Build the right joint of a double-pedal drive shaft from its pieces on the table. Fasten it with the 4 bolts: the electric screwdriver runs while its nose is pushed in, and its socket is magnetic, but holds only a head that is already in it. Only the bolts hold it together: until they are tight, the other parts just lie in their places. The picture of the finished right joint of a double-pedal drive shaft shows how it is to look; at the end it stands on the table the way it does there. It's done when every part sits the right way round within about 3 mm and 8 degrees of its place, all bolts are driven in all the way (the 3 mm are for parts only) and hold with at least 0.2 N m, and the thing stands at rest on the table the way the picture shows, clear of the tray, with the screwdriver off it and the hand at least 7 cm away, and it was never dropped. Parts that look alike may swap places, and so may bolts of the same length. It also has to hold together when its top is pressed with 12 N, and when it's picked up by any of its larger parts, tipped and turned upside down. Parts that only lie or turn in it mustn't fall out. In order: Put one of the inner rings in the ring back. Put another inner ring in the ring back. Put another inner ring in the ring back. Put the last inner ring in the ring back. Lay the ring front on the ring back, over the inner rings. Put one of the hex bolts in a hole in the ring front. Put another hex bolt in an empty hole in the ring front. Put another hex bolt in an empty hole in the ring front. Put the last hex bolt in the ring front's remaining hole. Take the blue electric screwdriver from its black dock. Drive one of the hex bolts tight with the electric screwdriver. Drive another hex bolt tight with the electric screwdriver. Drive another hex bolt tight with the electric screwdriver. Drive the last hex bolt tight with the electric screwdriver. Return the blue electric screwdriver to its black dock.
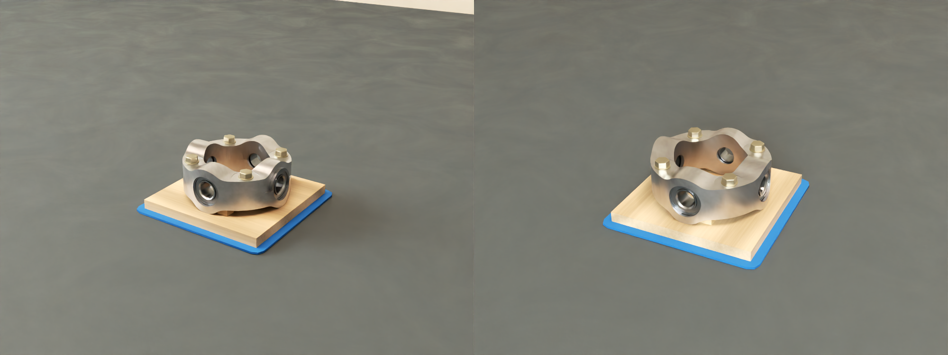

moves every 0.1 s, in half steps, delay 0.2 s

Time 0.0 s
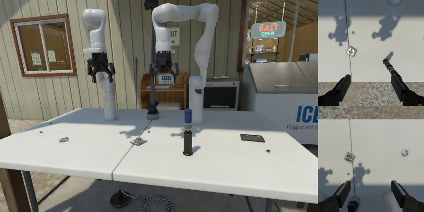C514 R425525484500600499403500522085e394436554 L505528467499600502598502479085e569438513

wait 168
L497512506
L494528514
L491550525497492497500
L490564532494484494460
L490566532492478491460e467494513
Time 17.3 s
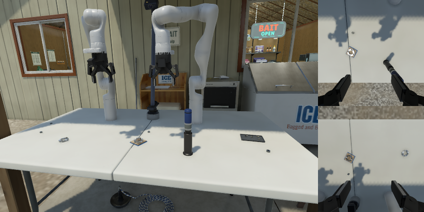C514 R425525484500600499403500522085e394436554 L504532469499600502598501480085e568438513

L491558531489472489460e456494518
L493552530487470490460e452494520
L493550527487472490465e452496517
L493546524486472491500
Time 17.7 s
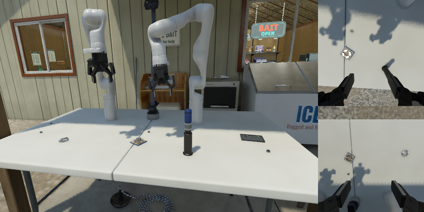C514 R425525484500600499403500522085e394436554 L502546475507600496600493498052e559437515

L491542523486472491500e452502508
L493542521486472491500e446504508
L493542521486472491500
L491540520484472493500e445508507
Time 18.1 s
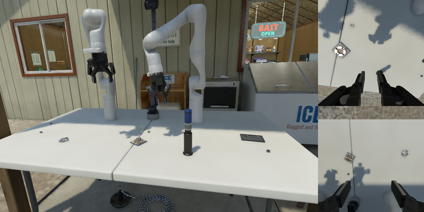C514 R425525484500600499403500522085e394436554 L501556480515598489597487521028e549438516

L494542520483472491500e438508514
L494542520482474493500e436512515
L496542521482474493500e435514514
L494544523480472494500e429518519
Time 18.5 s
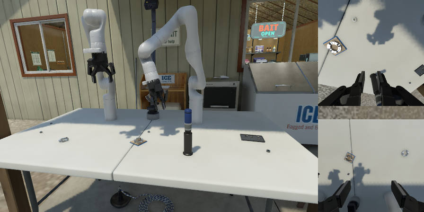C514 R425525484500600499403500522085e394436554 L499565484525595482589485542028e535440518

L493548524480472494500e421522528
L493550524480472494500e415526533
L493554524477472494500e411534540
L494562525476470496500e399544552
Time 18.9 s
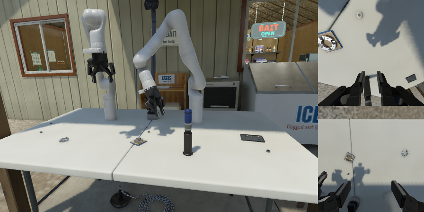C514 R425525484500600499403500522085e394436554 L498575489534591475578488562028e519445523

L494566525476472496500e396552557
L493564521479478496500
L494558517484484498500
L499550510492492500500
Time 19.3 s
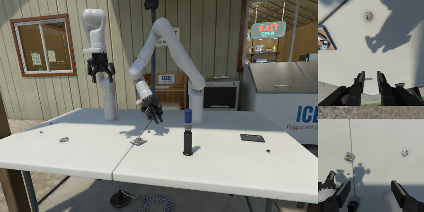C514 R425525484500600499403500522085e394436554 L497588494543585469562497578028e498456533

L500540506
L500530503
L499520501
L500510500
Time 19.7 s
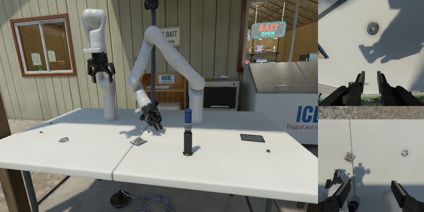C514 R425525484500600499403500522085e394436554 L497598496546582466558501582028e490462534

hold
hold
hold
hold
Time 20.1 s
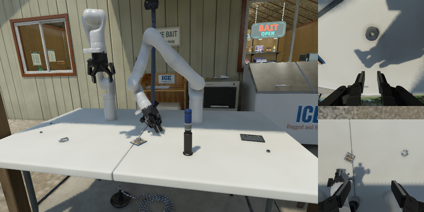C514 R425525484500600499403500522085e394436554 L497600496545583466558501582028e489463534

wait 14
L499500501501500501500
L490500507506500509500
L479500515511500517500
L473502521518500527500
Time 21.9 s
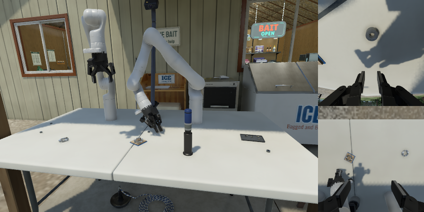C514 R425525484500600499403500522085e394436554 L496600496543584468558501582028e491462533

L470502524525500534500
L469502522528500537500
L469502522527500538500
L472506520525498537500
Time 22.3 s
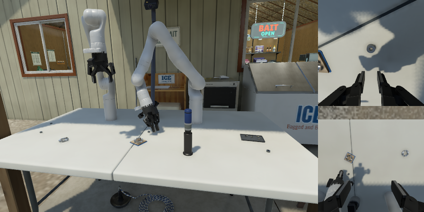C514 R425525484500600499403500522085e394436555 L490601501523596482558501581028e503454525

L472506520522498531500
L476510518517500523500
L480512517511500514500
L489514511507500507500
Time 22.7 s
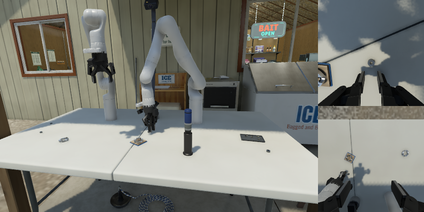C514 R425525484500600499403500522085e394436555 L484602505501600497557502582028e513451514

L491512506503500503472
L496508504
hold
hold
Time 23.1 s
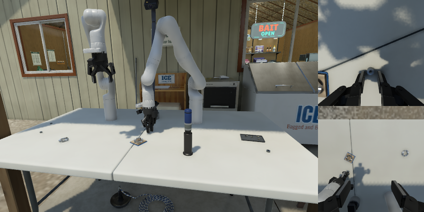C514 R425525484500600499403500522085e394436554 L482605507498600499557501582018e512452511

hold
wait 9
R504504499 L500496500
R514514497 L501484499
R524528496501506499500 L500468497
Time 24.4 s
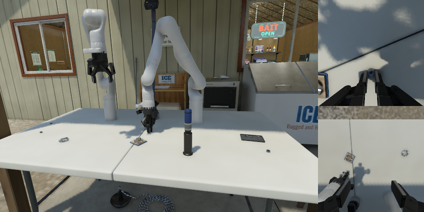C514 R425525484500600499403500522085e394436554 L482605507498600499557501582015e512452511

R533538496500522494500 L501452496501498504500
R535540493499536490500 L500442489503496509500
R534532495497542489500e517498503 L504442473506492517500
R528528495500546489500e525496509 L509448463508488523500
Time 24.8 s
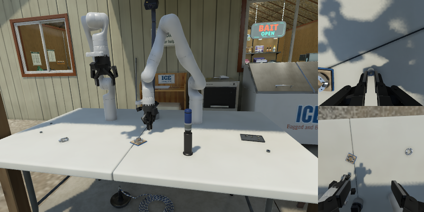C514 R430532483502600499406502533085e395437551 L482597506496600499556503583015e522446513

R523522494500544489460 L512456458508486526500
R517518494500536489460 L509468458510486527500
R514516497501532490460 L509478458511486526500
R511514497501532490460 L509484458511486526500e584510451
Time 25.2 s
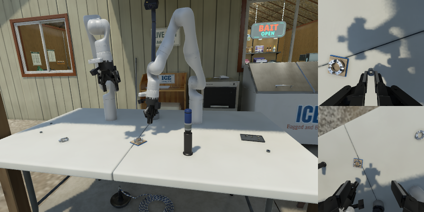C514 R437538481510600498421509561083e398437551 L484586498480598503548508587015e542442508

R514516497501532490466 L507484456511486526500
R514516497501534490500 L509486455513486527500e592524443
R516518499506536489500 L507486453513486530500e599532438
R517518497506540489500 L509488452515486530500e606544434
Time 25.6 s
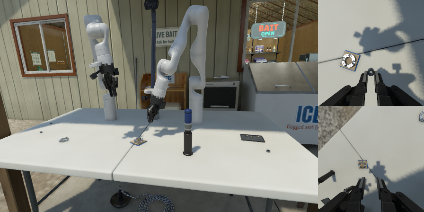C514 R440541480516599496439513578018e399437552 L486582489462592507538509592015e560444498

R520522497509548486500 L510488445517486531500
R525522497510556482500e508500500 L509488438518486533500
R523524494511562480500 L502496439515488530500
R525524495514562480500 L493504448513490524500
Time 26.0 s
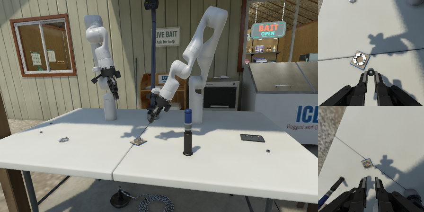C514 R444545479523597495469512594018e399437551 L488579479443582511526506596015e583455485

R524524496517562477500 L483514469510494516500
R524524496519560479500 L479520487507496510500
R521524493520560477500 L479520498503498506500
R525526495523560478500 L486516500
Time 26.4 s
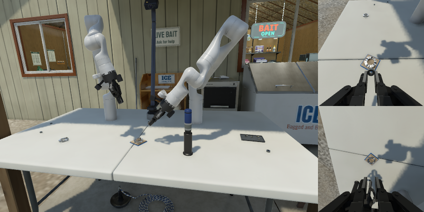C514 R450550478535593493516502599018e400437549 L486580470431571514521501598015e594469474

R523526494524560479500 L491508503
R523524497526558478500
R521526499527556476500
R521526496528556478500 L500500500
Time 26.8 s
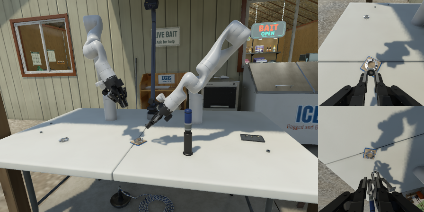C514 R454556476545589491555480581018e400439545 L483583470430570514520501598015e593472471

R524526496530554476500
R527528496531552475500
R528528495533550476500
R530528493531548478500
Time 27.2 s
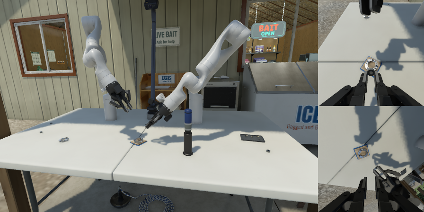C514 R459562475556582489576454546018e398442538 L483583470430570514520501598015e593472471

R528528495530542479500
R527528496528536480500
R527528496526532483500
R527528496523526486500
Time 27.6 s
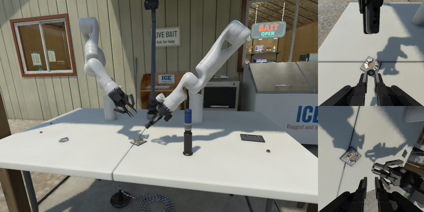C514 R464568473565575487576436506018e397446530 L483583470430570514520501598015e593472471

R527526496514518489500e504522467
R525524497506508494500
R521520496
R516516493
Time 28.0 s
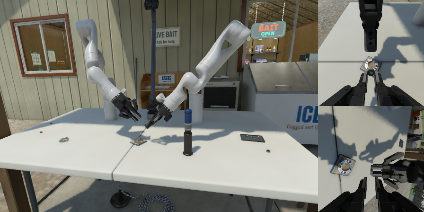C514 R470574472569571486569429484018e397451522 L483583470430570514520501598015e593472471

R510508499
R504502501
hold
hold
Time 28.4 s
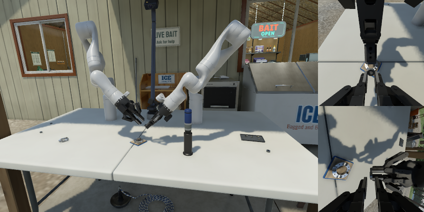C514 R473577472569571486569429484018e398453520 L483583470430570514520501598015e593472471

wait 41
R504504499
R507508499
R510510499
R510508499
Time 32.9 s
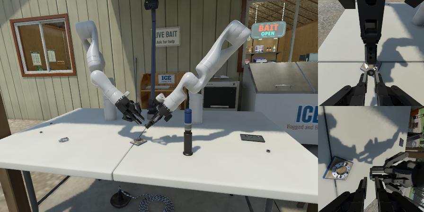C514 R473578471569571486569429484018e398453519 L483583470430570514520501598015e593472471

R510508499
R508508500
R507506499
R507504499
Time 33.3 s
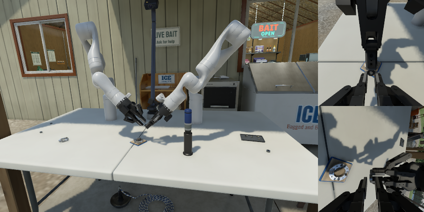C514 R475579471569571486569430484018e399455517 L483583470430570514520501598015e593472471

R504504499
R501504499
R501502499
hold
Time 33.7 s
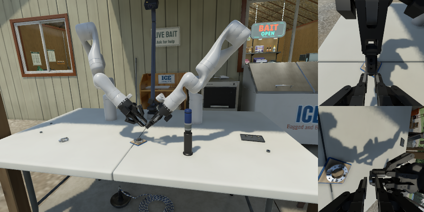C514 R476581471569571486569429484018e399455516 L483583470430570514520501598015e593472471

R500500500500500500482
hold
hold
hold
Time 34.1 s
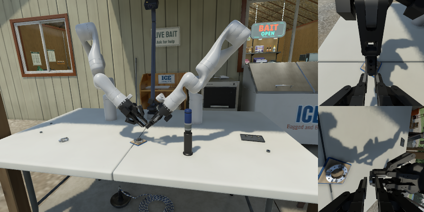C514 R476581471569571486569429484014e399455516 L483583470430570514520501598015e593472471

hold
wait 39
L500500500500500500515
L500500500500500500512
hold
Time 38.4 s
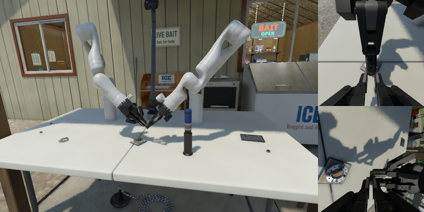C514 R476581471569571486569429484007e399455516 L483583470430570514520501598015e593472471

hold
hold
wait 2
R491496503 L511494497
R483494508 L525486495
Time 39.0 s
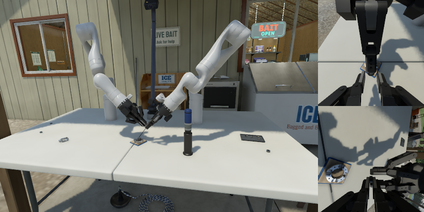C514 R476581471569571486569429484007e399455516 L483583470430570514520501598027e593472471

R477500508504504507500 L535484496500498500500
R482510510513508516500e545480526 L537490500e525484526
R484510510514510520500e566478533 L538492502
R484510510514512520500 L538492502503498500500
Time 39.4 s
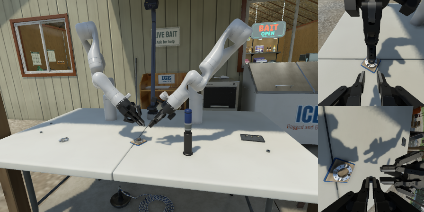C514 R472581472565575487572434479007e402453520 L490580469430570513519501598027e598469476

R486510508513512521500e570484534 L537494506507496499500
R489510506514512523500 L538498507511492494500
R491508506511512523500e580492536 L542500509514488494500
R490510504511514523500 L542500509514488494500
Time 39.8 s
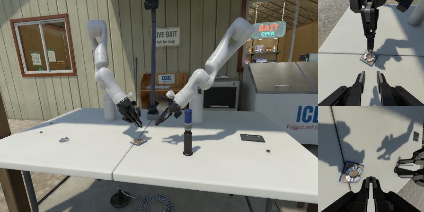C514 R469583474553584490578447467007e416449526 L498579470430570514516496599027e603466482

R494510506511514523500e579502532 L542502509514488494500
R490512504513514524500e587508532 L544502513518484493500
R493514507513516527500e593516532 L551502514521480493500
R491514506513516527500e593522532 L551502517523480492500
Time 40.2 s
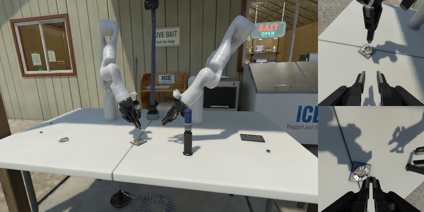C514 R467585475538592492581463454007e432450533 L508580472432572515505484599027e606463487

R491514506511516528500e599532532 L555504516526478489504
R489522506513520533500e613546532 L569506519534470486500
R490526507511522534500e619562532 L585508520540462483500
R493530507508518531500 L588510515545458480500
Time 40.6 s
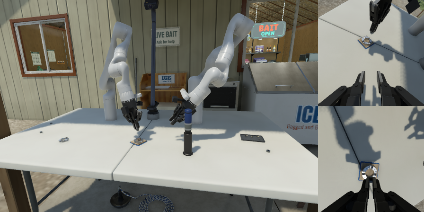C514 R464588477517598497579484441007e452456539 L521580476434574517485465592031e606458494

R496530504506514523500 L586510508547456479497
R497528503504508513500 L586510499545454478500
R497522500 L585510495544454476500
R500512500 L581510485543456475500
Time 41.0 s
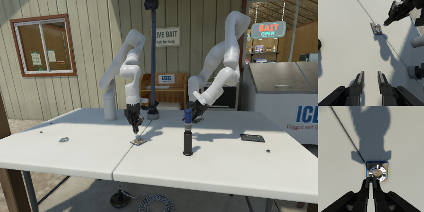C514 R463594478500600501573500432007e467466541 L540582479439576520451443566028e604454499

L578510479543458475500
L572508474541458476500
R500500500 L567508471540456478500
L565506466538456476500
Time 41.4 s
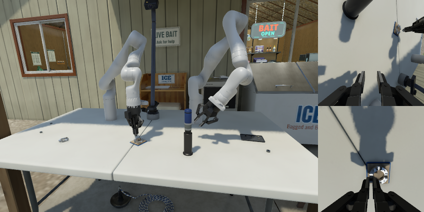C514 R463595478500600501573500432007e467467541 L557584475445579525425439526028e600454496

L570508465537458475500
L570508465536458473500
L572508465534458475500
L574508464534456475500
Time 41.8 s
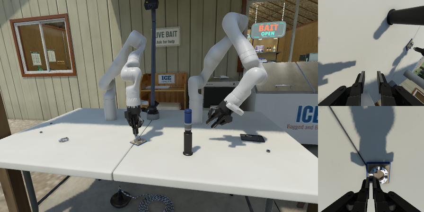C514 R463595478500600501573500432007e467467541 L571585469450581530414452484028e598457489

L581512459536454473500
L584514457534456472500
L585514458531460475500
L581514462526464478500
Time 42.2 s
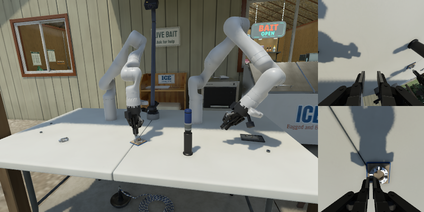C514 R463595478500600501573500432007e467467541 L588586461455582534419478446028e598465480

L574518467521470482500
L565524469517478486500
L552530473509488492500
L538534479503496497500
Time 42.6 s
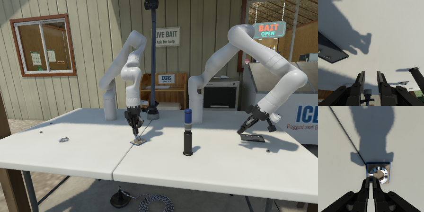C514 R463595478500600501573500432007e467467541 L604589453458582538432499426028e601476472

L523538486
L509540494500500500500
L503532497
L501520499
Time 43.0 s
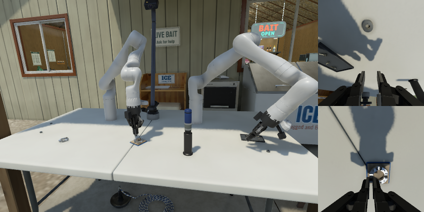C514 R463595478500600501573500432007e467467541 L610597450458582539434501425028e605484468

L501510499
hold
hold
hold
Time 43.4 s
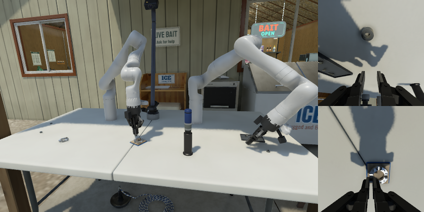C514 R463595478500600501573500432007e467467541 L610600450458582538434501425028e606486467

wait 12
R500502500
R500508497
R499514499
R499514499
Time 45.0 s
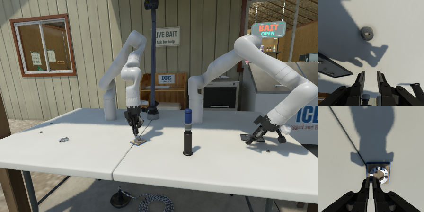C514 R463596478501600501574500432007e467467540 L610600450458582538434501425028e606485467

R499510499
R499508499
R499506501
hold
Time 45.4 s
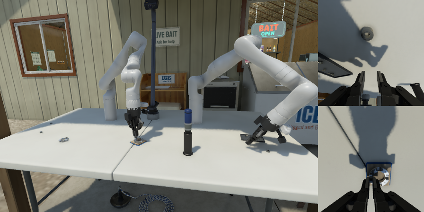C514 R462598477500600501573500432007e468468539 L610600450458582538434501425028e606485467

R503502500
R503500497
R503500497
hold
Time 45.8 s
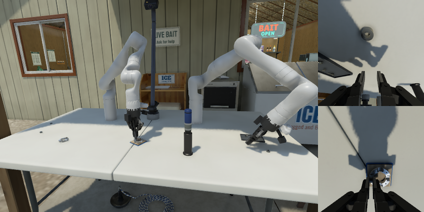C514 R463599477501600501573500432007e468469539 L610600450458582538434501425028e606485467

R501502499
R501504499
R501506499
R501508499
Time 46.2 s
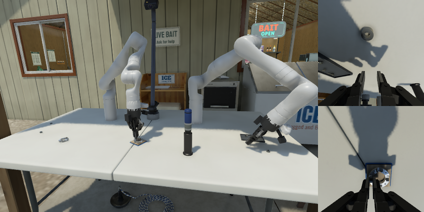C514 R463599477500600501574501432007e468469538 L610600450458582538434501425028e606485467

R501508499
R500506500
R500504500
hold
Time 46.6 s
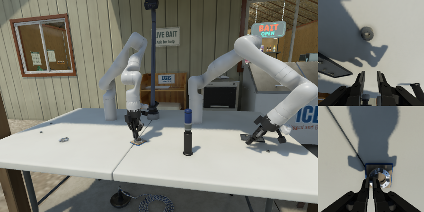C514 R463600477500600501573500432007e468469538 L610600450458582538434501425028e606485467

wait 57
R500502500499500501515 L501500499499500499500
R500502500499500501508 L510500493494500491500
R500502500500500500500 L518500485487500484500
L526502478479500476500e457450514
L528504478472500469500e431440512
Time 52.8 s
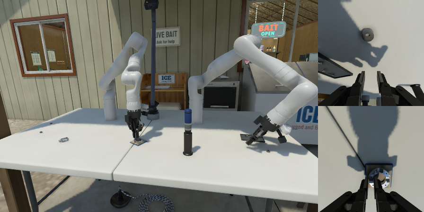C514 R463601477500600500573500432018e469470538 L611600449462585536434502425028e604482468

R500492500 L527502476469500466500e416438512
R500482500 L528502478471500464500e416446512
R501472499 L528504480473500467500
R501472499 L527506482475500472500
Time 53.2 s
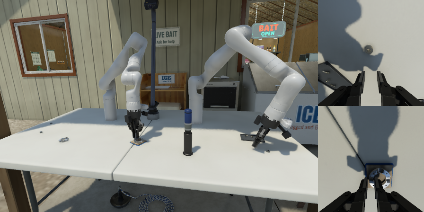C514 R462600477500600501573500432015e468469539 L617601444481597518434501425028e589471471

R501474499 L526506483480500477500
R499482501 L520508483487502484500
R500488503 L514510486493500490500
L511512492497500497472
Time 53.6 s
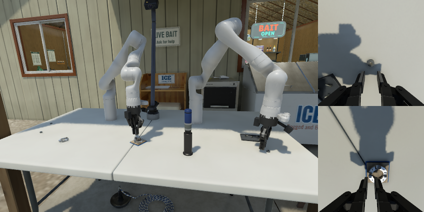C514 R463594477500600500573500432015e467466541 L622603441499600502435501424028e583466474

hold
L503504500
hold
hold
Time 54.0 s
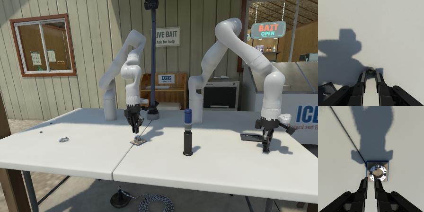C514 R463593477500600500573500432015e466466541 L624604439501600500434501425015e584467473

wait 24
R500498500 L500498500
R500484497499498496500e491490506 L500486500
R500468497497494489503 L501472499
R503460497493486479500e432446497 L497454500
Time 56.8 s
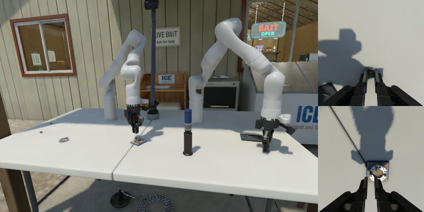C514 R463593477500600501574500432015e466465542 L624604439501600501434501425015e584466473

R503460497492478469500e394432487 L491448503
R504460496489476466500e380434481 L482448507
R504464496489480469500e384448482 L469460511501500499500
R504470499489482472500e394462481 L457468514
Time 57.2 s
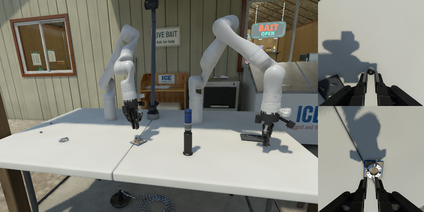C514 R463585476518598497580484442018e447453540 L623595439502600500434501425015e580460478

R501472496487482470500e400472481 L456470515500502500500
R501474496486482472500e405480481 L453474518500508503500
R503476494486484474500e412486482 L448482521503518506500
R504476496487486476500e420492481 L442488524501522507500
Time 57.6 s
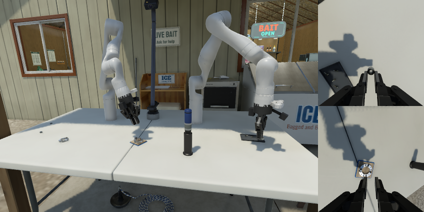C514 R465579475539592492581462456018e426446536 L614587443502600500433501425015e573454485

R506482494487486476500e422500475 L442488524500526508500
R513488490486486474500e424508468 L436490526500532511500
R517496489486486474500e425516459 L429494528501536513500
R518502490486488477500e427524454 L425494529500542514500
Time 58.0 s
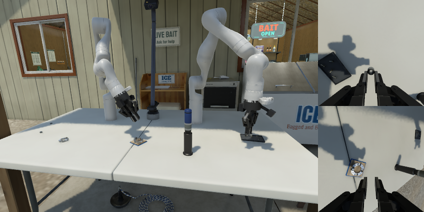C514 R466574474555583488578445470018e410446531 L602585447497600501421498438015e571449491

R520512492487490482500e428530450 L421492528497548517500
R520516494490492484500 L418492531496552518500
R517516497 L415492533493554518500
R514512497499500496500 L414494532491556520500
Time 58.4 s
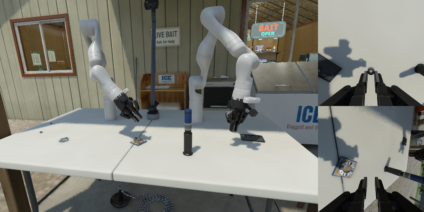C514 R471575472567573486571432483018e397451522 L586583453487599503406488467015e572446497

L419494529490556521500e532492524
R503504500 L421494528489556523500
L423492528486556523500e542496520
L423490528486554523500
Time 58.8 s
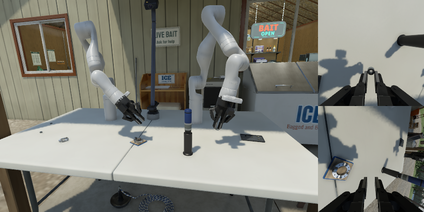C514 R473577472569571486569430484018e396453520 L568582460475597504404474509015e576443502

L426490528484552524500
L426490522483552523500
L426492519480552523500
L424492516479550524500
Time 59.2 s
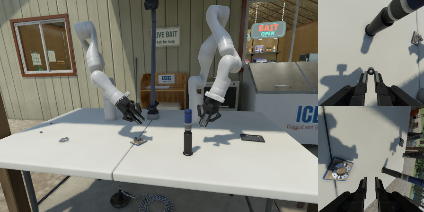C514 R473577472569571486569430484018e396453520 L552580465462592506421464549015e582443505

L421494516479548524500e537514489
L412494514474550525500
L407494514472552525500
L402492509470550527500
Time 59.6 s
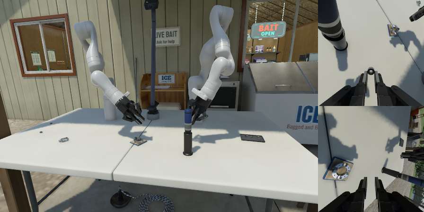C514 R473577472569571486569429484018e396453520 L535579468450586509452464580015e588446503

L398490505469548528500
L398492499470544527500
L401494497472538522500
L410498497474532520500
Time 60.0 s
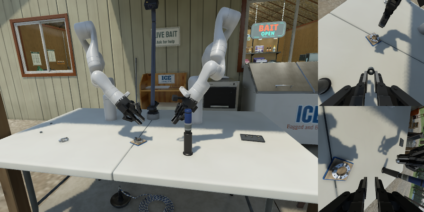C514 R473577472569571486569430484018e396453520 L513577470438578512492479597015e594453494

L418502499479526518500
L431510501484518513500
L441514502489510508500
L452520503494504506500
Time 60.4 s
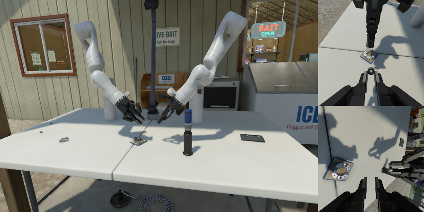C514 R473577472569571486569430484018e396453520 L495577470431571514516496599015e594461482

L465524501
L476524501500500500500
L484520501
L492510500
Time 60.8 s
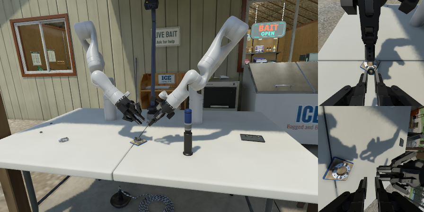C514 R473577472569571486569430484018e396453520 L485581470429569514519501598015e591468474

hold
L500500500
hold
hold
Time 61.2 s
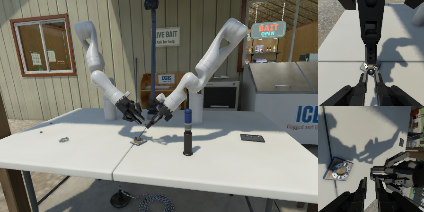C514 R473577472569571486569430484018e396453520 L484583470430570513519501598015e590469473

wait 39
R501500499
R506504500
R510508499
R510510499
R509508497
R510508499
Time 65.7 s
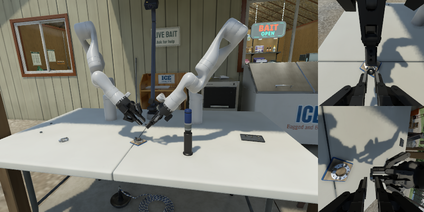C514 R474578472569571486569430484018e397454518 L484583470430570513519501598015e590469473

R508506500
R506504500
R504504499
R504504499
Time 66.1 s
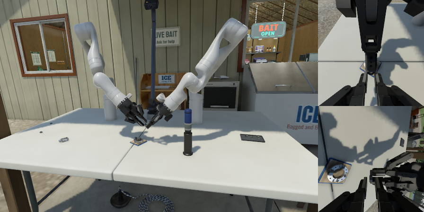C514 R476580471569571486569430484018e397455517 L484583470430570513519501598015e590469473

hold
hold
R500500500500500500482
hold
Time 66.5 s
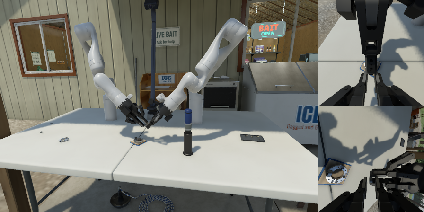C514 R477581471569571486569430484018e398456516 L484583470430570513519501598015e590469473

hold
hold
hold
hold
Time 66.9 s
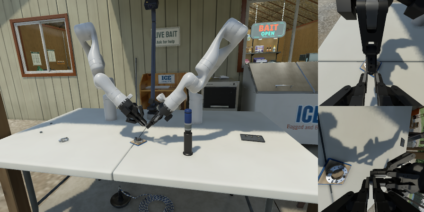C514 R477581471569571486569430484007e398456516 L484583470430570513519501598015e590469473

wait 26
L500500500500500500515
L500500500500500500512
hold
hold
hold
hold
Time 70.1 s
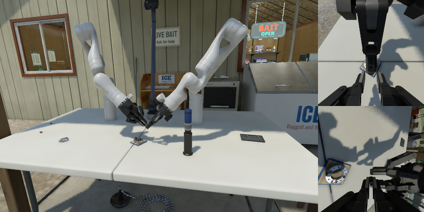C514 R477581471569571486569430484007e398456516 L484583470430570513519501598027e590469473

hold
R492498500 L509496497501498499500
R480498500499498501500 L520490494506494494500
R472504497491488514500e527484519 L528486492514482489500e477454539
R473514496484474530500e578476533 L530488493523472483500
R480514497481464538500e606476539 L527490496527466479500e437438551
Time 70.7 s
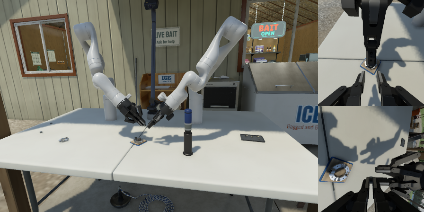C514 R473581471567573486572432488007e399454518 L487581469432572513513495599027e589464477

R483514497483464539500e607482540 L525492495526464478500
R486514497484464538500e604492537 L523494494526462478500
R486514497484462538500e606500536 L524496493526460478500e419452552
R486516497486458540500e609510533 L523496494526458475500e403454556
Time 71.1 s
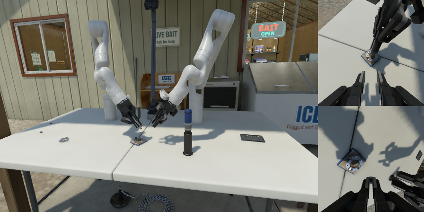C514 R469584470549587491587453517007e419451525 L493580468440580510484476596027e576452488

R487516496491458540500e604520529 L523496494523456475500e408462555
R489518497494458537500 L521500496521456476500e416474549
R490516496496458535500 L523502494520456477500e422482543
R492520497498460533500 L523502494519456479500e428486541
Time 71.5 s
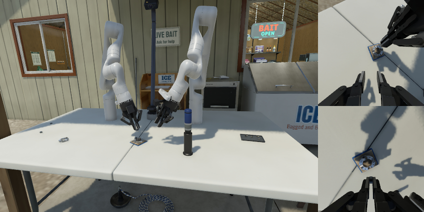C514 R467587470526596495586479546007e438454530 L499579468451587508450465579027e558444498

R493520499500464531500 L524502496517456477500e432490539
R492524500501468527500 L524502496516458479500e433494538
R496524499501472521500 L524502496514458477500e438498534
R497524500503482514500 L524502496511460480500e449500528
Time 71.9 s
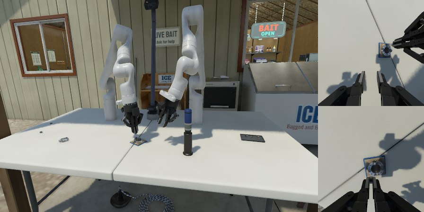C514 R465591469506600499573496568007e450460530 L504579467462592506423465554027e544442506

R500524500 L523502494510464482500
R500516500 L524504493507468484500
R500508500 L521504496506474489500e494500506
L521504499503484492500
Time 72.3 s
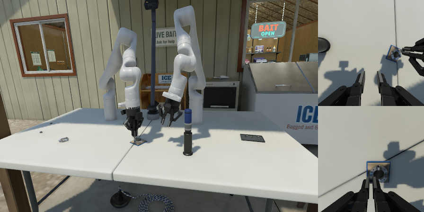C514 R465596469499600501568500573007e454464529 L509579466473596504408473527027e536442511

L521502496501494496500
L514502497
L507502499
L500500500500500500500
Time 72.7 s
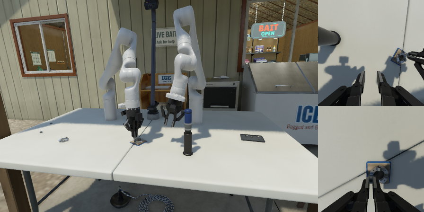C514 R465596469500600501568500573007e454464528 L513580465476597504405475520027e537442511

L500500500
L500500500
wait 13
R499506501
R499512501
R499514501
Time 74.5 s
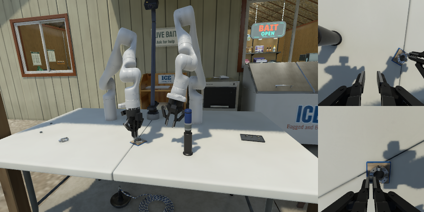C514 R465596469500600500568500573007e454464528 L513580465476597504405475520027e537442511

R500512500
R499510501
R499508501
R500504500
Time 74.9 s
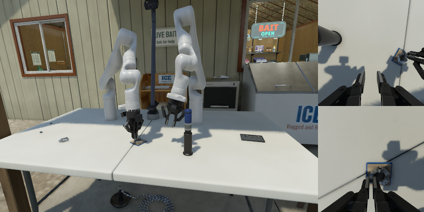C514 R465599469499600501568500573007e454465527 L513580465476597504405475520027e537442511

R501502501
R503502503
hold
R503502503
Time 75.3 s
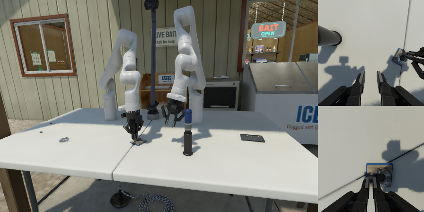C514 R465599470500600500568500573007e454465527 L513580465476597504405475520027e537442511

hold
R503504503
R503506503
R503506503
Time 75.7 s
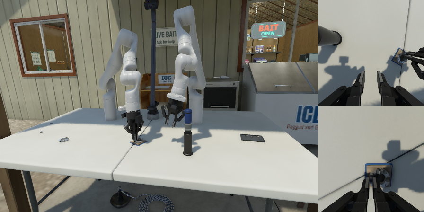C514 R465600470499600500568500573007e455465527 L513580465476597504405475520027e537442511

R503508503e507506501
hold
R500506503
R500504503
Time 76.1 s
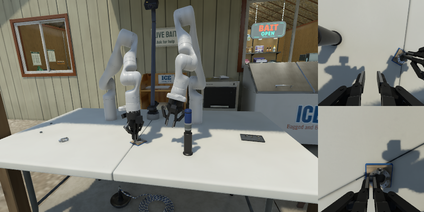C514 R465600470500600500568500573007e455466527 L513580465476597504405475520027e537442511

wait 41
R500502503500500500514
R500502503500500500508
hold
hold
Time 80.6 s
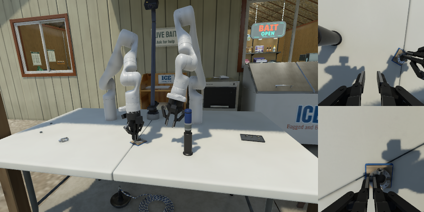C514 R465601470500600500568500573011e456466527 L513580465476597504405475520027e537442511

hold
hold
hold
hold
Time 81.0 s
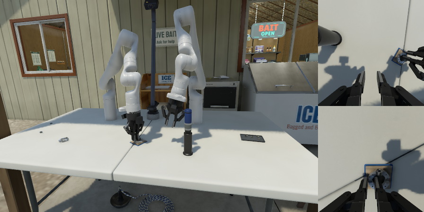C514 R465601470500600500568500573015e456466527 L513580465476597504405475520027e537442511

R500498500
R497484503
R491468506
R472462514
R446468528
R423478539499510499500
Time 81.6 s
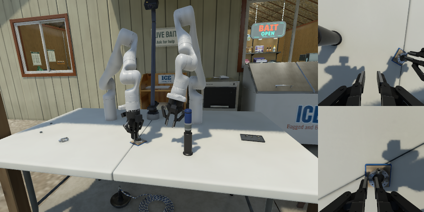C514 R464596471500600500568500573015e453462530 L513580465476597504405475520027e537442511

R413484546499522496500
R406494550497532494500e449460522
R404494547496538493500
R406500550497544491500
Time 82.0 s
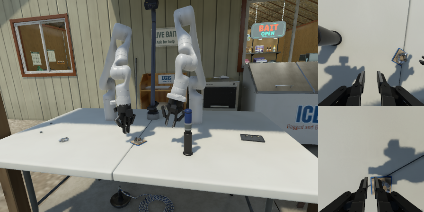C514 R447592480502600499575500566015e442452535 L513580465476597504405475520027e537442511

R409500548499550490513
R412500550500554489500
R411498549499556487500e431476509
R409498550500560486500
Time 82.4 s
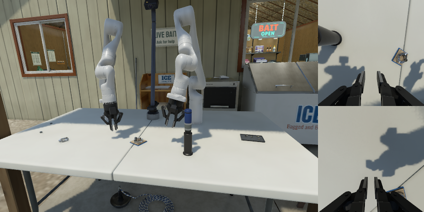C514 R427592490508600495593495537028e427446538 L513580465476597504405475520027e537442511

R406498550502562484500
R405498549503564483500
R406500550504564482500
R406500550506564480500e429500491
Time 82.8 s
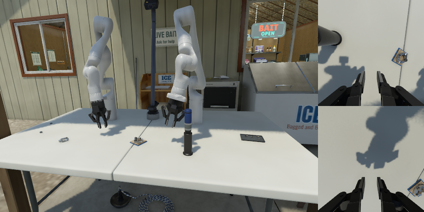C514 R406592500516598490598484492028e410442539 L513580465476597504405475520027e537442511

R409500550507566479500
R409498550510566479500
R408498549511564477500
R406498548513562476500
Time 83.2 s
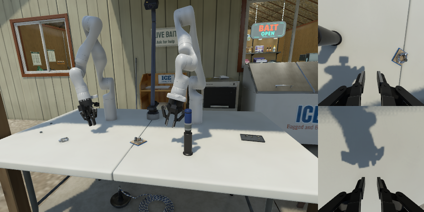C514 R386591512524596484580471447028e395442537 L513580465476597504405475520027e537442511

R408500549514562475500
R406500550514562475500
R406500553516560473500e401546471
R406498553516558473500
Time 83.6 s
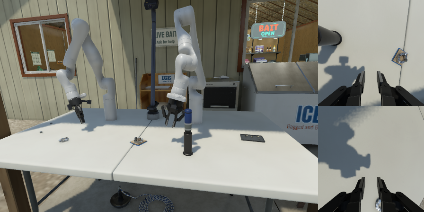C514 R366591523532592479541467415028e376448532 L513580465476597504405475520027e537442511

R408498552517556475500
R405500549519552473500
R405502546519548473500e401566491
R405502549517544475500
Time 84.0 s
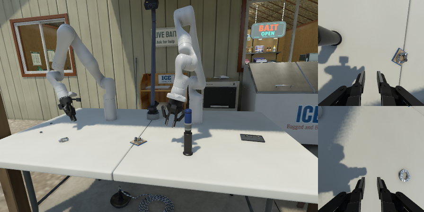C514 R346590534539588474495474404028e355459530 L513580465476597504405475520027e537442511

R409502550516542476500
R411502549514536480500e414564518
R415502548513530482500
R421506545511524486500
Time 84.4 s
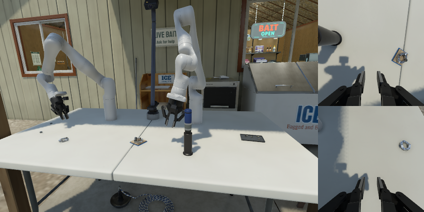C514 R327590546546584470460490409028e336472532 L513580465476597504405475520027e537442511

R429512539507518490500
R439520529503508494500
R449526525
R465532515
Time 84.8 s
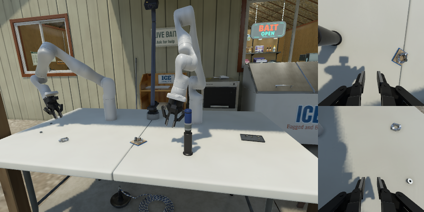C514 R311592555548582469445500416028e323483539 L513580465476597504405475520027e537442511

R480534508e477534503
R493532501
R499526501
R500514500
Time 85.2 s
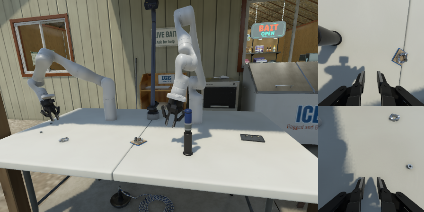C514 R304599558549581469445501416028e317490540 L513580465476597504405475520027e537442511

hold
hold
hold
hold
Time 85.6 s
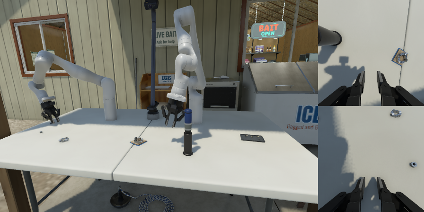C514 R304601558549582469445501416028e317491540 L513580465476597504405475520027e537442511

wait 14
R496502501504500504500
R486504508510500513500
R479502513514500523500
R473504518520500531500
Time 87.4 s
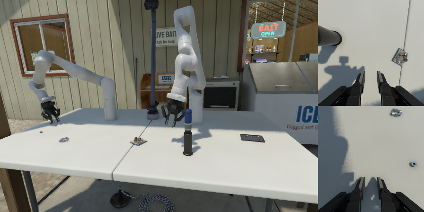C514 R304601559547583470445501416028e318489539 L513580465476597504405476520027e537442511

R472504520525500537500
R472504520525500540500
R473504518524500538500e567472442
R476506518522500534500
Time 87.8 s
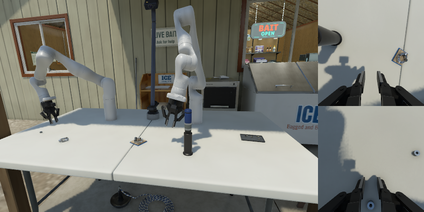C514 R298602563526595483445500417028e329481530 L513580465476597504405476520027e537442511

R477506514518500527500
R479510515514500520500
R483512511510500513500
R489512508
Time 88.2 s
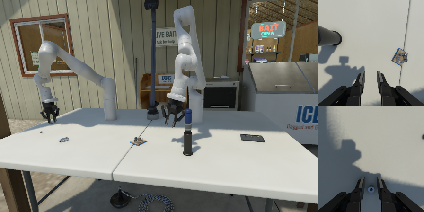C514 R292603566504600497445500417028e338479522 L513580465476597504405476520027e537442511

R494508506501500501472
hold
hold
hold
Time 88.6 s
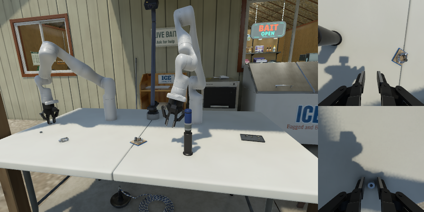C514 R290605568500600500445500417028e338480521 L513580465476597504405475520027e537442511

R500502500
hold
hold
hold
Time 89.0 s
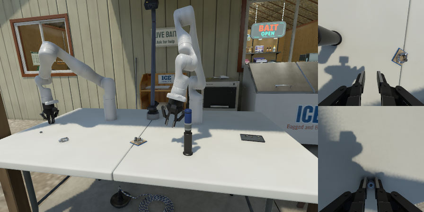C514 R290605568500600500445500417015e338480521 L513580465476597504405475520027e537442511

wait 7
R500500500 L497500500
R500488500 L486498503
R501472499 L472494505
R506450497 L452488511501500507500
R514436492 L435484514503500514491
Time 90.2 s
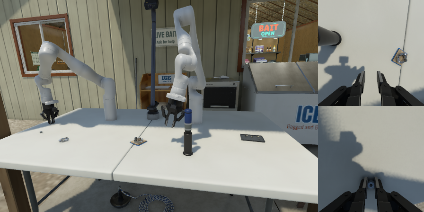C514 R290603568500600500445500417015e339479521 L511580466476597504405475520027e536442512

R535434479e561456488 L419480518505500525500
R561442465 L408476521508500534500
R579460455500492497500 L409478519508500537500
R585476452500482494500e585460484 L412482519508500540500
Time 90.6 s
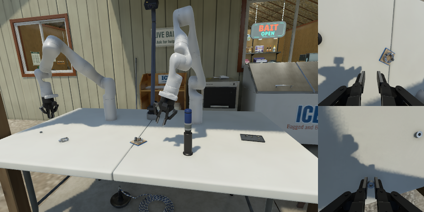C514 R296591565500600499445500417015e352469520 L496576469463593507409463519027e537442511

R591490450499468493500 L419486515507500535500
R591492450499458490500 L425490515505498531500
R592494448496450487500e565466509 L431496515505498525500
R595496445493444487500 L442506512506500520500
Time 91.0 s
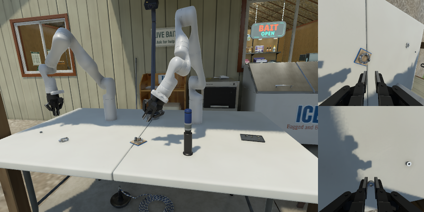C514 R314586554503600499460500409015e369460519 L477573473442581512421441517018e539445504

R595496445490440487500 L453512510503500514500
R589494448490438487500e549468524 L466520505e480518477
R587494451487436487500 L476520504
R587494454485434487500 L483516503500500503500
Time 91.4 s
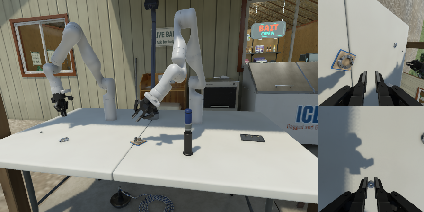C514 R334585542513599497501497400015e382452523 L466574476433573514429431515018e536449498

R581492454482434487500 L490510501
R578492454482436487500e521480527
R577492455480438489500
R577494455477438489500
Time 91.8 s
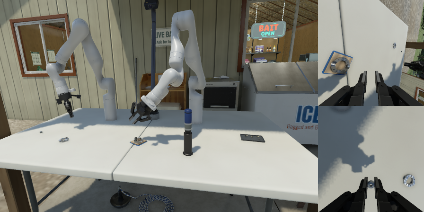C514 R352584531524597495547484413015e388447530 L463577476432572514430430515018e534451496

R574494458476438490500
R572494459475438489500
R574494458472438489500
R574494458470440490500e501496507
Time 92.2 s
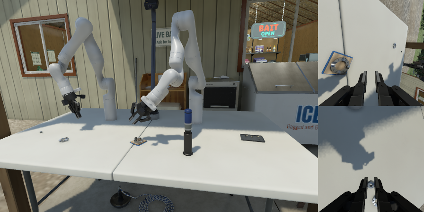C514 R368582521534594494579468447015e390444535 L463577476432572514430430514018e534450496

R572494459470442490500
R570494459469444491500
R571492458466444491500
R574490458465444490500
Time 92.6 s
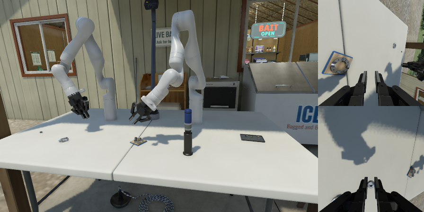C514 R385581512544590492590456495015e390443537 L463577476432572514430430514018e534450496

R578488454463444491500
R581490451462446493500e506504492
R582492452460448491500
R579494452460450491500
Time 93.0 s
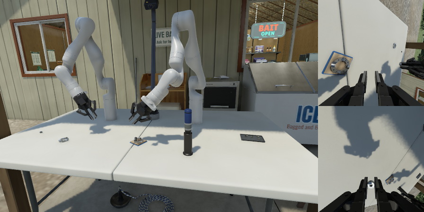C514 R402578503552585490579456543015e391443537 L463577476432572514430430514018e534450496

R581492451460454494500
R585490450460454494500
R588492452460458494500
R585496452463462494500e511514472
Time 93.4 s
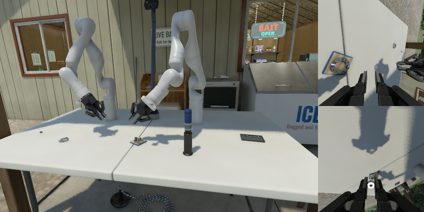C514 R420576493561579488554471579015e391445533 L463577476432572514430430514018e534450496

R578502457469470494500
R571506458475476497500
R562510464480484497500
R554518472487490499500
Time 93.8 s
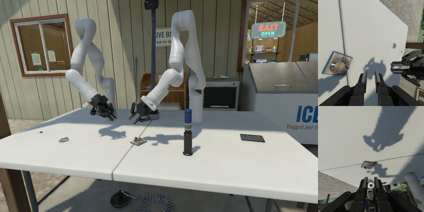C514 R438575484567573486529491595015e394448527 L463577476432572514430430514018e534450496

R544522479493496499500
R534524486
R526522492
R521520496
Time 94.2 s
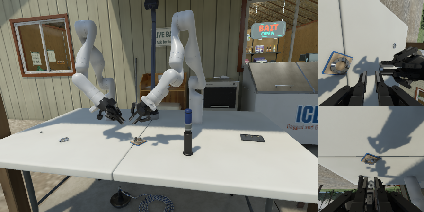C514 R449579479569571485522499598015e397452521 L463577476432572514430430514018e534450496

R511512497
hold
R500500500500500500500
hold
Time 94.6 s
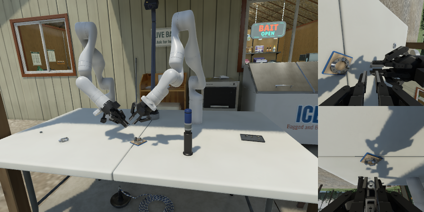C514 R453582478569571485522499598015e398454519 L463577476432572514430430514018e534450496

hold
hold
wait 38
L496504501
L491510503
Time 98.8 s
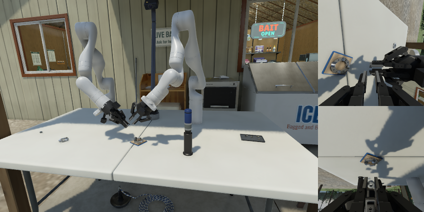C514 R453582478569571485522499598015e398454519 L463577476432572514430430514018e534450496

L489512506
L490510504
L491508503
L493508501
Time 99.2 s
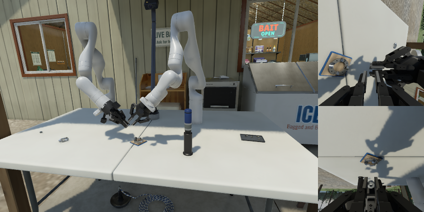C514 R453582478569571485522499598015e398454519 L461579477432572514430430514018e532452495

L493506501
L494506503
L496504501
hold
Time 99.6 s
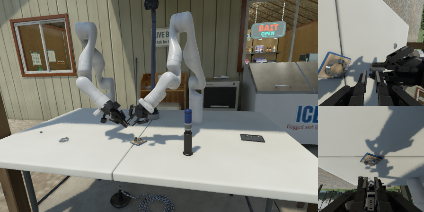C514 R453582478569571485522499598015e398454519 L459581477432572514430430514018e531453494

hold
L500502500500500500482
hold
hold
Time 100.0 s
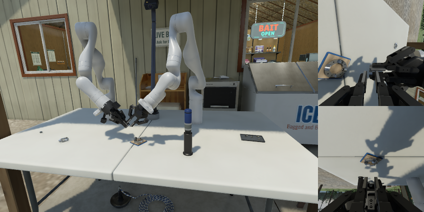C514 R453582478569571485522499598015e398454519 L459581477432572514430430514018e531453493

hold
hold
hold
hold
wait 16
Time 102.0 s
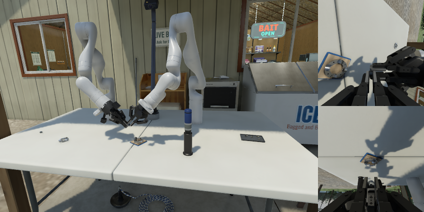C514 R453582478569571485522499598015e398454519 L459581477432572514430430515007e531453493

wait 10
R500500500500500500515
R500500500500500500512
hold
hold
hold
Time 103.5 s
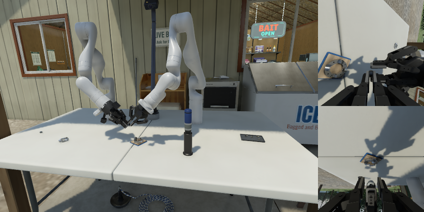C514 R453582478569571485522499598027e398454519 L459581477432572514430430514007e531453493

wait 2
R490496501 L506498497
R475488505 L517494494
R453482510 L528500489492506489500e491488525
R435484514503502500500 L533514487480516472500e457482559
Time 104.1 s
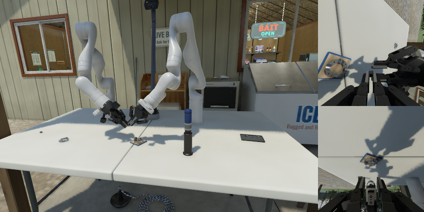C514 R451581478569571485522499598027e397453520 L461581477432572514430430514007e532453493

R422488518510510499500 L528520489473524462500e430484580
R419492524521520496500 L526520489475526457500e417494587
R419498526530528496500 L521520490475526457500e409504590
R416504526535536496500 L518520490476528456500e403518590
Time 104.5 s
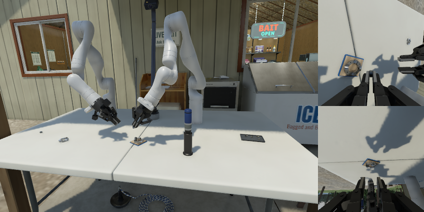C514 R435578482568571485529492595027e390450524 L467584474452587510420452535007e520450507

R415508525540540495504e480506494 L517522492478528455500
R415510525542542495500e489512486 L514522492482528456500
R418512525545544495500 L513526493486526460500
R421510525545546495500 L510526493490522467500
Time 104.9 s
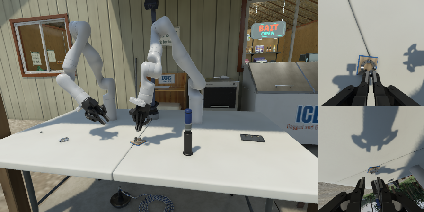C514 R417579487567573486554466577028e386451524 L471588472482598503419483557007e503455522

R422508524545546495497 L507528496493516476500
R428506521542546495500 L504526499494510486500
R431506521542546495500e485514484 L501522499497504494500
R431506521542546495500 L500514497
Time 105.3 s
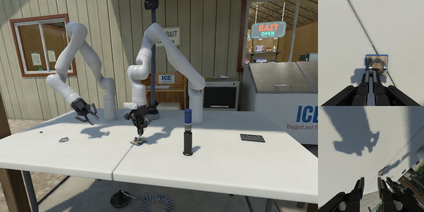C514 R400581492565575487572444540028e381453522 L473594471500600498425501567007e493462526

R429506522544546496500
R429506522544548496500
R433506524542548495500
R432508522541550496500e480524477
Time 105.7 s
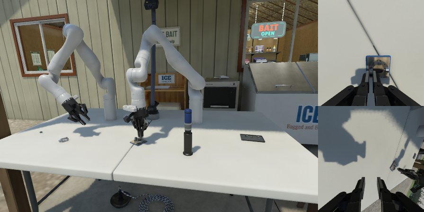C514 R385583497564576488576436493028e377457519 L473595471500600498426501567007e492463526

R432508522542550497500
R429506522541550496500
R428506524541550496500
R428506526541550496500
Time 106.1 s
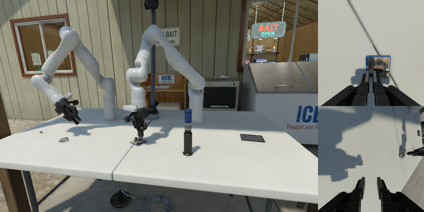C514 R369585502561578488563443447028e372462515 L473595471500600498426501567007e492463526

R426506528541550496500e466538477
R422508529541550496500
R421510525538550496500
R419510524538550496500
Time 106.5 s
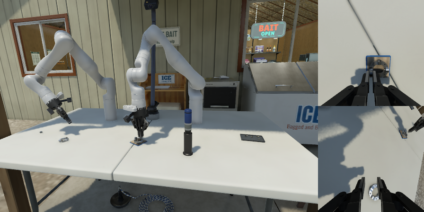C514 R353586508560580490534463414028e365470511 L473595471500600498426501567007e492463526

R416512524535548496500e451552484
R414514526534546497500
R418518528530540499500
R426522525524532499500
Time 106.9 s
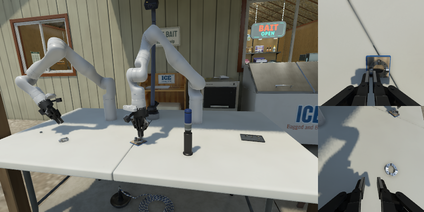C514 R334589515558581490499488401028e354480508 L473595471500600498426501567007e492463526

R436526521516520499500
R448530515507510499500e453544507
R465532510
R483536506
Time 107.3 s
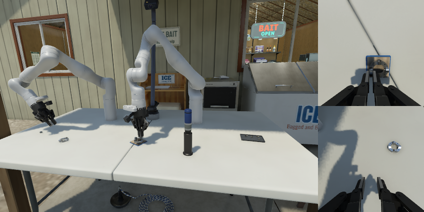C514 R320594519557582491483501402028e343490509 L473595471500600498426501567007e492463526

R493532501499500501500
R497528500
R499516501
hold
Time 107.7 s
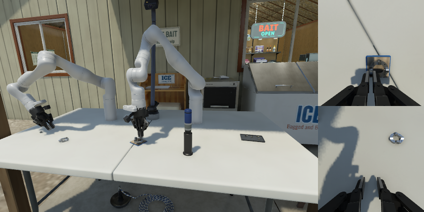C514 R318601520557581491482501402028e339495509 L473595471500600498426501567007e492463526

hold
hold
hold
hold
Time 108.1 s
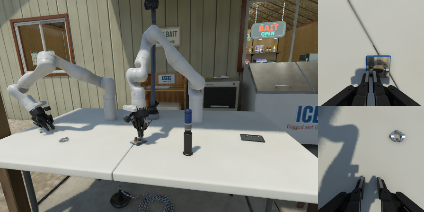C514 R318602520557582491482501402028e339495509 L473595471500600498426501567007e492463526

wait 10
L500504500
L500508500
L503512500500498500500
L500510500
L500510500
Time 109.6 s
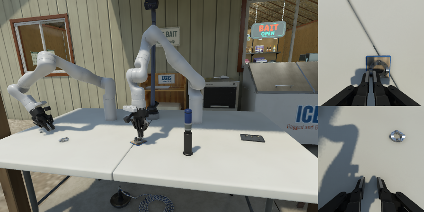C514 R318601520557582491482501402028e339495509 L473597471500600498426501567007e491463525

L500508500
L500506500
hold
L499502501
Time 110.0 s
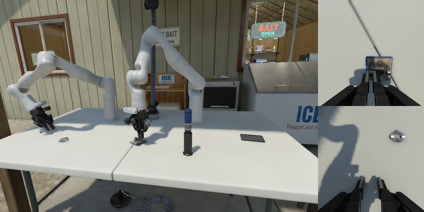C514 R318601520557582491482501402028e339495509 L473598471500600498425501566007e491464525

L497500503
hold
L497500503
L497502503
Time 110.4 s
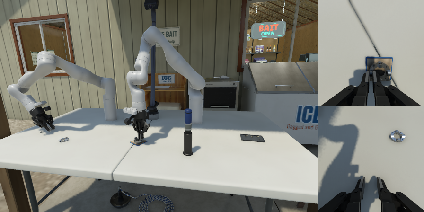C514 R318601520557582491482501402028e339495509 L473599471500600498425501566007e490464525

L497506503
L497508503
L497508503
L500508503
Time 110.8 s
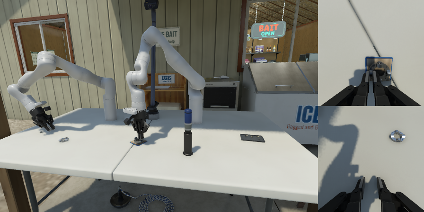C514 R318601520557582491482501402028e339495509 L473599471500600498425502566007e490465525

hold
hold
hold
hold
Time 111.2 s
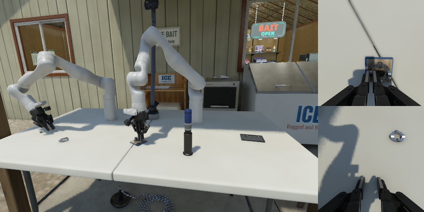C514 R318601520557582491482501402028e339495509 L473600471500600498425501566007e490465524

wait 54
L499502501501500499515
R490500501501500507500 L499502501501500499508
R479500504504500518500e526486486
R469500505505500531500
R465502504507500541500 L501500499499500501500
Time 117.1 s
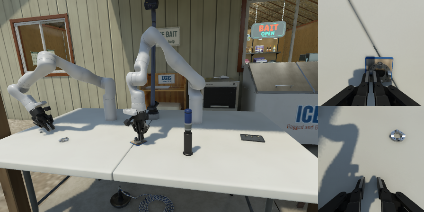C514 R317602521554584491482501402028e341494508 L473600471501600498425502566016e489465524

R462502504507500547500 L501490499
R463504505507500547500e584470468 L500478500e504492513
R465504507508500542500 L497470500
R466506505507500538500 L499472501
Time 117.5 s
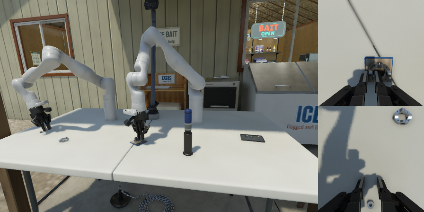C514 R309602522528596495482500402028e356486502 L473599471500600498425501566015e490464526

R470510504505500531500 L499474499
R475514505504500521500 L500480500
R482514504503500511500 L500488500
R487512504501500504472
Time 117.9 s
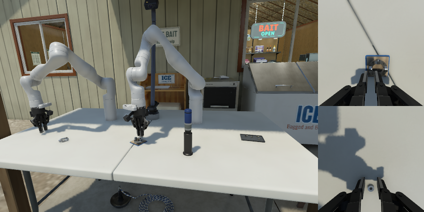C514 R302603523504600499482500402028e366485498 L472593471500600498425501566015e492462528

R494508500
hold
hold
hold
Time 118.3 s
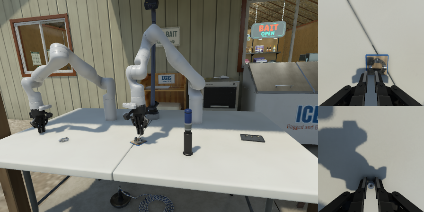C514 R300605523501600500482500402015e365486498 L472592471500600498425501566015e492461528

hold
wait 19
R500494500 L500492500501498501500
R501480501 L500474500501496507500
R504460499 L497458500504488518503
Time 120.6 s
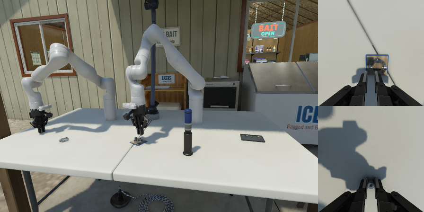C514 R300605524501600500482500402015e365486498 L472592471500600498425501566015e493461528

R510442496e530470507 L497454503511478531500
R524436490 L496456504515472541500
R547442485 L496456504517470545500
R568452481501496499500 L494458508520470545500
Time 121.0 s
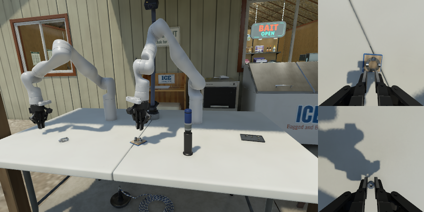C514 R302594523500600499482499402015e371480500 L472583472480598503418481554018e506452523

R585466475501482496500e581462508 L494458508522472543500e565478461
R594478472499468493500 L490462510522474540500
R598486471497458489500 L482476510522478537500
R596490472494450486500e548460529 L476490510521482533500
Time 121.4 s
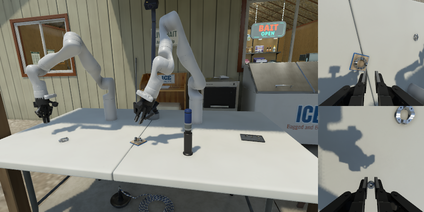C514 R319586517503600499494499400015e387470502 L470575474450586509419450532018e520446515

R598492471493442484500 L473508507518486527500
R598492471490438484500 L473514504514490523500
R595490471487438484500e529462538 L482520504508494511500
R592492474486436486500 L486516503
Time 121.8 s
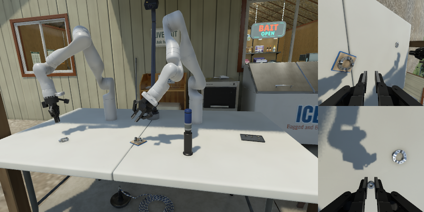C514 R340584510513599497535493406015e397461510 L465575476433573513428432516018e521450505

R586492471483436486500
R582494472482438487500
R579494475479438487500e503476531
R581494476477438486500
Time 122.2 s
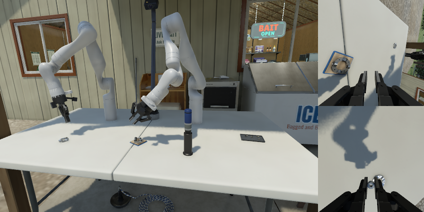C514 R359583504525597495572478434015e400454518 L463577476432572513429431515018e520452503

R579492478476438487500
R578490479475440489500
R579490478472442489500e497484523
R579492475470442487500
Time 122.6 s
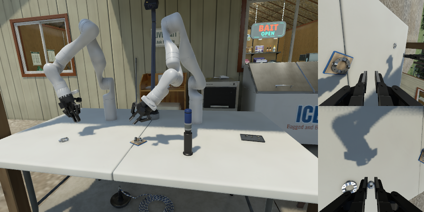C514 R377581499536593493590463478015e400450524 L463577476432572513429431515018e520452503

R578494476469442488500e472484528
R575494476468446490500e455480536
R578492476468448490500e450482538
R579490475466448491500e452488531
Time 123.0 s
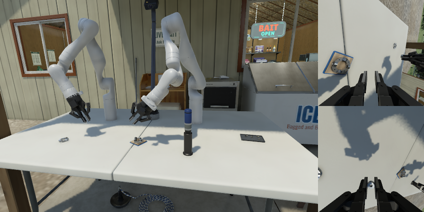C514 R395580493547588491586457526015e395446529 L463577476432572513429431515018e520452503

R582490475463450491500e453492524
R582490475463452491500e452498517
R585492475463452491500e449504508
R586492471460454491500e446510500
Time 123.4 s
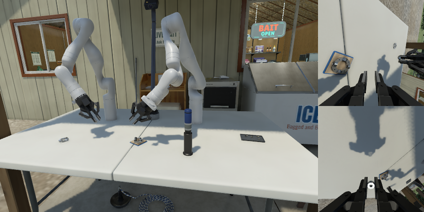C514 R413577488556582489566464566015e386445534 L463577476432572513429431515018e520452503

R589494471462458493500e456516490
R589496474465462493500
R585500478468468493500
R575502479472474494500
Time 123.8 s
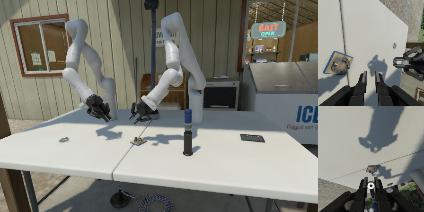C514 R432576483564576487538483591015e378447533 L463577476432572513429431515018e520452503

R564508482479482496500
R557516483486488497500
R548522486493494499500
R538524490
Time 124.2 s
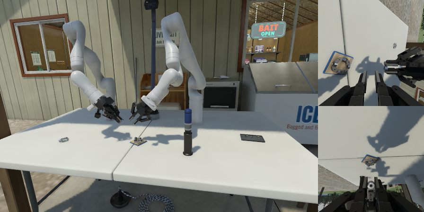C514 R447577479568572485523498597015e377452526 L463577476432572513429431515018e520452503

R524522493
R516518496
R509510497
R506504500
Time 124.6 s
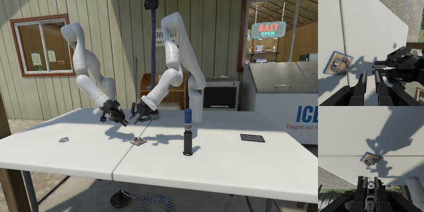C514 R453582478568571485522499598015e377456520 L463577476432572513429431515018e520452503

hold
hold
hold
hold
hold
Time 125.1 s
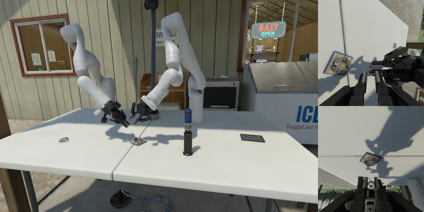C514 R454582478568571485522499597015e377456520 L463577476432572513429431515018e520452503

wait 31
L497504500
L493510501
L490512504
L490510504
L493510504
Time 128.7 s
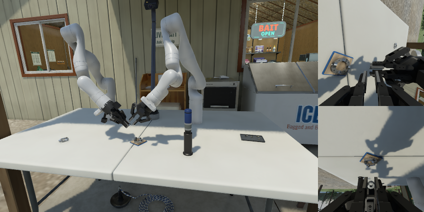C514 R454582478568571485522499597015e377456520 L462579476432572513429431515018e519453503

L494510503
L494506503
L496504501
L497502503
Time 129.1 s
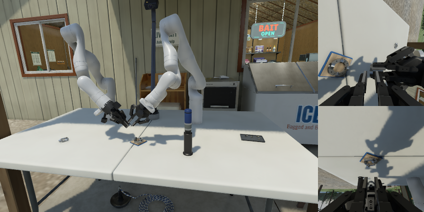C514 R454582478568571485522499597015e377456520 L460581477432572513429431515018e517454502

L499502501
hold
hold
L500500500500500500482
hold
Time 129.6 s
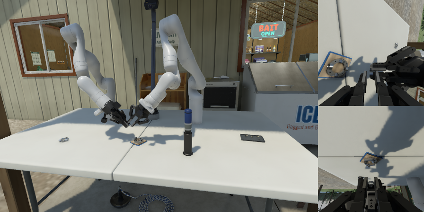C514 R454582478568571485522499597015e377456520 L460581477432572513429431515018e517454502

hold
hold
hold
hold
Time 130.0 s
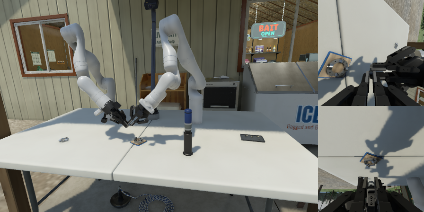C514 R454582478568571485522499597015e377456520 L460581477432572513429431515007e517454502

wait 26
R500500500499500499514
R500500500499500499512
R500500500500500500500
hold
hold
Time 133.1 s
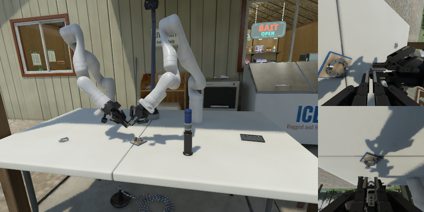C514 R454582478569571485522499597021e377457519 L460581477432572513429431515007e517454502

hold
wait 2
R493496501 L504498499
R479488504 L514498500
R465484504 L521498502503494494500e499494513
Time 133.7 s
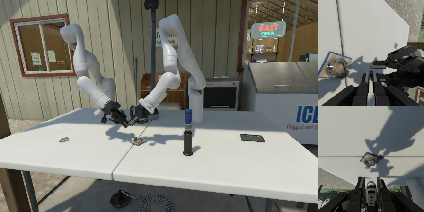C514 R454582478569571485522499598027e377456520 L460581477432572514429431515007e517454502

R460486505504504501500 L520504503509486486500e480494534
R459488507507506501500 L516508504513482479500e466496548
R459488507507506501500 L514512503513480476500e459498552
R455492505511510503500e518482518 L511510503511478475500e459502555
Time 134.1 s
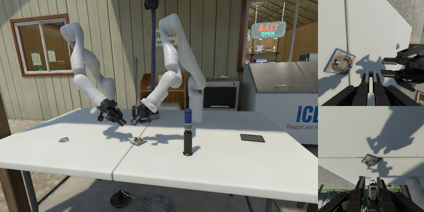C514 R447579479568572485524498597027e376453525 L464581478436576512424435507007e514453507

R453498504518518504500e535482513 L508510503511478475500e457504556
R453500504521520504500e541484510 L510510501510478476500e456508555
R450500504523522506540e538486507 L510512501509476475500e454514553
R453500504521522507540e541488507 L508510500507474476500e452518556
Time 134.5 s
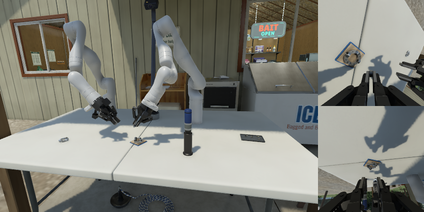C514 R437578480565575485534489593027e381449528 L467583478448585510414449489007e505454518

R456502504521524507540e541490504 L507510501507474476500e449524559
R456502504523526506538e541492502 L508510503507474476500e446530559
R456504504524526507500e540496500 L507512504506474475500e442538558
R456504504523528509500e542496497 L507512504506472475500e439548560
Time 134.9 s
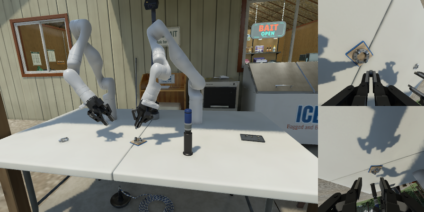C514 R426578481559579487551476583063e389447530 L469585479462592507411466469007e495459530

R458504503523530509500e545498497 L506514503504470473500e435558562
R455504503524532510500e545502495 L508514503503470475500e433570560
R452506503525536511500e551504489 L507516501502468473500e432582559
R446506502528542511500e558510485 L507520501500466472500e433592555
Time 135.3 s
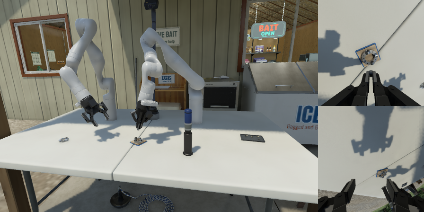C514 R417579481552585489568467565069e398447529 L470587480479598504415484449007e482470544

R443506505528546511500e564514479 L507522501500468475500e443590545
R443506505527546513500e565520478 L507524501499474482500
R445506507524546513500e555520479 L506524500499482484500
R445506507523546514500 L503522500499490490500
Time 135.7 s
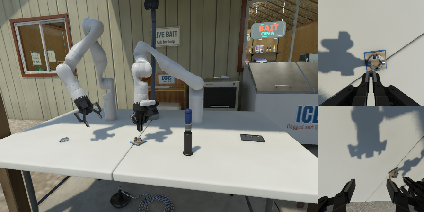C514 R404580482542590491587463532069e410449525 L471591480496600501428498430007e470487553

R441506508523548514500 L500518500
R439504507521550516500 L500512500
R438504508518552516500e527516485
R436504507518552516500
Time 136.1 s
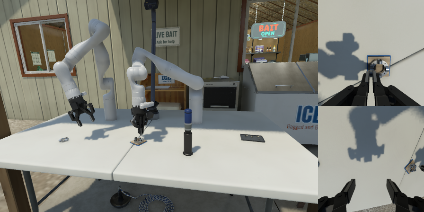C514 R391581483530595494595469494069e416452522 L472595480502600500433502426007e468491554

R432504505517554517500
R429506505515556518500
R425510507513558518500
R422514507511556517500e514540458
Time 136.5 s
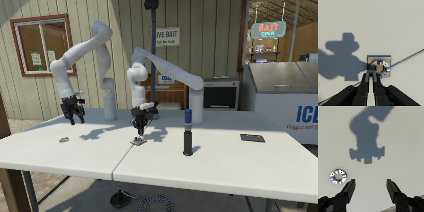C514 R377582485517599497587484453069e421457517 L472595480502600500433501426007e468491554

R425520507507548516500
R434528504504540513500
R448536504503528511500
R466538503501516507500e493536465
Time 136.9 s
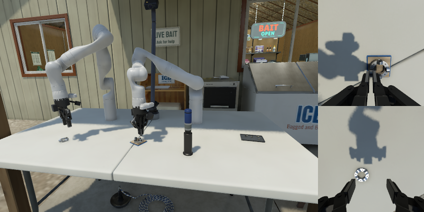C514 R360586487505600499563497423069e421465508 L472595480502600500433501426007e468491554

R484538501500508503500
R494536500 L500502500
R500530500
R501522501
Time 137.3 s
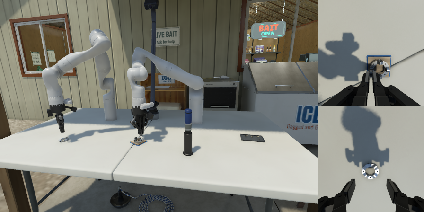C514 R354594487501600500554500416069e419472502 L472595480502600500433501426007e468491554

hold
R501504501
hold
hold
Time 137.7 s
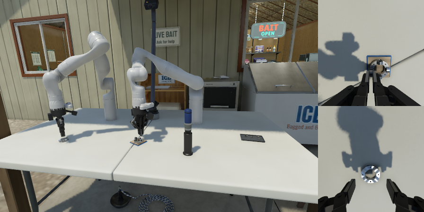C514 R354598488501600500554500416069e419473501 L472595480502600500433501426007e468491554

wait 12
L499504499
L499508499
L499512499
L500512500
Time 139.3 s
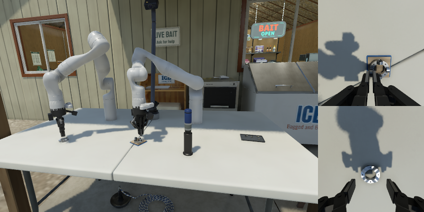C514 R354598487501600500554500416069e419473501 L472596480502600500433501426007e468492554

L500510500
L499508501
L499506501
hold
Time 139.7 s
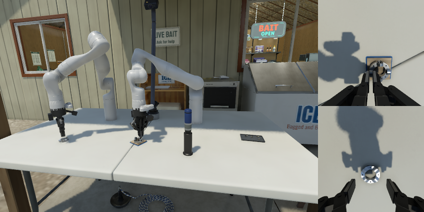C514 R354598488501600500554500416069e419473501 L472598480502600500433501426007e467493553

L499500499
hold
L499500499
L499502499
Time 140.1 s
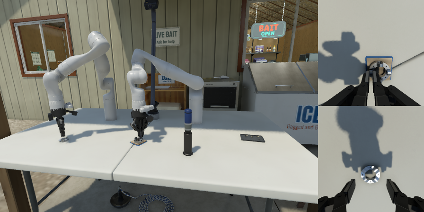C514 R354598488501600500554500416069e419473501 L471599480502600500433502426007e467493553

L499504499
L499506499
L499506499
L499508499
hold
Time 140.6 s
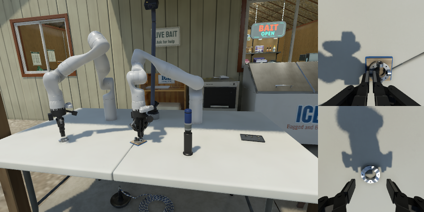C514 R354598488501600500554500416069e419473501 L471599480502600500433502426007e467494553

hold
hold
hold
hold
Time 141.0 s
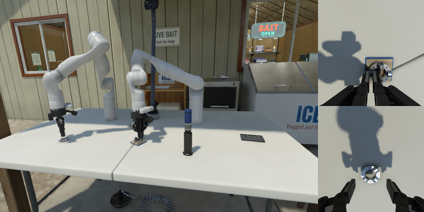C514 R354598488501600500554500416069e419473501 L471600480502600501433502426007e467494553

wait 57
R500502500 L497502500500500500514
R500508500 L497502500500500500508
R500518503
R500524503
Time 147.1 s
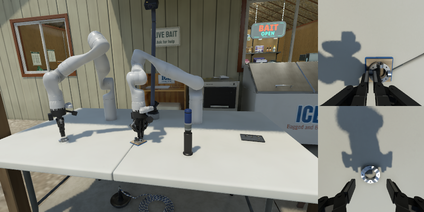C514 R354598487501600500554500416069e419473501 L471600480502600501433502426021e467494553

R500526500
R501524499 L500488500e501496501
R500520500 L501476499
R500514500 L500468500
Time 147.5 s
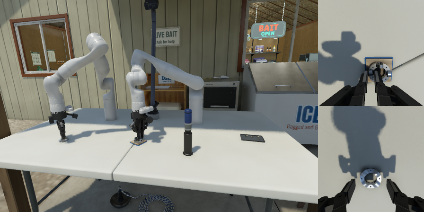C514 R354604488501600500554500416069e417476498 L471600480502600501433502426015e467494553

R501510501500500500460 L500472500
R501506501500500500460 L500476500500500500500
R500502500500500500460 L500482500
R500500500500500500460 L500490500
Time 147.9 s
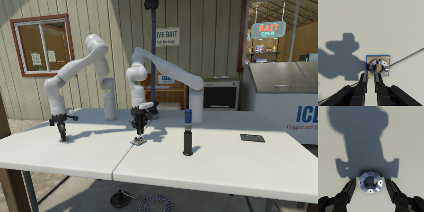C514 R354606488501600500554500416052e417477498 L471594480502600500433502426015e469490554

R500500500500500500490
R500500500500500500490
R500500500500500500490 L500500500
hold
hold
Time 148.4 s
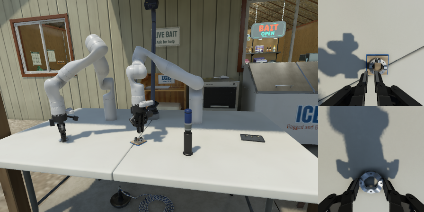C514 R354606488500600500554500416052e417477497 L471592480502600500433502426015e469489554

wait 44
R500494500 L500490500e500500503
R500482500e511494506 L501474499
R506464497 L514462500
R514448497 L538456502
R533444496 L566462505500502500500
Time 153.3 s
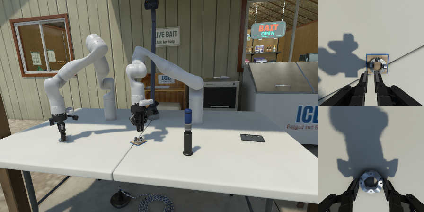C514 R354603488500600500554500416052e419475499 L472589480502600500433502426015e470487555

R557454495501502501500 L586476505500510500500e526458492
R575468491501506501500 L599492506500516500500
R582480489501508499500e575494536 L605500506500518500500
R585488489501510499500 L605504506500520500504e548436464
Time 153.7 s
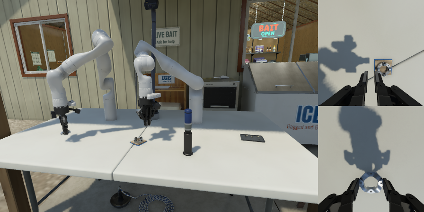C514 R363593487500600500553500415052e430469508 L487582480502600500430501429015e476477553

R586494488500512500500 L602504506501522499500e577410452
R589498488500514500500 L603502505500524497500e599398444
R591500489500514500500 L603500505499526499500e614402441
R589500491500516500500 L602500503499528499497e621414440
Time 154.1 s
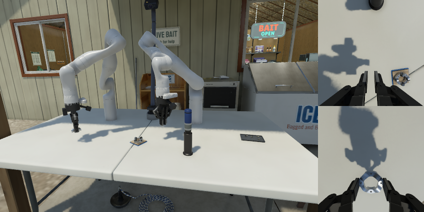C514 R381590484500600500546500411052e445469515 L509583482501600501420501441019e491460543

R589498491501516499500 L603498502499530499500e625426441
R589496491501516499500 L603498502499530499500e622440447
R586496491500516500500 L600498502499530499500e613454455
R581498491500514500500 L595500502499528499500e602466464
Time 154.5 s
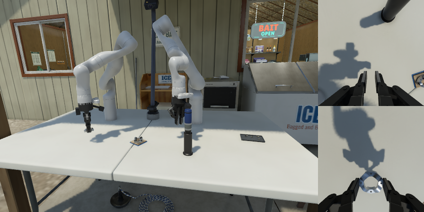C514 R400590482500600500535500406052e460472524 L532583482501600500409501459016e518444530

R575500491500514500500 L588502501499526499500e591476469
R569500491500514500500 L583502502500526497500e579484472
R569500491500512500500 L581502502501526499500e572488476
R567500491500512497500 L579502500500524500500e569492479
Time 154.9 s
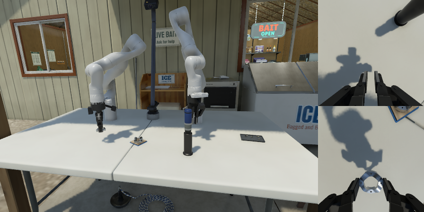C514 R417589481500600500524500403052e470476532 L551584483501600499402501479016e538438523

R568498492500512497500 L579504500499522499500e565494483
R568500492500512500500 L579504503499522499500e562496486
R569500491500510500500 L579502503500522500500e561498488
R567500491500508500500 L579502503500522500500e559500489
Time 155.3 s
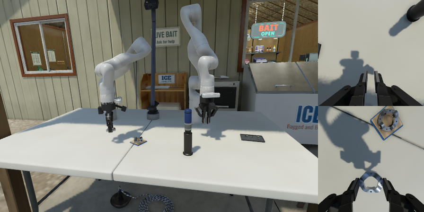C514 R432589479501600500515500401052e477479538 L568584483501600499400501497016e553437519

R565498492500508500500 L581502502501520499500e561502490
R567500493499508499500 L581502502501520499500
R565502492499508499500 L582502501500520500500
R564504490 L585502503500520500500
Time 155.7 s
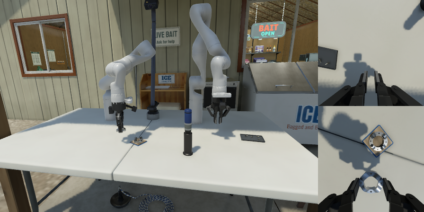C514 R446589477500600500508500400052e483483544 L586585483501600499401502513016e565437516

R564508493501502499500 L589502505500518500500
R558514493e520526509 L593502501500518500500
R548522495 L593504501500516500500
R531528497 L585508503500512500500
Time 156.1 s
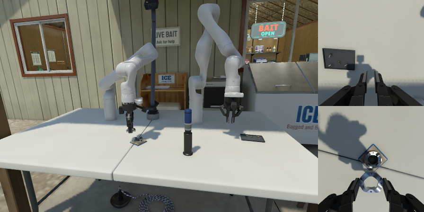C514 R460590475500600500504500400052e487488546 L604585484501600498404501528016e576439513

R516530499 L576514506501510499500
R506528500 L565518503
R501520501 L554522500
L533528499
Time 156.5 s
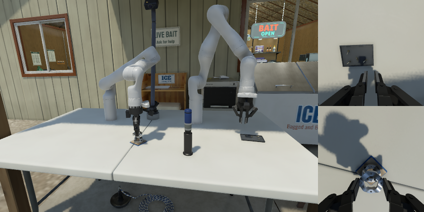C514 R466596475501600500505500400052e489492546 L622587484501600499407501537016e586442509

R500502500 L518532499499500499500
L506530500
R500500500500502500500 L501522501
L497512500
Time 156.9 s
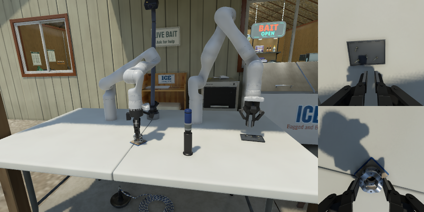C514 R466598475501600500505500400052e489492546 L628593484501600499407501537016e593446505

hold
hold
hold
hold
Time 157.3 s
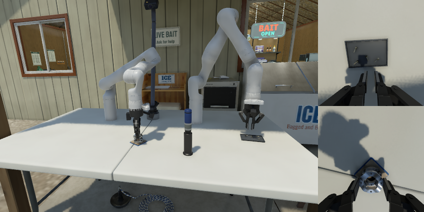C514 R466598475501600500504500400052e489492546 L628595484501600498407502537016e594447504

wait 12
R501502499500498494500
R503504497501498490500
R503506497501500490500
R503506500
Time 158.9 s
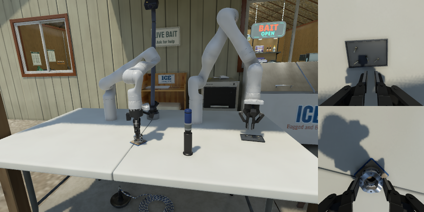C514 R466599475504600501505500400052e488491544 L628595484501600498407502537016e594447504

R500504500
R497504500
hold
R499502501
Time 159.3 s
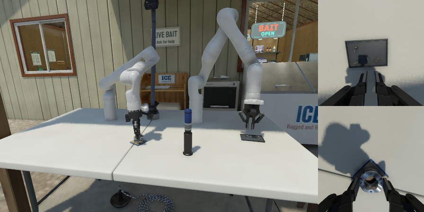C514 R466600475507600501504501400052e487491543 L628595484501600498407502537016e594447504

R497500500
hold
R499500499
R499502499
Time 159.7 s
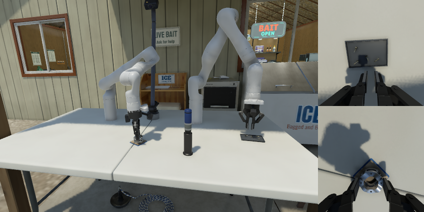C514 R466600475507600501504501400052e487491543 L628595484501600498407502537016e594447504

R499504499
hold
R499504499
R500502497500500500515
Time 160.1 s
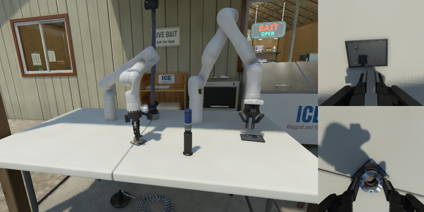C514 R466601475507600501505501400052e487491542 L628595484501600498407502537016e594447504

R500500497500500500507
R499500499
hold
hold
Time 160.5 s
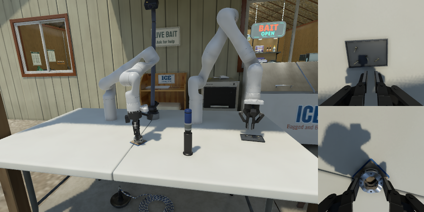C514 R465601474507600501504501400060e487491542 L628595484501600498407502537016e594447504

hold
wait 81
R500498500 L500498500
R501486501 L501484501500502500500
R503472500 L501470499501506499500
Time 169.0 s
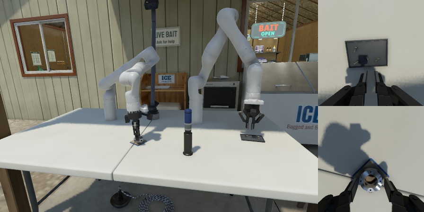C514 R466601475507600501505501400059e487491542 L628595484501600498407502537016e594447504

R501464501e496484510 L509462483504516496500
R499466501 L512466469510528493500
R497470500 L519486456513536490500
R497476500 L517514452514540492500
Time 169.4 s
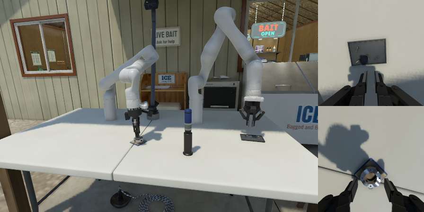C514 R466595475507600501505501400059e486488544 L629589482503600500411503545016e588444505

R497486500 L516532456513536493500
L516532462510528493500
L511530472509520494500
L507526479506514497500e496526459
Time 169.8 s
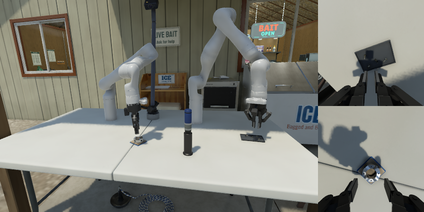C514 R465591475507600501505501400059e485486545 L633592472510599507426503567016e588450494

L504524490
L501518496501502499500
L500510500
hold
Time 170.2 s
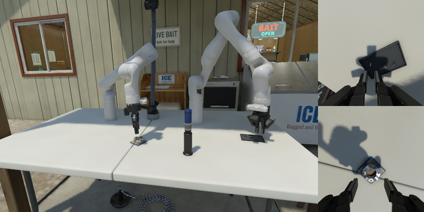C514 R465591475507600501505501400059e485486545 L634597469512599510432501573016e588455488

hold
L500500500
hold
hold
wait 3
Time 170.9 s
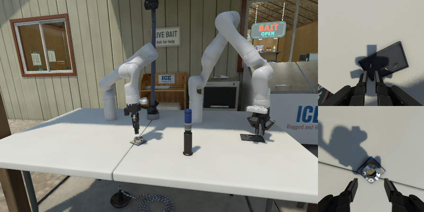C514 R465591475507600501505501400059e485486545 L634598469513599510432501573016e588455487

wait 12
L500502500500502500493
L500510500500504500500
L501518501500506500500
L501516501500506500504
L501510501499506501500
L500508500
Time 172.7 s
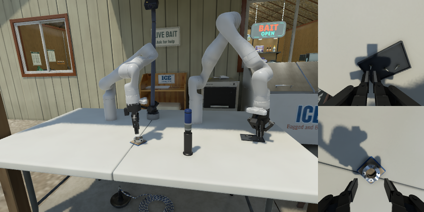C514 R465591475507600501505501400059e485486545 L634601469513599510434502575008e589456486

L500510500
L500508497
L503506500
L500506500
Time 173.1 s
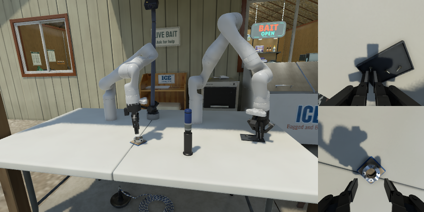C514 R465591475507600501505501400059e485486545 L634602468513599509436501576009e591457486

L499506501
hold
L500502500
L500502500500500500491
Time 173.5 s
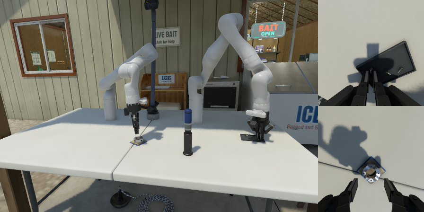C514 R465591475507600501505501400059e485486545 L634603469513599509436502576009e591458485

hold
hold
hold
hold
hold
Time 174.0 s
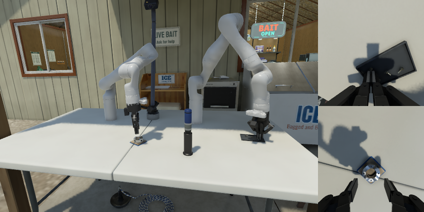C514 R465591475507600501505501400059e485486545 L634604468513599509436502576002e591458485

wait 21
R500496500500502497500 L500496500
R497486500499504490500 L500484497
R493472501496508482460 L499466496
R493466501495514469460e456446490 L493446499
R494466503493518456460 L477434503
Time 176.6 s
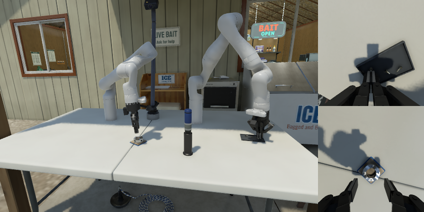C514 R465588475514599499501499400057e482481544 L634600468513599509436502576002e590456487

R494470500495518452477 L448436501
R500472500496518453500e434458456 L419452501501502501500
R506482500497516458500 L402470498503506506500
R513492499497514460500 L397486501503510511500
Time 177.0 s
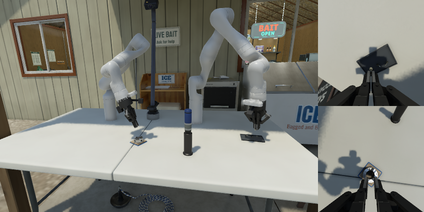C514 R464582475544589492488497401013e469470538 L624587468513599508436502577002e580447496

R514504497499510467500 L394494501503512517500
R514510494500508475500 L394498501503514520500
R513516496502506484500 L394500501503516523500
R511514497500502492500e504520482 L393500502500518525500
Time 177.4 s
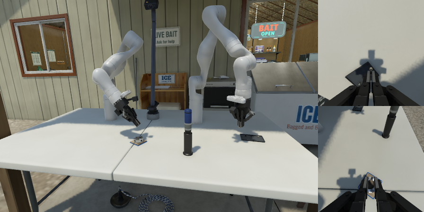C514 R467582475563576487479500402013e461470528 L602585469504599510443494582002e574444501

R507508501 L394498504500520528500
R500504500 L395498502500522528500
L395498499498522530500
L393500499497522531500e510504493
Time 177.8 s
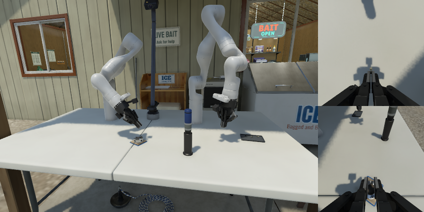C514 R469585474566574486478501402013e462473525 L579585469487599511458484589002e574443503

L390500499496522533500
L388500501496522533500
L390498499493520532500
L390498496491520534500
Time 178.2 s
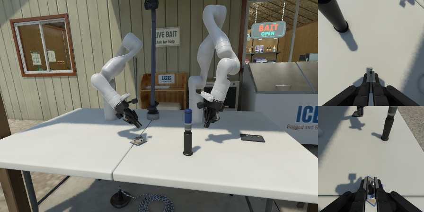C514 R469585474566574486478501402013e462473525 L556585469468594513477480595002e576444501

L393498497490520532500
L395496499490520532500
L397496501488518531500
L395496499490516530500
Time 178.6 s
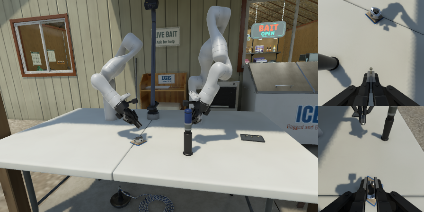C514 R469585474566574486478501402013e462473525 L532585469450586514497483598002e581447496

L394494501489514528500
L393494499489514528500e517536455
L397498501490512524500
L402502498490508521500
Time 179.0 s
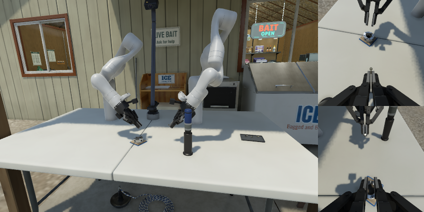C514 R469585474566574486478501402013e462473525 L510584470436576514512491599002e584454487

L412506497491506517500
L425510498493506516500
L435514500494504511500
L443518502496500507500
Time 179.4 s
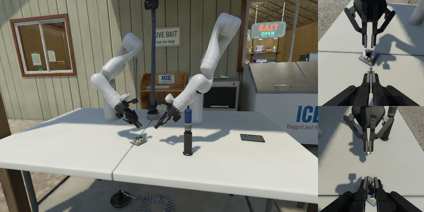C514 R469585474566574486478501402013e462473525 L491585470428568515519498598002e585463476

L453520504
L466522505
L477520503
L486514503
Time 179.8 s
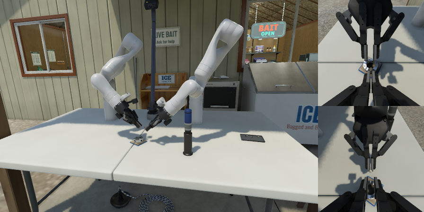C514 R469585474566574486478501402013e462473525 L480589471426566514519500598002e584472468

L494506500
hold
hold
hold
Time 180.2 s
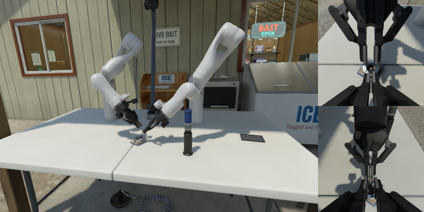C514 R469585474566574486478501402013e462473525 L478591471426566514519500598002e584475466

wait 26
R506504500
R513506499
R513510499
R510508499
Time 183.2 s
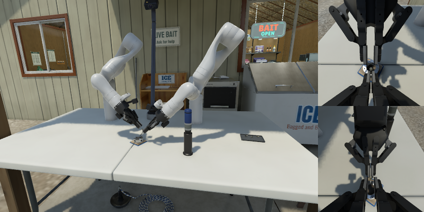C514 R470585474566574486478501402013e462473526 L479591471426566514519500598002e584475466

R507508499
R509506497
hold
R504502499
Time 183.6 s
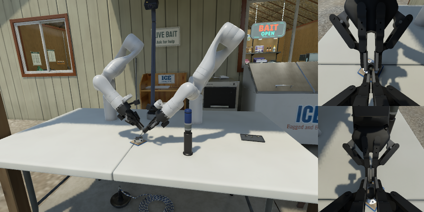C514 R472587474566574486478501402013e463474525 L479591471426566514519500598002e584475466

R503502500500500500487
hold
R500500500
hold
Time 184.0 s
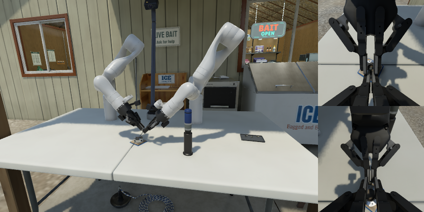C514 R472587474566574486479501402013e464475525 L479591471426566514519500598002e584475466

hold
hold
L500502500
hold
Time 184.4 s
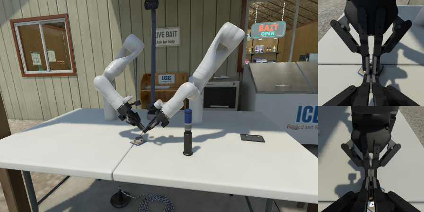C514 R472587474566574486479501402006e464475525 L479591471426566514519500598002e584475466

hold
hold
hold
hold
hold
L500500500
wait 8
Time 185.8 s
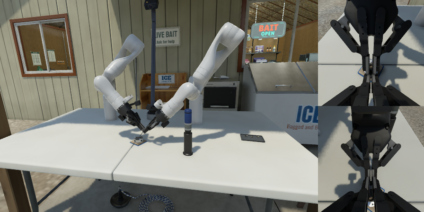C514 R472587474566574486479501402006e464475525 L479591471426566514519500598002e584475466

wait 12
L500500500500502500514
L500500500500502500504
hold
hold
L500500500
hold
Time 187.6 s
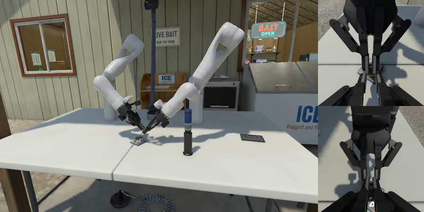C514 R472587474566574486478501402006e464475525 L479591471426566515520500598012e583474466

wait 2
L503500500
R500504503501500507500 L516498499
R501508507503500517500 L533496496
R504516507505500528500e545500554 L551494495
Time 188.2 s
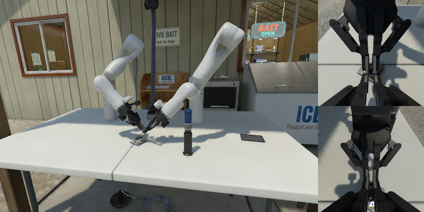C514 R472587474565575486478501402006e464475526 L479591471426566515520500598010e584474467

R506524506510500538500 L564494496
R504528504510500541500 L576496498506494494500e521464538
R501526501507500538500 L591496501513488487500
R497522500504500530500 L600496502518484485500
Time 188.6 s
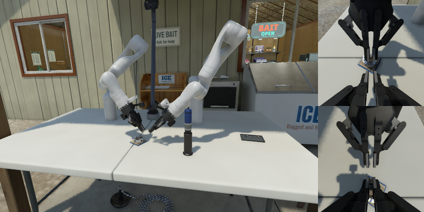C514 R473591475548587491478502402006e474476537 L491589470426566514519500598010e590469473

R499518499503500517500 L606498502523482480506
R500514500 L607500503524478476500
L606498502526476475500
L605498503526472472500
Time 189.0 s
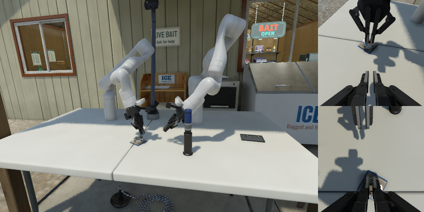C514 R472595475532595493478501402006e480480541 L512589471433573515505485599016e589458484

L603496505527470468500
L603496508527468468500
L607498506527466468500e460476525
L609500508526464466500
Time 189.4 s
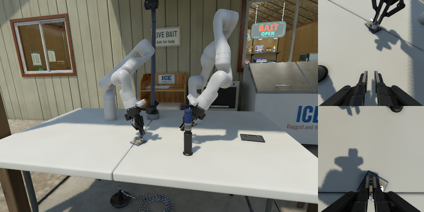C514 R473596475532595494478501402006e480480541 L535588472446582516480468593016e583450493

L605498509524464465500
L605496506520462463500
L605496503520460463500
L605496503517462463500
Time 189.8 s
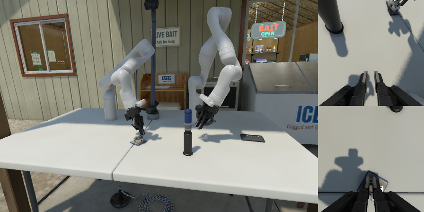C514 R472596475532595494478501402006e480480541 L558587474461590519448462576016e578446497

L606498505516462465500
L607498503513462465500
L609500505512462466500
L609498505507464468500
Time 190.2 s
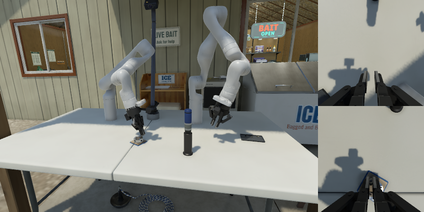C514 R473596475532595494478501402006e480480541 L581586476478595521420471552016e574446497

L610496504506468469500
L607496501506472472500e496514476
L602500503504474476500
L593508503502478479500
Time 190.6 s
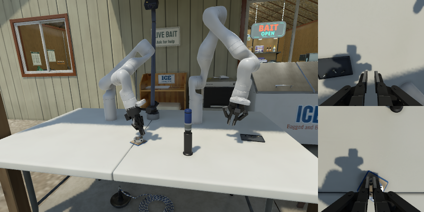C514 R473596475532595494478501402006e480480541 L604585477494597523405488529016e574448494

L583516505502482482500
L565526503501490490500
L551534500500496494500
L531540500
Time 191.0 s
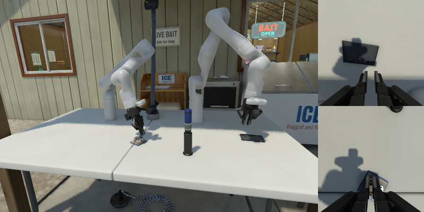C514 R473596475532595494478501402006e480480541 L622587479503597524401500513016e579452488

L513540499
L501534499
L500526500
L500516500
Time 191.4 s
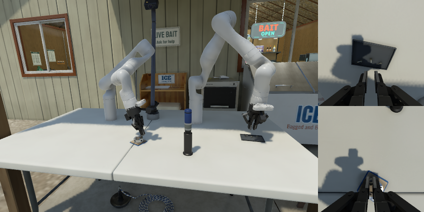C514 R473596475532595494478501402006e480480541 L628595478504597524401501512016e583457483

hold
hold
hold
hold
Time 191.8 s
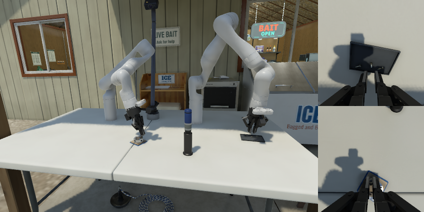C514 R473596475532595494478501402006e480480541 L628598478505597524401502512016e584458482

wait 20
R500502500
R500506500
R500508500
R500508500
R500506500
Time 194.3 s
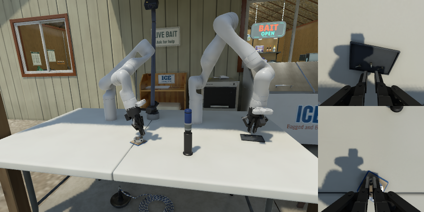C514 R473596475532595494478501402006e480481541 L628598478505597524401502512016e584458482

R500506500
hold
hold
R500504500
hold
hold
R500502500
hold
hold
R500504500
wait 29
R500502500
hold
R499502501
hold
R499504501
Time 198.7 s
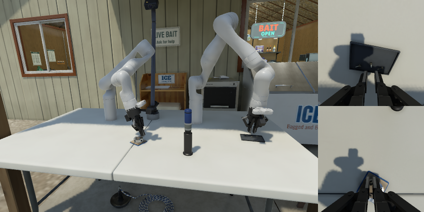C514 R473597475532595494478501402006e480481540 L628598478505597524401502512016e584458482

hold
hold
R500502500
hold
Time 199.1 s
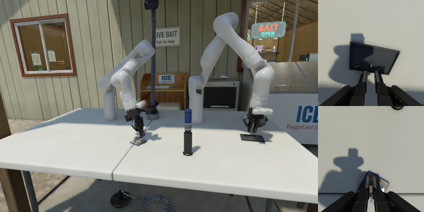C514 R472598475532595494478501402006e480481540 L628598478505597524401502512016e584458482

R500504500
R500504500
R500504500
R500504500
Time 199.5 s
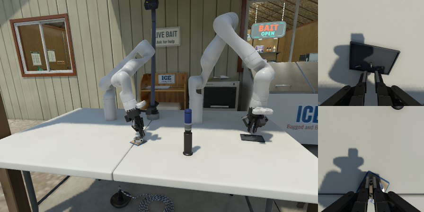C514 R472598475532595494478501402006e480482540 L628598478505597524401502512016e584458482

R500504500
R500504500
hold
R500504500
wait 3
Re391400464
hold
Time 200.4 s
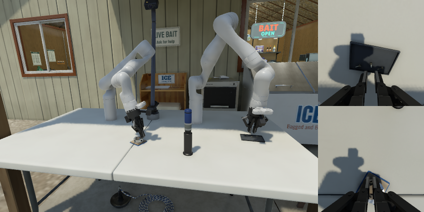C514 R472599475532595493478501402006e480482540 L628598478505597524401502512016e584458482

R500504500499500501500
hold
hold
hold
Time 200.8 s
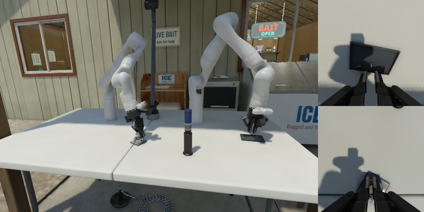C514 R472599475531595493478500403006e467469536 L628598478505597524401502512016e584458482

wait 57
R500504500500500500515 L500500500500500500493
R500504500500500500506 L500506500500496500500
L500516500500488500500
L499518501500486500500
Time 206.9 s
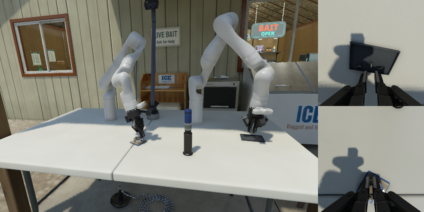C514 R473599476531595493478501403011e467469536 L628598478505597524401502512016e584458481

R499504499 L500512500500490500500
R499496499 L500508500500494500500
R499486499 L500510500
R500474497 L500508500
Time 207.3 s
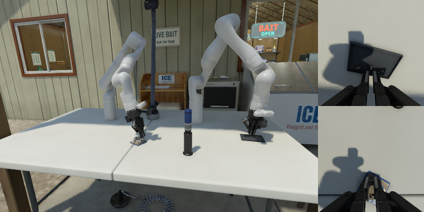C514 R473599475531595493478500403011e467469536 L628601479503597525400502504008e585461479

R503470497 L500506500
R501474499 L500504500
R499480501 L500506500
R501486501 L500506500
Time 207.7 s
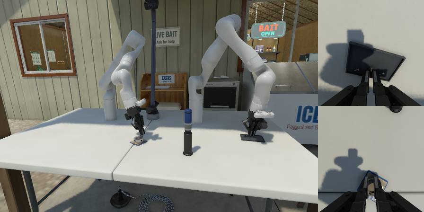C514 R472594475531595493478500403012e465466538 L628603479502597525400502503008e586462478

hold
hold
L500502500500500500495
hold
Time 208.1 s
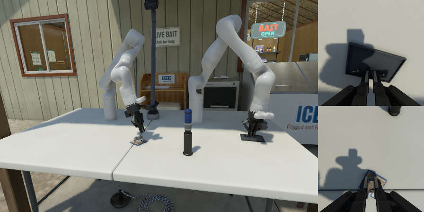C514 R472592475531595493478500403012e464465539 L628603479502597525400502503008e586462478

hold
hold
hold
hold
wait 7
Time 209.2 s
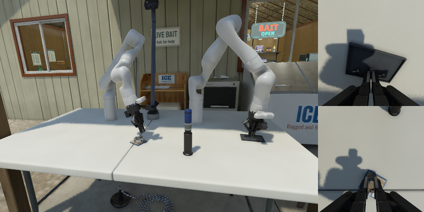C514 R472592475531595493478500403012e465465539 L628603479502597524400502503002e586462478

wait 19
R493490501499500496500 L499490501
R484478501499500490504 L499474501
R476466498496500479500e431458478 L496454499
R476462501495500469500e396448465 L489444497
R475460500493500465496e386452461 L465442496
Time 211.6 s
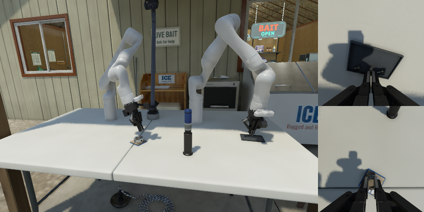C514 R470588476539592492478501402017e457460537 L628598479502597524400502503002e584459481

R479462501493500465500 L438446497
R492480500493500467500 L412458497500506506500
R510502496495500475500 L404474497500514511500
R518516496497500483500 L400490498498522518500
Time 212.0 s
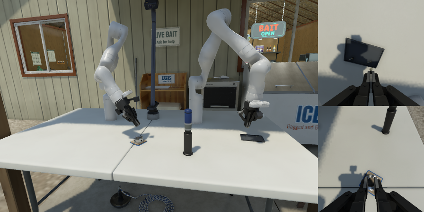C514 R466581475560579487478501402013e438454530 L616587478502597524400500505002e574450490

R516514496 L400500495498528521500
R507510499 L398502494497530525500
L397498492494532528500
L397496492491534531500
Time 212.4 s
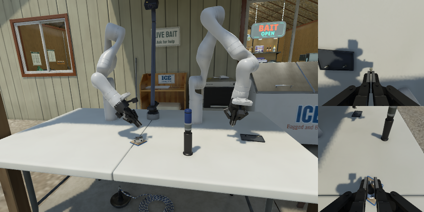C514 R469584474565574486478501402013e438457524 L594586477492597524404486524002e571447494

L397498492490538532500e506496509
L398500494488540534500
L398496491486540534500
L397494492484540535500
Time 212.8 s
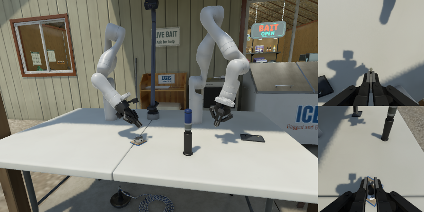C514 R469584474565574486478501402013e438458524 L572586475477595522420469551002e571445497

L394496492481540535500
L395498494479540535500
L395498494479540535500
L397498495476538535500
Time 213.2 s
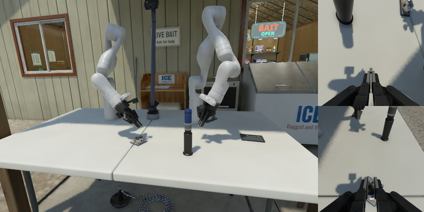C514 R469584475565574486478501402013e438458524 L549585473461590519448461576002e574446497

L397498495476536535500
L400496492473534532500
L400498492473534532500
L398498491472530531500e523528463
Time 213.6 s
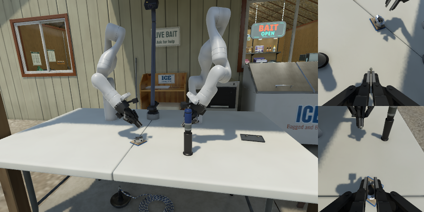C514 R469584475565574486478501402013e438458524 L527585472446582518481467593002e579449493

L395496488473526530500
L400498489474524525500
L404502491477520522500
L412504494480516520500
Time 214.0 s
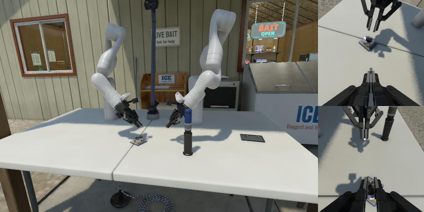C514 R469584475565574486478501402013e438458524 L505584471434573516507484599002e582456484

L421506494482512515500
L432510497486508511500
L442514501491506508500
L455520503
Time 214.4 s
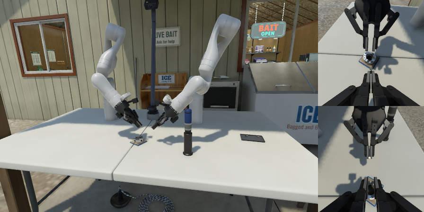C514 R469584474565574486478501402013e438458524 L487585470428567515518498598002e583464475

L465522501497500503500
L475520503
L483516503
L490510501
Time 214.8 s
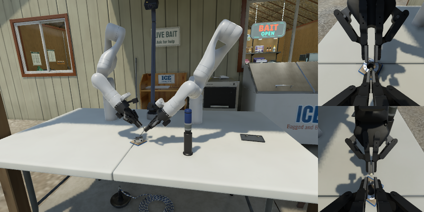C514 R469584475565574486478501402013e438458524 L479590471426566515520501598002e582472468

hold
L500502500
hold
L500500500
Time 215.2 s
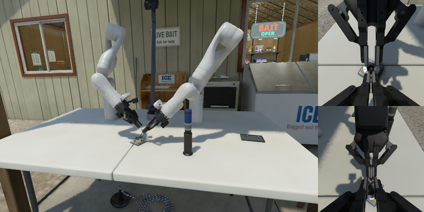C514 R469584474565574486478501402013e438458524 L478591471426566514519501598002e582474466

hold
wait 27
R501502499
R506506497
R509512497
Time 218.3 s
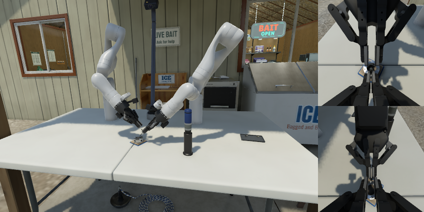C514 R469584474565574486478501402013e438458524 L478591471426566514519501598002e583474466

R510512499
R509510497
R507508496499500499500
R504508496
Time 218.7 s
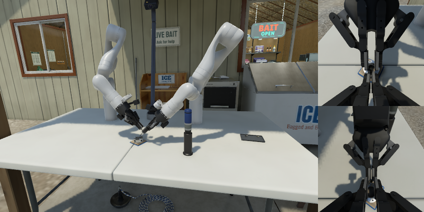C514 R471586474565574486478501402013e439459523 L478591471426566514519501598002e583474466

R501506499
R501502499
hold
R500500500500500500487
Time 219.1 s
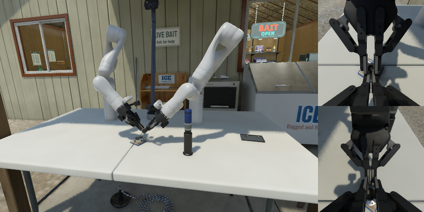C514 R472588473566574486478501402013e440460522 L478591471426566514519501598002e583474466

hold
R500500500
hold
hold
hold
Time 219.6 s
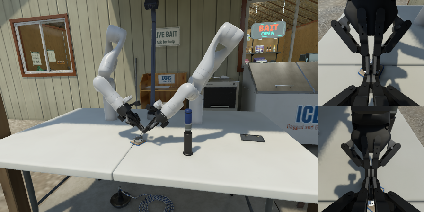C514 R472588473566574486478501402006e440460522 L478591471426566514519501598002e583474466

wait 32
L500500500500500500514
L500500500500500500504
hold
hold
hold
hold
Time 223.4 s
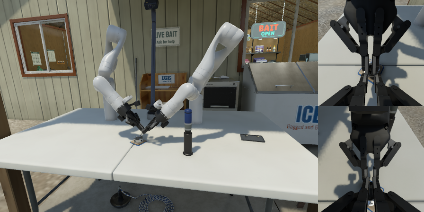C514 R472588473566574486478501402006e440460521 L478591471426566514519501598010e583474466

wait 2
L503500500
R493500496501500504500 L517498497
R486502491503500511500 L534498495e510482516
R483510486504498521500e531502520 L550496493
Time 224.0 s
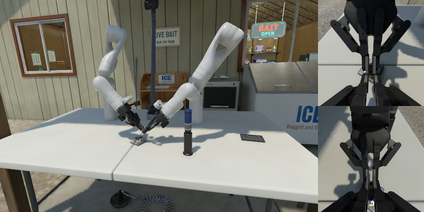C514 R471588473565575486478501402006e440460522 L479591471426566514519501598010e583474466

R483522483507498533500 L558494499
R487528484508500534500 L574496498501500496500
R490530490505502531500 L588498501504498487500
R497528497503500523500 L598496502504496482500
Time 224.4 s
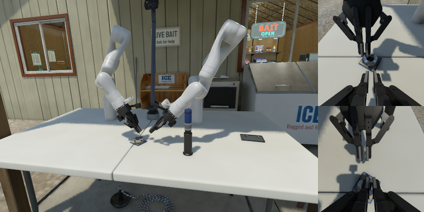C514 R468591470550586490478501402006e447462526 L492590470427567514519500598010e588469472

R500522500501500513500 L602496506506496477506
R499512499 L605498509506494475500
L605498509506494472500
L603498508506492469500
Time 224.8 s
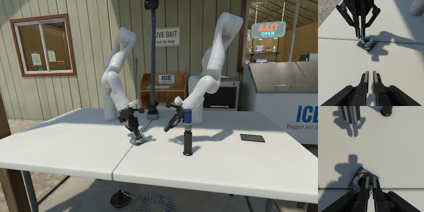C514 R467596469540591491478500403006e453464527 L513589471437576513515495599012e587456485

L602496509506492466500
L605496509504492465500
L607494509504490465500
L606494508506490463500
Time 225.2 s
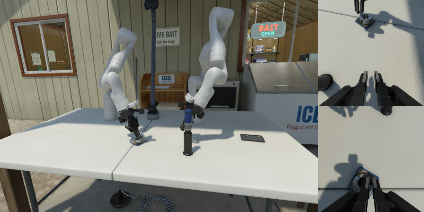C514 R467596469540591491478500403006e453464527 L536588473455588513506489599016e580447497

L606494508504490462500
L605496506502488462500e455482528
L605498506502488462500
L603498505500488463500
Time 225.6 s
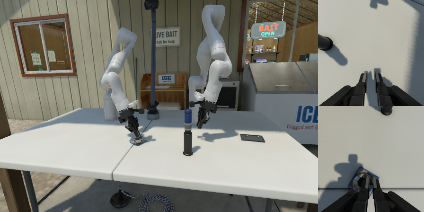C514 R467596469540591491478500403006e453464527 L559587475477597512494486599016e572442505

L603498505499490462500
L603494508497490463500
L603492508499490465500
L605492506499490467500
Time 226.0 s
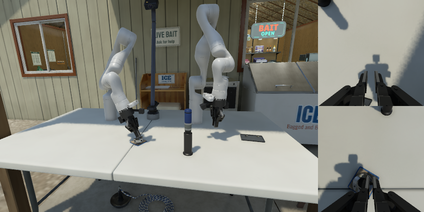C514 R467596469540591491478500403006e453464527 L581586477501599510482490598016e567440508

L602494506497490469500
L599498506496492473500
L592502508496494476500
L585508509497494480500
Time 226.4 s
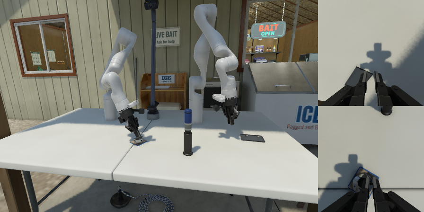C514 R467596469540591491478500403006e453464527 L603585478520597509474496596016e565440507

L576514506497496483500
L565524503499496487500
L549534502
L530540499
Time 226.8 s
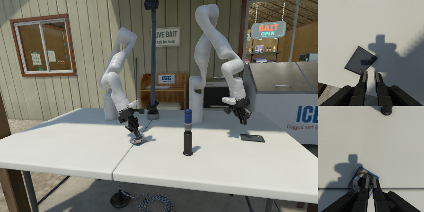C514 R467596469540591491478500403006e453464527 L619588480531595509469501595016e566444500

L513538499
L503532497499502499500
L501526499
L500516500
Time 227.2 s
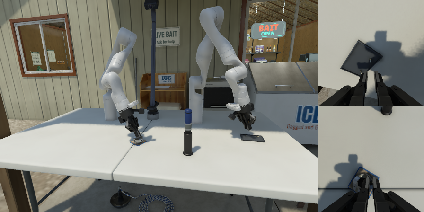C514 R467596469540591491478500403006e453464527 L623596480532594509469501595016e569449491

L500508500
hold
hold
hold
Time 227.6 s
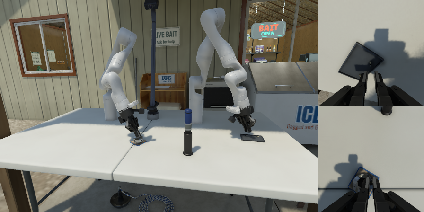C514 R467596469540591491478500403006e453464527 L623598480532594509470502595016e570451488

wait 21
R500502500
R500506500
R499508501
R499508501
R500506500
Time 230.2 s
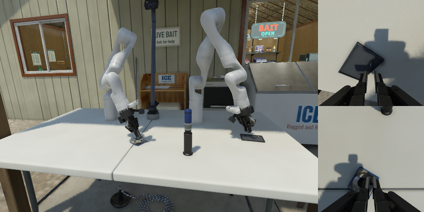C514 R467597469540591491478500402006e453465527 L623598480532594508470502595016e570451488

R500506500
R500504500
R500504500
hold
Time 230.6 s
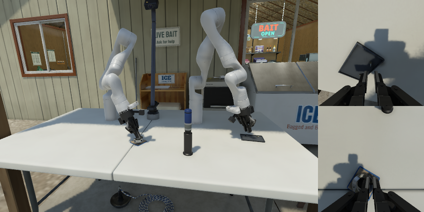C514 R467598470540591491478500403006e453465526 L623598480532594508470502595016e570451488

R500504500
R500504500
R500504500
R500502500
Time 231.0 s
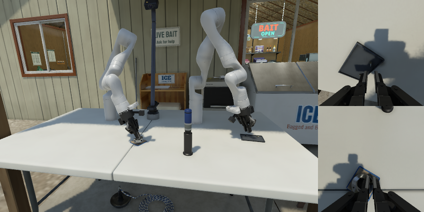C514 R467599470540591491478500403006e454466525 L623598480532594508470502595016e570451488

R500504500
R500504500
R500504500
R500506500
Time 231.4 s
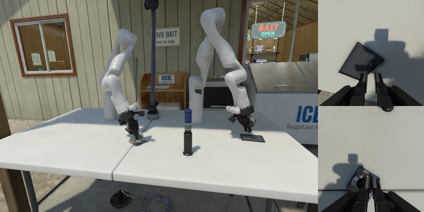C514 R467599470540591491478501403006e454466525 L623598480532594508470502595016e570451488

hold
hold
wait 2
Re425472475
hold
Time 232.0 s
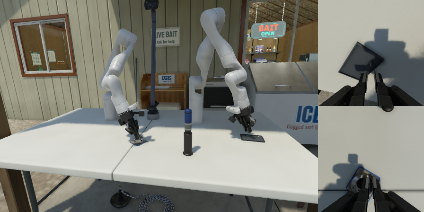C514 R467599470540591491478501403006e453466525 L623598480532594508470502595016e570451488

hold
hold
hold
hold
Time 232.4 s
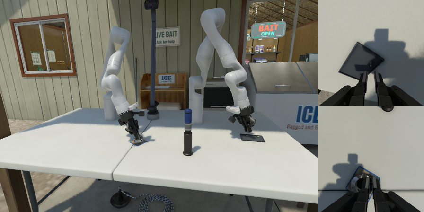C514 R467599470540591491478500402006e444462522 L623598480532594508470502595016e570451488

hold
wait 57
R500504500500500500514 L500502500500500500493
R500504500500500500506 L500510500500496500500
L499516499500494500500
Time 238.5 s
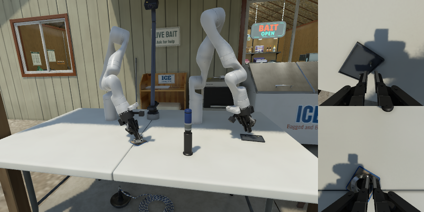C514 R467599470540591491478500402006e444462522 L623598480532594508470502595016e570451488

L499516499500494500500
R501498499 L500512500
R500490500 L501508501
R501478499 L501508501
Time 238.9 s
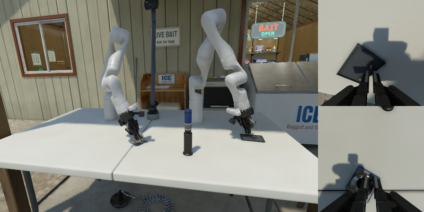C514 R467600470540591491478500403012e444462522 L623601480532594510466502594008e570453485

R501472499 L500508500
R501474501 L500508500
R500478500 L500506500
R500484500
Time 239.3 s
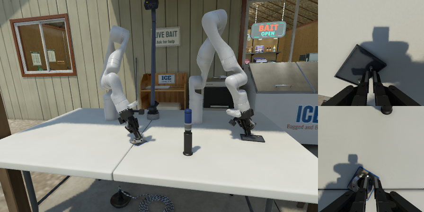C514 R467595470540591491478500403012e443460525 L623602480531594510466502594008e570455483

L499504501
R500496500
L500502500
L500502500500500500492
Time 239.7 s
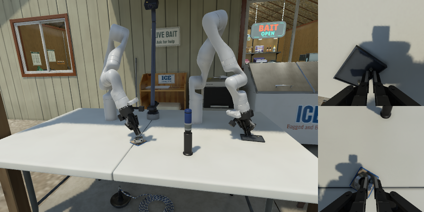C514 R467592470540591491478500403012e443458527 L623603480532594510466502594008e570455483

hold
hold
hold
hold
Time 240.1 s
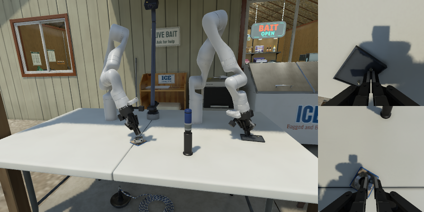C514 R467592470540591491478500403012e443458527 L623603480532594510466502594002e570455483

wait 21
R499496501 L500496500
R497486506500500497500 L500482500
R493472510499500490500 L497464500e486474531
R489462517496500479500 L492444500
R489456520495500472500 L477436500
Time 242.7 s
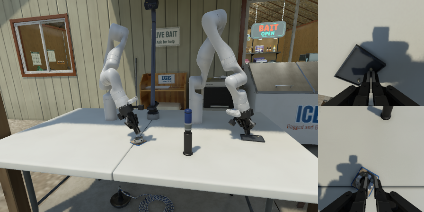C514 R466589471543590491478501402012e440456528 L623599480532594509466502594002e569452486

R497460520493500470500 L448440495501500501500
R507472516495500472500 L421454494503500503500
R513494507494500477500 L402472492504504510500
R516510499496500484500 L397488495506506517500
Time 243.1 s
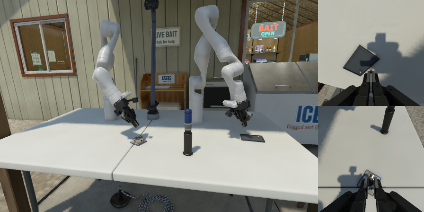C514 R466582475560579487478501402012e428452527 L613587479531595509466502594002e561444500

R516518499500500492500 L393496494506508523500
R513512499 L391500492504510527500
L390502491503510531500
L390502491501510533500
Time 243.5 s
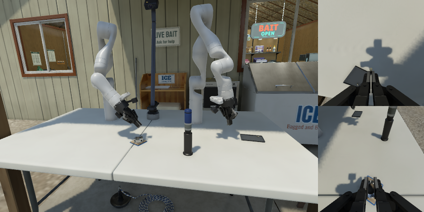C514 R469584475566574486478501402012e426455522 L590586478518598511472494596002e560440506

L391500489503512534500e516500502
L391500489503514537500
L390502488501514538500
L388502489500514540500
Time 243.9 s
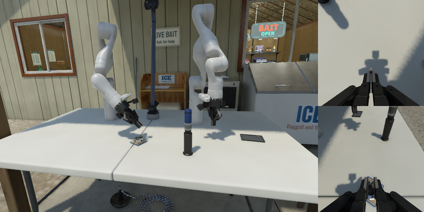C514 R469585475566574486478501402012e427455522 L567586476496599512483487598002e563440507

L390500491500512540500
L390498494498512541500
L390496491496512541500
L391496489494512540500
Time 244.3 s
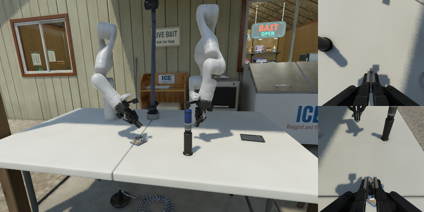C514 R469585475566574486478501402012e427455522 L544586474471595514497485599002e568442503

L391496489496512538500e533526456
L393494491496512538500
L393496491494510537500
L394498492494508534500
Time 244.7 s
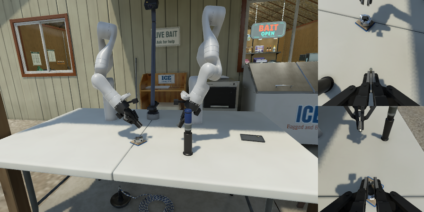C514 R469585475566574486478501402012e427455522 L521585472449585515510489599002e574447495

L397500495493506530500
L404500491494504525500
L414504492494504523500e517550444
L424508494496504518500
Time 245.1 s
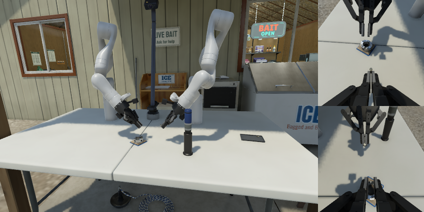C514 R469584475566574486478501402012e427455522 L499585471433573515517496598002e580456483

L434512498497502514500
L443516500497500508500
L455520503
L466520505
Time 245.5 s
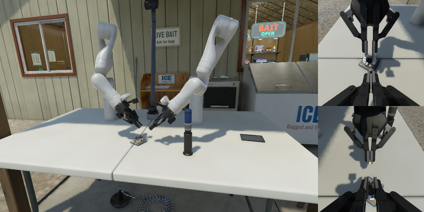C514 R469584475566574486478501402012e427455522 L485587470427567515520500598002e580466473

L476518504
L483514503
hold
hold
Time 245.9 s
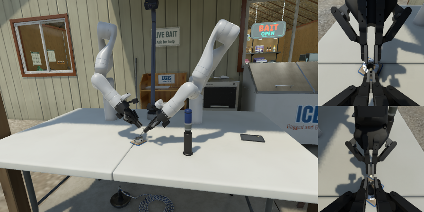C514 R469584475566574486478501402012e427455522 L479591471427566514520501598002e579471468

L500500500
hold
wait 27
R504504499
R509508497
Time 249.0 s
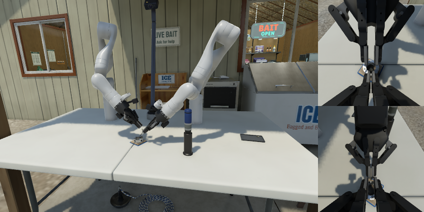C514 R469585475566574486478501402012e427455522 L478591471426566514519501598002e579472467

R511510497
R511510497
R510510499
R508508500
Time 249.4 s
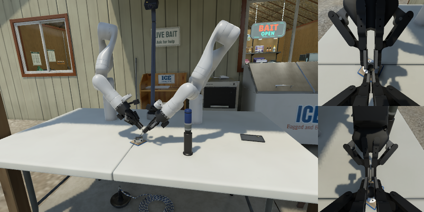C514 R471586474566574486478501402012e428456521 L478591471426566514519501598002e579472467

R506504497
R504504499
R503502500
hold
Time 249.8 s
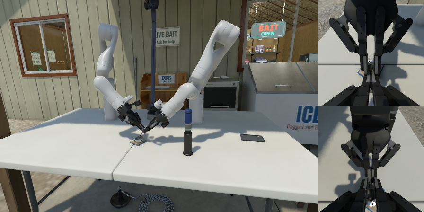C514 R472588473566574486478501402012e429457520 L478591471426566514519501598002e579472467

hold
R500500500499500499488
Re506502500
R500500500500500500500
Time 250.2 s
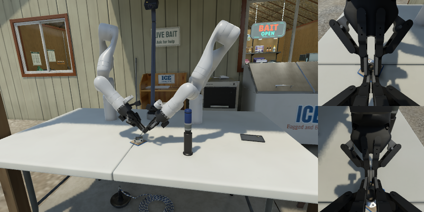C514 R473588474566574486478501402012e429457520 L478591471426566514519501598002e579472467

hold
L500500500
R500500500
hold
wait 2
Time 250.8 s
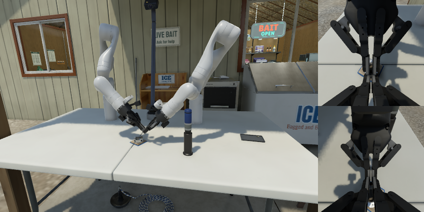C514 R473588474566574486478501402006e430457520 L478591471426566514519501598002e579472467

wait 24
L500500500500500500514
L500500500500500500504
hold
hold
hold
hold
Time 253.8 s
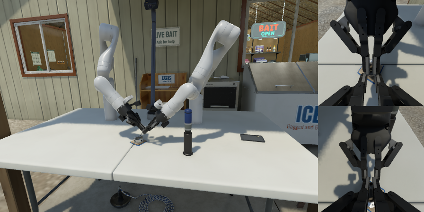C514 R473588474566574486478501402006e430457520 L478591471426566514519501598010e579472467

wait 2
R499500501 L503500500
R490500507501500504500 L514498497
R482502515503500509500 L531496495
R477510525504500518500 L554494495
R476522532505500525500 L571494498
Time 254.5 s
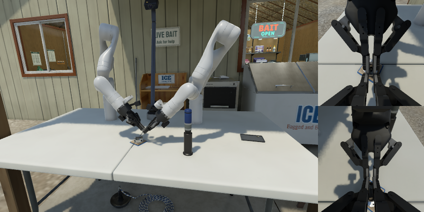C514 R471588475565575486478501402006e430456521 L481591471426566514519501598010e581471469

R481530527504500527500 L586496499503498494500
R487532513503500523500 L596496501509496486500e493448549
R496526504503498514500 L603496502510496479500
R499520501 L606498502510496476506
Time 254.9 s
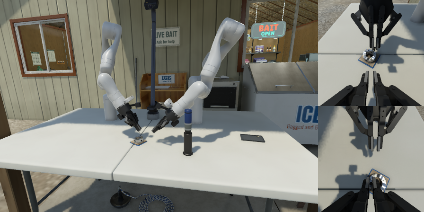C514 R466593480551585488478500403006e435455527 L497590471428568514518499598010e586463477

R500512503501500501500 L605498506511494472500
L602496506513492470500
R500500500 L600494508513490468500
L603498505513490465500
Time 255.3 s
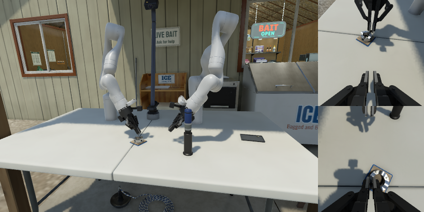C514 R466596481548587490478501402006e437456526 L519589471440579516512489599016e581453488

L605498503513490462500
L607498501512488460500
L607498501510486459500
L606498499510486459500e450488512
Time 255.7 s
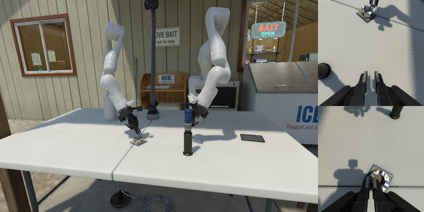C514 R466596481548587490478501402006e437456526 L542588473459589519499479598016e574447495

L607496501509486458500
L609496502507486456500
L607498501506486458500
L606498502506486458500
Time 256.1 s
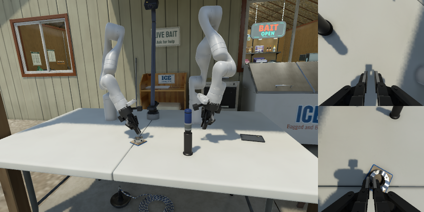C514 R466596481548587490478501402006e437456526 L565587473484596522481475595016e566445498

L606498502503486458500
L605496501502486459500
L605496501502488462500
L605496501500488463500
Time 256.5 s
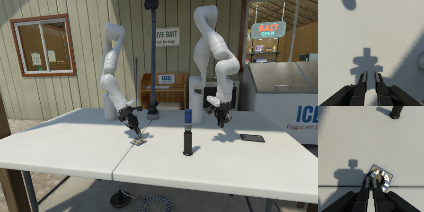C514 R466596481548587490478501402006e437456526 L588586474509596525464480591016e561446495

L607494501499490465500
L606494502497492466500e473524464
L602498503499492470500
L593502503499494473500
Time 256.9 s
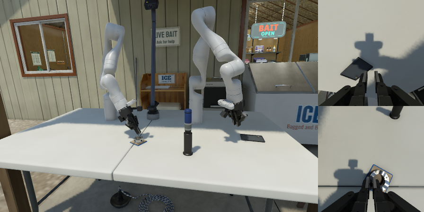C514 R466596481548587490478501402006e437456526 L610585475530591527452490587016e557450489

L586508505499494479500
L575516505499496484500
L558526502
L540532497499502496500
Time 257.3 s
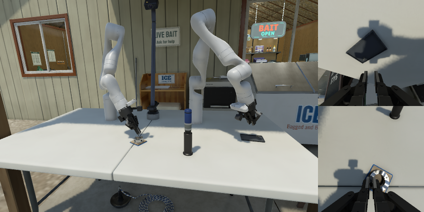C514 R466596481548587490478501402006e437456526 L630586476543586528446499584016e558456481

L521538499
L508538500
L501530499
L500522497
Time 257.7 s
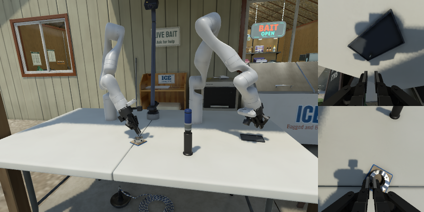C514 R466596481548587490478501402006e437456526 L637593476545585528446501584016e561462474

hold
L500504500
hold
hold
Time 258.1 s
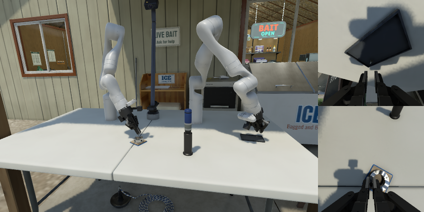C514 R466596481548587490478501402006e437456526 L637597476546585528446501584016e561464472

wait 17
R500502500
R500504500
R499508501
R499508501
R499508501
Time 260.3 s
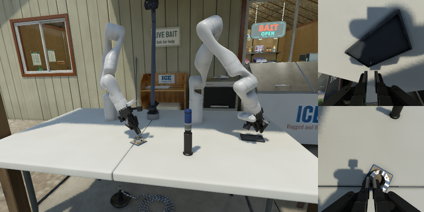C514 R466597481548587490478501402006e437457525 L637597476546585528446501584016e561464472

hold
R500506500
hold
hold
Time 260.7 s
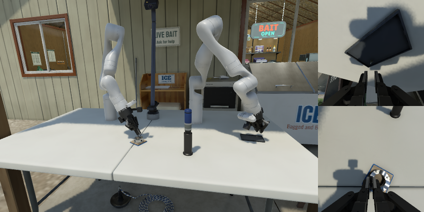C514 R466598481548587490478501402006e437457524 L637597476546585528446501584016e561464472

R500500500
R500502500
R500504500
R500504500
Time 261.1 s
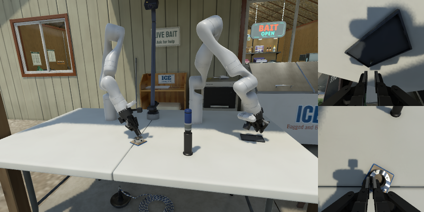C514 R466598481548587490478501402006e437458524 L637597476546585528446501584016e561464472

R500504500
R500504500
R500504500
R500504500
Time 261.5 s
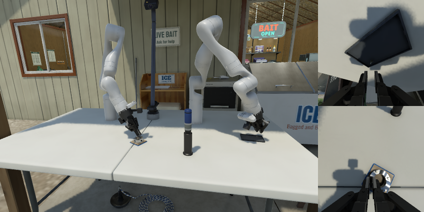C514 R466599481548587490478501402006e437458523 L637597476546585528446501584016e561464472

hold
hold
hold
hold
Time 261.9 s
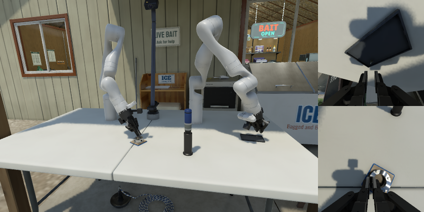C514 R466599481548587490478500402006e437458523 L637597476546585528446501584016e561464472

Re448490484
hold
hold
hold
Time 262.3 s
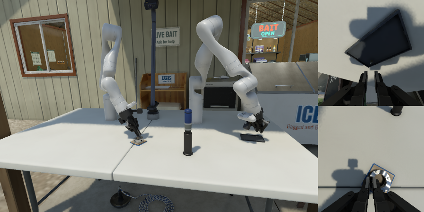C514 R466599481547587490478500402006e431457521 L637597476546585528446501584016e561464472

hold
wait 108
R499502501501500501515 L500502500500500500493
R499502501501500501506 L500508500
L499516501
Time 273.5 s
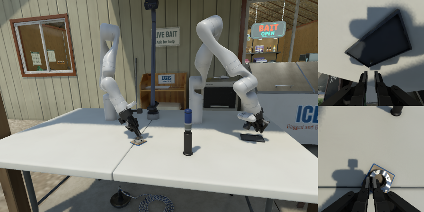C514 R466599481548587490478501402006e431457521 L637597476546585528446501584016e561464472

L499518501
L499514501
R499494501 L500510500
R497482497 L500508500
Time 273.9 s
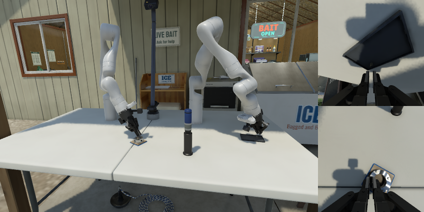C514 R466599481548587490479501402010e431457521 L637600476546585528446501584008e562467470

R500474497 L500508500
R501472499 L501508499
R500478500 L501506501
R500480500 L501504499
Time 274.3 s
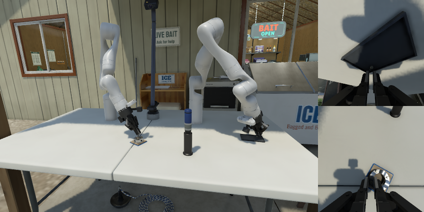C514 R466596481547588490478501402012e430454525 L637602476546585528446501584008e562468469

R501488501 L500504500
hold
R500500500
L500502500500498500492
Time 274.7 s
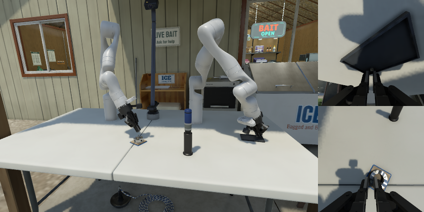C514 R466592481547588490478501402012e430452527 L637603476546585528446501584008e562469468

hold
L500502500500500500500
hold
hold
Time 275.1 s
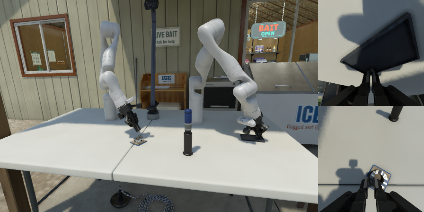C514 R466592481547588490478501402012e430453527 L637603476545585528446501584002e562469468

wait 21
R499498499 L500498500
R496486496499500499500 L500486500
R493470490497500494504 L500468500
R490458487497500486500 L493446501
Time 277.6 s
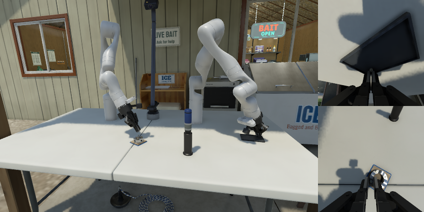C514 R466591481548587490478501402012e429452527 L637602476546584528446501584002e562468469

R490456484496500479500 L480436503
R499462482496500476497 L449438500e453454552
R510474482496500479500 L419450498501500501500
R517498486497500483500 L401470494503502509500
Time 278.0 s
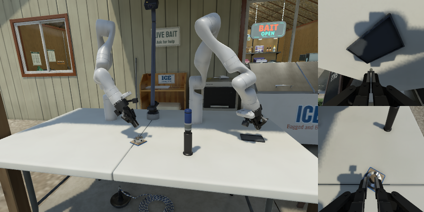C514 R464583477558580487478500402016e421450528 L632590476545585527446502584002e558458479

R520512492499500487500 L395488494504506516500
R517518494499500493500 L394498495504508524500
R511512494 L393500494503508528500
R507506499 L390500494501510533500
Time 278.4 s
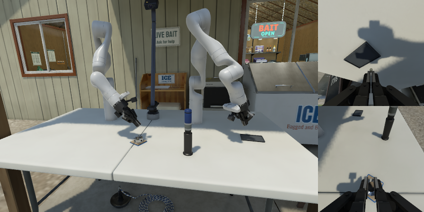C514 R468584475565574486479501402013e419453522 L610585475538588527450495586002e551451488

L387500494501512535500e515478533
L387500496501512538500
L385500495503512540500
L387500494498514541500
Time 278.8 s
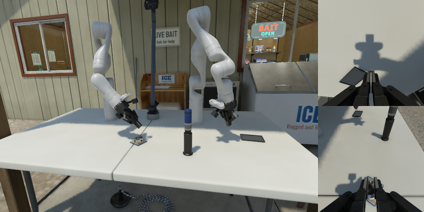C514 R469585475566574486479501402013e420454521 L587585474518595525460484590002e554446496

L387500494497516542500
L387500494495516544500
L385500492495514544500
L388500492494514545500
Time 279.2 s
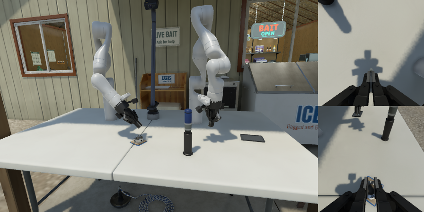C514 R469584475566574486478501402013e420454521 L563586473494597523477476594002e560444499

L390500494493516544500
L391500495490514544500e534510483
L391498495490514544500
L391498495488512542500
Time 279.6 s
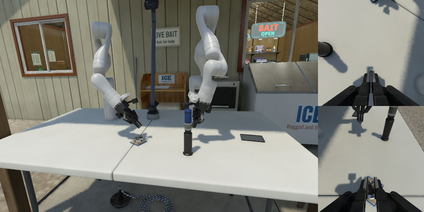C514 R469584475566574486478501402013e420454521 L539585471467592521496477597002e566445497

L388498495488512540500
L388496495487510538500
L391496495487510535500
L395498497488508531500e527536453
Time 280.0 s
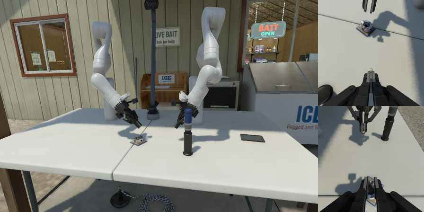C514 R469584475566574486478501402013e420454521 L516585470445582518511486598002e573450490

L401500497489506528500
L409504499490504524500
L419508501491502520500e516546451
L429512502494502514500
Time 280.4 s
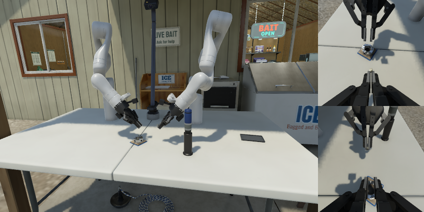C514 R469584475566574486478501402013e420454521 L495585470431571516518496598002e577458480

L441516500496500510500
L452520500
L463522503500500503500
L475520505
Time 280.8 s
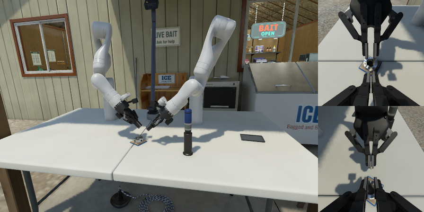C514 R469584475566574486478501402013e420454521 L482588470427566514519501598002e576466472

L483514503
hold
L499502499
hold
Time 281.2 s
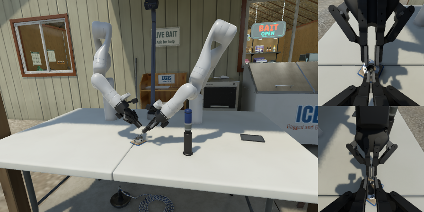C514 R469584475566574486478501402013e420454521 L478591471426566515520500598002e575470468

hold
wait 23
R503504500
R509508497
R511510497
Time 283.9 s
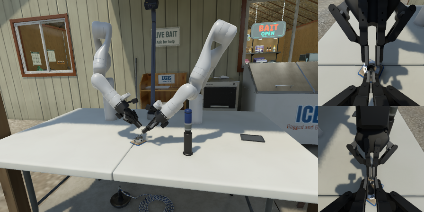C514 R469585475566574486478501402013e420454521 L478591471426566515520500598002e576470468

R511508494
R509508494
R509508497
hold
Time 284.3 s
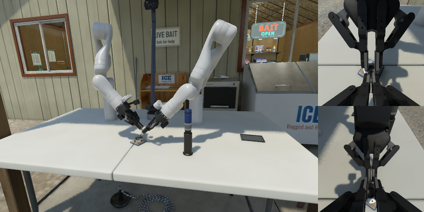C514 R471587474566574486478501402013e421455519 L478591471426566515520500598002e576470468

R503504500
R501502499
hold
hold
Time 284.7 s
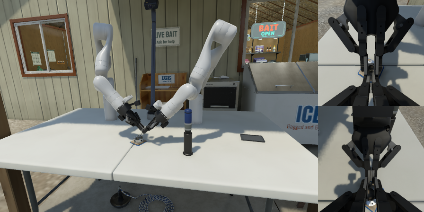C514 R472588474566574486479501402013e422456519 L478591471426566515520500598002e576470468

R500498500500500500487
hold
hold
hold
hold
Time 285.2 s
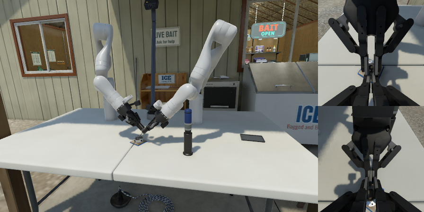C514 R472587473566574486479501402006e422456519 L478591471426566514519501598002e576471468

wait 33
L500500500500500500514
L500500500500500500504
hold
hold
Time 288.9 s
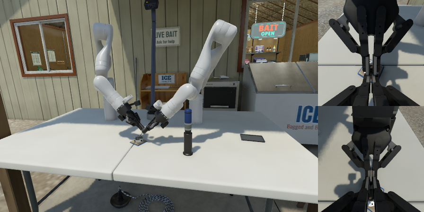C514 R472587473566574486479501402006e422456519 L478591471426566515520500598011e576470468

hold
hold
hold
hold
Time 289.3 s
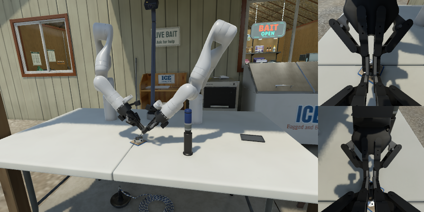C514 R472587473566574486479501402006e422456519 L478591471426566515520500598010e576470468

R497500500 L506498500
R489498503 L523494497
R477498503 L542488495501496499500
R463504503 L561476493509490494500
R459512504 L566466496517484489500e487434564
R465518504 L561464496523476486500e459426572
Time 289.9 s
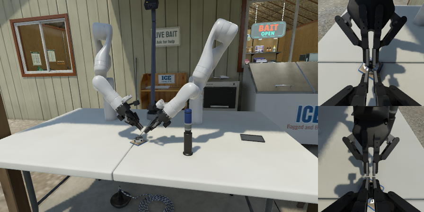C514 R469587474566574486478500402006e419455519 L484589470426566514518499598010e579465473

R476518504 L550466499526472483500e440432570
R482518504 L544468499527470482540e435442567
R487518501 L541470499528468480540e436452563
R493518501 L537472500527468482540e440460559
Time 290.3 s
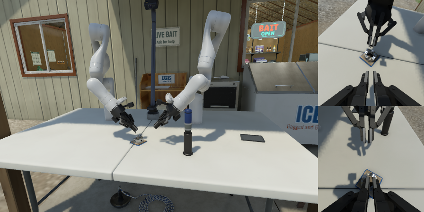C514 R462591475566574486479501402006e416458515 L497582470431572512498482598010e569451488

R496518501 L534472500527468482540e446468556
R497514500 L533472499526466483527e453472552
R500512500 L531474497524466482500e456476549
R500508497 L530476499523466483500e459480546
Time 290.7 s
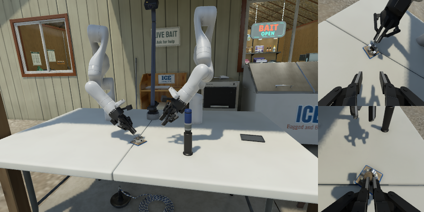C514 R460594475566574486479501402006e416460512 L505576470438578511472465589057e558444500

R500506500 L530476499521466482500e462484544
L530476499521466482500e463486542
R500500500 L530476499521464482500e466488539
L530478499520462483500e469490537
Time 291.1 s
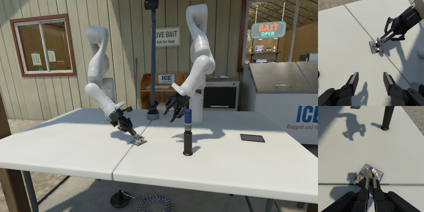C514 R460596475566574486479501402006e416461511 L512571470445583509446456572056e550440509

L528478500520462483500e470492535
L528478500520462483500e472494534
L530476499518462482500e472494534
L530478499517460483500e473496532
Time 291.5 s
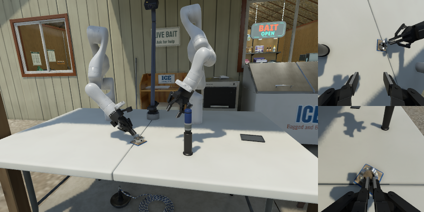C514 R460596475566574486479501402006e416461511 L519565470453588508423455546056e544438517

L528478497517460483500e472498531
L527476499517458483500e469500528
L530476499516456482500e466502528
L531476497514456483500e460504525
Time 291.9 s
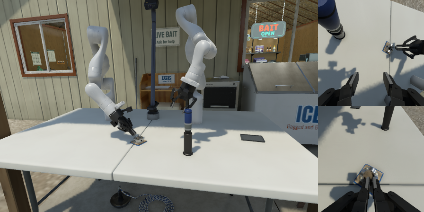C514 R460596475566574486479501402006e416461511 L525560471462592507409461515056e539437524

L528476495513458485500e460508520
L527476493513460485500
L526476492513460485500
L526474489510456485500e474506511
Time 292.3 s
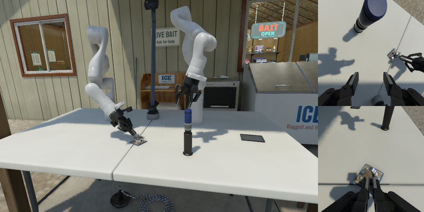C514 R460596475566574486479501402006e416461511 L531555470471595505406472481056e532438529

L526474483509454483500
L523472478510454485500
L519472470507452484500
L513472465507448484500
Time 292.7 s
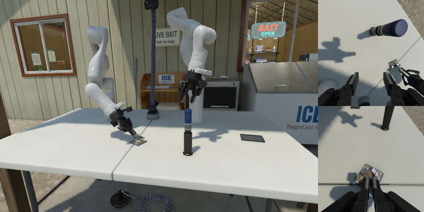C514 R460596475566574486479501402006e416461511 L537549468480598504415485449056e527440531

L505474456506448483500e432536471
L495478452504450484500
L488484448503452486500
L482486445501452487500
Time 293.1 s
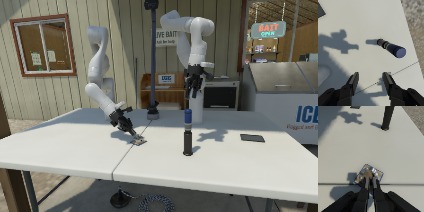C514 R460596475566574486479501402006e416461511 L538542460490600502440496420056e514446526

L478490440501454487500e441554452
L476496442500462492500
L478504446500474494500
L485514456499486496500
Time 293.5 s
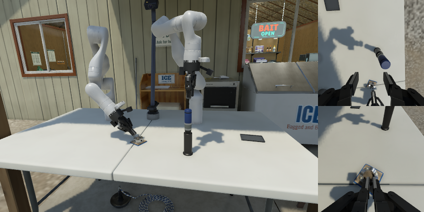C514 R460596475566574486479501402006e416461512 L534539448500600502470501405056e502457517

L487526470
L496528484
L499524496
L500512500e494506497
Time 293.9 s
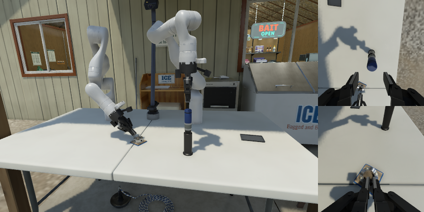C514 R460596475566574486479501402006e416461512 L530543440502600502479502402056e499462511

hold
hold
hold
hold
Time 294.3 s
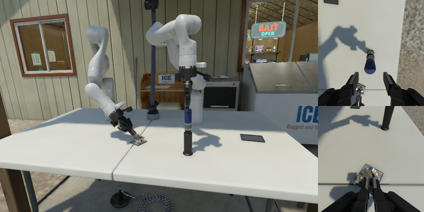C514 R460596475566574486479501402006e416461511 L530545440502600501479502402056e498463510

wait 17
R500502500
R500504500
R499508501
R499508501
R499506501
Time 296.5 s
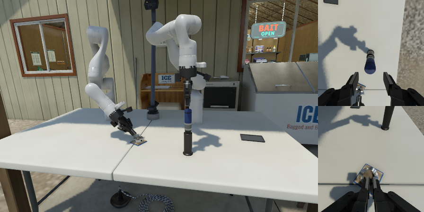C514 R460596475566574486479501402006e416462511 L530545440502600501479501402056e498463511

R500504500
R500506500
hold
hold
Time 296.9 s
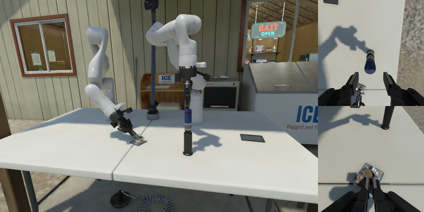C514 R460597475566574486479501402006e416462510 L530545440502600501479501402056e498463511

R500504500
hold
hold
hold
hold
hold
R500502500
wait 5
Re463498497
hold
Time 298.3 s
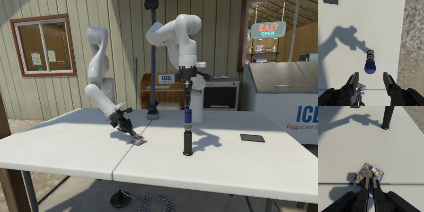C514 R460597475566574486479501402006e416462510 L530545440502600501479501402056e498463511

hold
hold
hold
hold
hold
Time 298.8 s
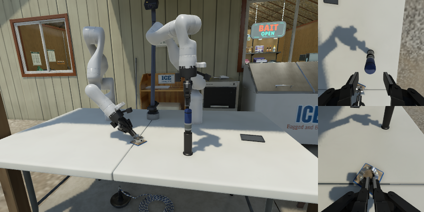C514 R460597475566574486479501402006e411462510 L530545440502600501479501402056e498463511

hold
hold
hold
hold
hold
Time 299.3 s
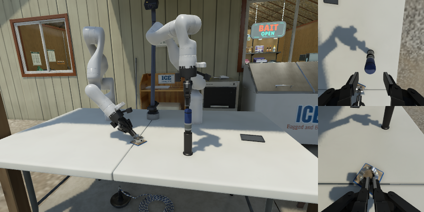C514 R460597475566574486479501402006e411462510 L530545440502600501479501402056e498463511

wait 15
R501502501
hold
hold
hold
R501504501
hold
hold
hold
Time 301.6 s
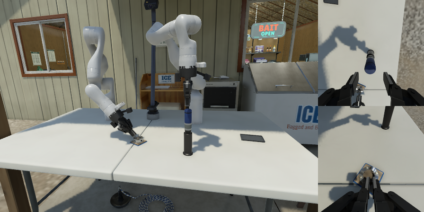C514 R460597475566574486478500402006e411462510 L530545440502600501479501402056e498463511

R501502501
hold
R501504501
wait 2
R501502501
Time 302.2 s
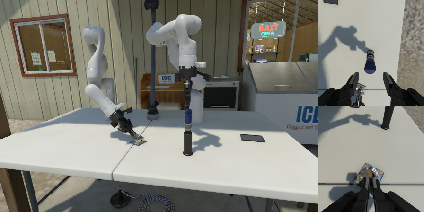C514 R460597475566574486478500402006e411462510 L530545440502600501479501402056e498463511

hold
hold
R500502500
hold
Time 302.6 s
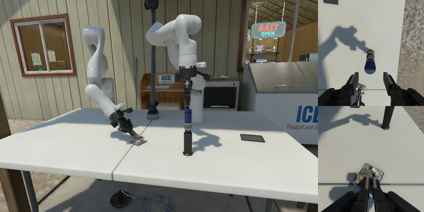C514 R461598475566574486478501402006e411462510 L530545440502600501479501402056e498463511

hold
Re467498498
hold
hold
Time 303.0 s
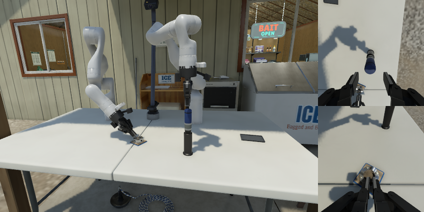C514 R461598475566574486479501402006e409462510 L530545440502600501479501402056e498463511

hold
hold
hold
hold
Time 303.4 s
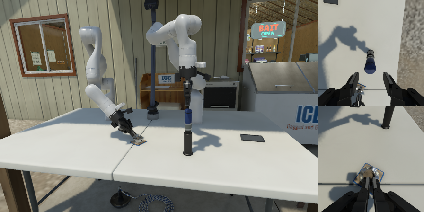C514 R460598475566574486478501402006e407462509 L530545440502600501479501402056e498463511

hold
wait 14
R501502499
hold
R503504500
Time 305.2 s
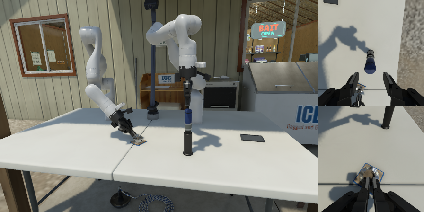C514 R461598475566574486478501402006e407462509 L530545440502600501479501402056e498463511

R504502499
R504504499
R504504499500500500500
R501504499
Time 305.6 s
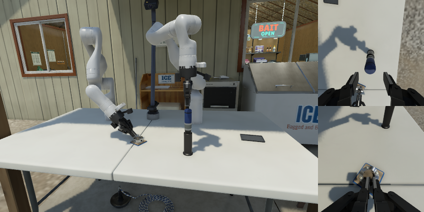C514 R461598475565574486478501402006e408462509 L530545440502600501479501402056e498463511

R501502499
R503502500
R503502500
hold
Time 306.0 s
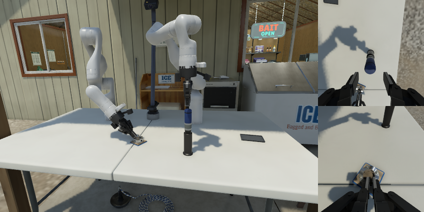C514 R461599475565574486478501402006e408463509 L530545440502600501479501402056e498463511

R503504500
hold
R501502501
hold
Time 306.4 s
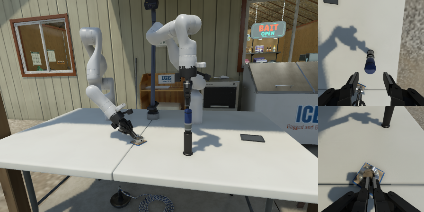C514 R461599475565574486478501402006e408463508 L530545440502600501479501402056e498463511

hold
R501504499
hold
hold
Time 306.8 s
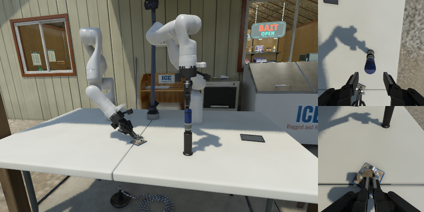C514 R461599475565574486478501402006e408463508 L530545440502600501479501402056e498463511

R503504500
R503502500
hold
hold
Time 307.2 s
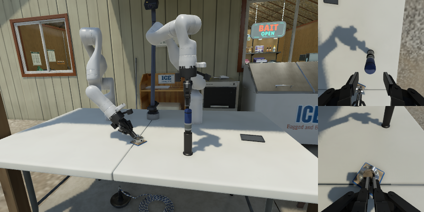C514 R461599475565574486478501402006e408463508 L530545440502600501479501402056e498463511

hold
hold
hold
Re470502496
hold
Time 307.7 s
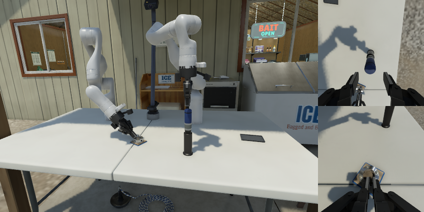C514 R461599475565574486478501402006e408463508 L530545440502600501479501402056e498463511

hold
hold
hold
hold
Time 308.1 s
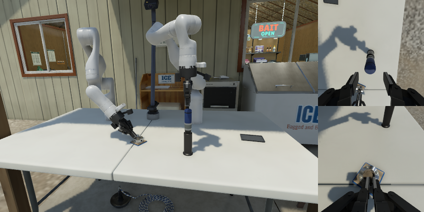C514 R461599475565575486478501402006e404463508 L530545440502600501479501402056e498463511

hold
hold
hold
hold
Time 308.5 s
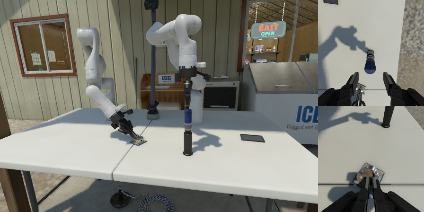C514 R461599475565575486478501402006e404463508 L530545440502600501479501402056e498463511

hold
hold
hold
hold
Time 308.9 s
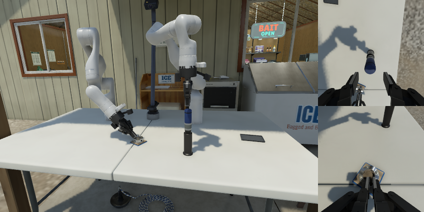C514 R461599475565575486478501402006e404463508 L530545440502600501479501402056e498463511

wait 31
R503502500500500500514
R503502500500500500506
hold
hold
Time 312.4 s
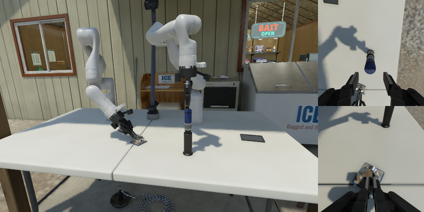C514 R461599474565575485478500402021e404463508 L530545440502600501479501402056e498463511

hold
hold
hold
R503496503500496500500
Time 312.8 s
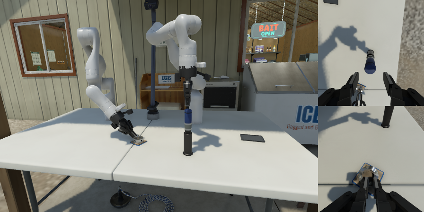C514 R461599475565575486478501402012e404463508 L530545440502600501479501402056e498463511

R503482503500492503540
R501474499500484506540e523482520
R497476491499476507540e539486517
R494482491499470510540e551496509
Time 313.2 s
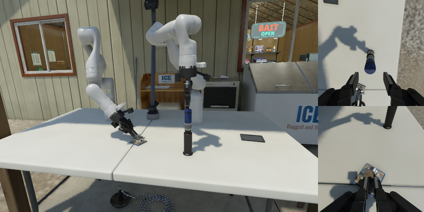C514 R461596475565576490484500401012e406460511 L530545440502600501479501402056e498463511

R496484487499462510540e555508499
R494488480500454508528
R492494477503448509500
R490498476503446506500
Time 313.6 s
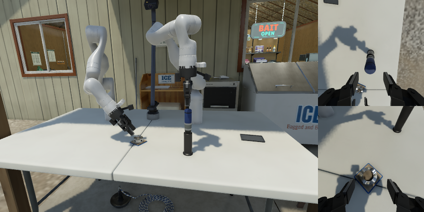C514 R460592472560580506511499401081e416462511 L530545440502600501479502402056e498463511

R490506476503446503500
R490514479504448499500
R496518484506452497500
R499522493506460494500
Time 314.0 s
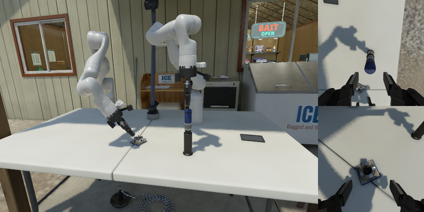C514 R458593466551581529548501413080e419473501 L530545440502600501479501402056e498463511

R504522499507466493500
R504524504506472494500
R507522507503478494500
R507520507501488496500
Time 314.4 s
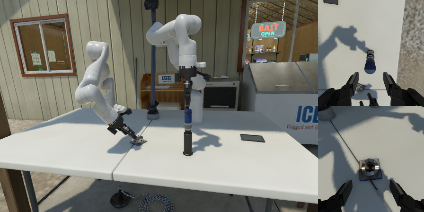C514 R459597466544578545570502428080e420486493 L530545440502600501479501402056e498463511

R504516504
R503508503
R501502501
hold
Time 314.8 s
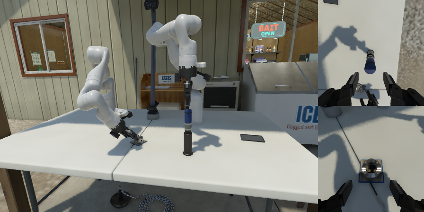C514 R460601467543576548573501432080e420489491 L530545440502600501479501402056e498463511

hold
hold
hold
hold
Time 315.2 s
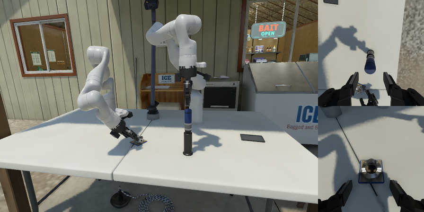C514 R460601467543576548573501432080e420489491 L530545440502600501479501402056e498463511

hold
hold
hold
hold
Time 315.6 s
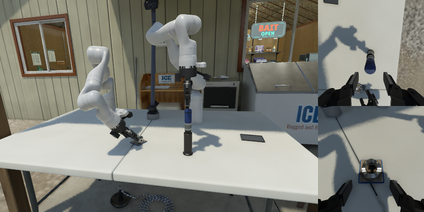C514 R460601467543576548573501432080e420489491 L530545440502600501479501402056e498463511

hold
hold
hold
hold
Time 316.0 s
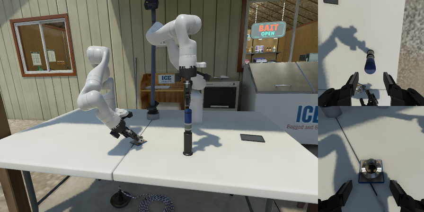C514 R460600467543576548573501432080e420489491 L530545440502600501479501402056e498463511

hold
hold
hold
hold
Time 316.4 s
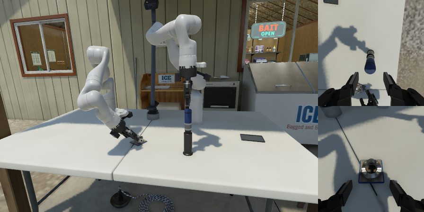C514 R460600467543576548573501432080e420489491 L530545440502600501479501402056e498463511

hold
hold
hold
hold
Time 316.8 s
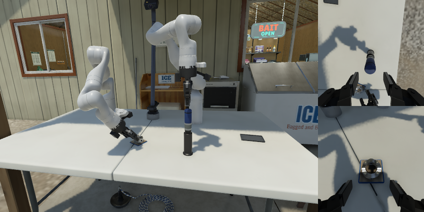C514 R460601467543576548573501432080e420489491 L530545440502600501479501402056e498463511

hold
R500500500500500500496
R503504503 L501510501
R506510506 L501524501
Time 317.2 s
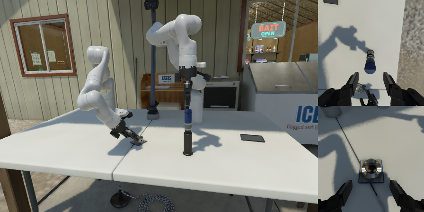C514 R460601467543576548573501432080e420489491 L530545440502600501479501402056e498463511

R508514509 L500536503
R507512510 L500538503
R507510507 L501542504
R507510507 L501544501
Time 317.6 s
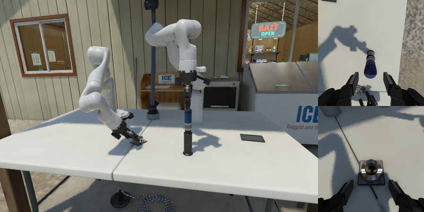C514 R461603468543576548573501432076e421490491 L530552440502600501479502402056e497465510

R507510507 L501542501e486518489
R506508506 L503536500
R506506503 L501528499
R504506504 L501522501500500500460
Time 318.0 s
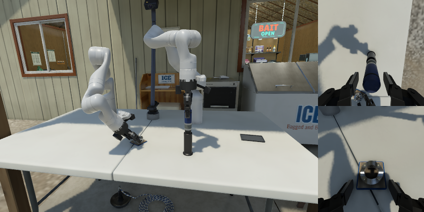C514 R463605470543576548573501432076e422490491 L531561440502600501479502402056e494468508

R503506503 L501512501500500500460
L501504499499498501460
R503500500
L499498501500500500465
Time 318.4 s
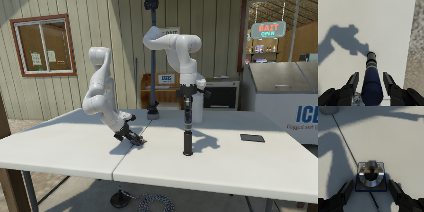C514 R463606470543576548573501432076e423491491 L531564440501600501479502402035e494469507

R500500500
R500500500500498500479 L499500501
hold
hold
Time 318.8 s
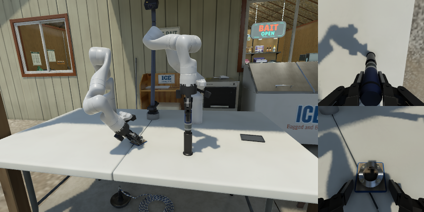C514 R463606470543576548574501432074e423491491 L531564440502600501480501402033e494469507

hold
hold
hold
hold
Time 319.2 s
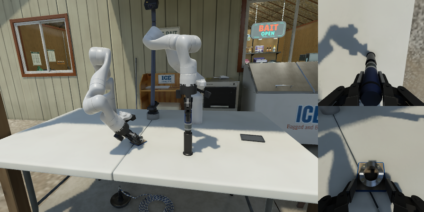C514 R463606470543576548574501433063e423491491 L531564440502600501480501402033e494469507

hold
hold
hold
hold
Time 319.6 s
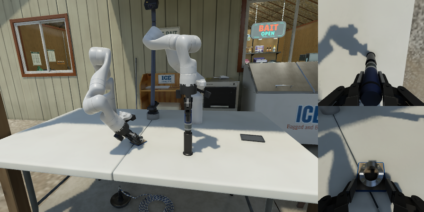C514 R463606470543576548574501433063e423491491 L531564440502600501480501402033e494469507

hold
hold
hold
hold
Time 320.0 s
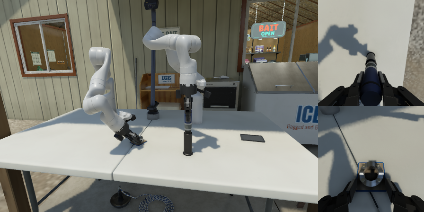C514 R463606470543576548574501433063e423491491 L531564440502600501480501402033e494469507

hold
hold
hold
hold
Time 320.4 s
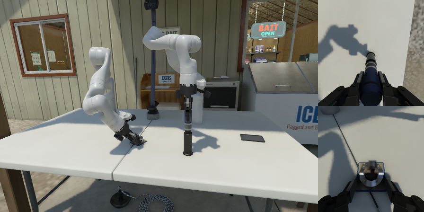C514 R463606470543576548574501433063e423491491 L531564440502600501480501402033e494469507

hold
hold
hold
hold
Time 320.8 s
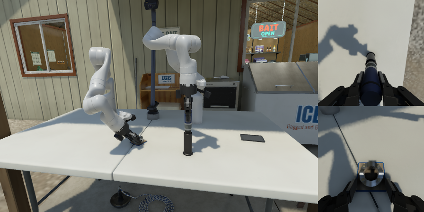C514 R463606470543576548574501433063e423491491 L531564440502600501480501402033e494469507

hold
hold
hold
hold
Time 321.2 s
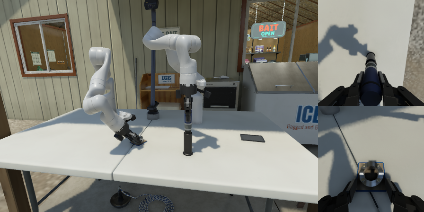C514 R463606470543576548574501433063e423491491 L531564440502600501480501402033e494469507

hold
hold
hold
hold
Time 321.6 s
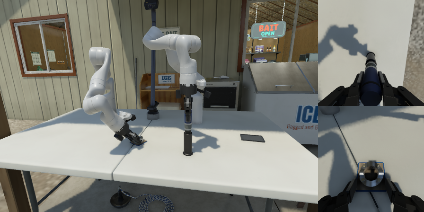C514 R463606470543576548574501433063e423491491 L531564440502600501480501402033e494469507

hold
hold
hold
hold
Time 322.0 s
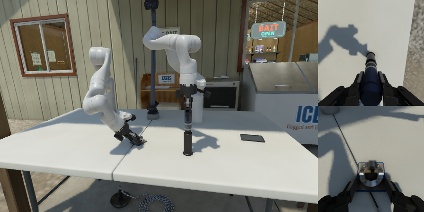C514 R463606470543576548574501433063e423491491 L531564440502600501480501402033e494469507

hold
hold
hold
hold
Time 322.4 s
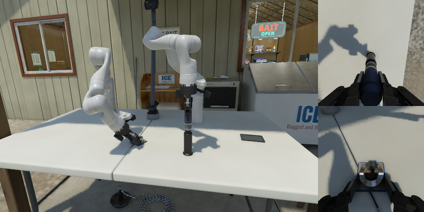C514 R463606470543576548574501433063e423491491 L531564440502600501480501402033e494469507

hold
hold
hold
L500498503
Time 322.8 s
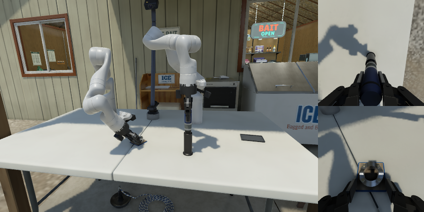C514 R463606470543576548574501433063e423491491 L531564440502600501480501402033e494469507

L501486501
L501468501
L500444500
L499424496e515478513
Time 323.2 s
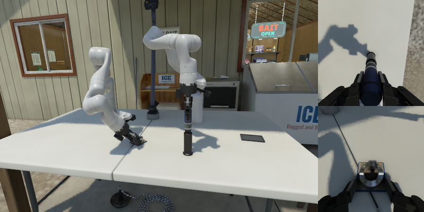C514 R463606470543576548574501433063e423491491 L531561441501600501480502402033e495467508

L496408499
L497400503
L499396504
L493398504e525474514
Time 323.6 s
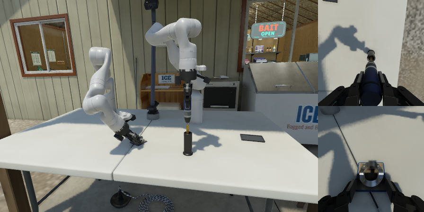C514 R463606470543576548574501433063e423491491 L530543441502600501479501402033e499461512

L466424517
L436458529
L416494538
L413514538e460516551
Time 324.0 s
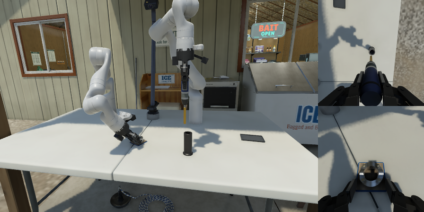C514 R463606470543576548574501433063e423491491 L523527445501600501480501402033e501457518

L412528542
L411528543
L412524542
L411522540e464526544
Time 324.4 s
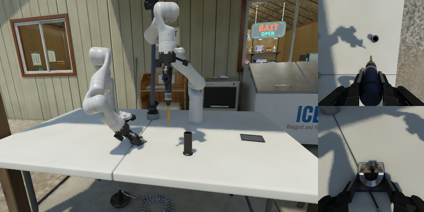C514 R463606470543576548574501433063e423491491 L505531453502600501480501402033e493461530

L412524539
L413526538
L416524538
L422524538e473528535
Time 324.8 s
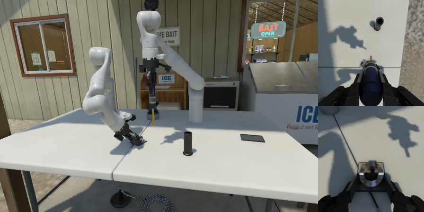C514 R463606470543576548574501433063e423491491 L486537462502600501480501402033e486466539

L432528534
L446536528
L460542520
L474544514
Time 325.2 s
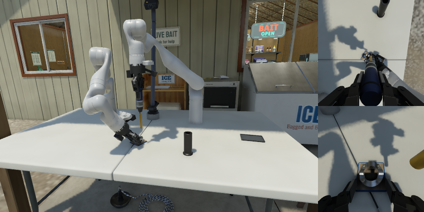C514 R463606470543576548574501433063e423491491 L471543469502600501479502402033e480472546

L487542507
L496534501
L500524497e489516500
L501516499
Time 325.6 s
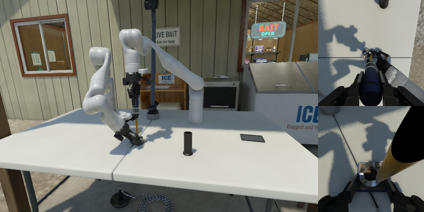C514 R463606470543576548574501433063e423491491 L467553471501600501479502402033e477476548

L503508500
hold
hold
hold
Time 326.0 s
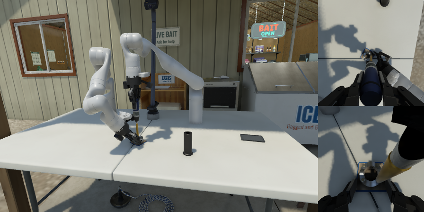C514 R463606470543576548574501433063e423491491 L468555471501600501480502402033e476477548

hold
hold
hold
hold
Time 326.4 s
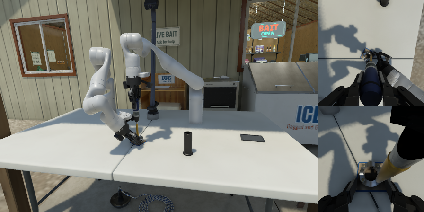C514 R463606470543576548574501433063e423491491 L468555471502600501479502402033e476477548

hold
hold
hold
hold
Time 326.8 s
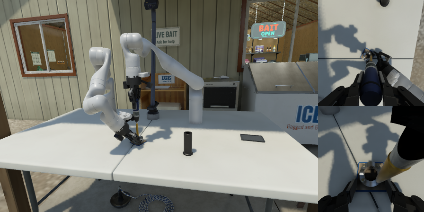C514 R463606470543576548574501433063e423491491 L468555471502600501479502402033e476477548

hold
hold
hold
hold
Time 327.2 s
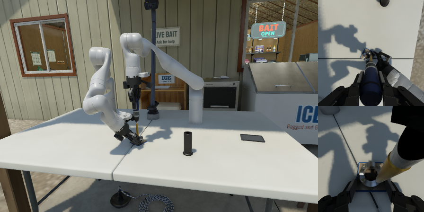C514 R463606470543576548574501433063e423491491 L468555471501600501479502402033e476477548

hold
hold
hold
hold
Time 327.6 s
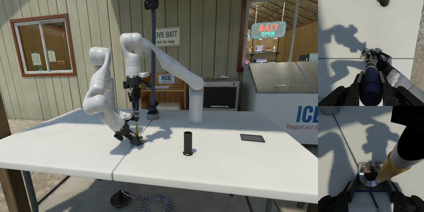C514 R463606470543576548574501433063e423491491 L468555471501600501479502402033e476477548

hold
hold
hold
hold
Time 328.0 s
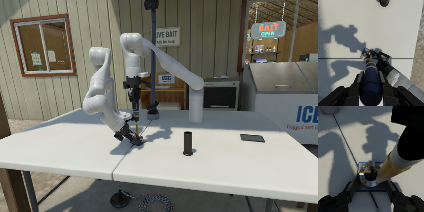C514 R463606470543576548574501433063e423491491 L468555471501600501479502402033e476477548

L500502497
L500508497
L501510499
L500508500
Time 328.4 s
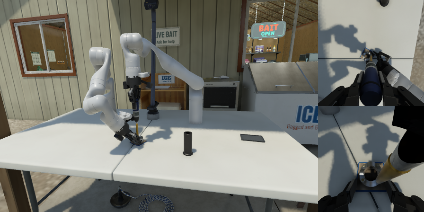C514 R463606470543576548574501433063e423491491 L468556470502600501479502402033e476478548

L500504500
L501504501
hold
L501502501
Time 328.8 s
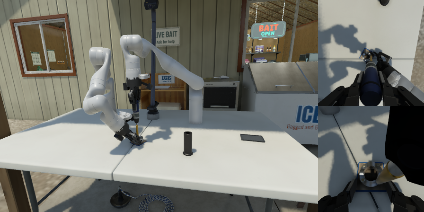C514 R463606470543576548574501433063e423491491 L468557470501600501479502402033e475478548

L501500501
L503500503
hold
hold
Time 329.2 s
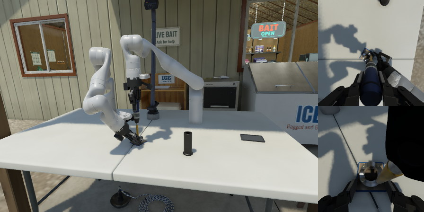C514 R463606470543576548574501433063e423491491 L468557471501600501479502402033e475478548

L501498501
hold
L501498501
L501502501
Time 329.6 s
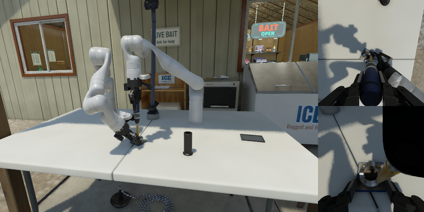C514 R463606470543576548574501433063e423491491 L468558471501600501480501402033e476478549

L503502503
L503502503
L501502501
L500502500
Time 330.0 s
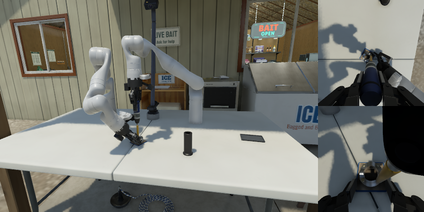C514 R463606470543576548574501433063e423491491 L469558471500600500479500402033e476478549

L499500499
L499500499
hold
hold
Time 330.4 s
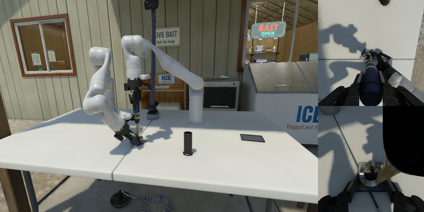C514 R463606470543576548574501433063e423491491 L468558471501600501479501402033e476478548

hold
hold
Le606374465
hold
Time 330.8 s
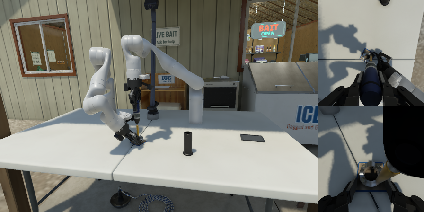C514 R463606470543576548574501433063e423491491 L468558471501600501479501402033e476478548

hold
hold
hold
hold
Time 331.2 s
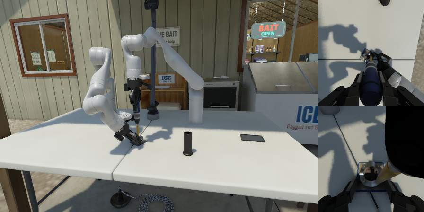C514 R463606470543576548574501433063e423491491 L468558471502600501480501402033e489462544

hold
hold
hold
hold
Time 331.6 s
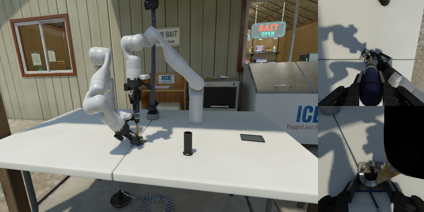C514 R463606470543576548574501433063e423491491 L468558471501600501480501402033e489462544

hold
hold
hold
hold
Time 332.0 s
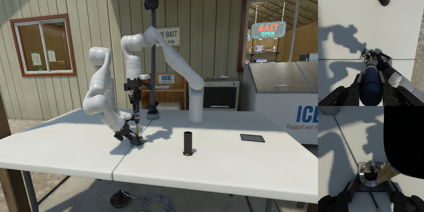C514 R463606470543576548574501433063e423491491 L468558471501600501480501402033e489462544

hold
hold
hold
hold
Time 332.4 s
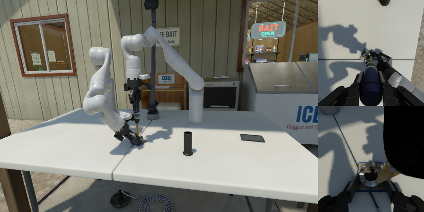C514 R463606470543576548574501433063e423491491 L468558471501600501480501402033e489462544

hold
hold
hold
hold
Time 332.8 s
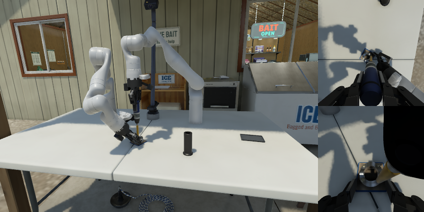C514 R463606470543576548574501433063e423491491 L468558471501600501480501402033e489462544

hold
hold
hold
L500502500
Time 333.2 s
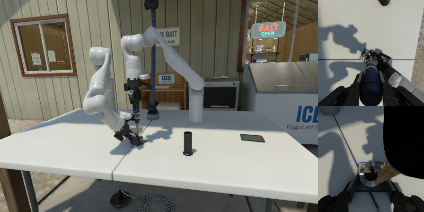C514 R463606470543576548574501433063e423491491 L468558471501600501480501402033e489462544

L500506500
L500510500
L499512501
hold
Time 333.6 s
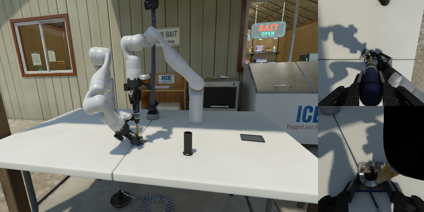C514 R463606470543576548574501433063e423491491 L468558471501600501479501402033e489462544

L499510501
L500512500
L501512501
L501512501
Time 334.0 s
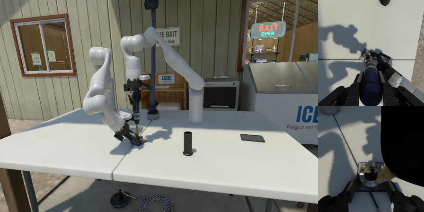C514 R463606470543576548574501433063e423491491 L468559471502600501480501402033e488463544

hold
L499512501
L499514501
hold
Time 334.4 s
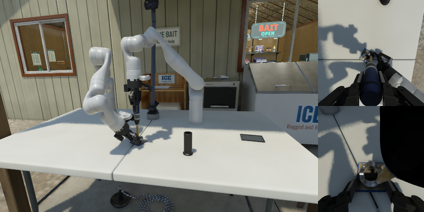C514 R463606470543576548574501433063e423491491 L468559470501600501480501402033e488463544

hold
hold
hold
hold
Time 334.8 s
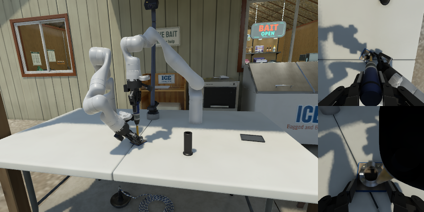C514 R463606470543576548574501433063e423491491 L468559470502600501480501402033e488463544

Le544462473
L501514501
hold
hold
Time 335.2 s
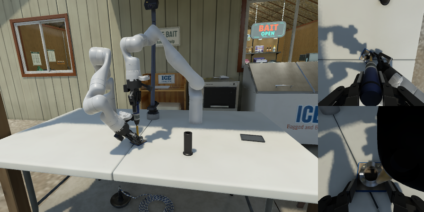C514 R463606470543576548574501433063e423491491 L468559471502600501479501402033e493458541

L500514503
hold
hold
hold
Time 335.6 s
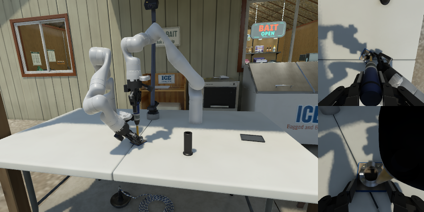C514 R463606470543576548574501433063e423491491 L468559470502600501480501402033e494458541

hold
hold
L500514503
hold
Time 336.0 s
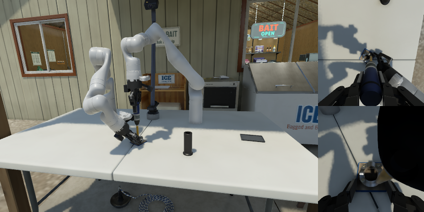C514 R463606470543576548574501433063e423491491 L468560470502600501479501402033e494458541

hold
hold
hold
hold
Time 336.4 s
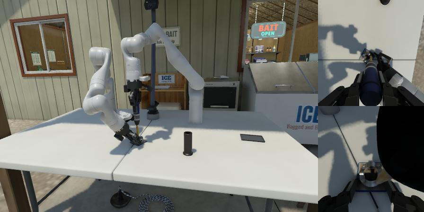C514 R463606470543576548574501433063e423491491 L468560471502600501479501402033e494458541

L501514501
hold
hold
hold
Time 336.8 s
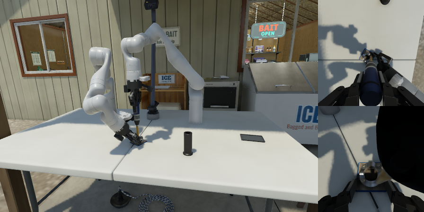C514 R463606470543576548574501433063e423491491 L468560470501600501479501402033e494458541

hold
hold
L500514503
hold
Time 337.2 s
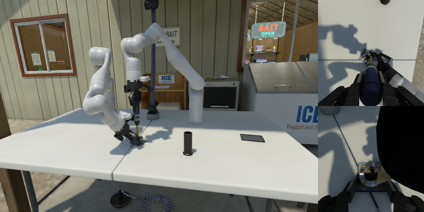C514 R463606470543576548574501433063e423491491 L468560470501600501479501402033e494458541

hold
hold
hold
hold
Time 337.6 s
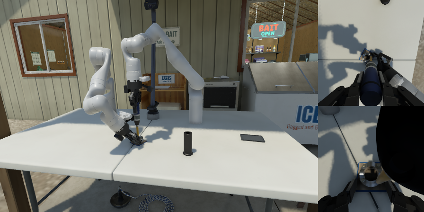C514 R463606470543576548574501433063e423491491 L468560470501600501481501402033e494458541

hold
hold
hold
hold
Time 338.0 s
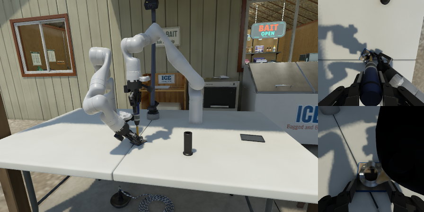C514 R463606470543576548574501433063e423491491 L468560470501600501480501402033e494458541

hold
hold
hold
hold
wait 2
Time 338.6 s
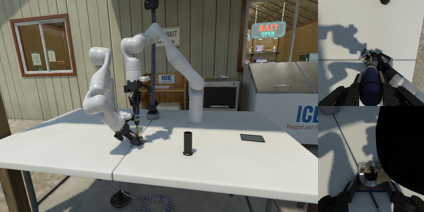C514 R463606470543576548574501433063e423491491 L468560470501600501480501402033e494458541

hold
hold
hold
hold
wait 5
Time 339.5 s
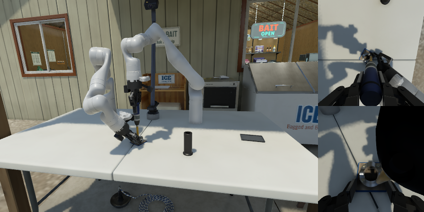C514 R463606470543576548574501433063e423491491 L468560470501600501480501402033e494458541

hold
hold
hold
hold
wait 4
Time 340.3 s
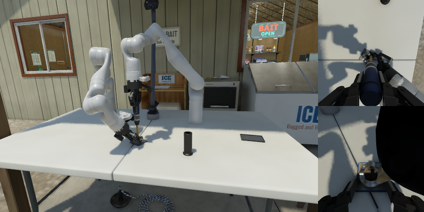C514 R463606470543576548574501433063e423491491 L468560470501600501479501402033e494458541

hold
hold
hold
hold
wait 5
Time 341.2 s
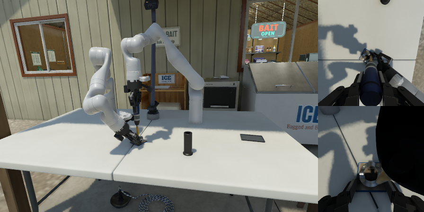C514 R463606470543576548574501433063e423491491 L468560470501600501479501402033e494458541

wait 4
L500510503
L500500503
L501488501
L501478501
L500470503
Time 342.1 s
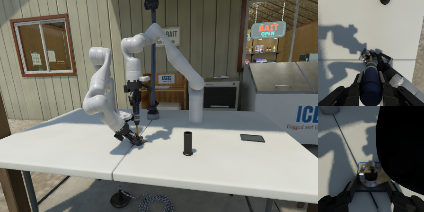C514 R463606470543576548574501433063e423491491 L468559471502600501480501402033e494457541

L500464508
L498474516
L497484525
L498492530
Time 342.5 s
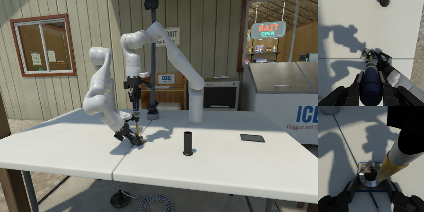C514 R463606470543576548574501433063e423491491 L468554472502600501479502402033e497455542

L497498531
L497500528
L498502524
L501506518
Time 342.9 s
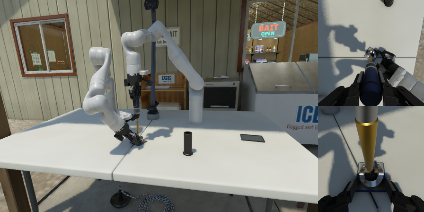C514 R463606470543576548574501433063e423491491 L468553478501600501479502402033e499453547

L501508510
L500508503
L500504500
hold
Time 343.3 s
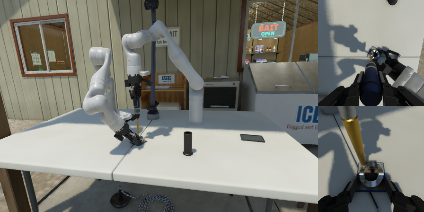C514 R463606470543576548574501433063e423491491 L468555482501600501479502402033e500453549

L500498500
hold
hold
hold
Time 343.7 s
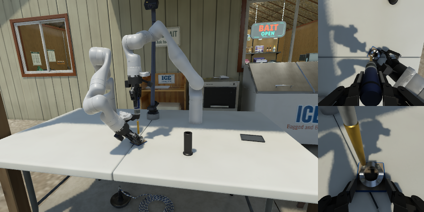C514 R463606470543576548574501433063e423491491 L468555482502600501480502402033e499453549

hold
hold
hold
hold
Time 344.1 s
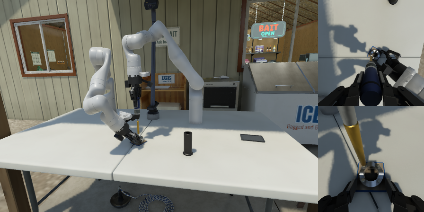C514 R463606470543576548574501433063e423491491 L468555481501600501480502402033e499453549

hold
hold
hold
hold
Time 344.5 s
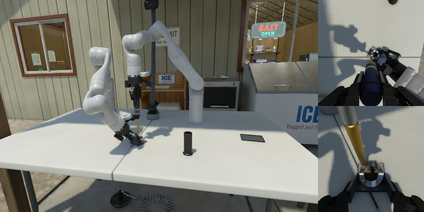C514 R463606470543576548574501433063e423491491 L468555481502600501480502402033e499453549

hold
hold
hold
hold
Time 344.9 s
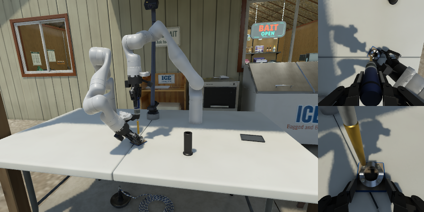C514 R463606470543576548574501433063e423491491 L468555481502600501479502402033e499453549

hold
hold
hold
hold
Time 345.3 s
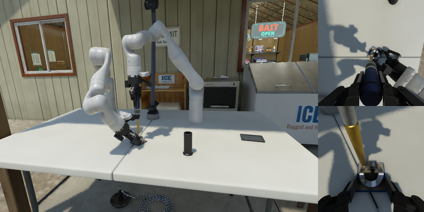C514 R463606470543576548574501433063e423491491 L468555481502600501480502402033e499453549

hold
hold
hold
hold
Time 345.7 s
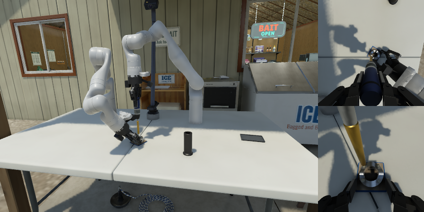C514 R463606470543576548574501433063e423491491 L468555481502600501479502402033e499453549

L499502499
L497506497
L499510499
L499508499
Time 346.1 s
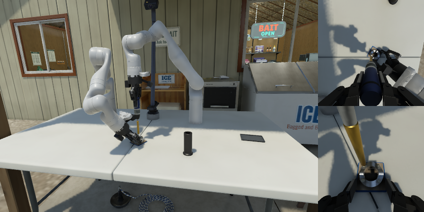C514 R463606470543576548574501433063e423491491 L468556481501600501480502402033e499453549

L501506499
L501502499
L501502501
hold
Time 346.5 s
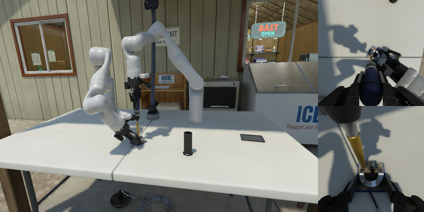C514 R463606470543576548574501433063e423491491 L467557481501600502479502402033e498454548

L501500501
L501500501
L503500503
hold
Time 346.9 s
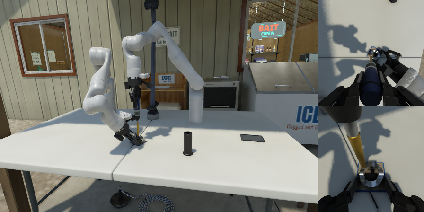C514 R463606470543576548574501433063e423491491 L468557481501600501480502402033e499454549

hold
L501498501
hold
L503500503
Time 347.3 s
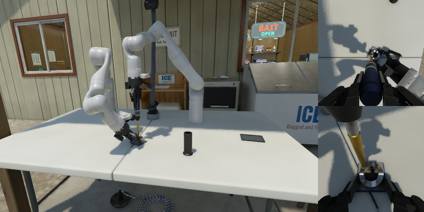C514 R463606470543576548574501433063e423491491 L468557482501600501479501402033e499453549

hold
L503500503
hold
L500500500
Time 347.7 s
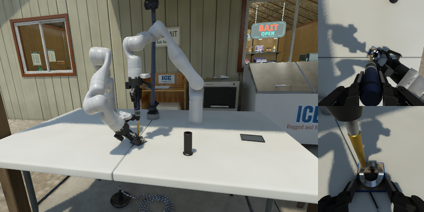C514 R463606470543576548574501433063e423491491 L468557482501600500480501402033e500453549

L499500499
L499500499
L499500499
hold
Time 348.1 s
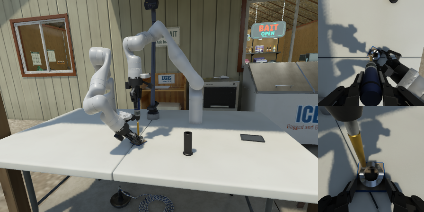C514 R463606470543576548574501433063e423491491 L468557482501600501480501402033e499453549

hold
hold
hold
hold
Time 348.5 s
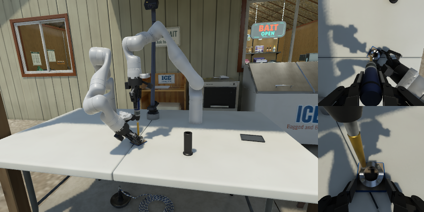C514 R463606470543576548574501433063e423491491 L468557481501600501480501402033e499453549

hold
hold
hold
hold
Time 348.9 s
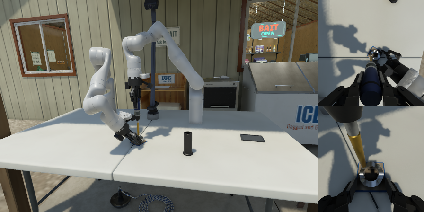C514 R463606470543576548574501433063e423491491 L468557481501600501480501402033e499453549

hold
hold
hold
hold
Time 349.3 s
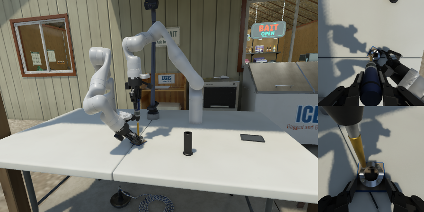C514 R463606470543576548574501433063e423491491 L468558482501600501480501402033e499454549

hold
hold
hold
hold
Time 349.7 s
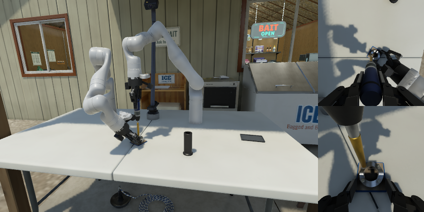C514 R463606470543576548574501433063e423491491 L468558482501600501480501402033e499454549

hold
hold
hold
hold
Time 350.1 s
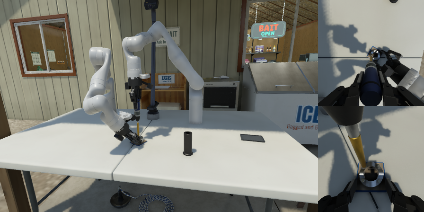C514 R463606470543576548574501433063e423491491 L468558481501600501480501402033e499454549

hold
hold
hold
hold
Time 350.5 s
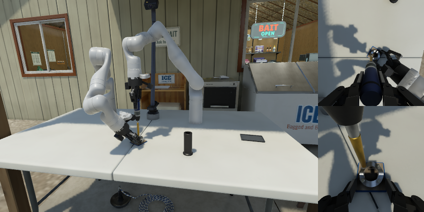C514 R463606470543576548574501433063e423491491 L468558481501600501480501402033e499454549

hold
hold
hold
hold
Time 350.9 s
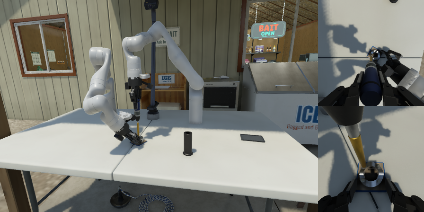C514 R463606470543576548574501433063e423491491 L468558481501600501480501402033e499454549

L500500500
L500504500
L500510500
L501516501
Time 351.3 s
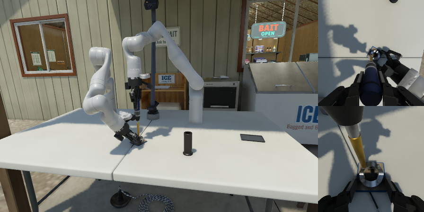C514 R463606470543576548574501433063e423491491 L468558481501600501479501402033e499454549

hold
L501512501
L500512503
L500514503
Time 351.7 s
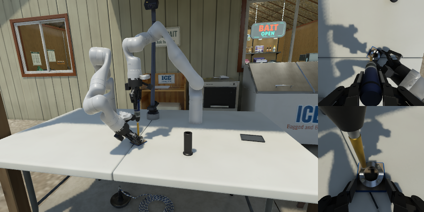C514 R463606470543576548574501433063e423491491 L468559481501600501479502402033e498454548

hold
L501514501
hold
L501514501
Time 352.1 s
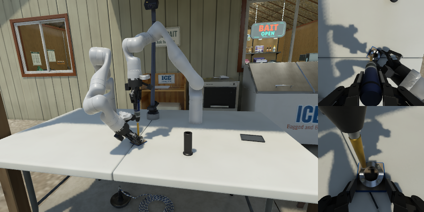C514 R463606470543576548574501433063e423491491 L468559481501600501480502402033e498454548

hold
L500514503
hold
hold
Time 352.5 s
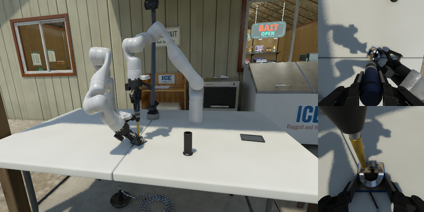C514 R463606470543576548574501433063e423491491 L468559481501600502479502402033e498454548

hold
L501514501e528478475
hold
hold
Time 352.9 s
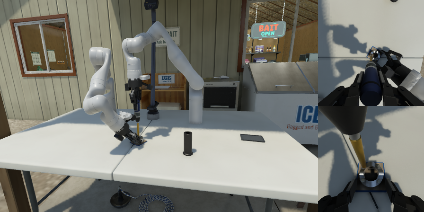C514 R463606470543576548574501433063e423491491 L468559481502600501480502402033e500452546

L503516503
hold
L500514503
hold
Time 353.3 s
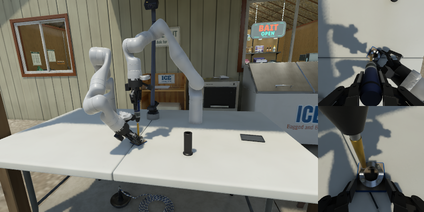C514 R463606470543576548574501433063e423491491 L468559481501600501480502402033e502451545

hold
L501516501
hold
hold
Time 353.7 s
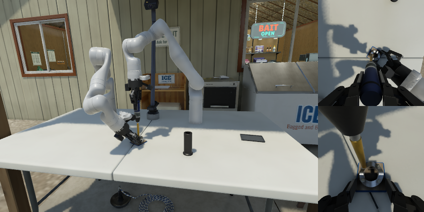C514 R463606470543576548574501433063e423491491 L468560481501600501480502402033e502451545

L500514503
hold
hold
L501514501
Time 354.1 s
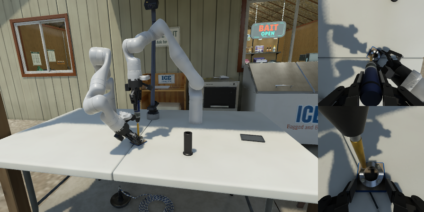C514 R463606470543576548574501433063e423491491 L468560481501600501480502402033e502451545

hold
hold
L500514503
hold
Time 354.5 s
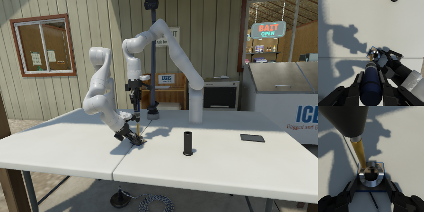C514 R463606470543576548574501433063e423491491 L468560481501600502480502402033e502451545

hold
L501514501
hold
hold
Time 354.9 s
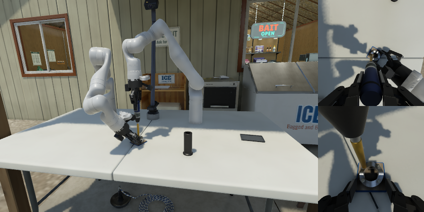C514 R463606470543576548574501433063e423491491 L468560481502600501480502402033e502451545

L500514503
hold
hold
hold
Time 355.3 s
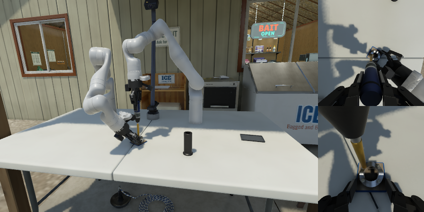C514 R463606470543576548574501433063e423491491 L468560481501600502480502402033e502451545

hold
L501514501
hold
hold
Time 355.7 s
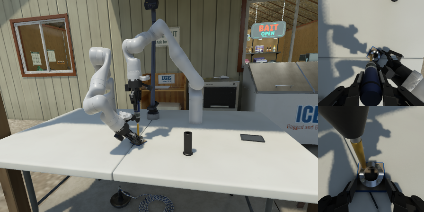C514 R463606470543576548574501433063e423491491 L468560481501600502480502402033e502451545

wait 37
L500506503
L500498503
L500486503
L501480501
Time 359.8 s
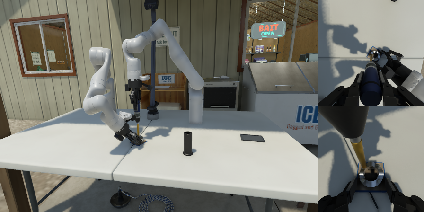C514 R463606470543576548574501433063e423491491 L468559481502600501480502402033e502451545

L500470500
L497466494
L492480489
L485490482
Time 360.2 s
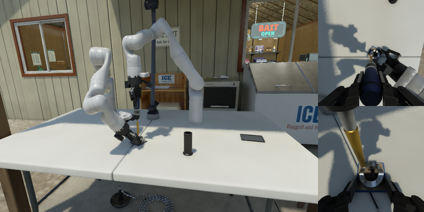C514 R463606470543576548574501433063e423491491 L467555481501600501479502402033e504450545

L482498482
L482500482
L486502483
L490508487
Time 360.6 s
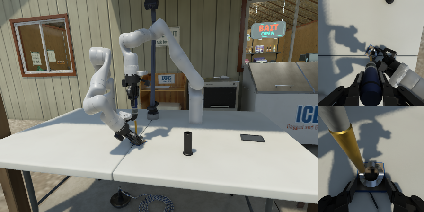C514 R463606470543576548574501433063e423491491 L464553477502600501480502402033e501452542

L496508493
L497506497
L500504500
hold
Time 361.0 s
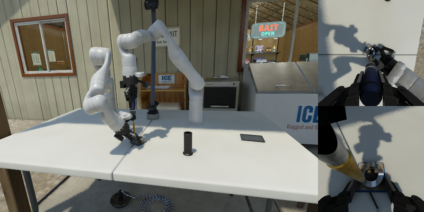C514 R463606470543576548574501433063e423491491 L463555476501600501479502402033e499454541

hold
hold
hold
hold
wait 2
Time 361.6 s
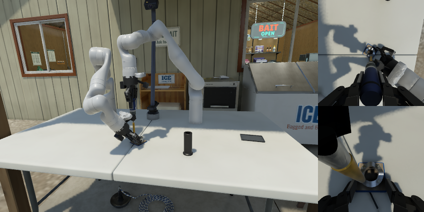C514 R463606470543576548574501433063e423491491 L463556476501600501479502402033e499454541

hold
hold
hold
hold
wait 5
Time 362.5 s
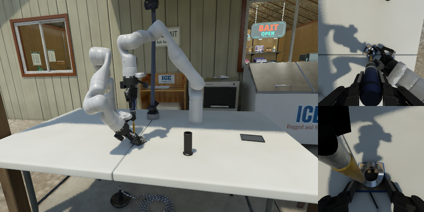C514 R463606470543576549574501433063e423491491 L463556476501600501479502402033e499454541

hold
hold
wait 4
L499500499
L497504497
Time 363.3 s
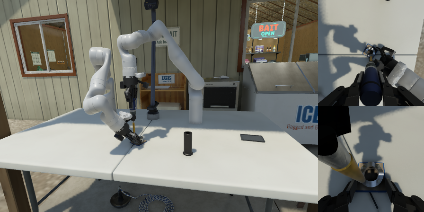C514 R463606470543576548574501433063e423491491 L463556476501600501479502402033e499454541

L497506497
L499506499
L500506500
hold
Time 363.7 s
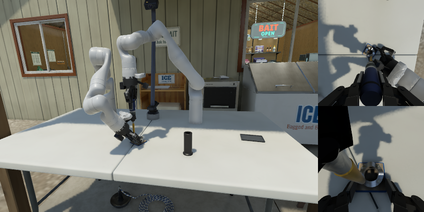C514 R463606470543576548574501433063e423491491 L462557475502600501479502402033e498454540

hold
hold
L501502501
hold
L503500503
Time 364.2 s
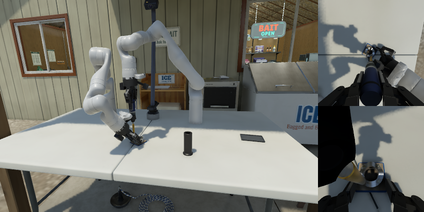C514 R463606470543576548574501433063e423491491 L462557475501600501480501402033e498454540

hold
hold
L500498503
hold
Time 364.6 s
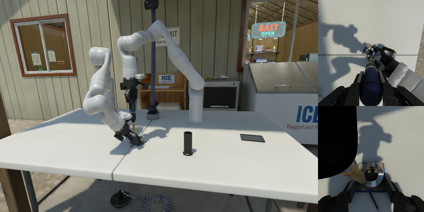C514 R463606470543576548574501433063e423491491 L463557476501600501480501402033e499454541

hold
L501500501
L503500503
hold
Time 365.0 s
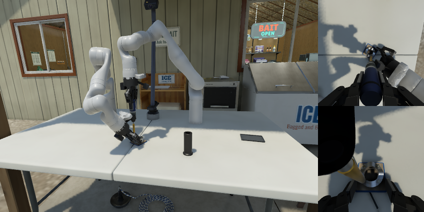C514 R463606470543576548574501433063e423491491 L463557476501600501479501402033e499454541

L500500500
hold
L500500497
L499500499
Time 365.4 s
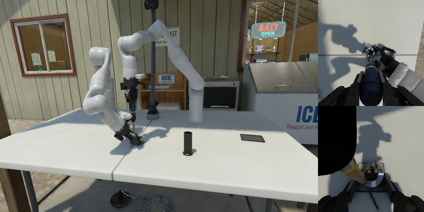C514 R463606470543576548574501433063e423491491 L463557476501600501479501402033e499454541

hold
hold
hold
hold
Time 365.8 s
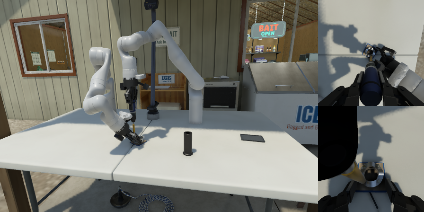C514 R463606470543576548574501433063e423491491 L463558476501600501480501402033e498454541

hold
hold
hold
hold
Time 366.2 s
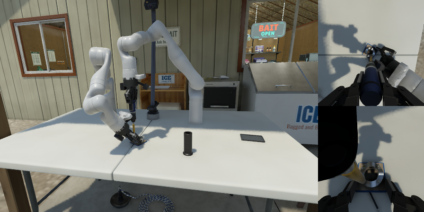C514 R463606470543576548574501433063e423491491 L463558476501600501480501402033e498454541

hold
hold
hold
hold
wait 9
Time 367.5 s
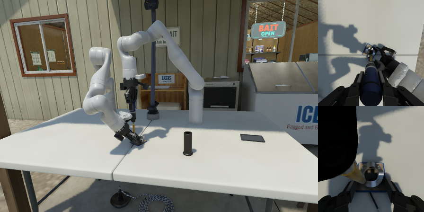C514 R463606470543576549574501433063e423491491 L463558476501600501480501402033e498454541

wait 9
L500504500
L500508500
L500514500
L500516500
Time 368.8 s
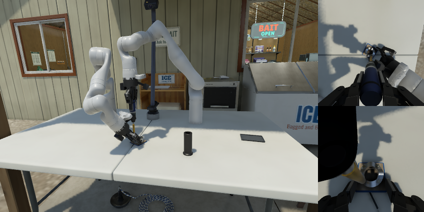C514 R463606470543576548574501433063e423491491 L462558476501600501480501402033e498454541

hold
L501512501
L501514501
hold
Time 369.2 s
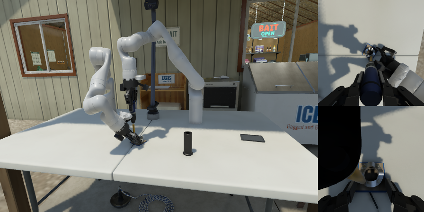C514 R463606470543576548574501433063e423491491 L462559475501600501480502402033e498455540

L500514503
hold
L500516503
hold
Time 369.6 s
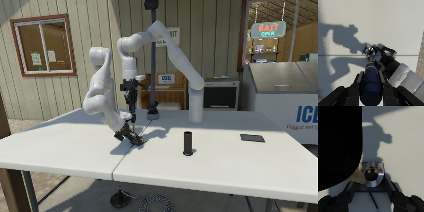C514 R463606470543576548574501433063e423491491 L462559475501600501480502402033e498455540

hold
hold
hold
L501514501
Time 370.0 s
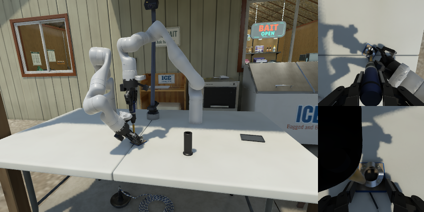C514 R463606470543576548574501433063e423491491 L462559475502600501480502402033e498455540

Le523486478
L501514501
hold
L501516501
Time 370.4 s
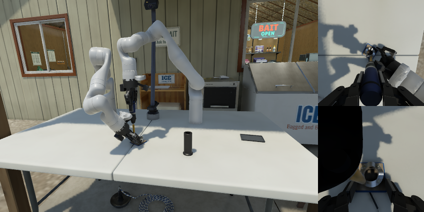C514 R463606470543576548574501433063e423491491 L462559476502600501479501402033e501453538

hold
hold
hold
hold
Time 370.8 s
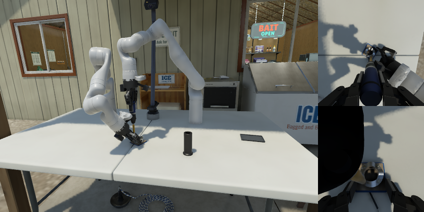C514 R463606470543576548574501433063e423491491 L462559475502600501480502402033e501453537

hold
hold
hold
hold
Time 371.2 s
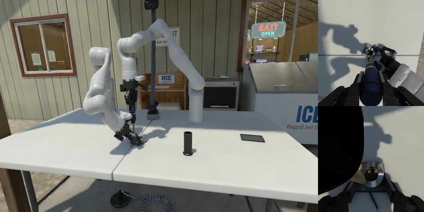C514 R463606470543576548574501433063e423491491 L462559475502600501480502402033e501453537

L501514501
hold
L501514501
hold
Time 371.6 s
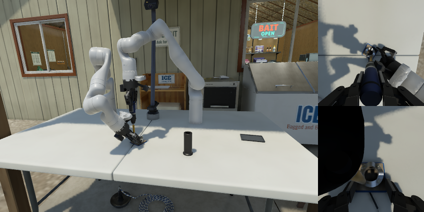C514 R463606470543576548574501433063e423491491 L462560475502600501479502402033e501453537

hold
L500514503
hold
L500514503
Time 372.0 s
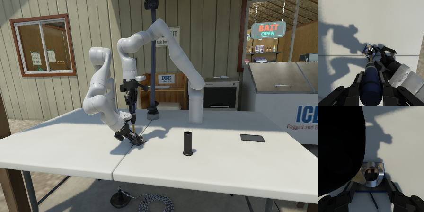C514 R463606470543576548574501433063e423491491 L462560475501600502480502402033e501453537

hold
L501514501
L501516501
hold
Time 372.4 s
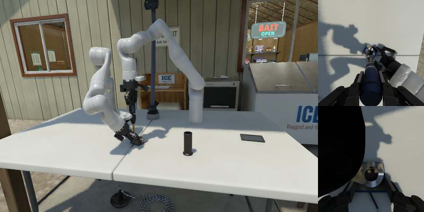C514 R463606470543576548574501433063e423491491 L462560475502600501480502402033e501453537

hold
hold
hold
hold
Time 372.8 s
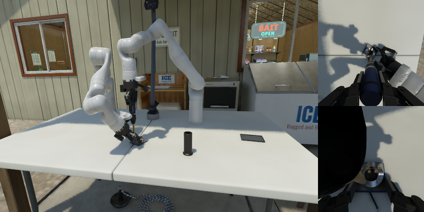C514 R463606470543576548574501433063e423491491 L462560475502600502480502402033e501453537

hold
hold
hold
hold
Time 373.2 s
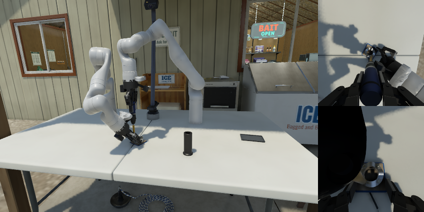C514 R463606470543576548574501433063e423491491 L462560475501600502480502402033e500453537

hold
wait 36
L501506501
L501496501
L500486503
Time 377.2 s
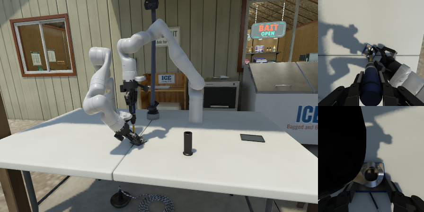C514 R463606470543576548574501433063e423491491 L462560475501600501479502402033e501453537

L501480504
L501468501
L504466499
L513478499
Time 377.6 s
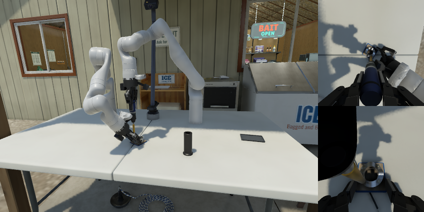C514 R463606470543576548574501433063e423491491 L462556476501600501479501402033e503451538

L520486500
L527492502
L528496503
L528496500
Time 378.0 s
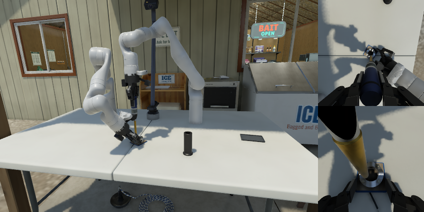C514 R463606470543576548574501433063e423491491 L466553476501600502480502402033e506449539

L528498500
L525504500
L518508499
L510508499
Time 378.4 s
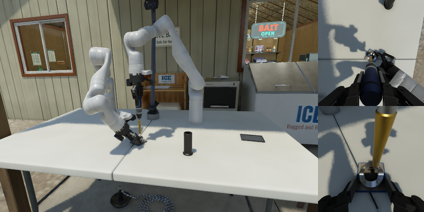C514 R463606470543576548574501433063e423491491 L472553476501600501479502402033e509447539

L504508501
hold
L500502500
hold
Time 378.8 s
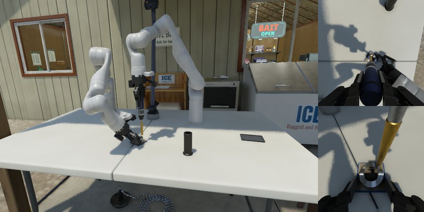C514 R463606470543576548574501433063e423491491 L474555476502600501480502402033e510447539

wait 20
L500500500
L499504499
L496508499
L497510500
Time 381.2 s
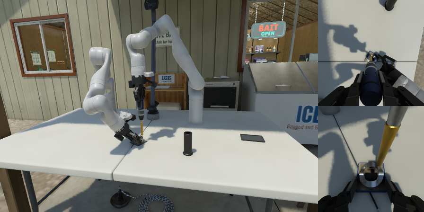C514 R463606470543576548574501433063e423491491 L473556476501600501479502402033e509447539

L500506500
L501504501
L500502500
L501502501
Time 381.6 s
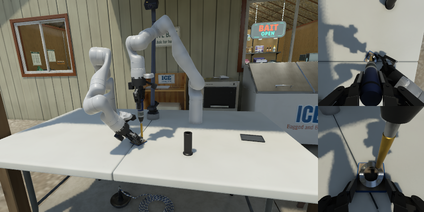C514 R463606470543576548574501433063e423491491 L473557476501600501480501402033e508447539

hold
L503500503
hold
hold
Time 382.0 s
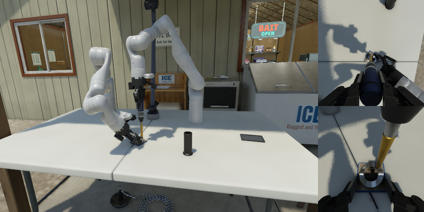C514 R463606470543576548574501433063e423491491 L473557476501600501480501402033e509447539

L501498501
hold
L501498501
L501500501
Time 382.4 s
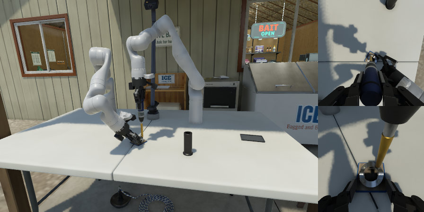C514 R463606470543576548574501433063e423491491 L474557476501600501479501402033e509447539

hold
L503500503
L501500501
L501502501
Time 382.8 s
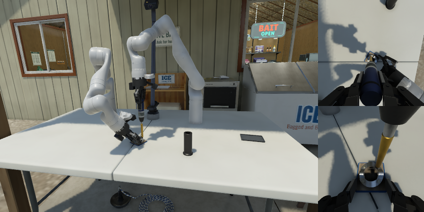C514 R463606470543576548574501433063e423491491 L474558477501600501479501402033e509447539

L500502500
L499502499
hold
L499502499
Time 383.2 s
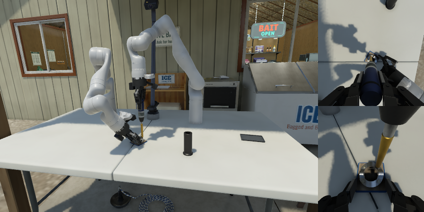C514 R463606470543576548574501433063e423491491 L474558476501600501479501402033e509447539

hold
L500502500
hold
Le534484469
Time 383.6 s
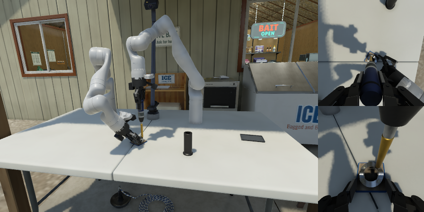C514 R463606470543576548574501433063e423491491 L474558476501600501480501402033e509447539

hold
hold
hold
hold
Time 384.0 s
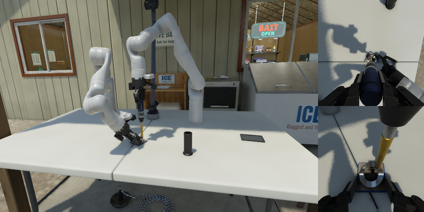C514 R463606470543576548574501433063e423491491 L474558476501600501480501402033e513445535

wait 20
L500506500
L500508500
L500510500
L500510500
L500510500
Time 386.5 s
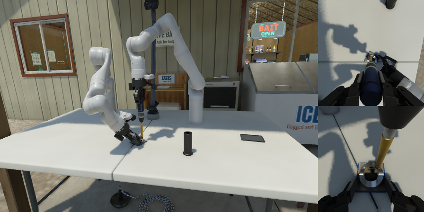C514 R463606470543576549574501433063e423491491 L473558476501600501480501402033e513445535

L501510501
L501510501
L501510501
L500512500
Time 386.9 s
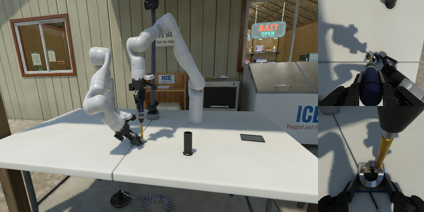C514 R463606470543576549574501433063e423491491 L474559476501600501479501402033e513445535

hold
hold
L500512503
hold
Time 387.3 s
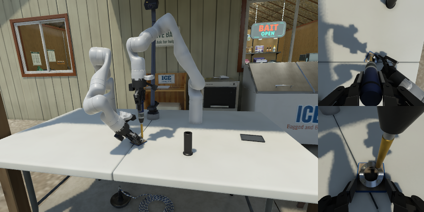C514 R463606470543576549574501433063e423491491 L474559476501600502479502402033e512446534

hold
hold
hold
Le510496485
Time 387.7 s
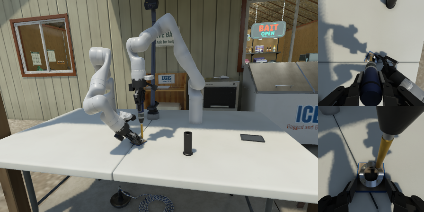C514 R463606470543576549574501433063e423491491 L473559476501600501480502402033e512446535

hold
L501512501
hold
hold
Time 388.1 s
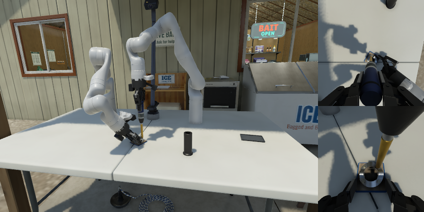C514 R463606470543576549574501433063e423491491 L473559476501600501480502402033e514445533

hold
L501512501
hold
hold
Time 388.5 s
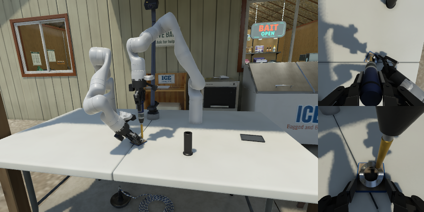C514 R463606470543576549574501433063e423491491 L473560476501600501480502402033e514445533

L501512501
hold
hold
L500512500
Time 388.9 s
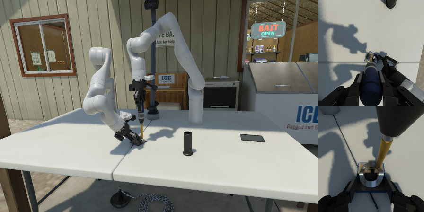C514 R463606470543576549574501433063e423491491 L474560476501600501480502402033e514445533

hold
L501514501
hold
L500512503
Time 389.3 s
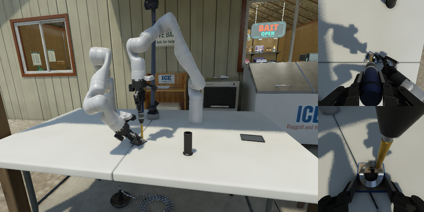C514 R463606470543576549574501433063e423491491 L474560476501600502479502402033e514445533

hold
hold
L501512501
hold
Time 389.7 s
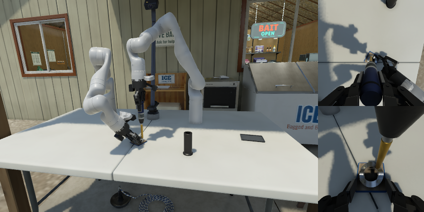C514 R463606470543576549574501433063e423491491 L473560476501600501480501402033e514445533

L501512501
hold
hold
L500512500
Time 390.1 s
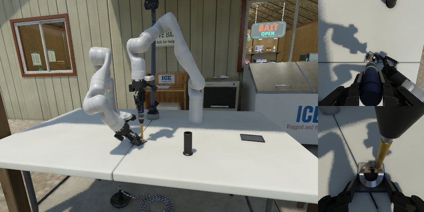C514 R463606470543576549574501433063e423491491 L474560476501600501480502402033e514445533

hold
L500514503
hold
hold
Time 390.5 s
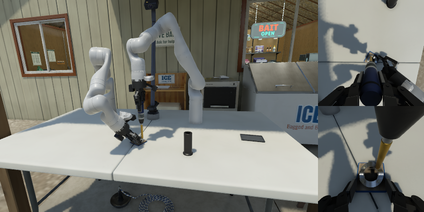C514 R463606470543576549574501433063e423491491 L473560476501600502480502402033e514445533

L501512501
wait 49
L501510501
L501500501
L501486501
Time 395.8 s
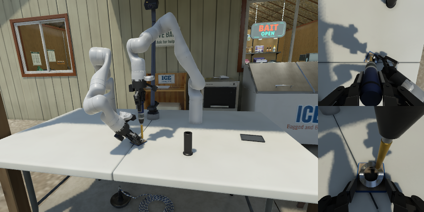C514 R463606470543576549574501433063e423491491 L474560476501600501479502402033e514445533

L503468500
L509452497
L518434487
L534434478
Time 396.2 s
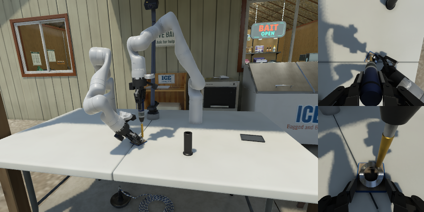C514 R464606470543576549574501433063e423491491 L474555476502600501479501402033e517444534

L554442464
R500502500500502500519 L571452455
L578460451
L580462450
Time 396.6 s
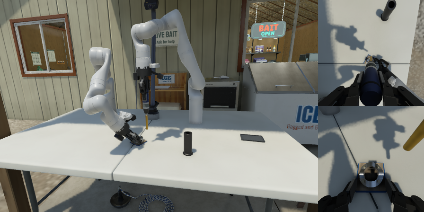C514 R464606470543576549574501433063e423491491 L485543469502600501479502402033e524440532

L581464451
R497498497 L580464450
R492486491 L578466448
R486474483 L580466450
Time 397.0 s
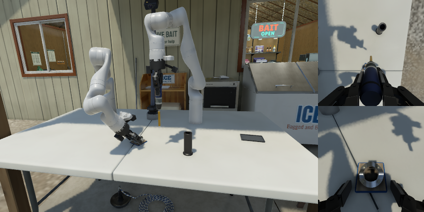C514 R463606470543576548574501432082e423491491 L502535458501600501479502402033e531439529

R480462477 L580462450
R476456476 L578464448
R476452473 L578478448
R478450474 L572502454
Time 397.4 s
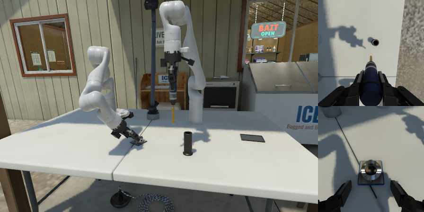C514 R460599466543576548573501432082e420489491 L519527447501600501479501402033e535439523

R479450476 L551536469
R479448476 L526564483e486510480
R482452479 L509578494
R483458483 L501574501
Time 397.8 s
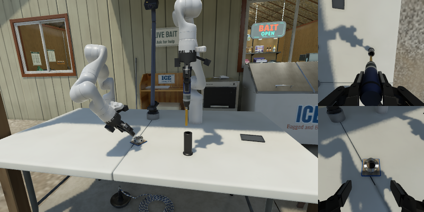C514 R455588461543576548573501432082e416486492 L530534440501600502479502402033e534441516

R483464486 L499566504
R487470487 L499562501
R492476491 L500554500
R494484494 L501546501
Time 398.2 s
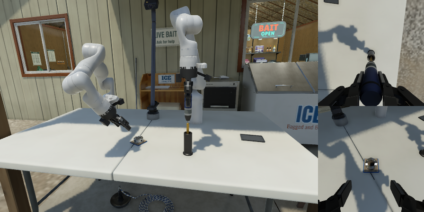C514 R452579457543577548573501432082e414485492 L531549440501600501479502402033e531443513

R497492497 L499540501
L499536501
L500528500
L503524500
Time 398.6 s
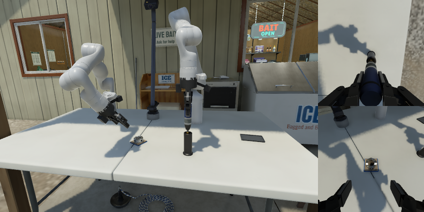C514 R451577456543576548573501432082e413485492 L531559440501600501479502402033e529445510

L501516499
L500510500
hold
hold
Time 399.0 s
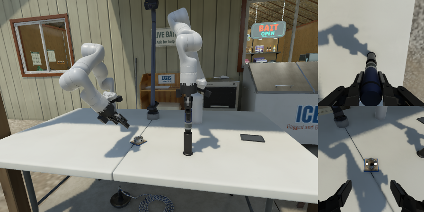C514 R451577456543576548573501432082e413485492 L531563440501600501480502402033e529446508

hold
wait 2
L499498501500500500523
L499500501
L500500500
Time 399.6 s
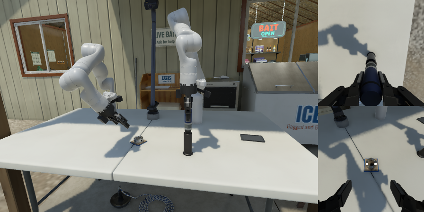C514 R451577456543576548573501432082e413485492 L531563440502600501480501402036e528446509

hold
hold
hold
hold
L500492500
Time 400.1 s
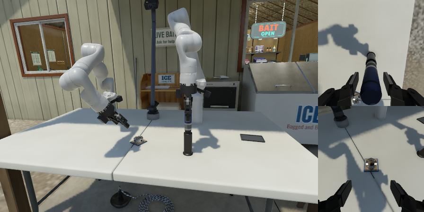C514 R451577456543576548573501432082e413485492 L531563440502600501480501402056e528446508

L500478500
L500460497
L500448500
L499442499
L497442500
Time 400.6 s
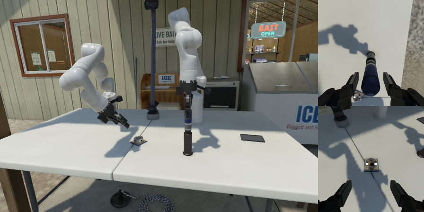C514 R451577456543576548573501432082e413485492 L531557440501600501480501402056e530444511

L500448500
L500454500
L500460500
L500466500
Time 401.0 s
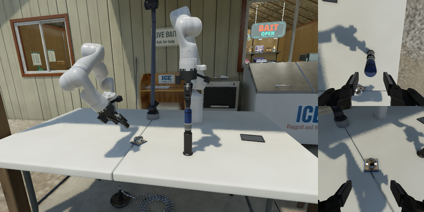C514 R451577456543576548573501432082e413485492 L531545440502600501480501402056e533442515

L501472499
L500478500
L500486500
hold
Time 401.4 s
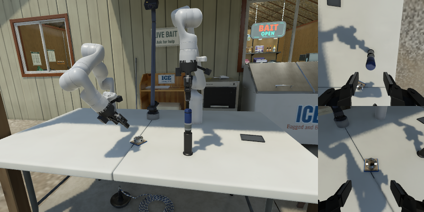C514 R451577456543576548573501432082e413485492 L531538440502600501479501402056e534441516

hold
hold
hold
hold
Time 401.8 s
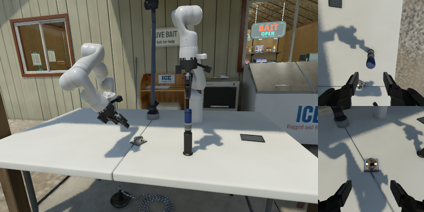C514 R451577456543576548573501432082e413485492 L531537440502600501480501402056e534441516

hold
hold
hold
hold
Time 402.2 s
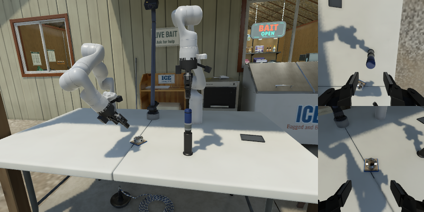C514 R451577456543576548573501432082e413485492 L531537440502600501480501402056e534441516

hold
hold
hold
hold
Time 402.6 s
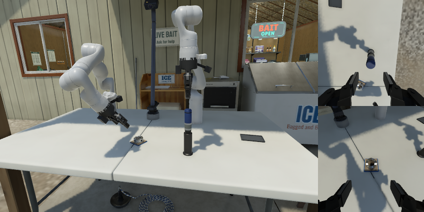C514 R451577456543576548573501432082e413485492 L531537440502600501480501402056e534441516

done
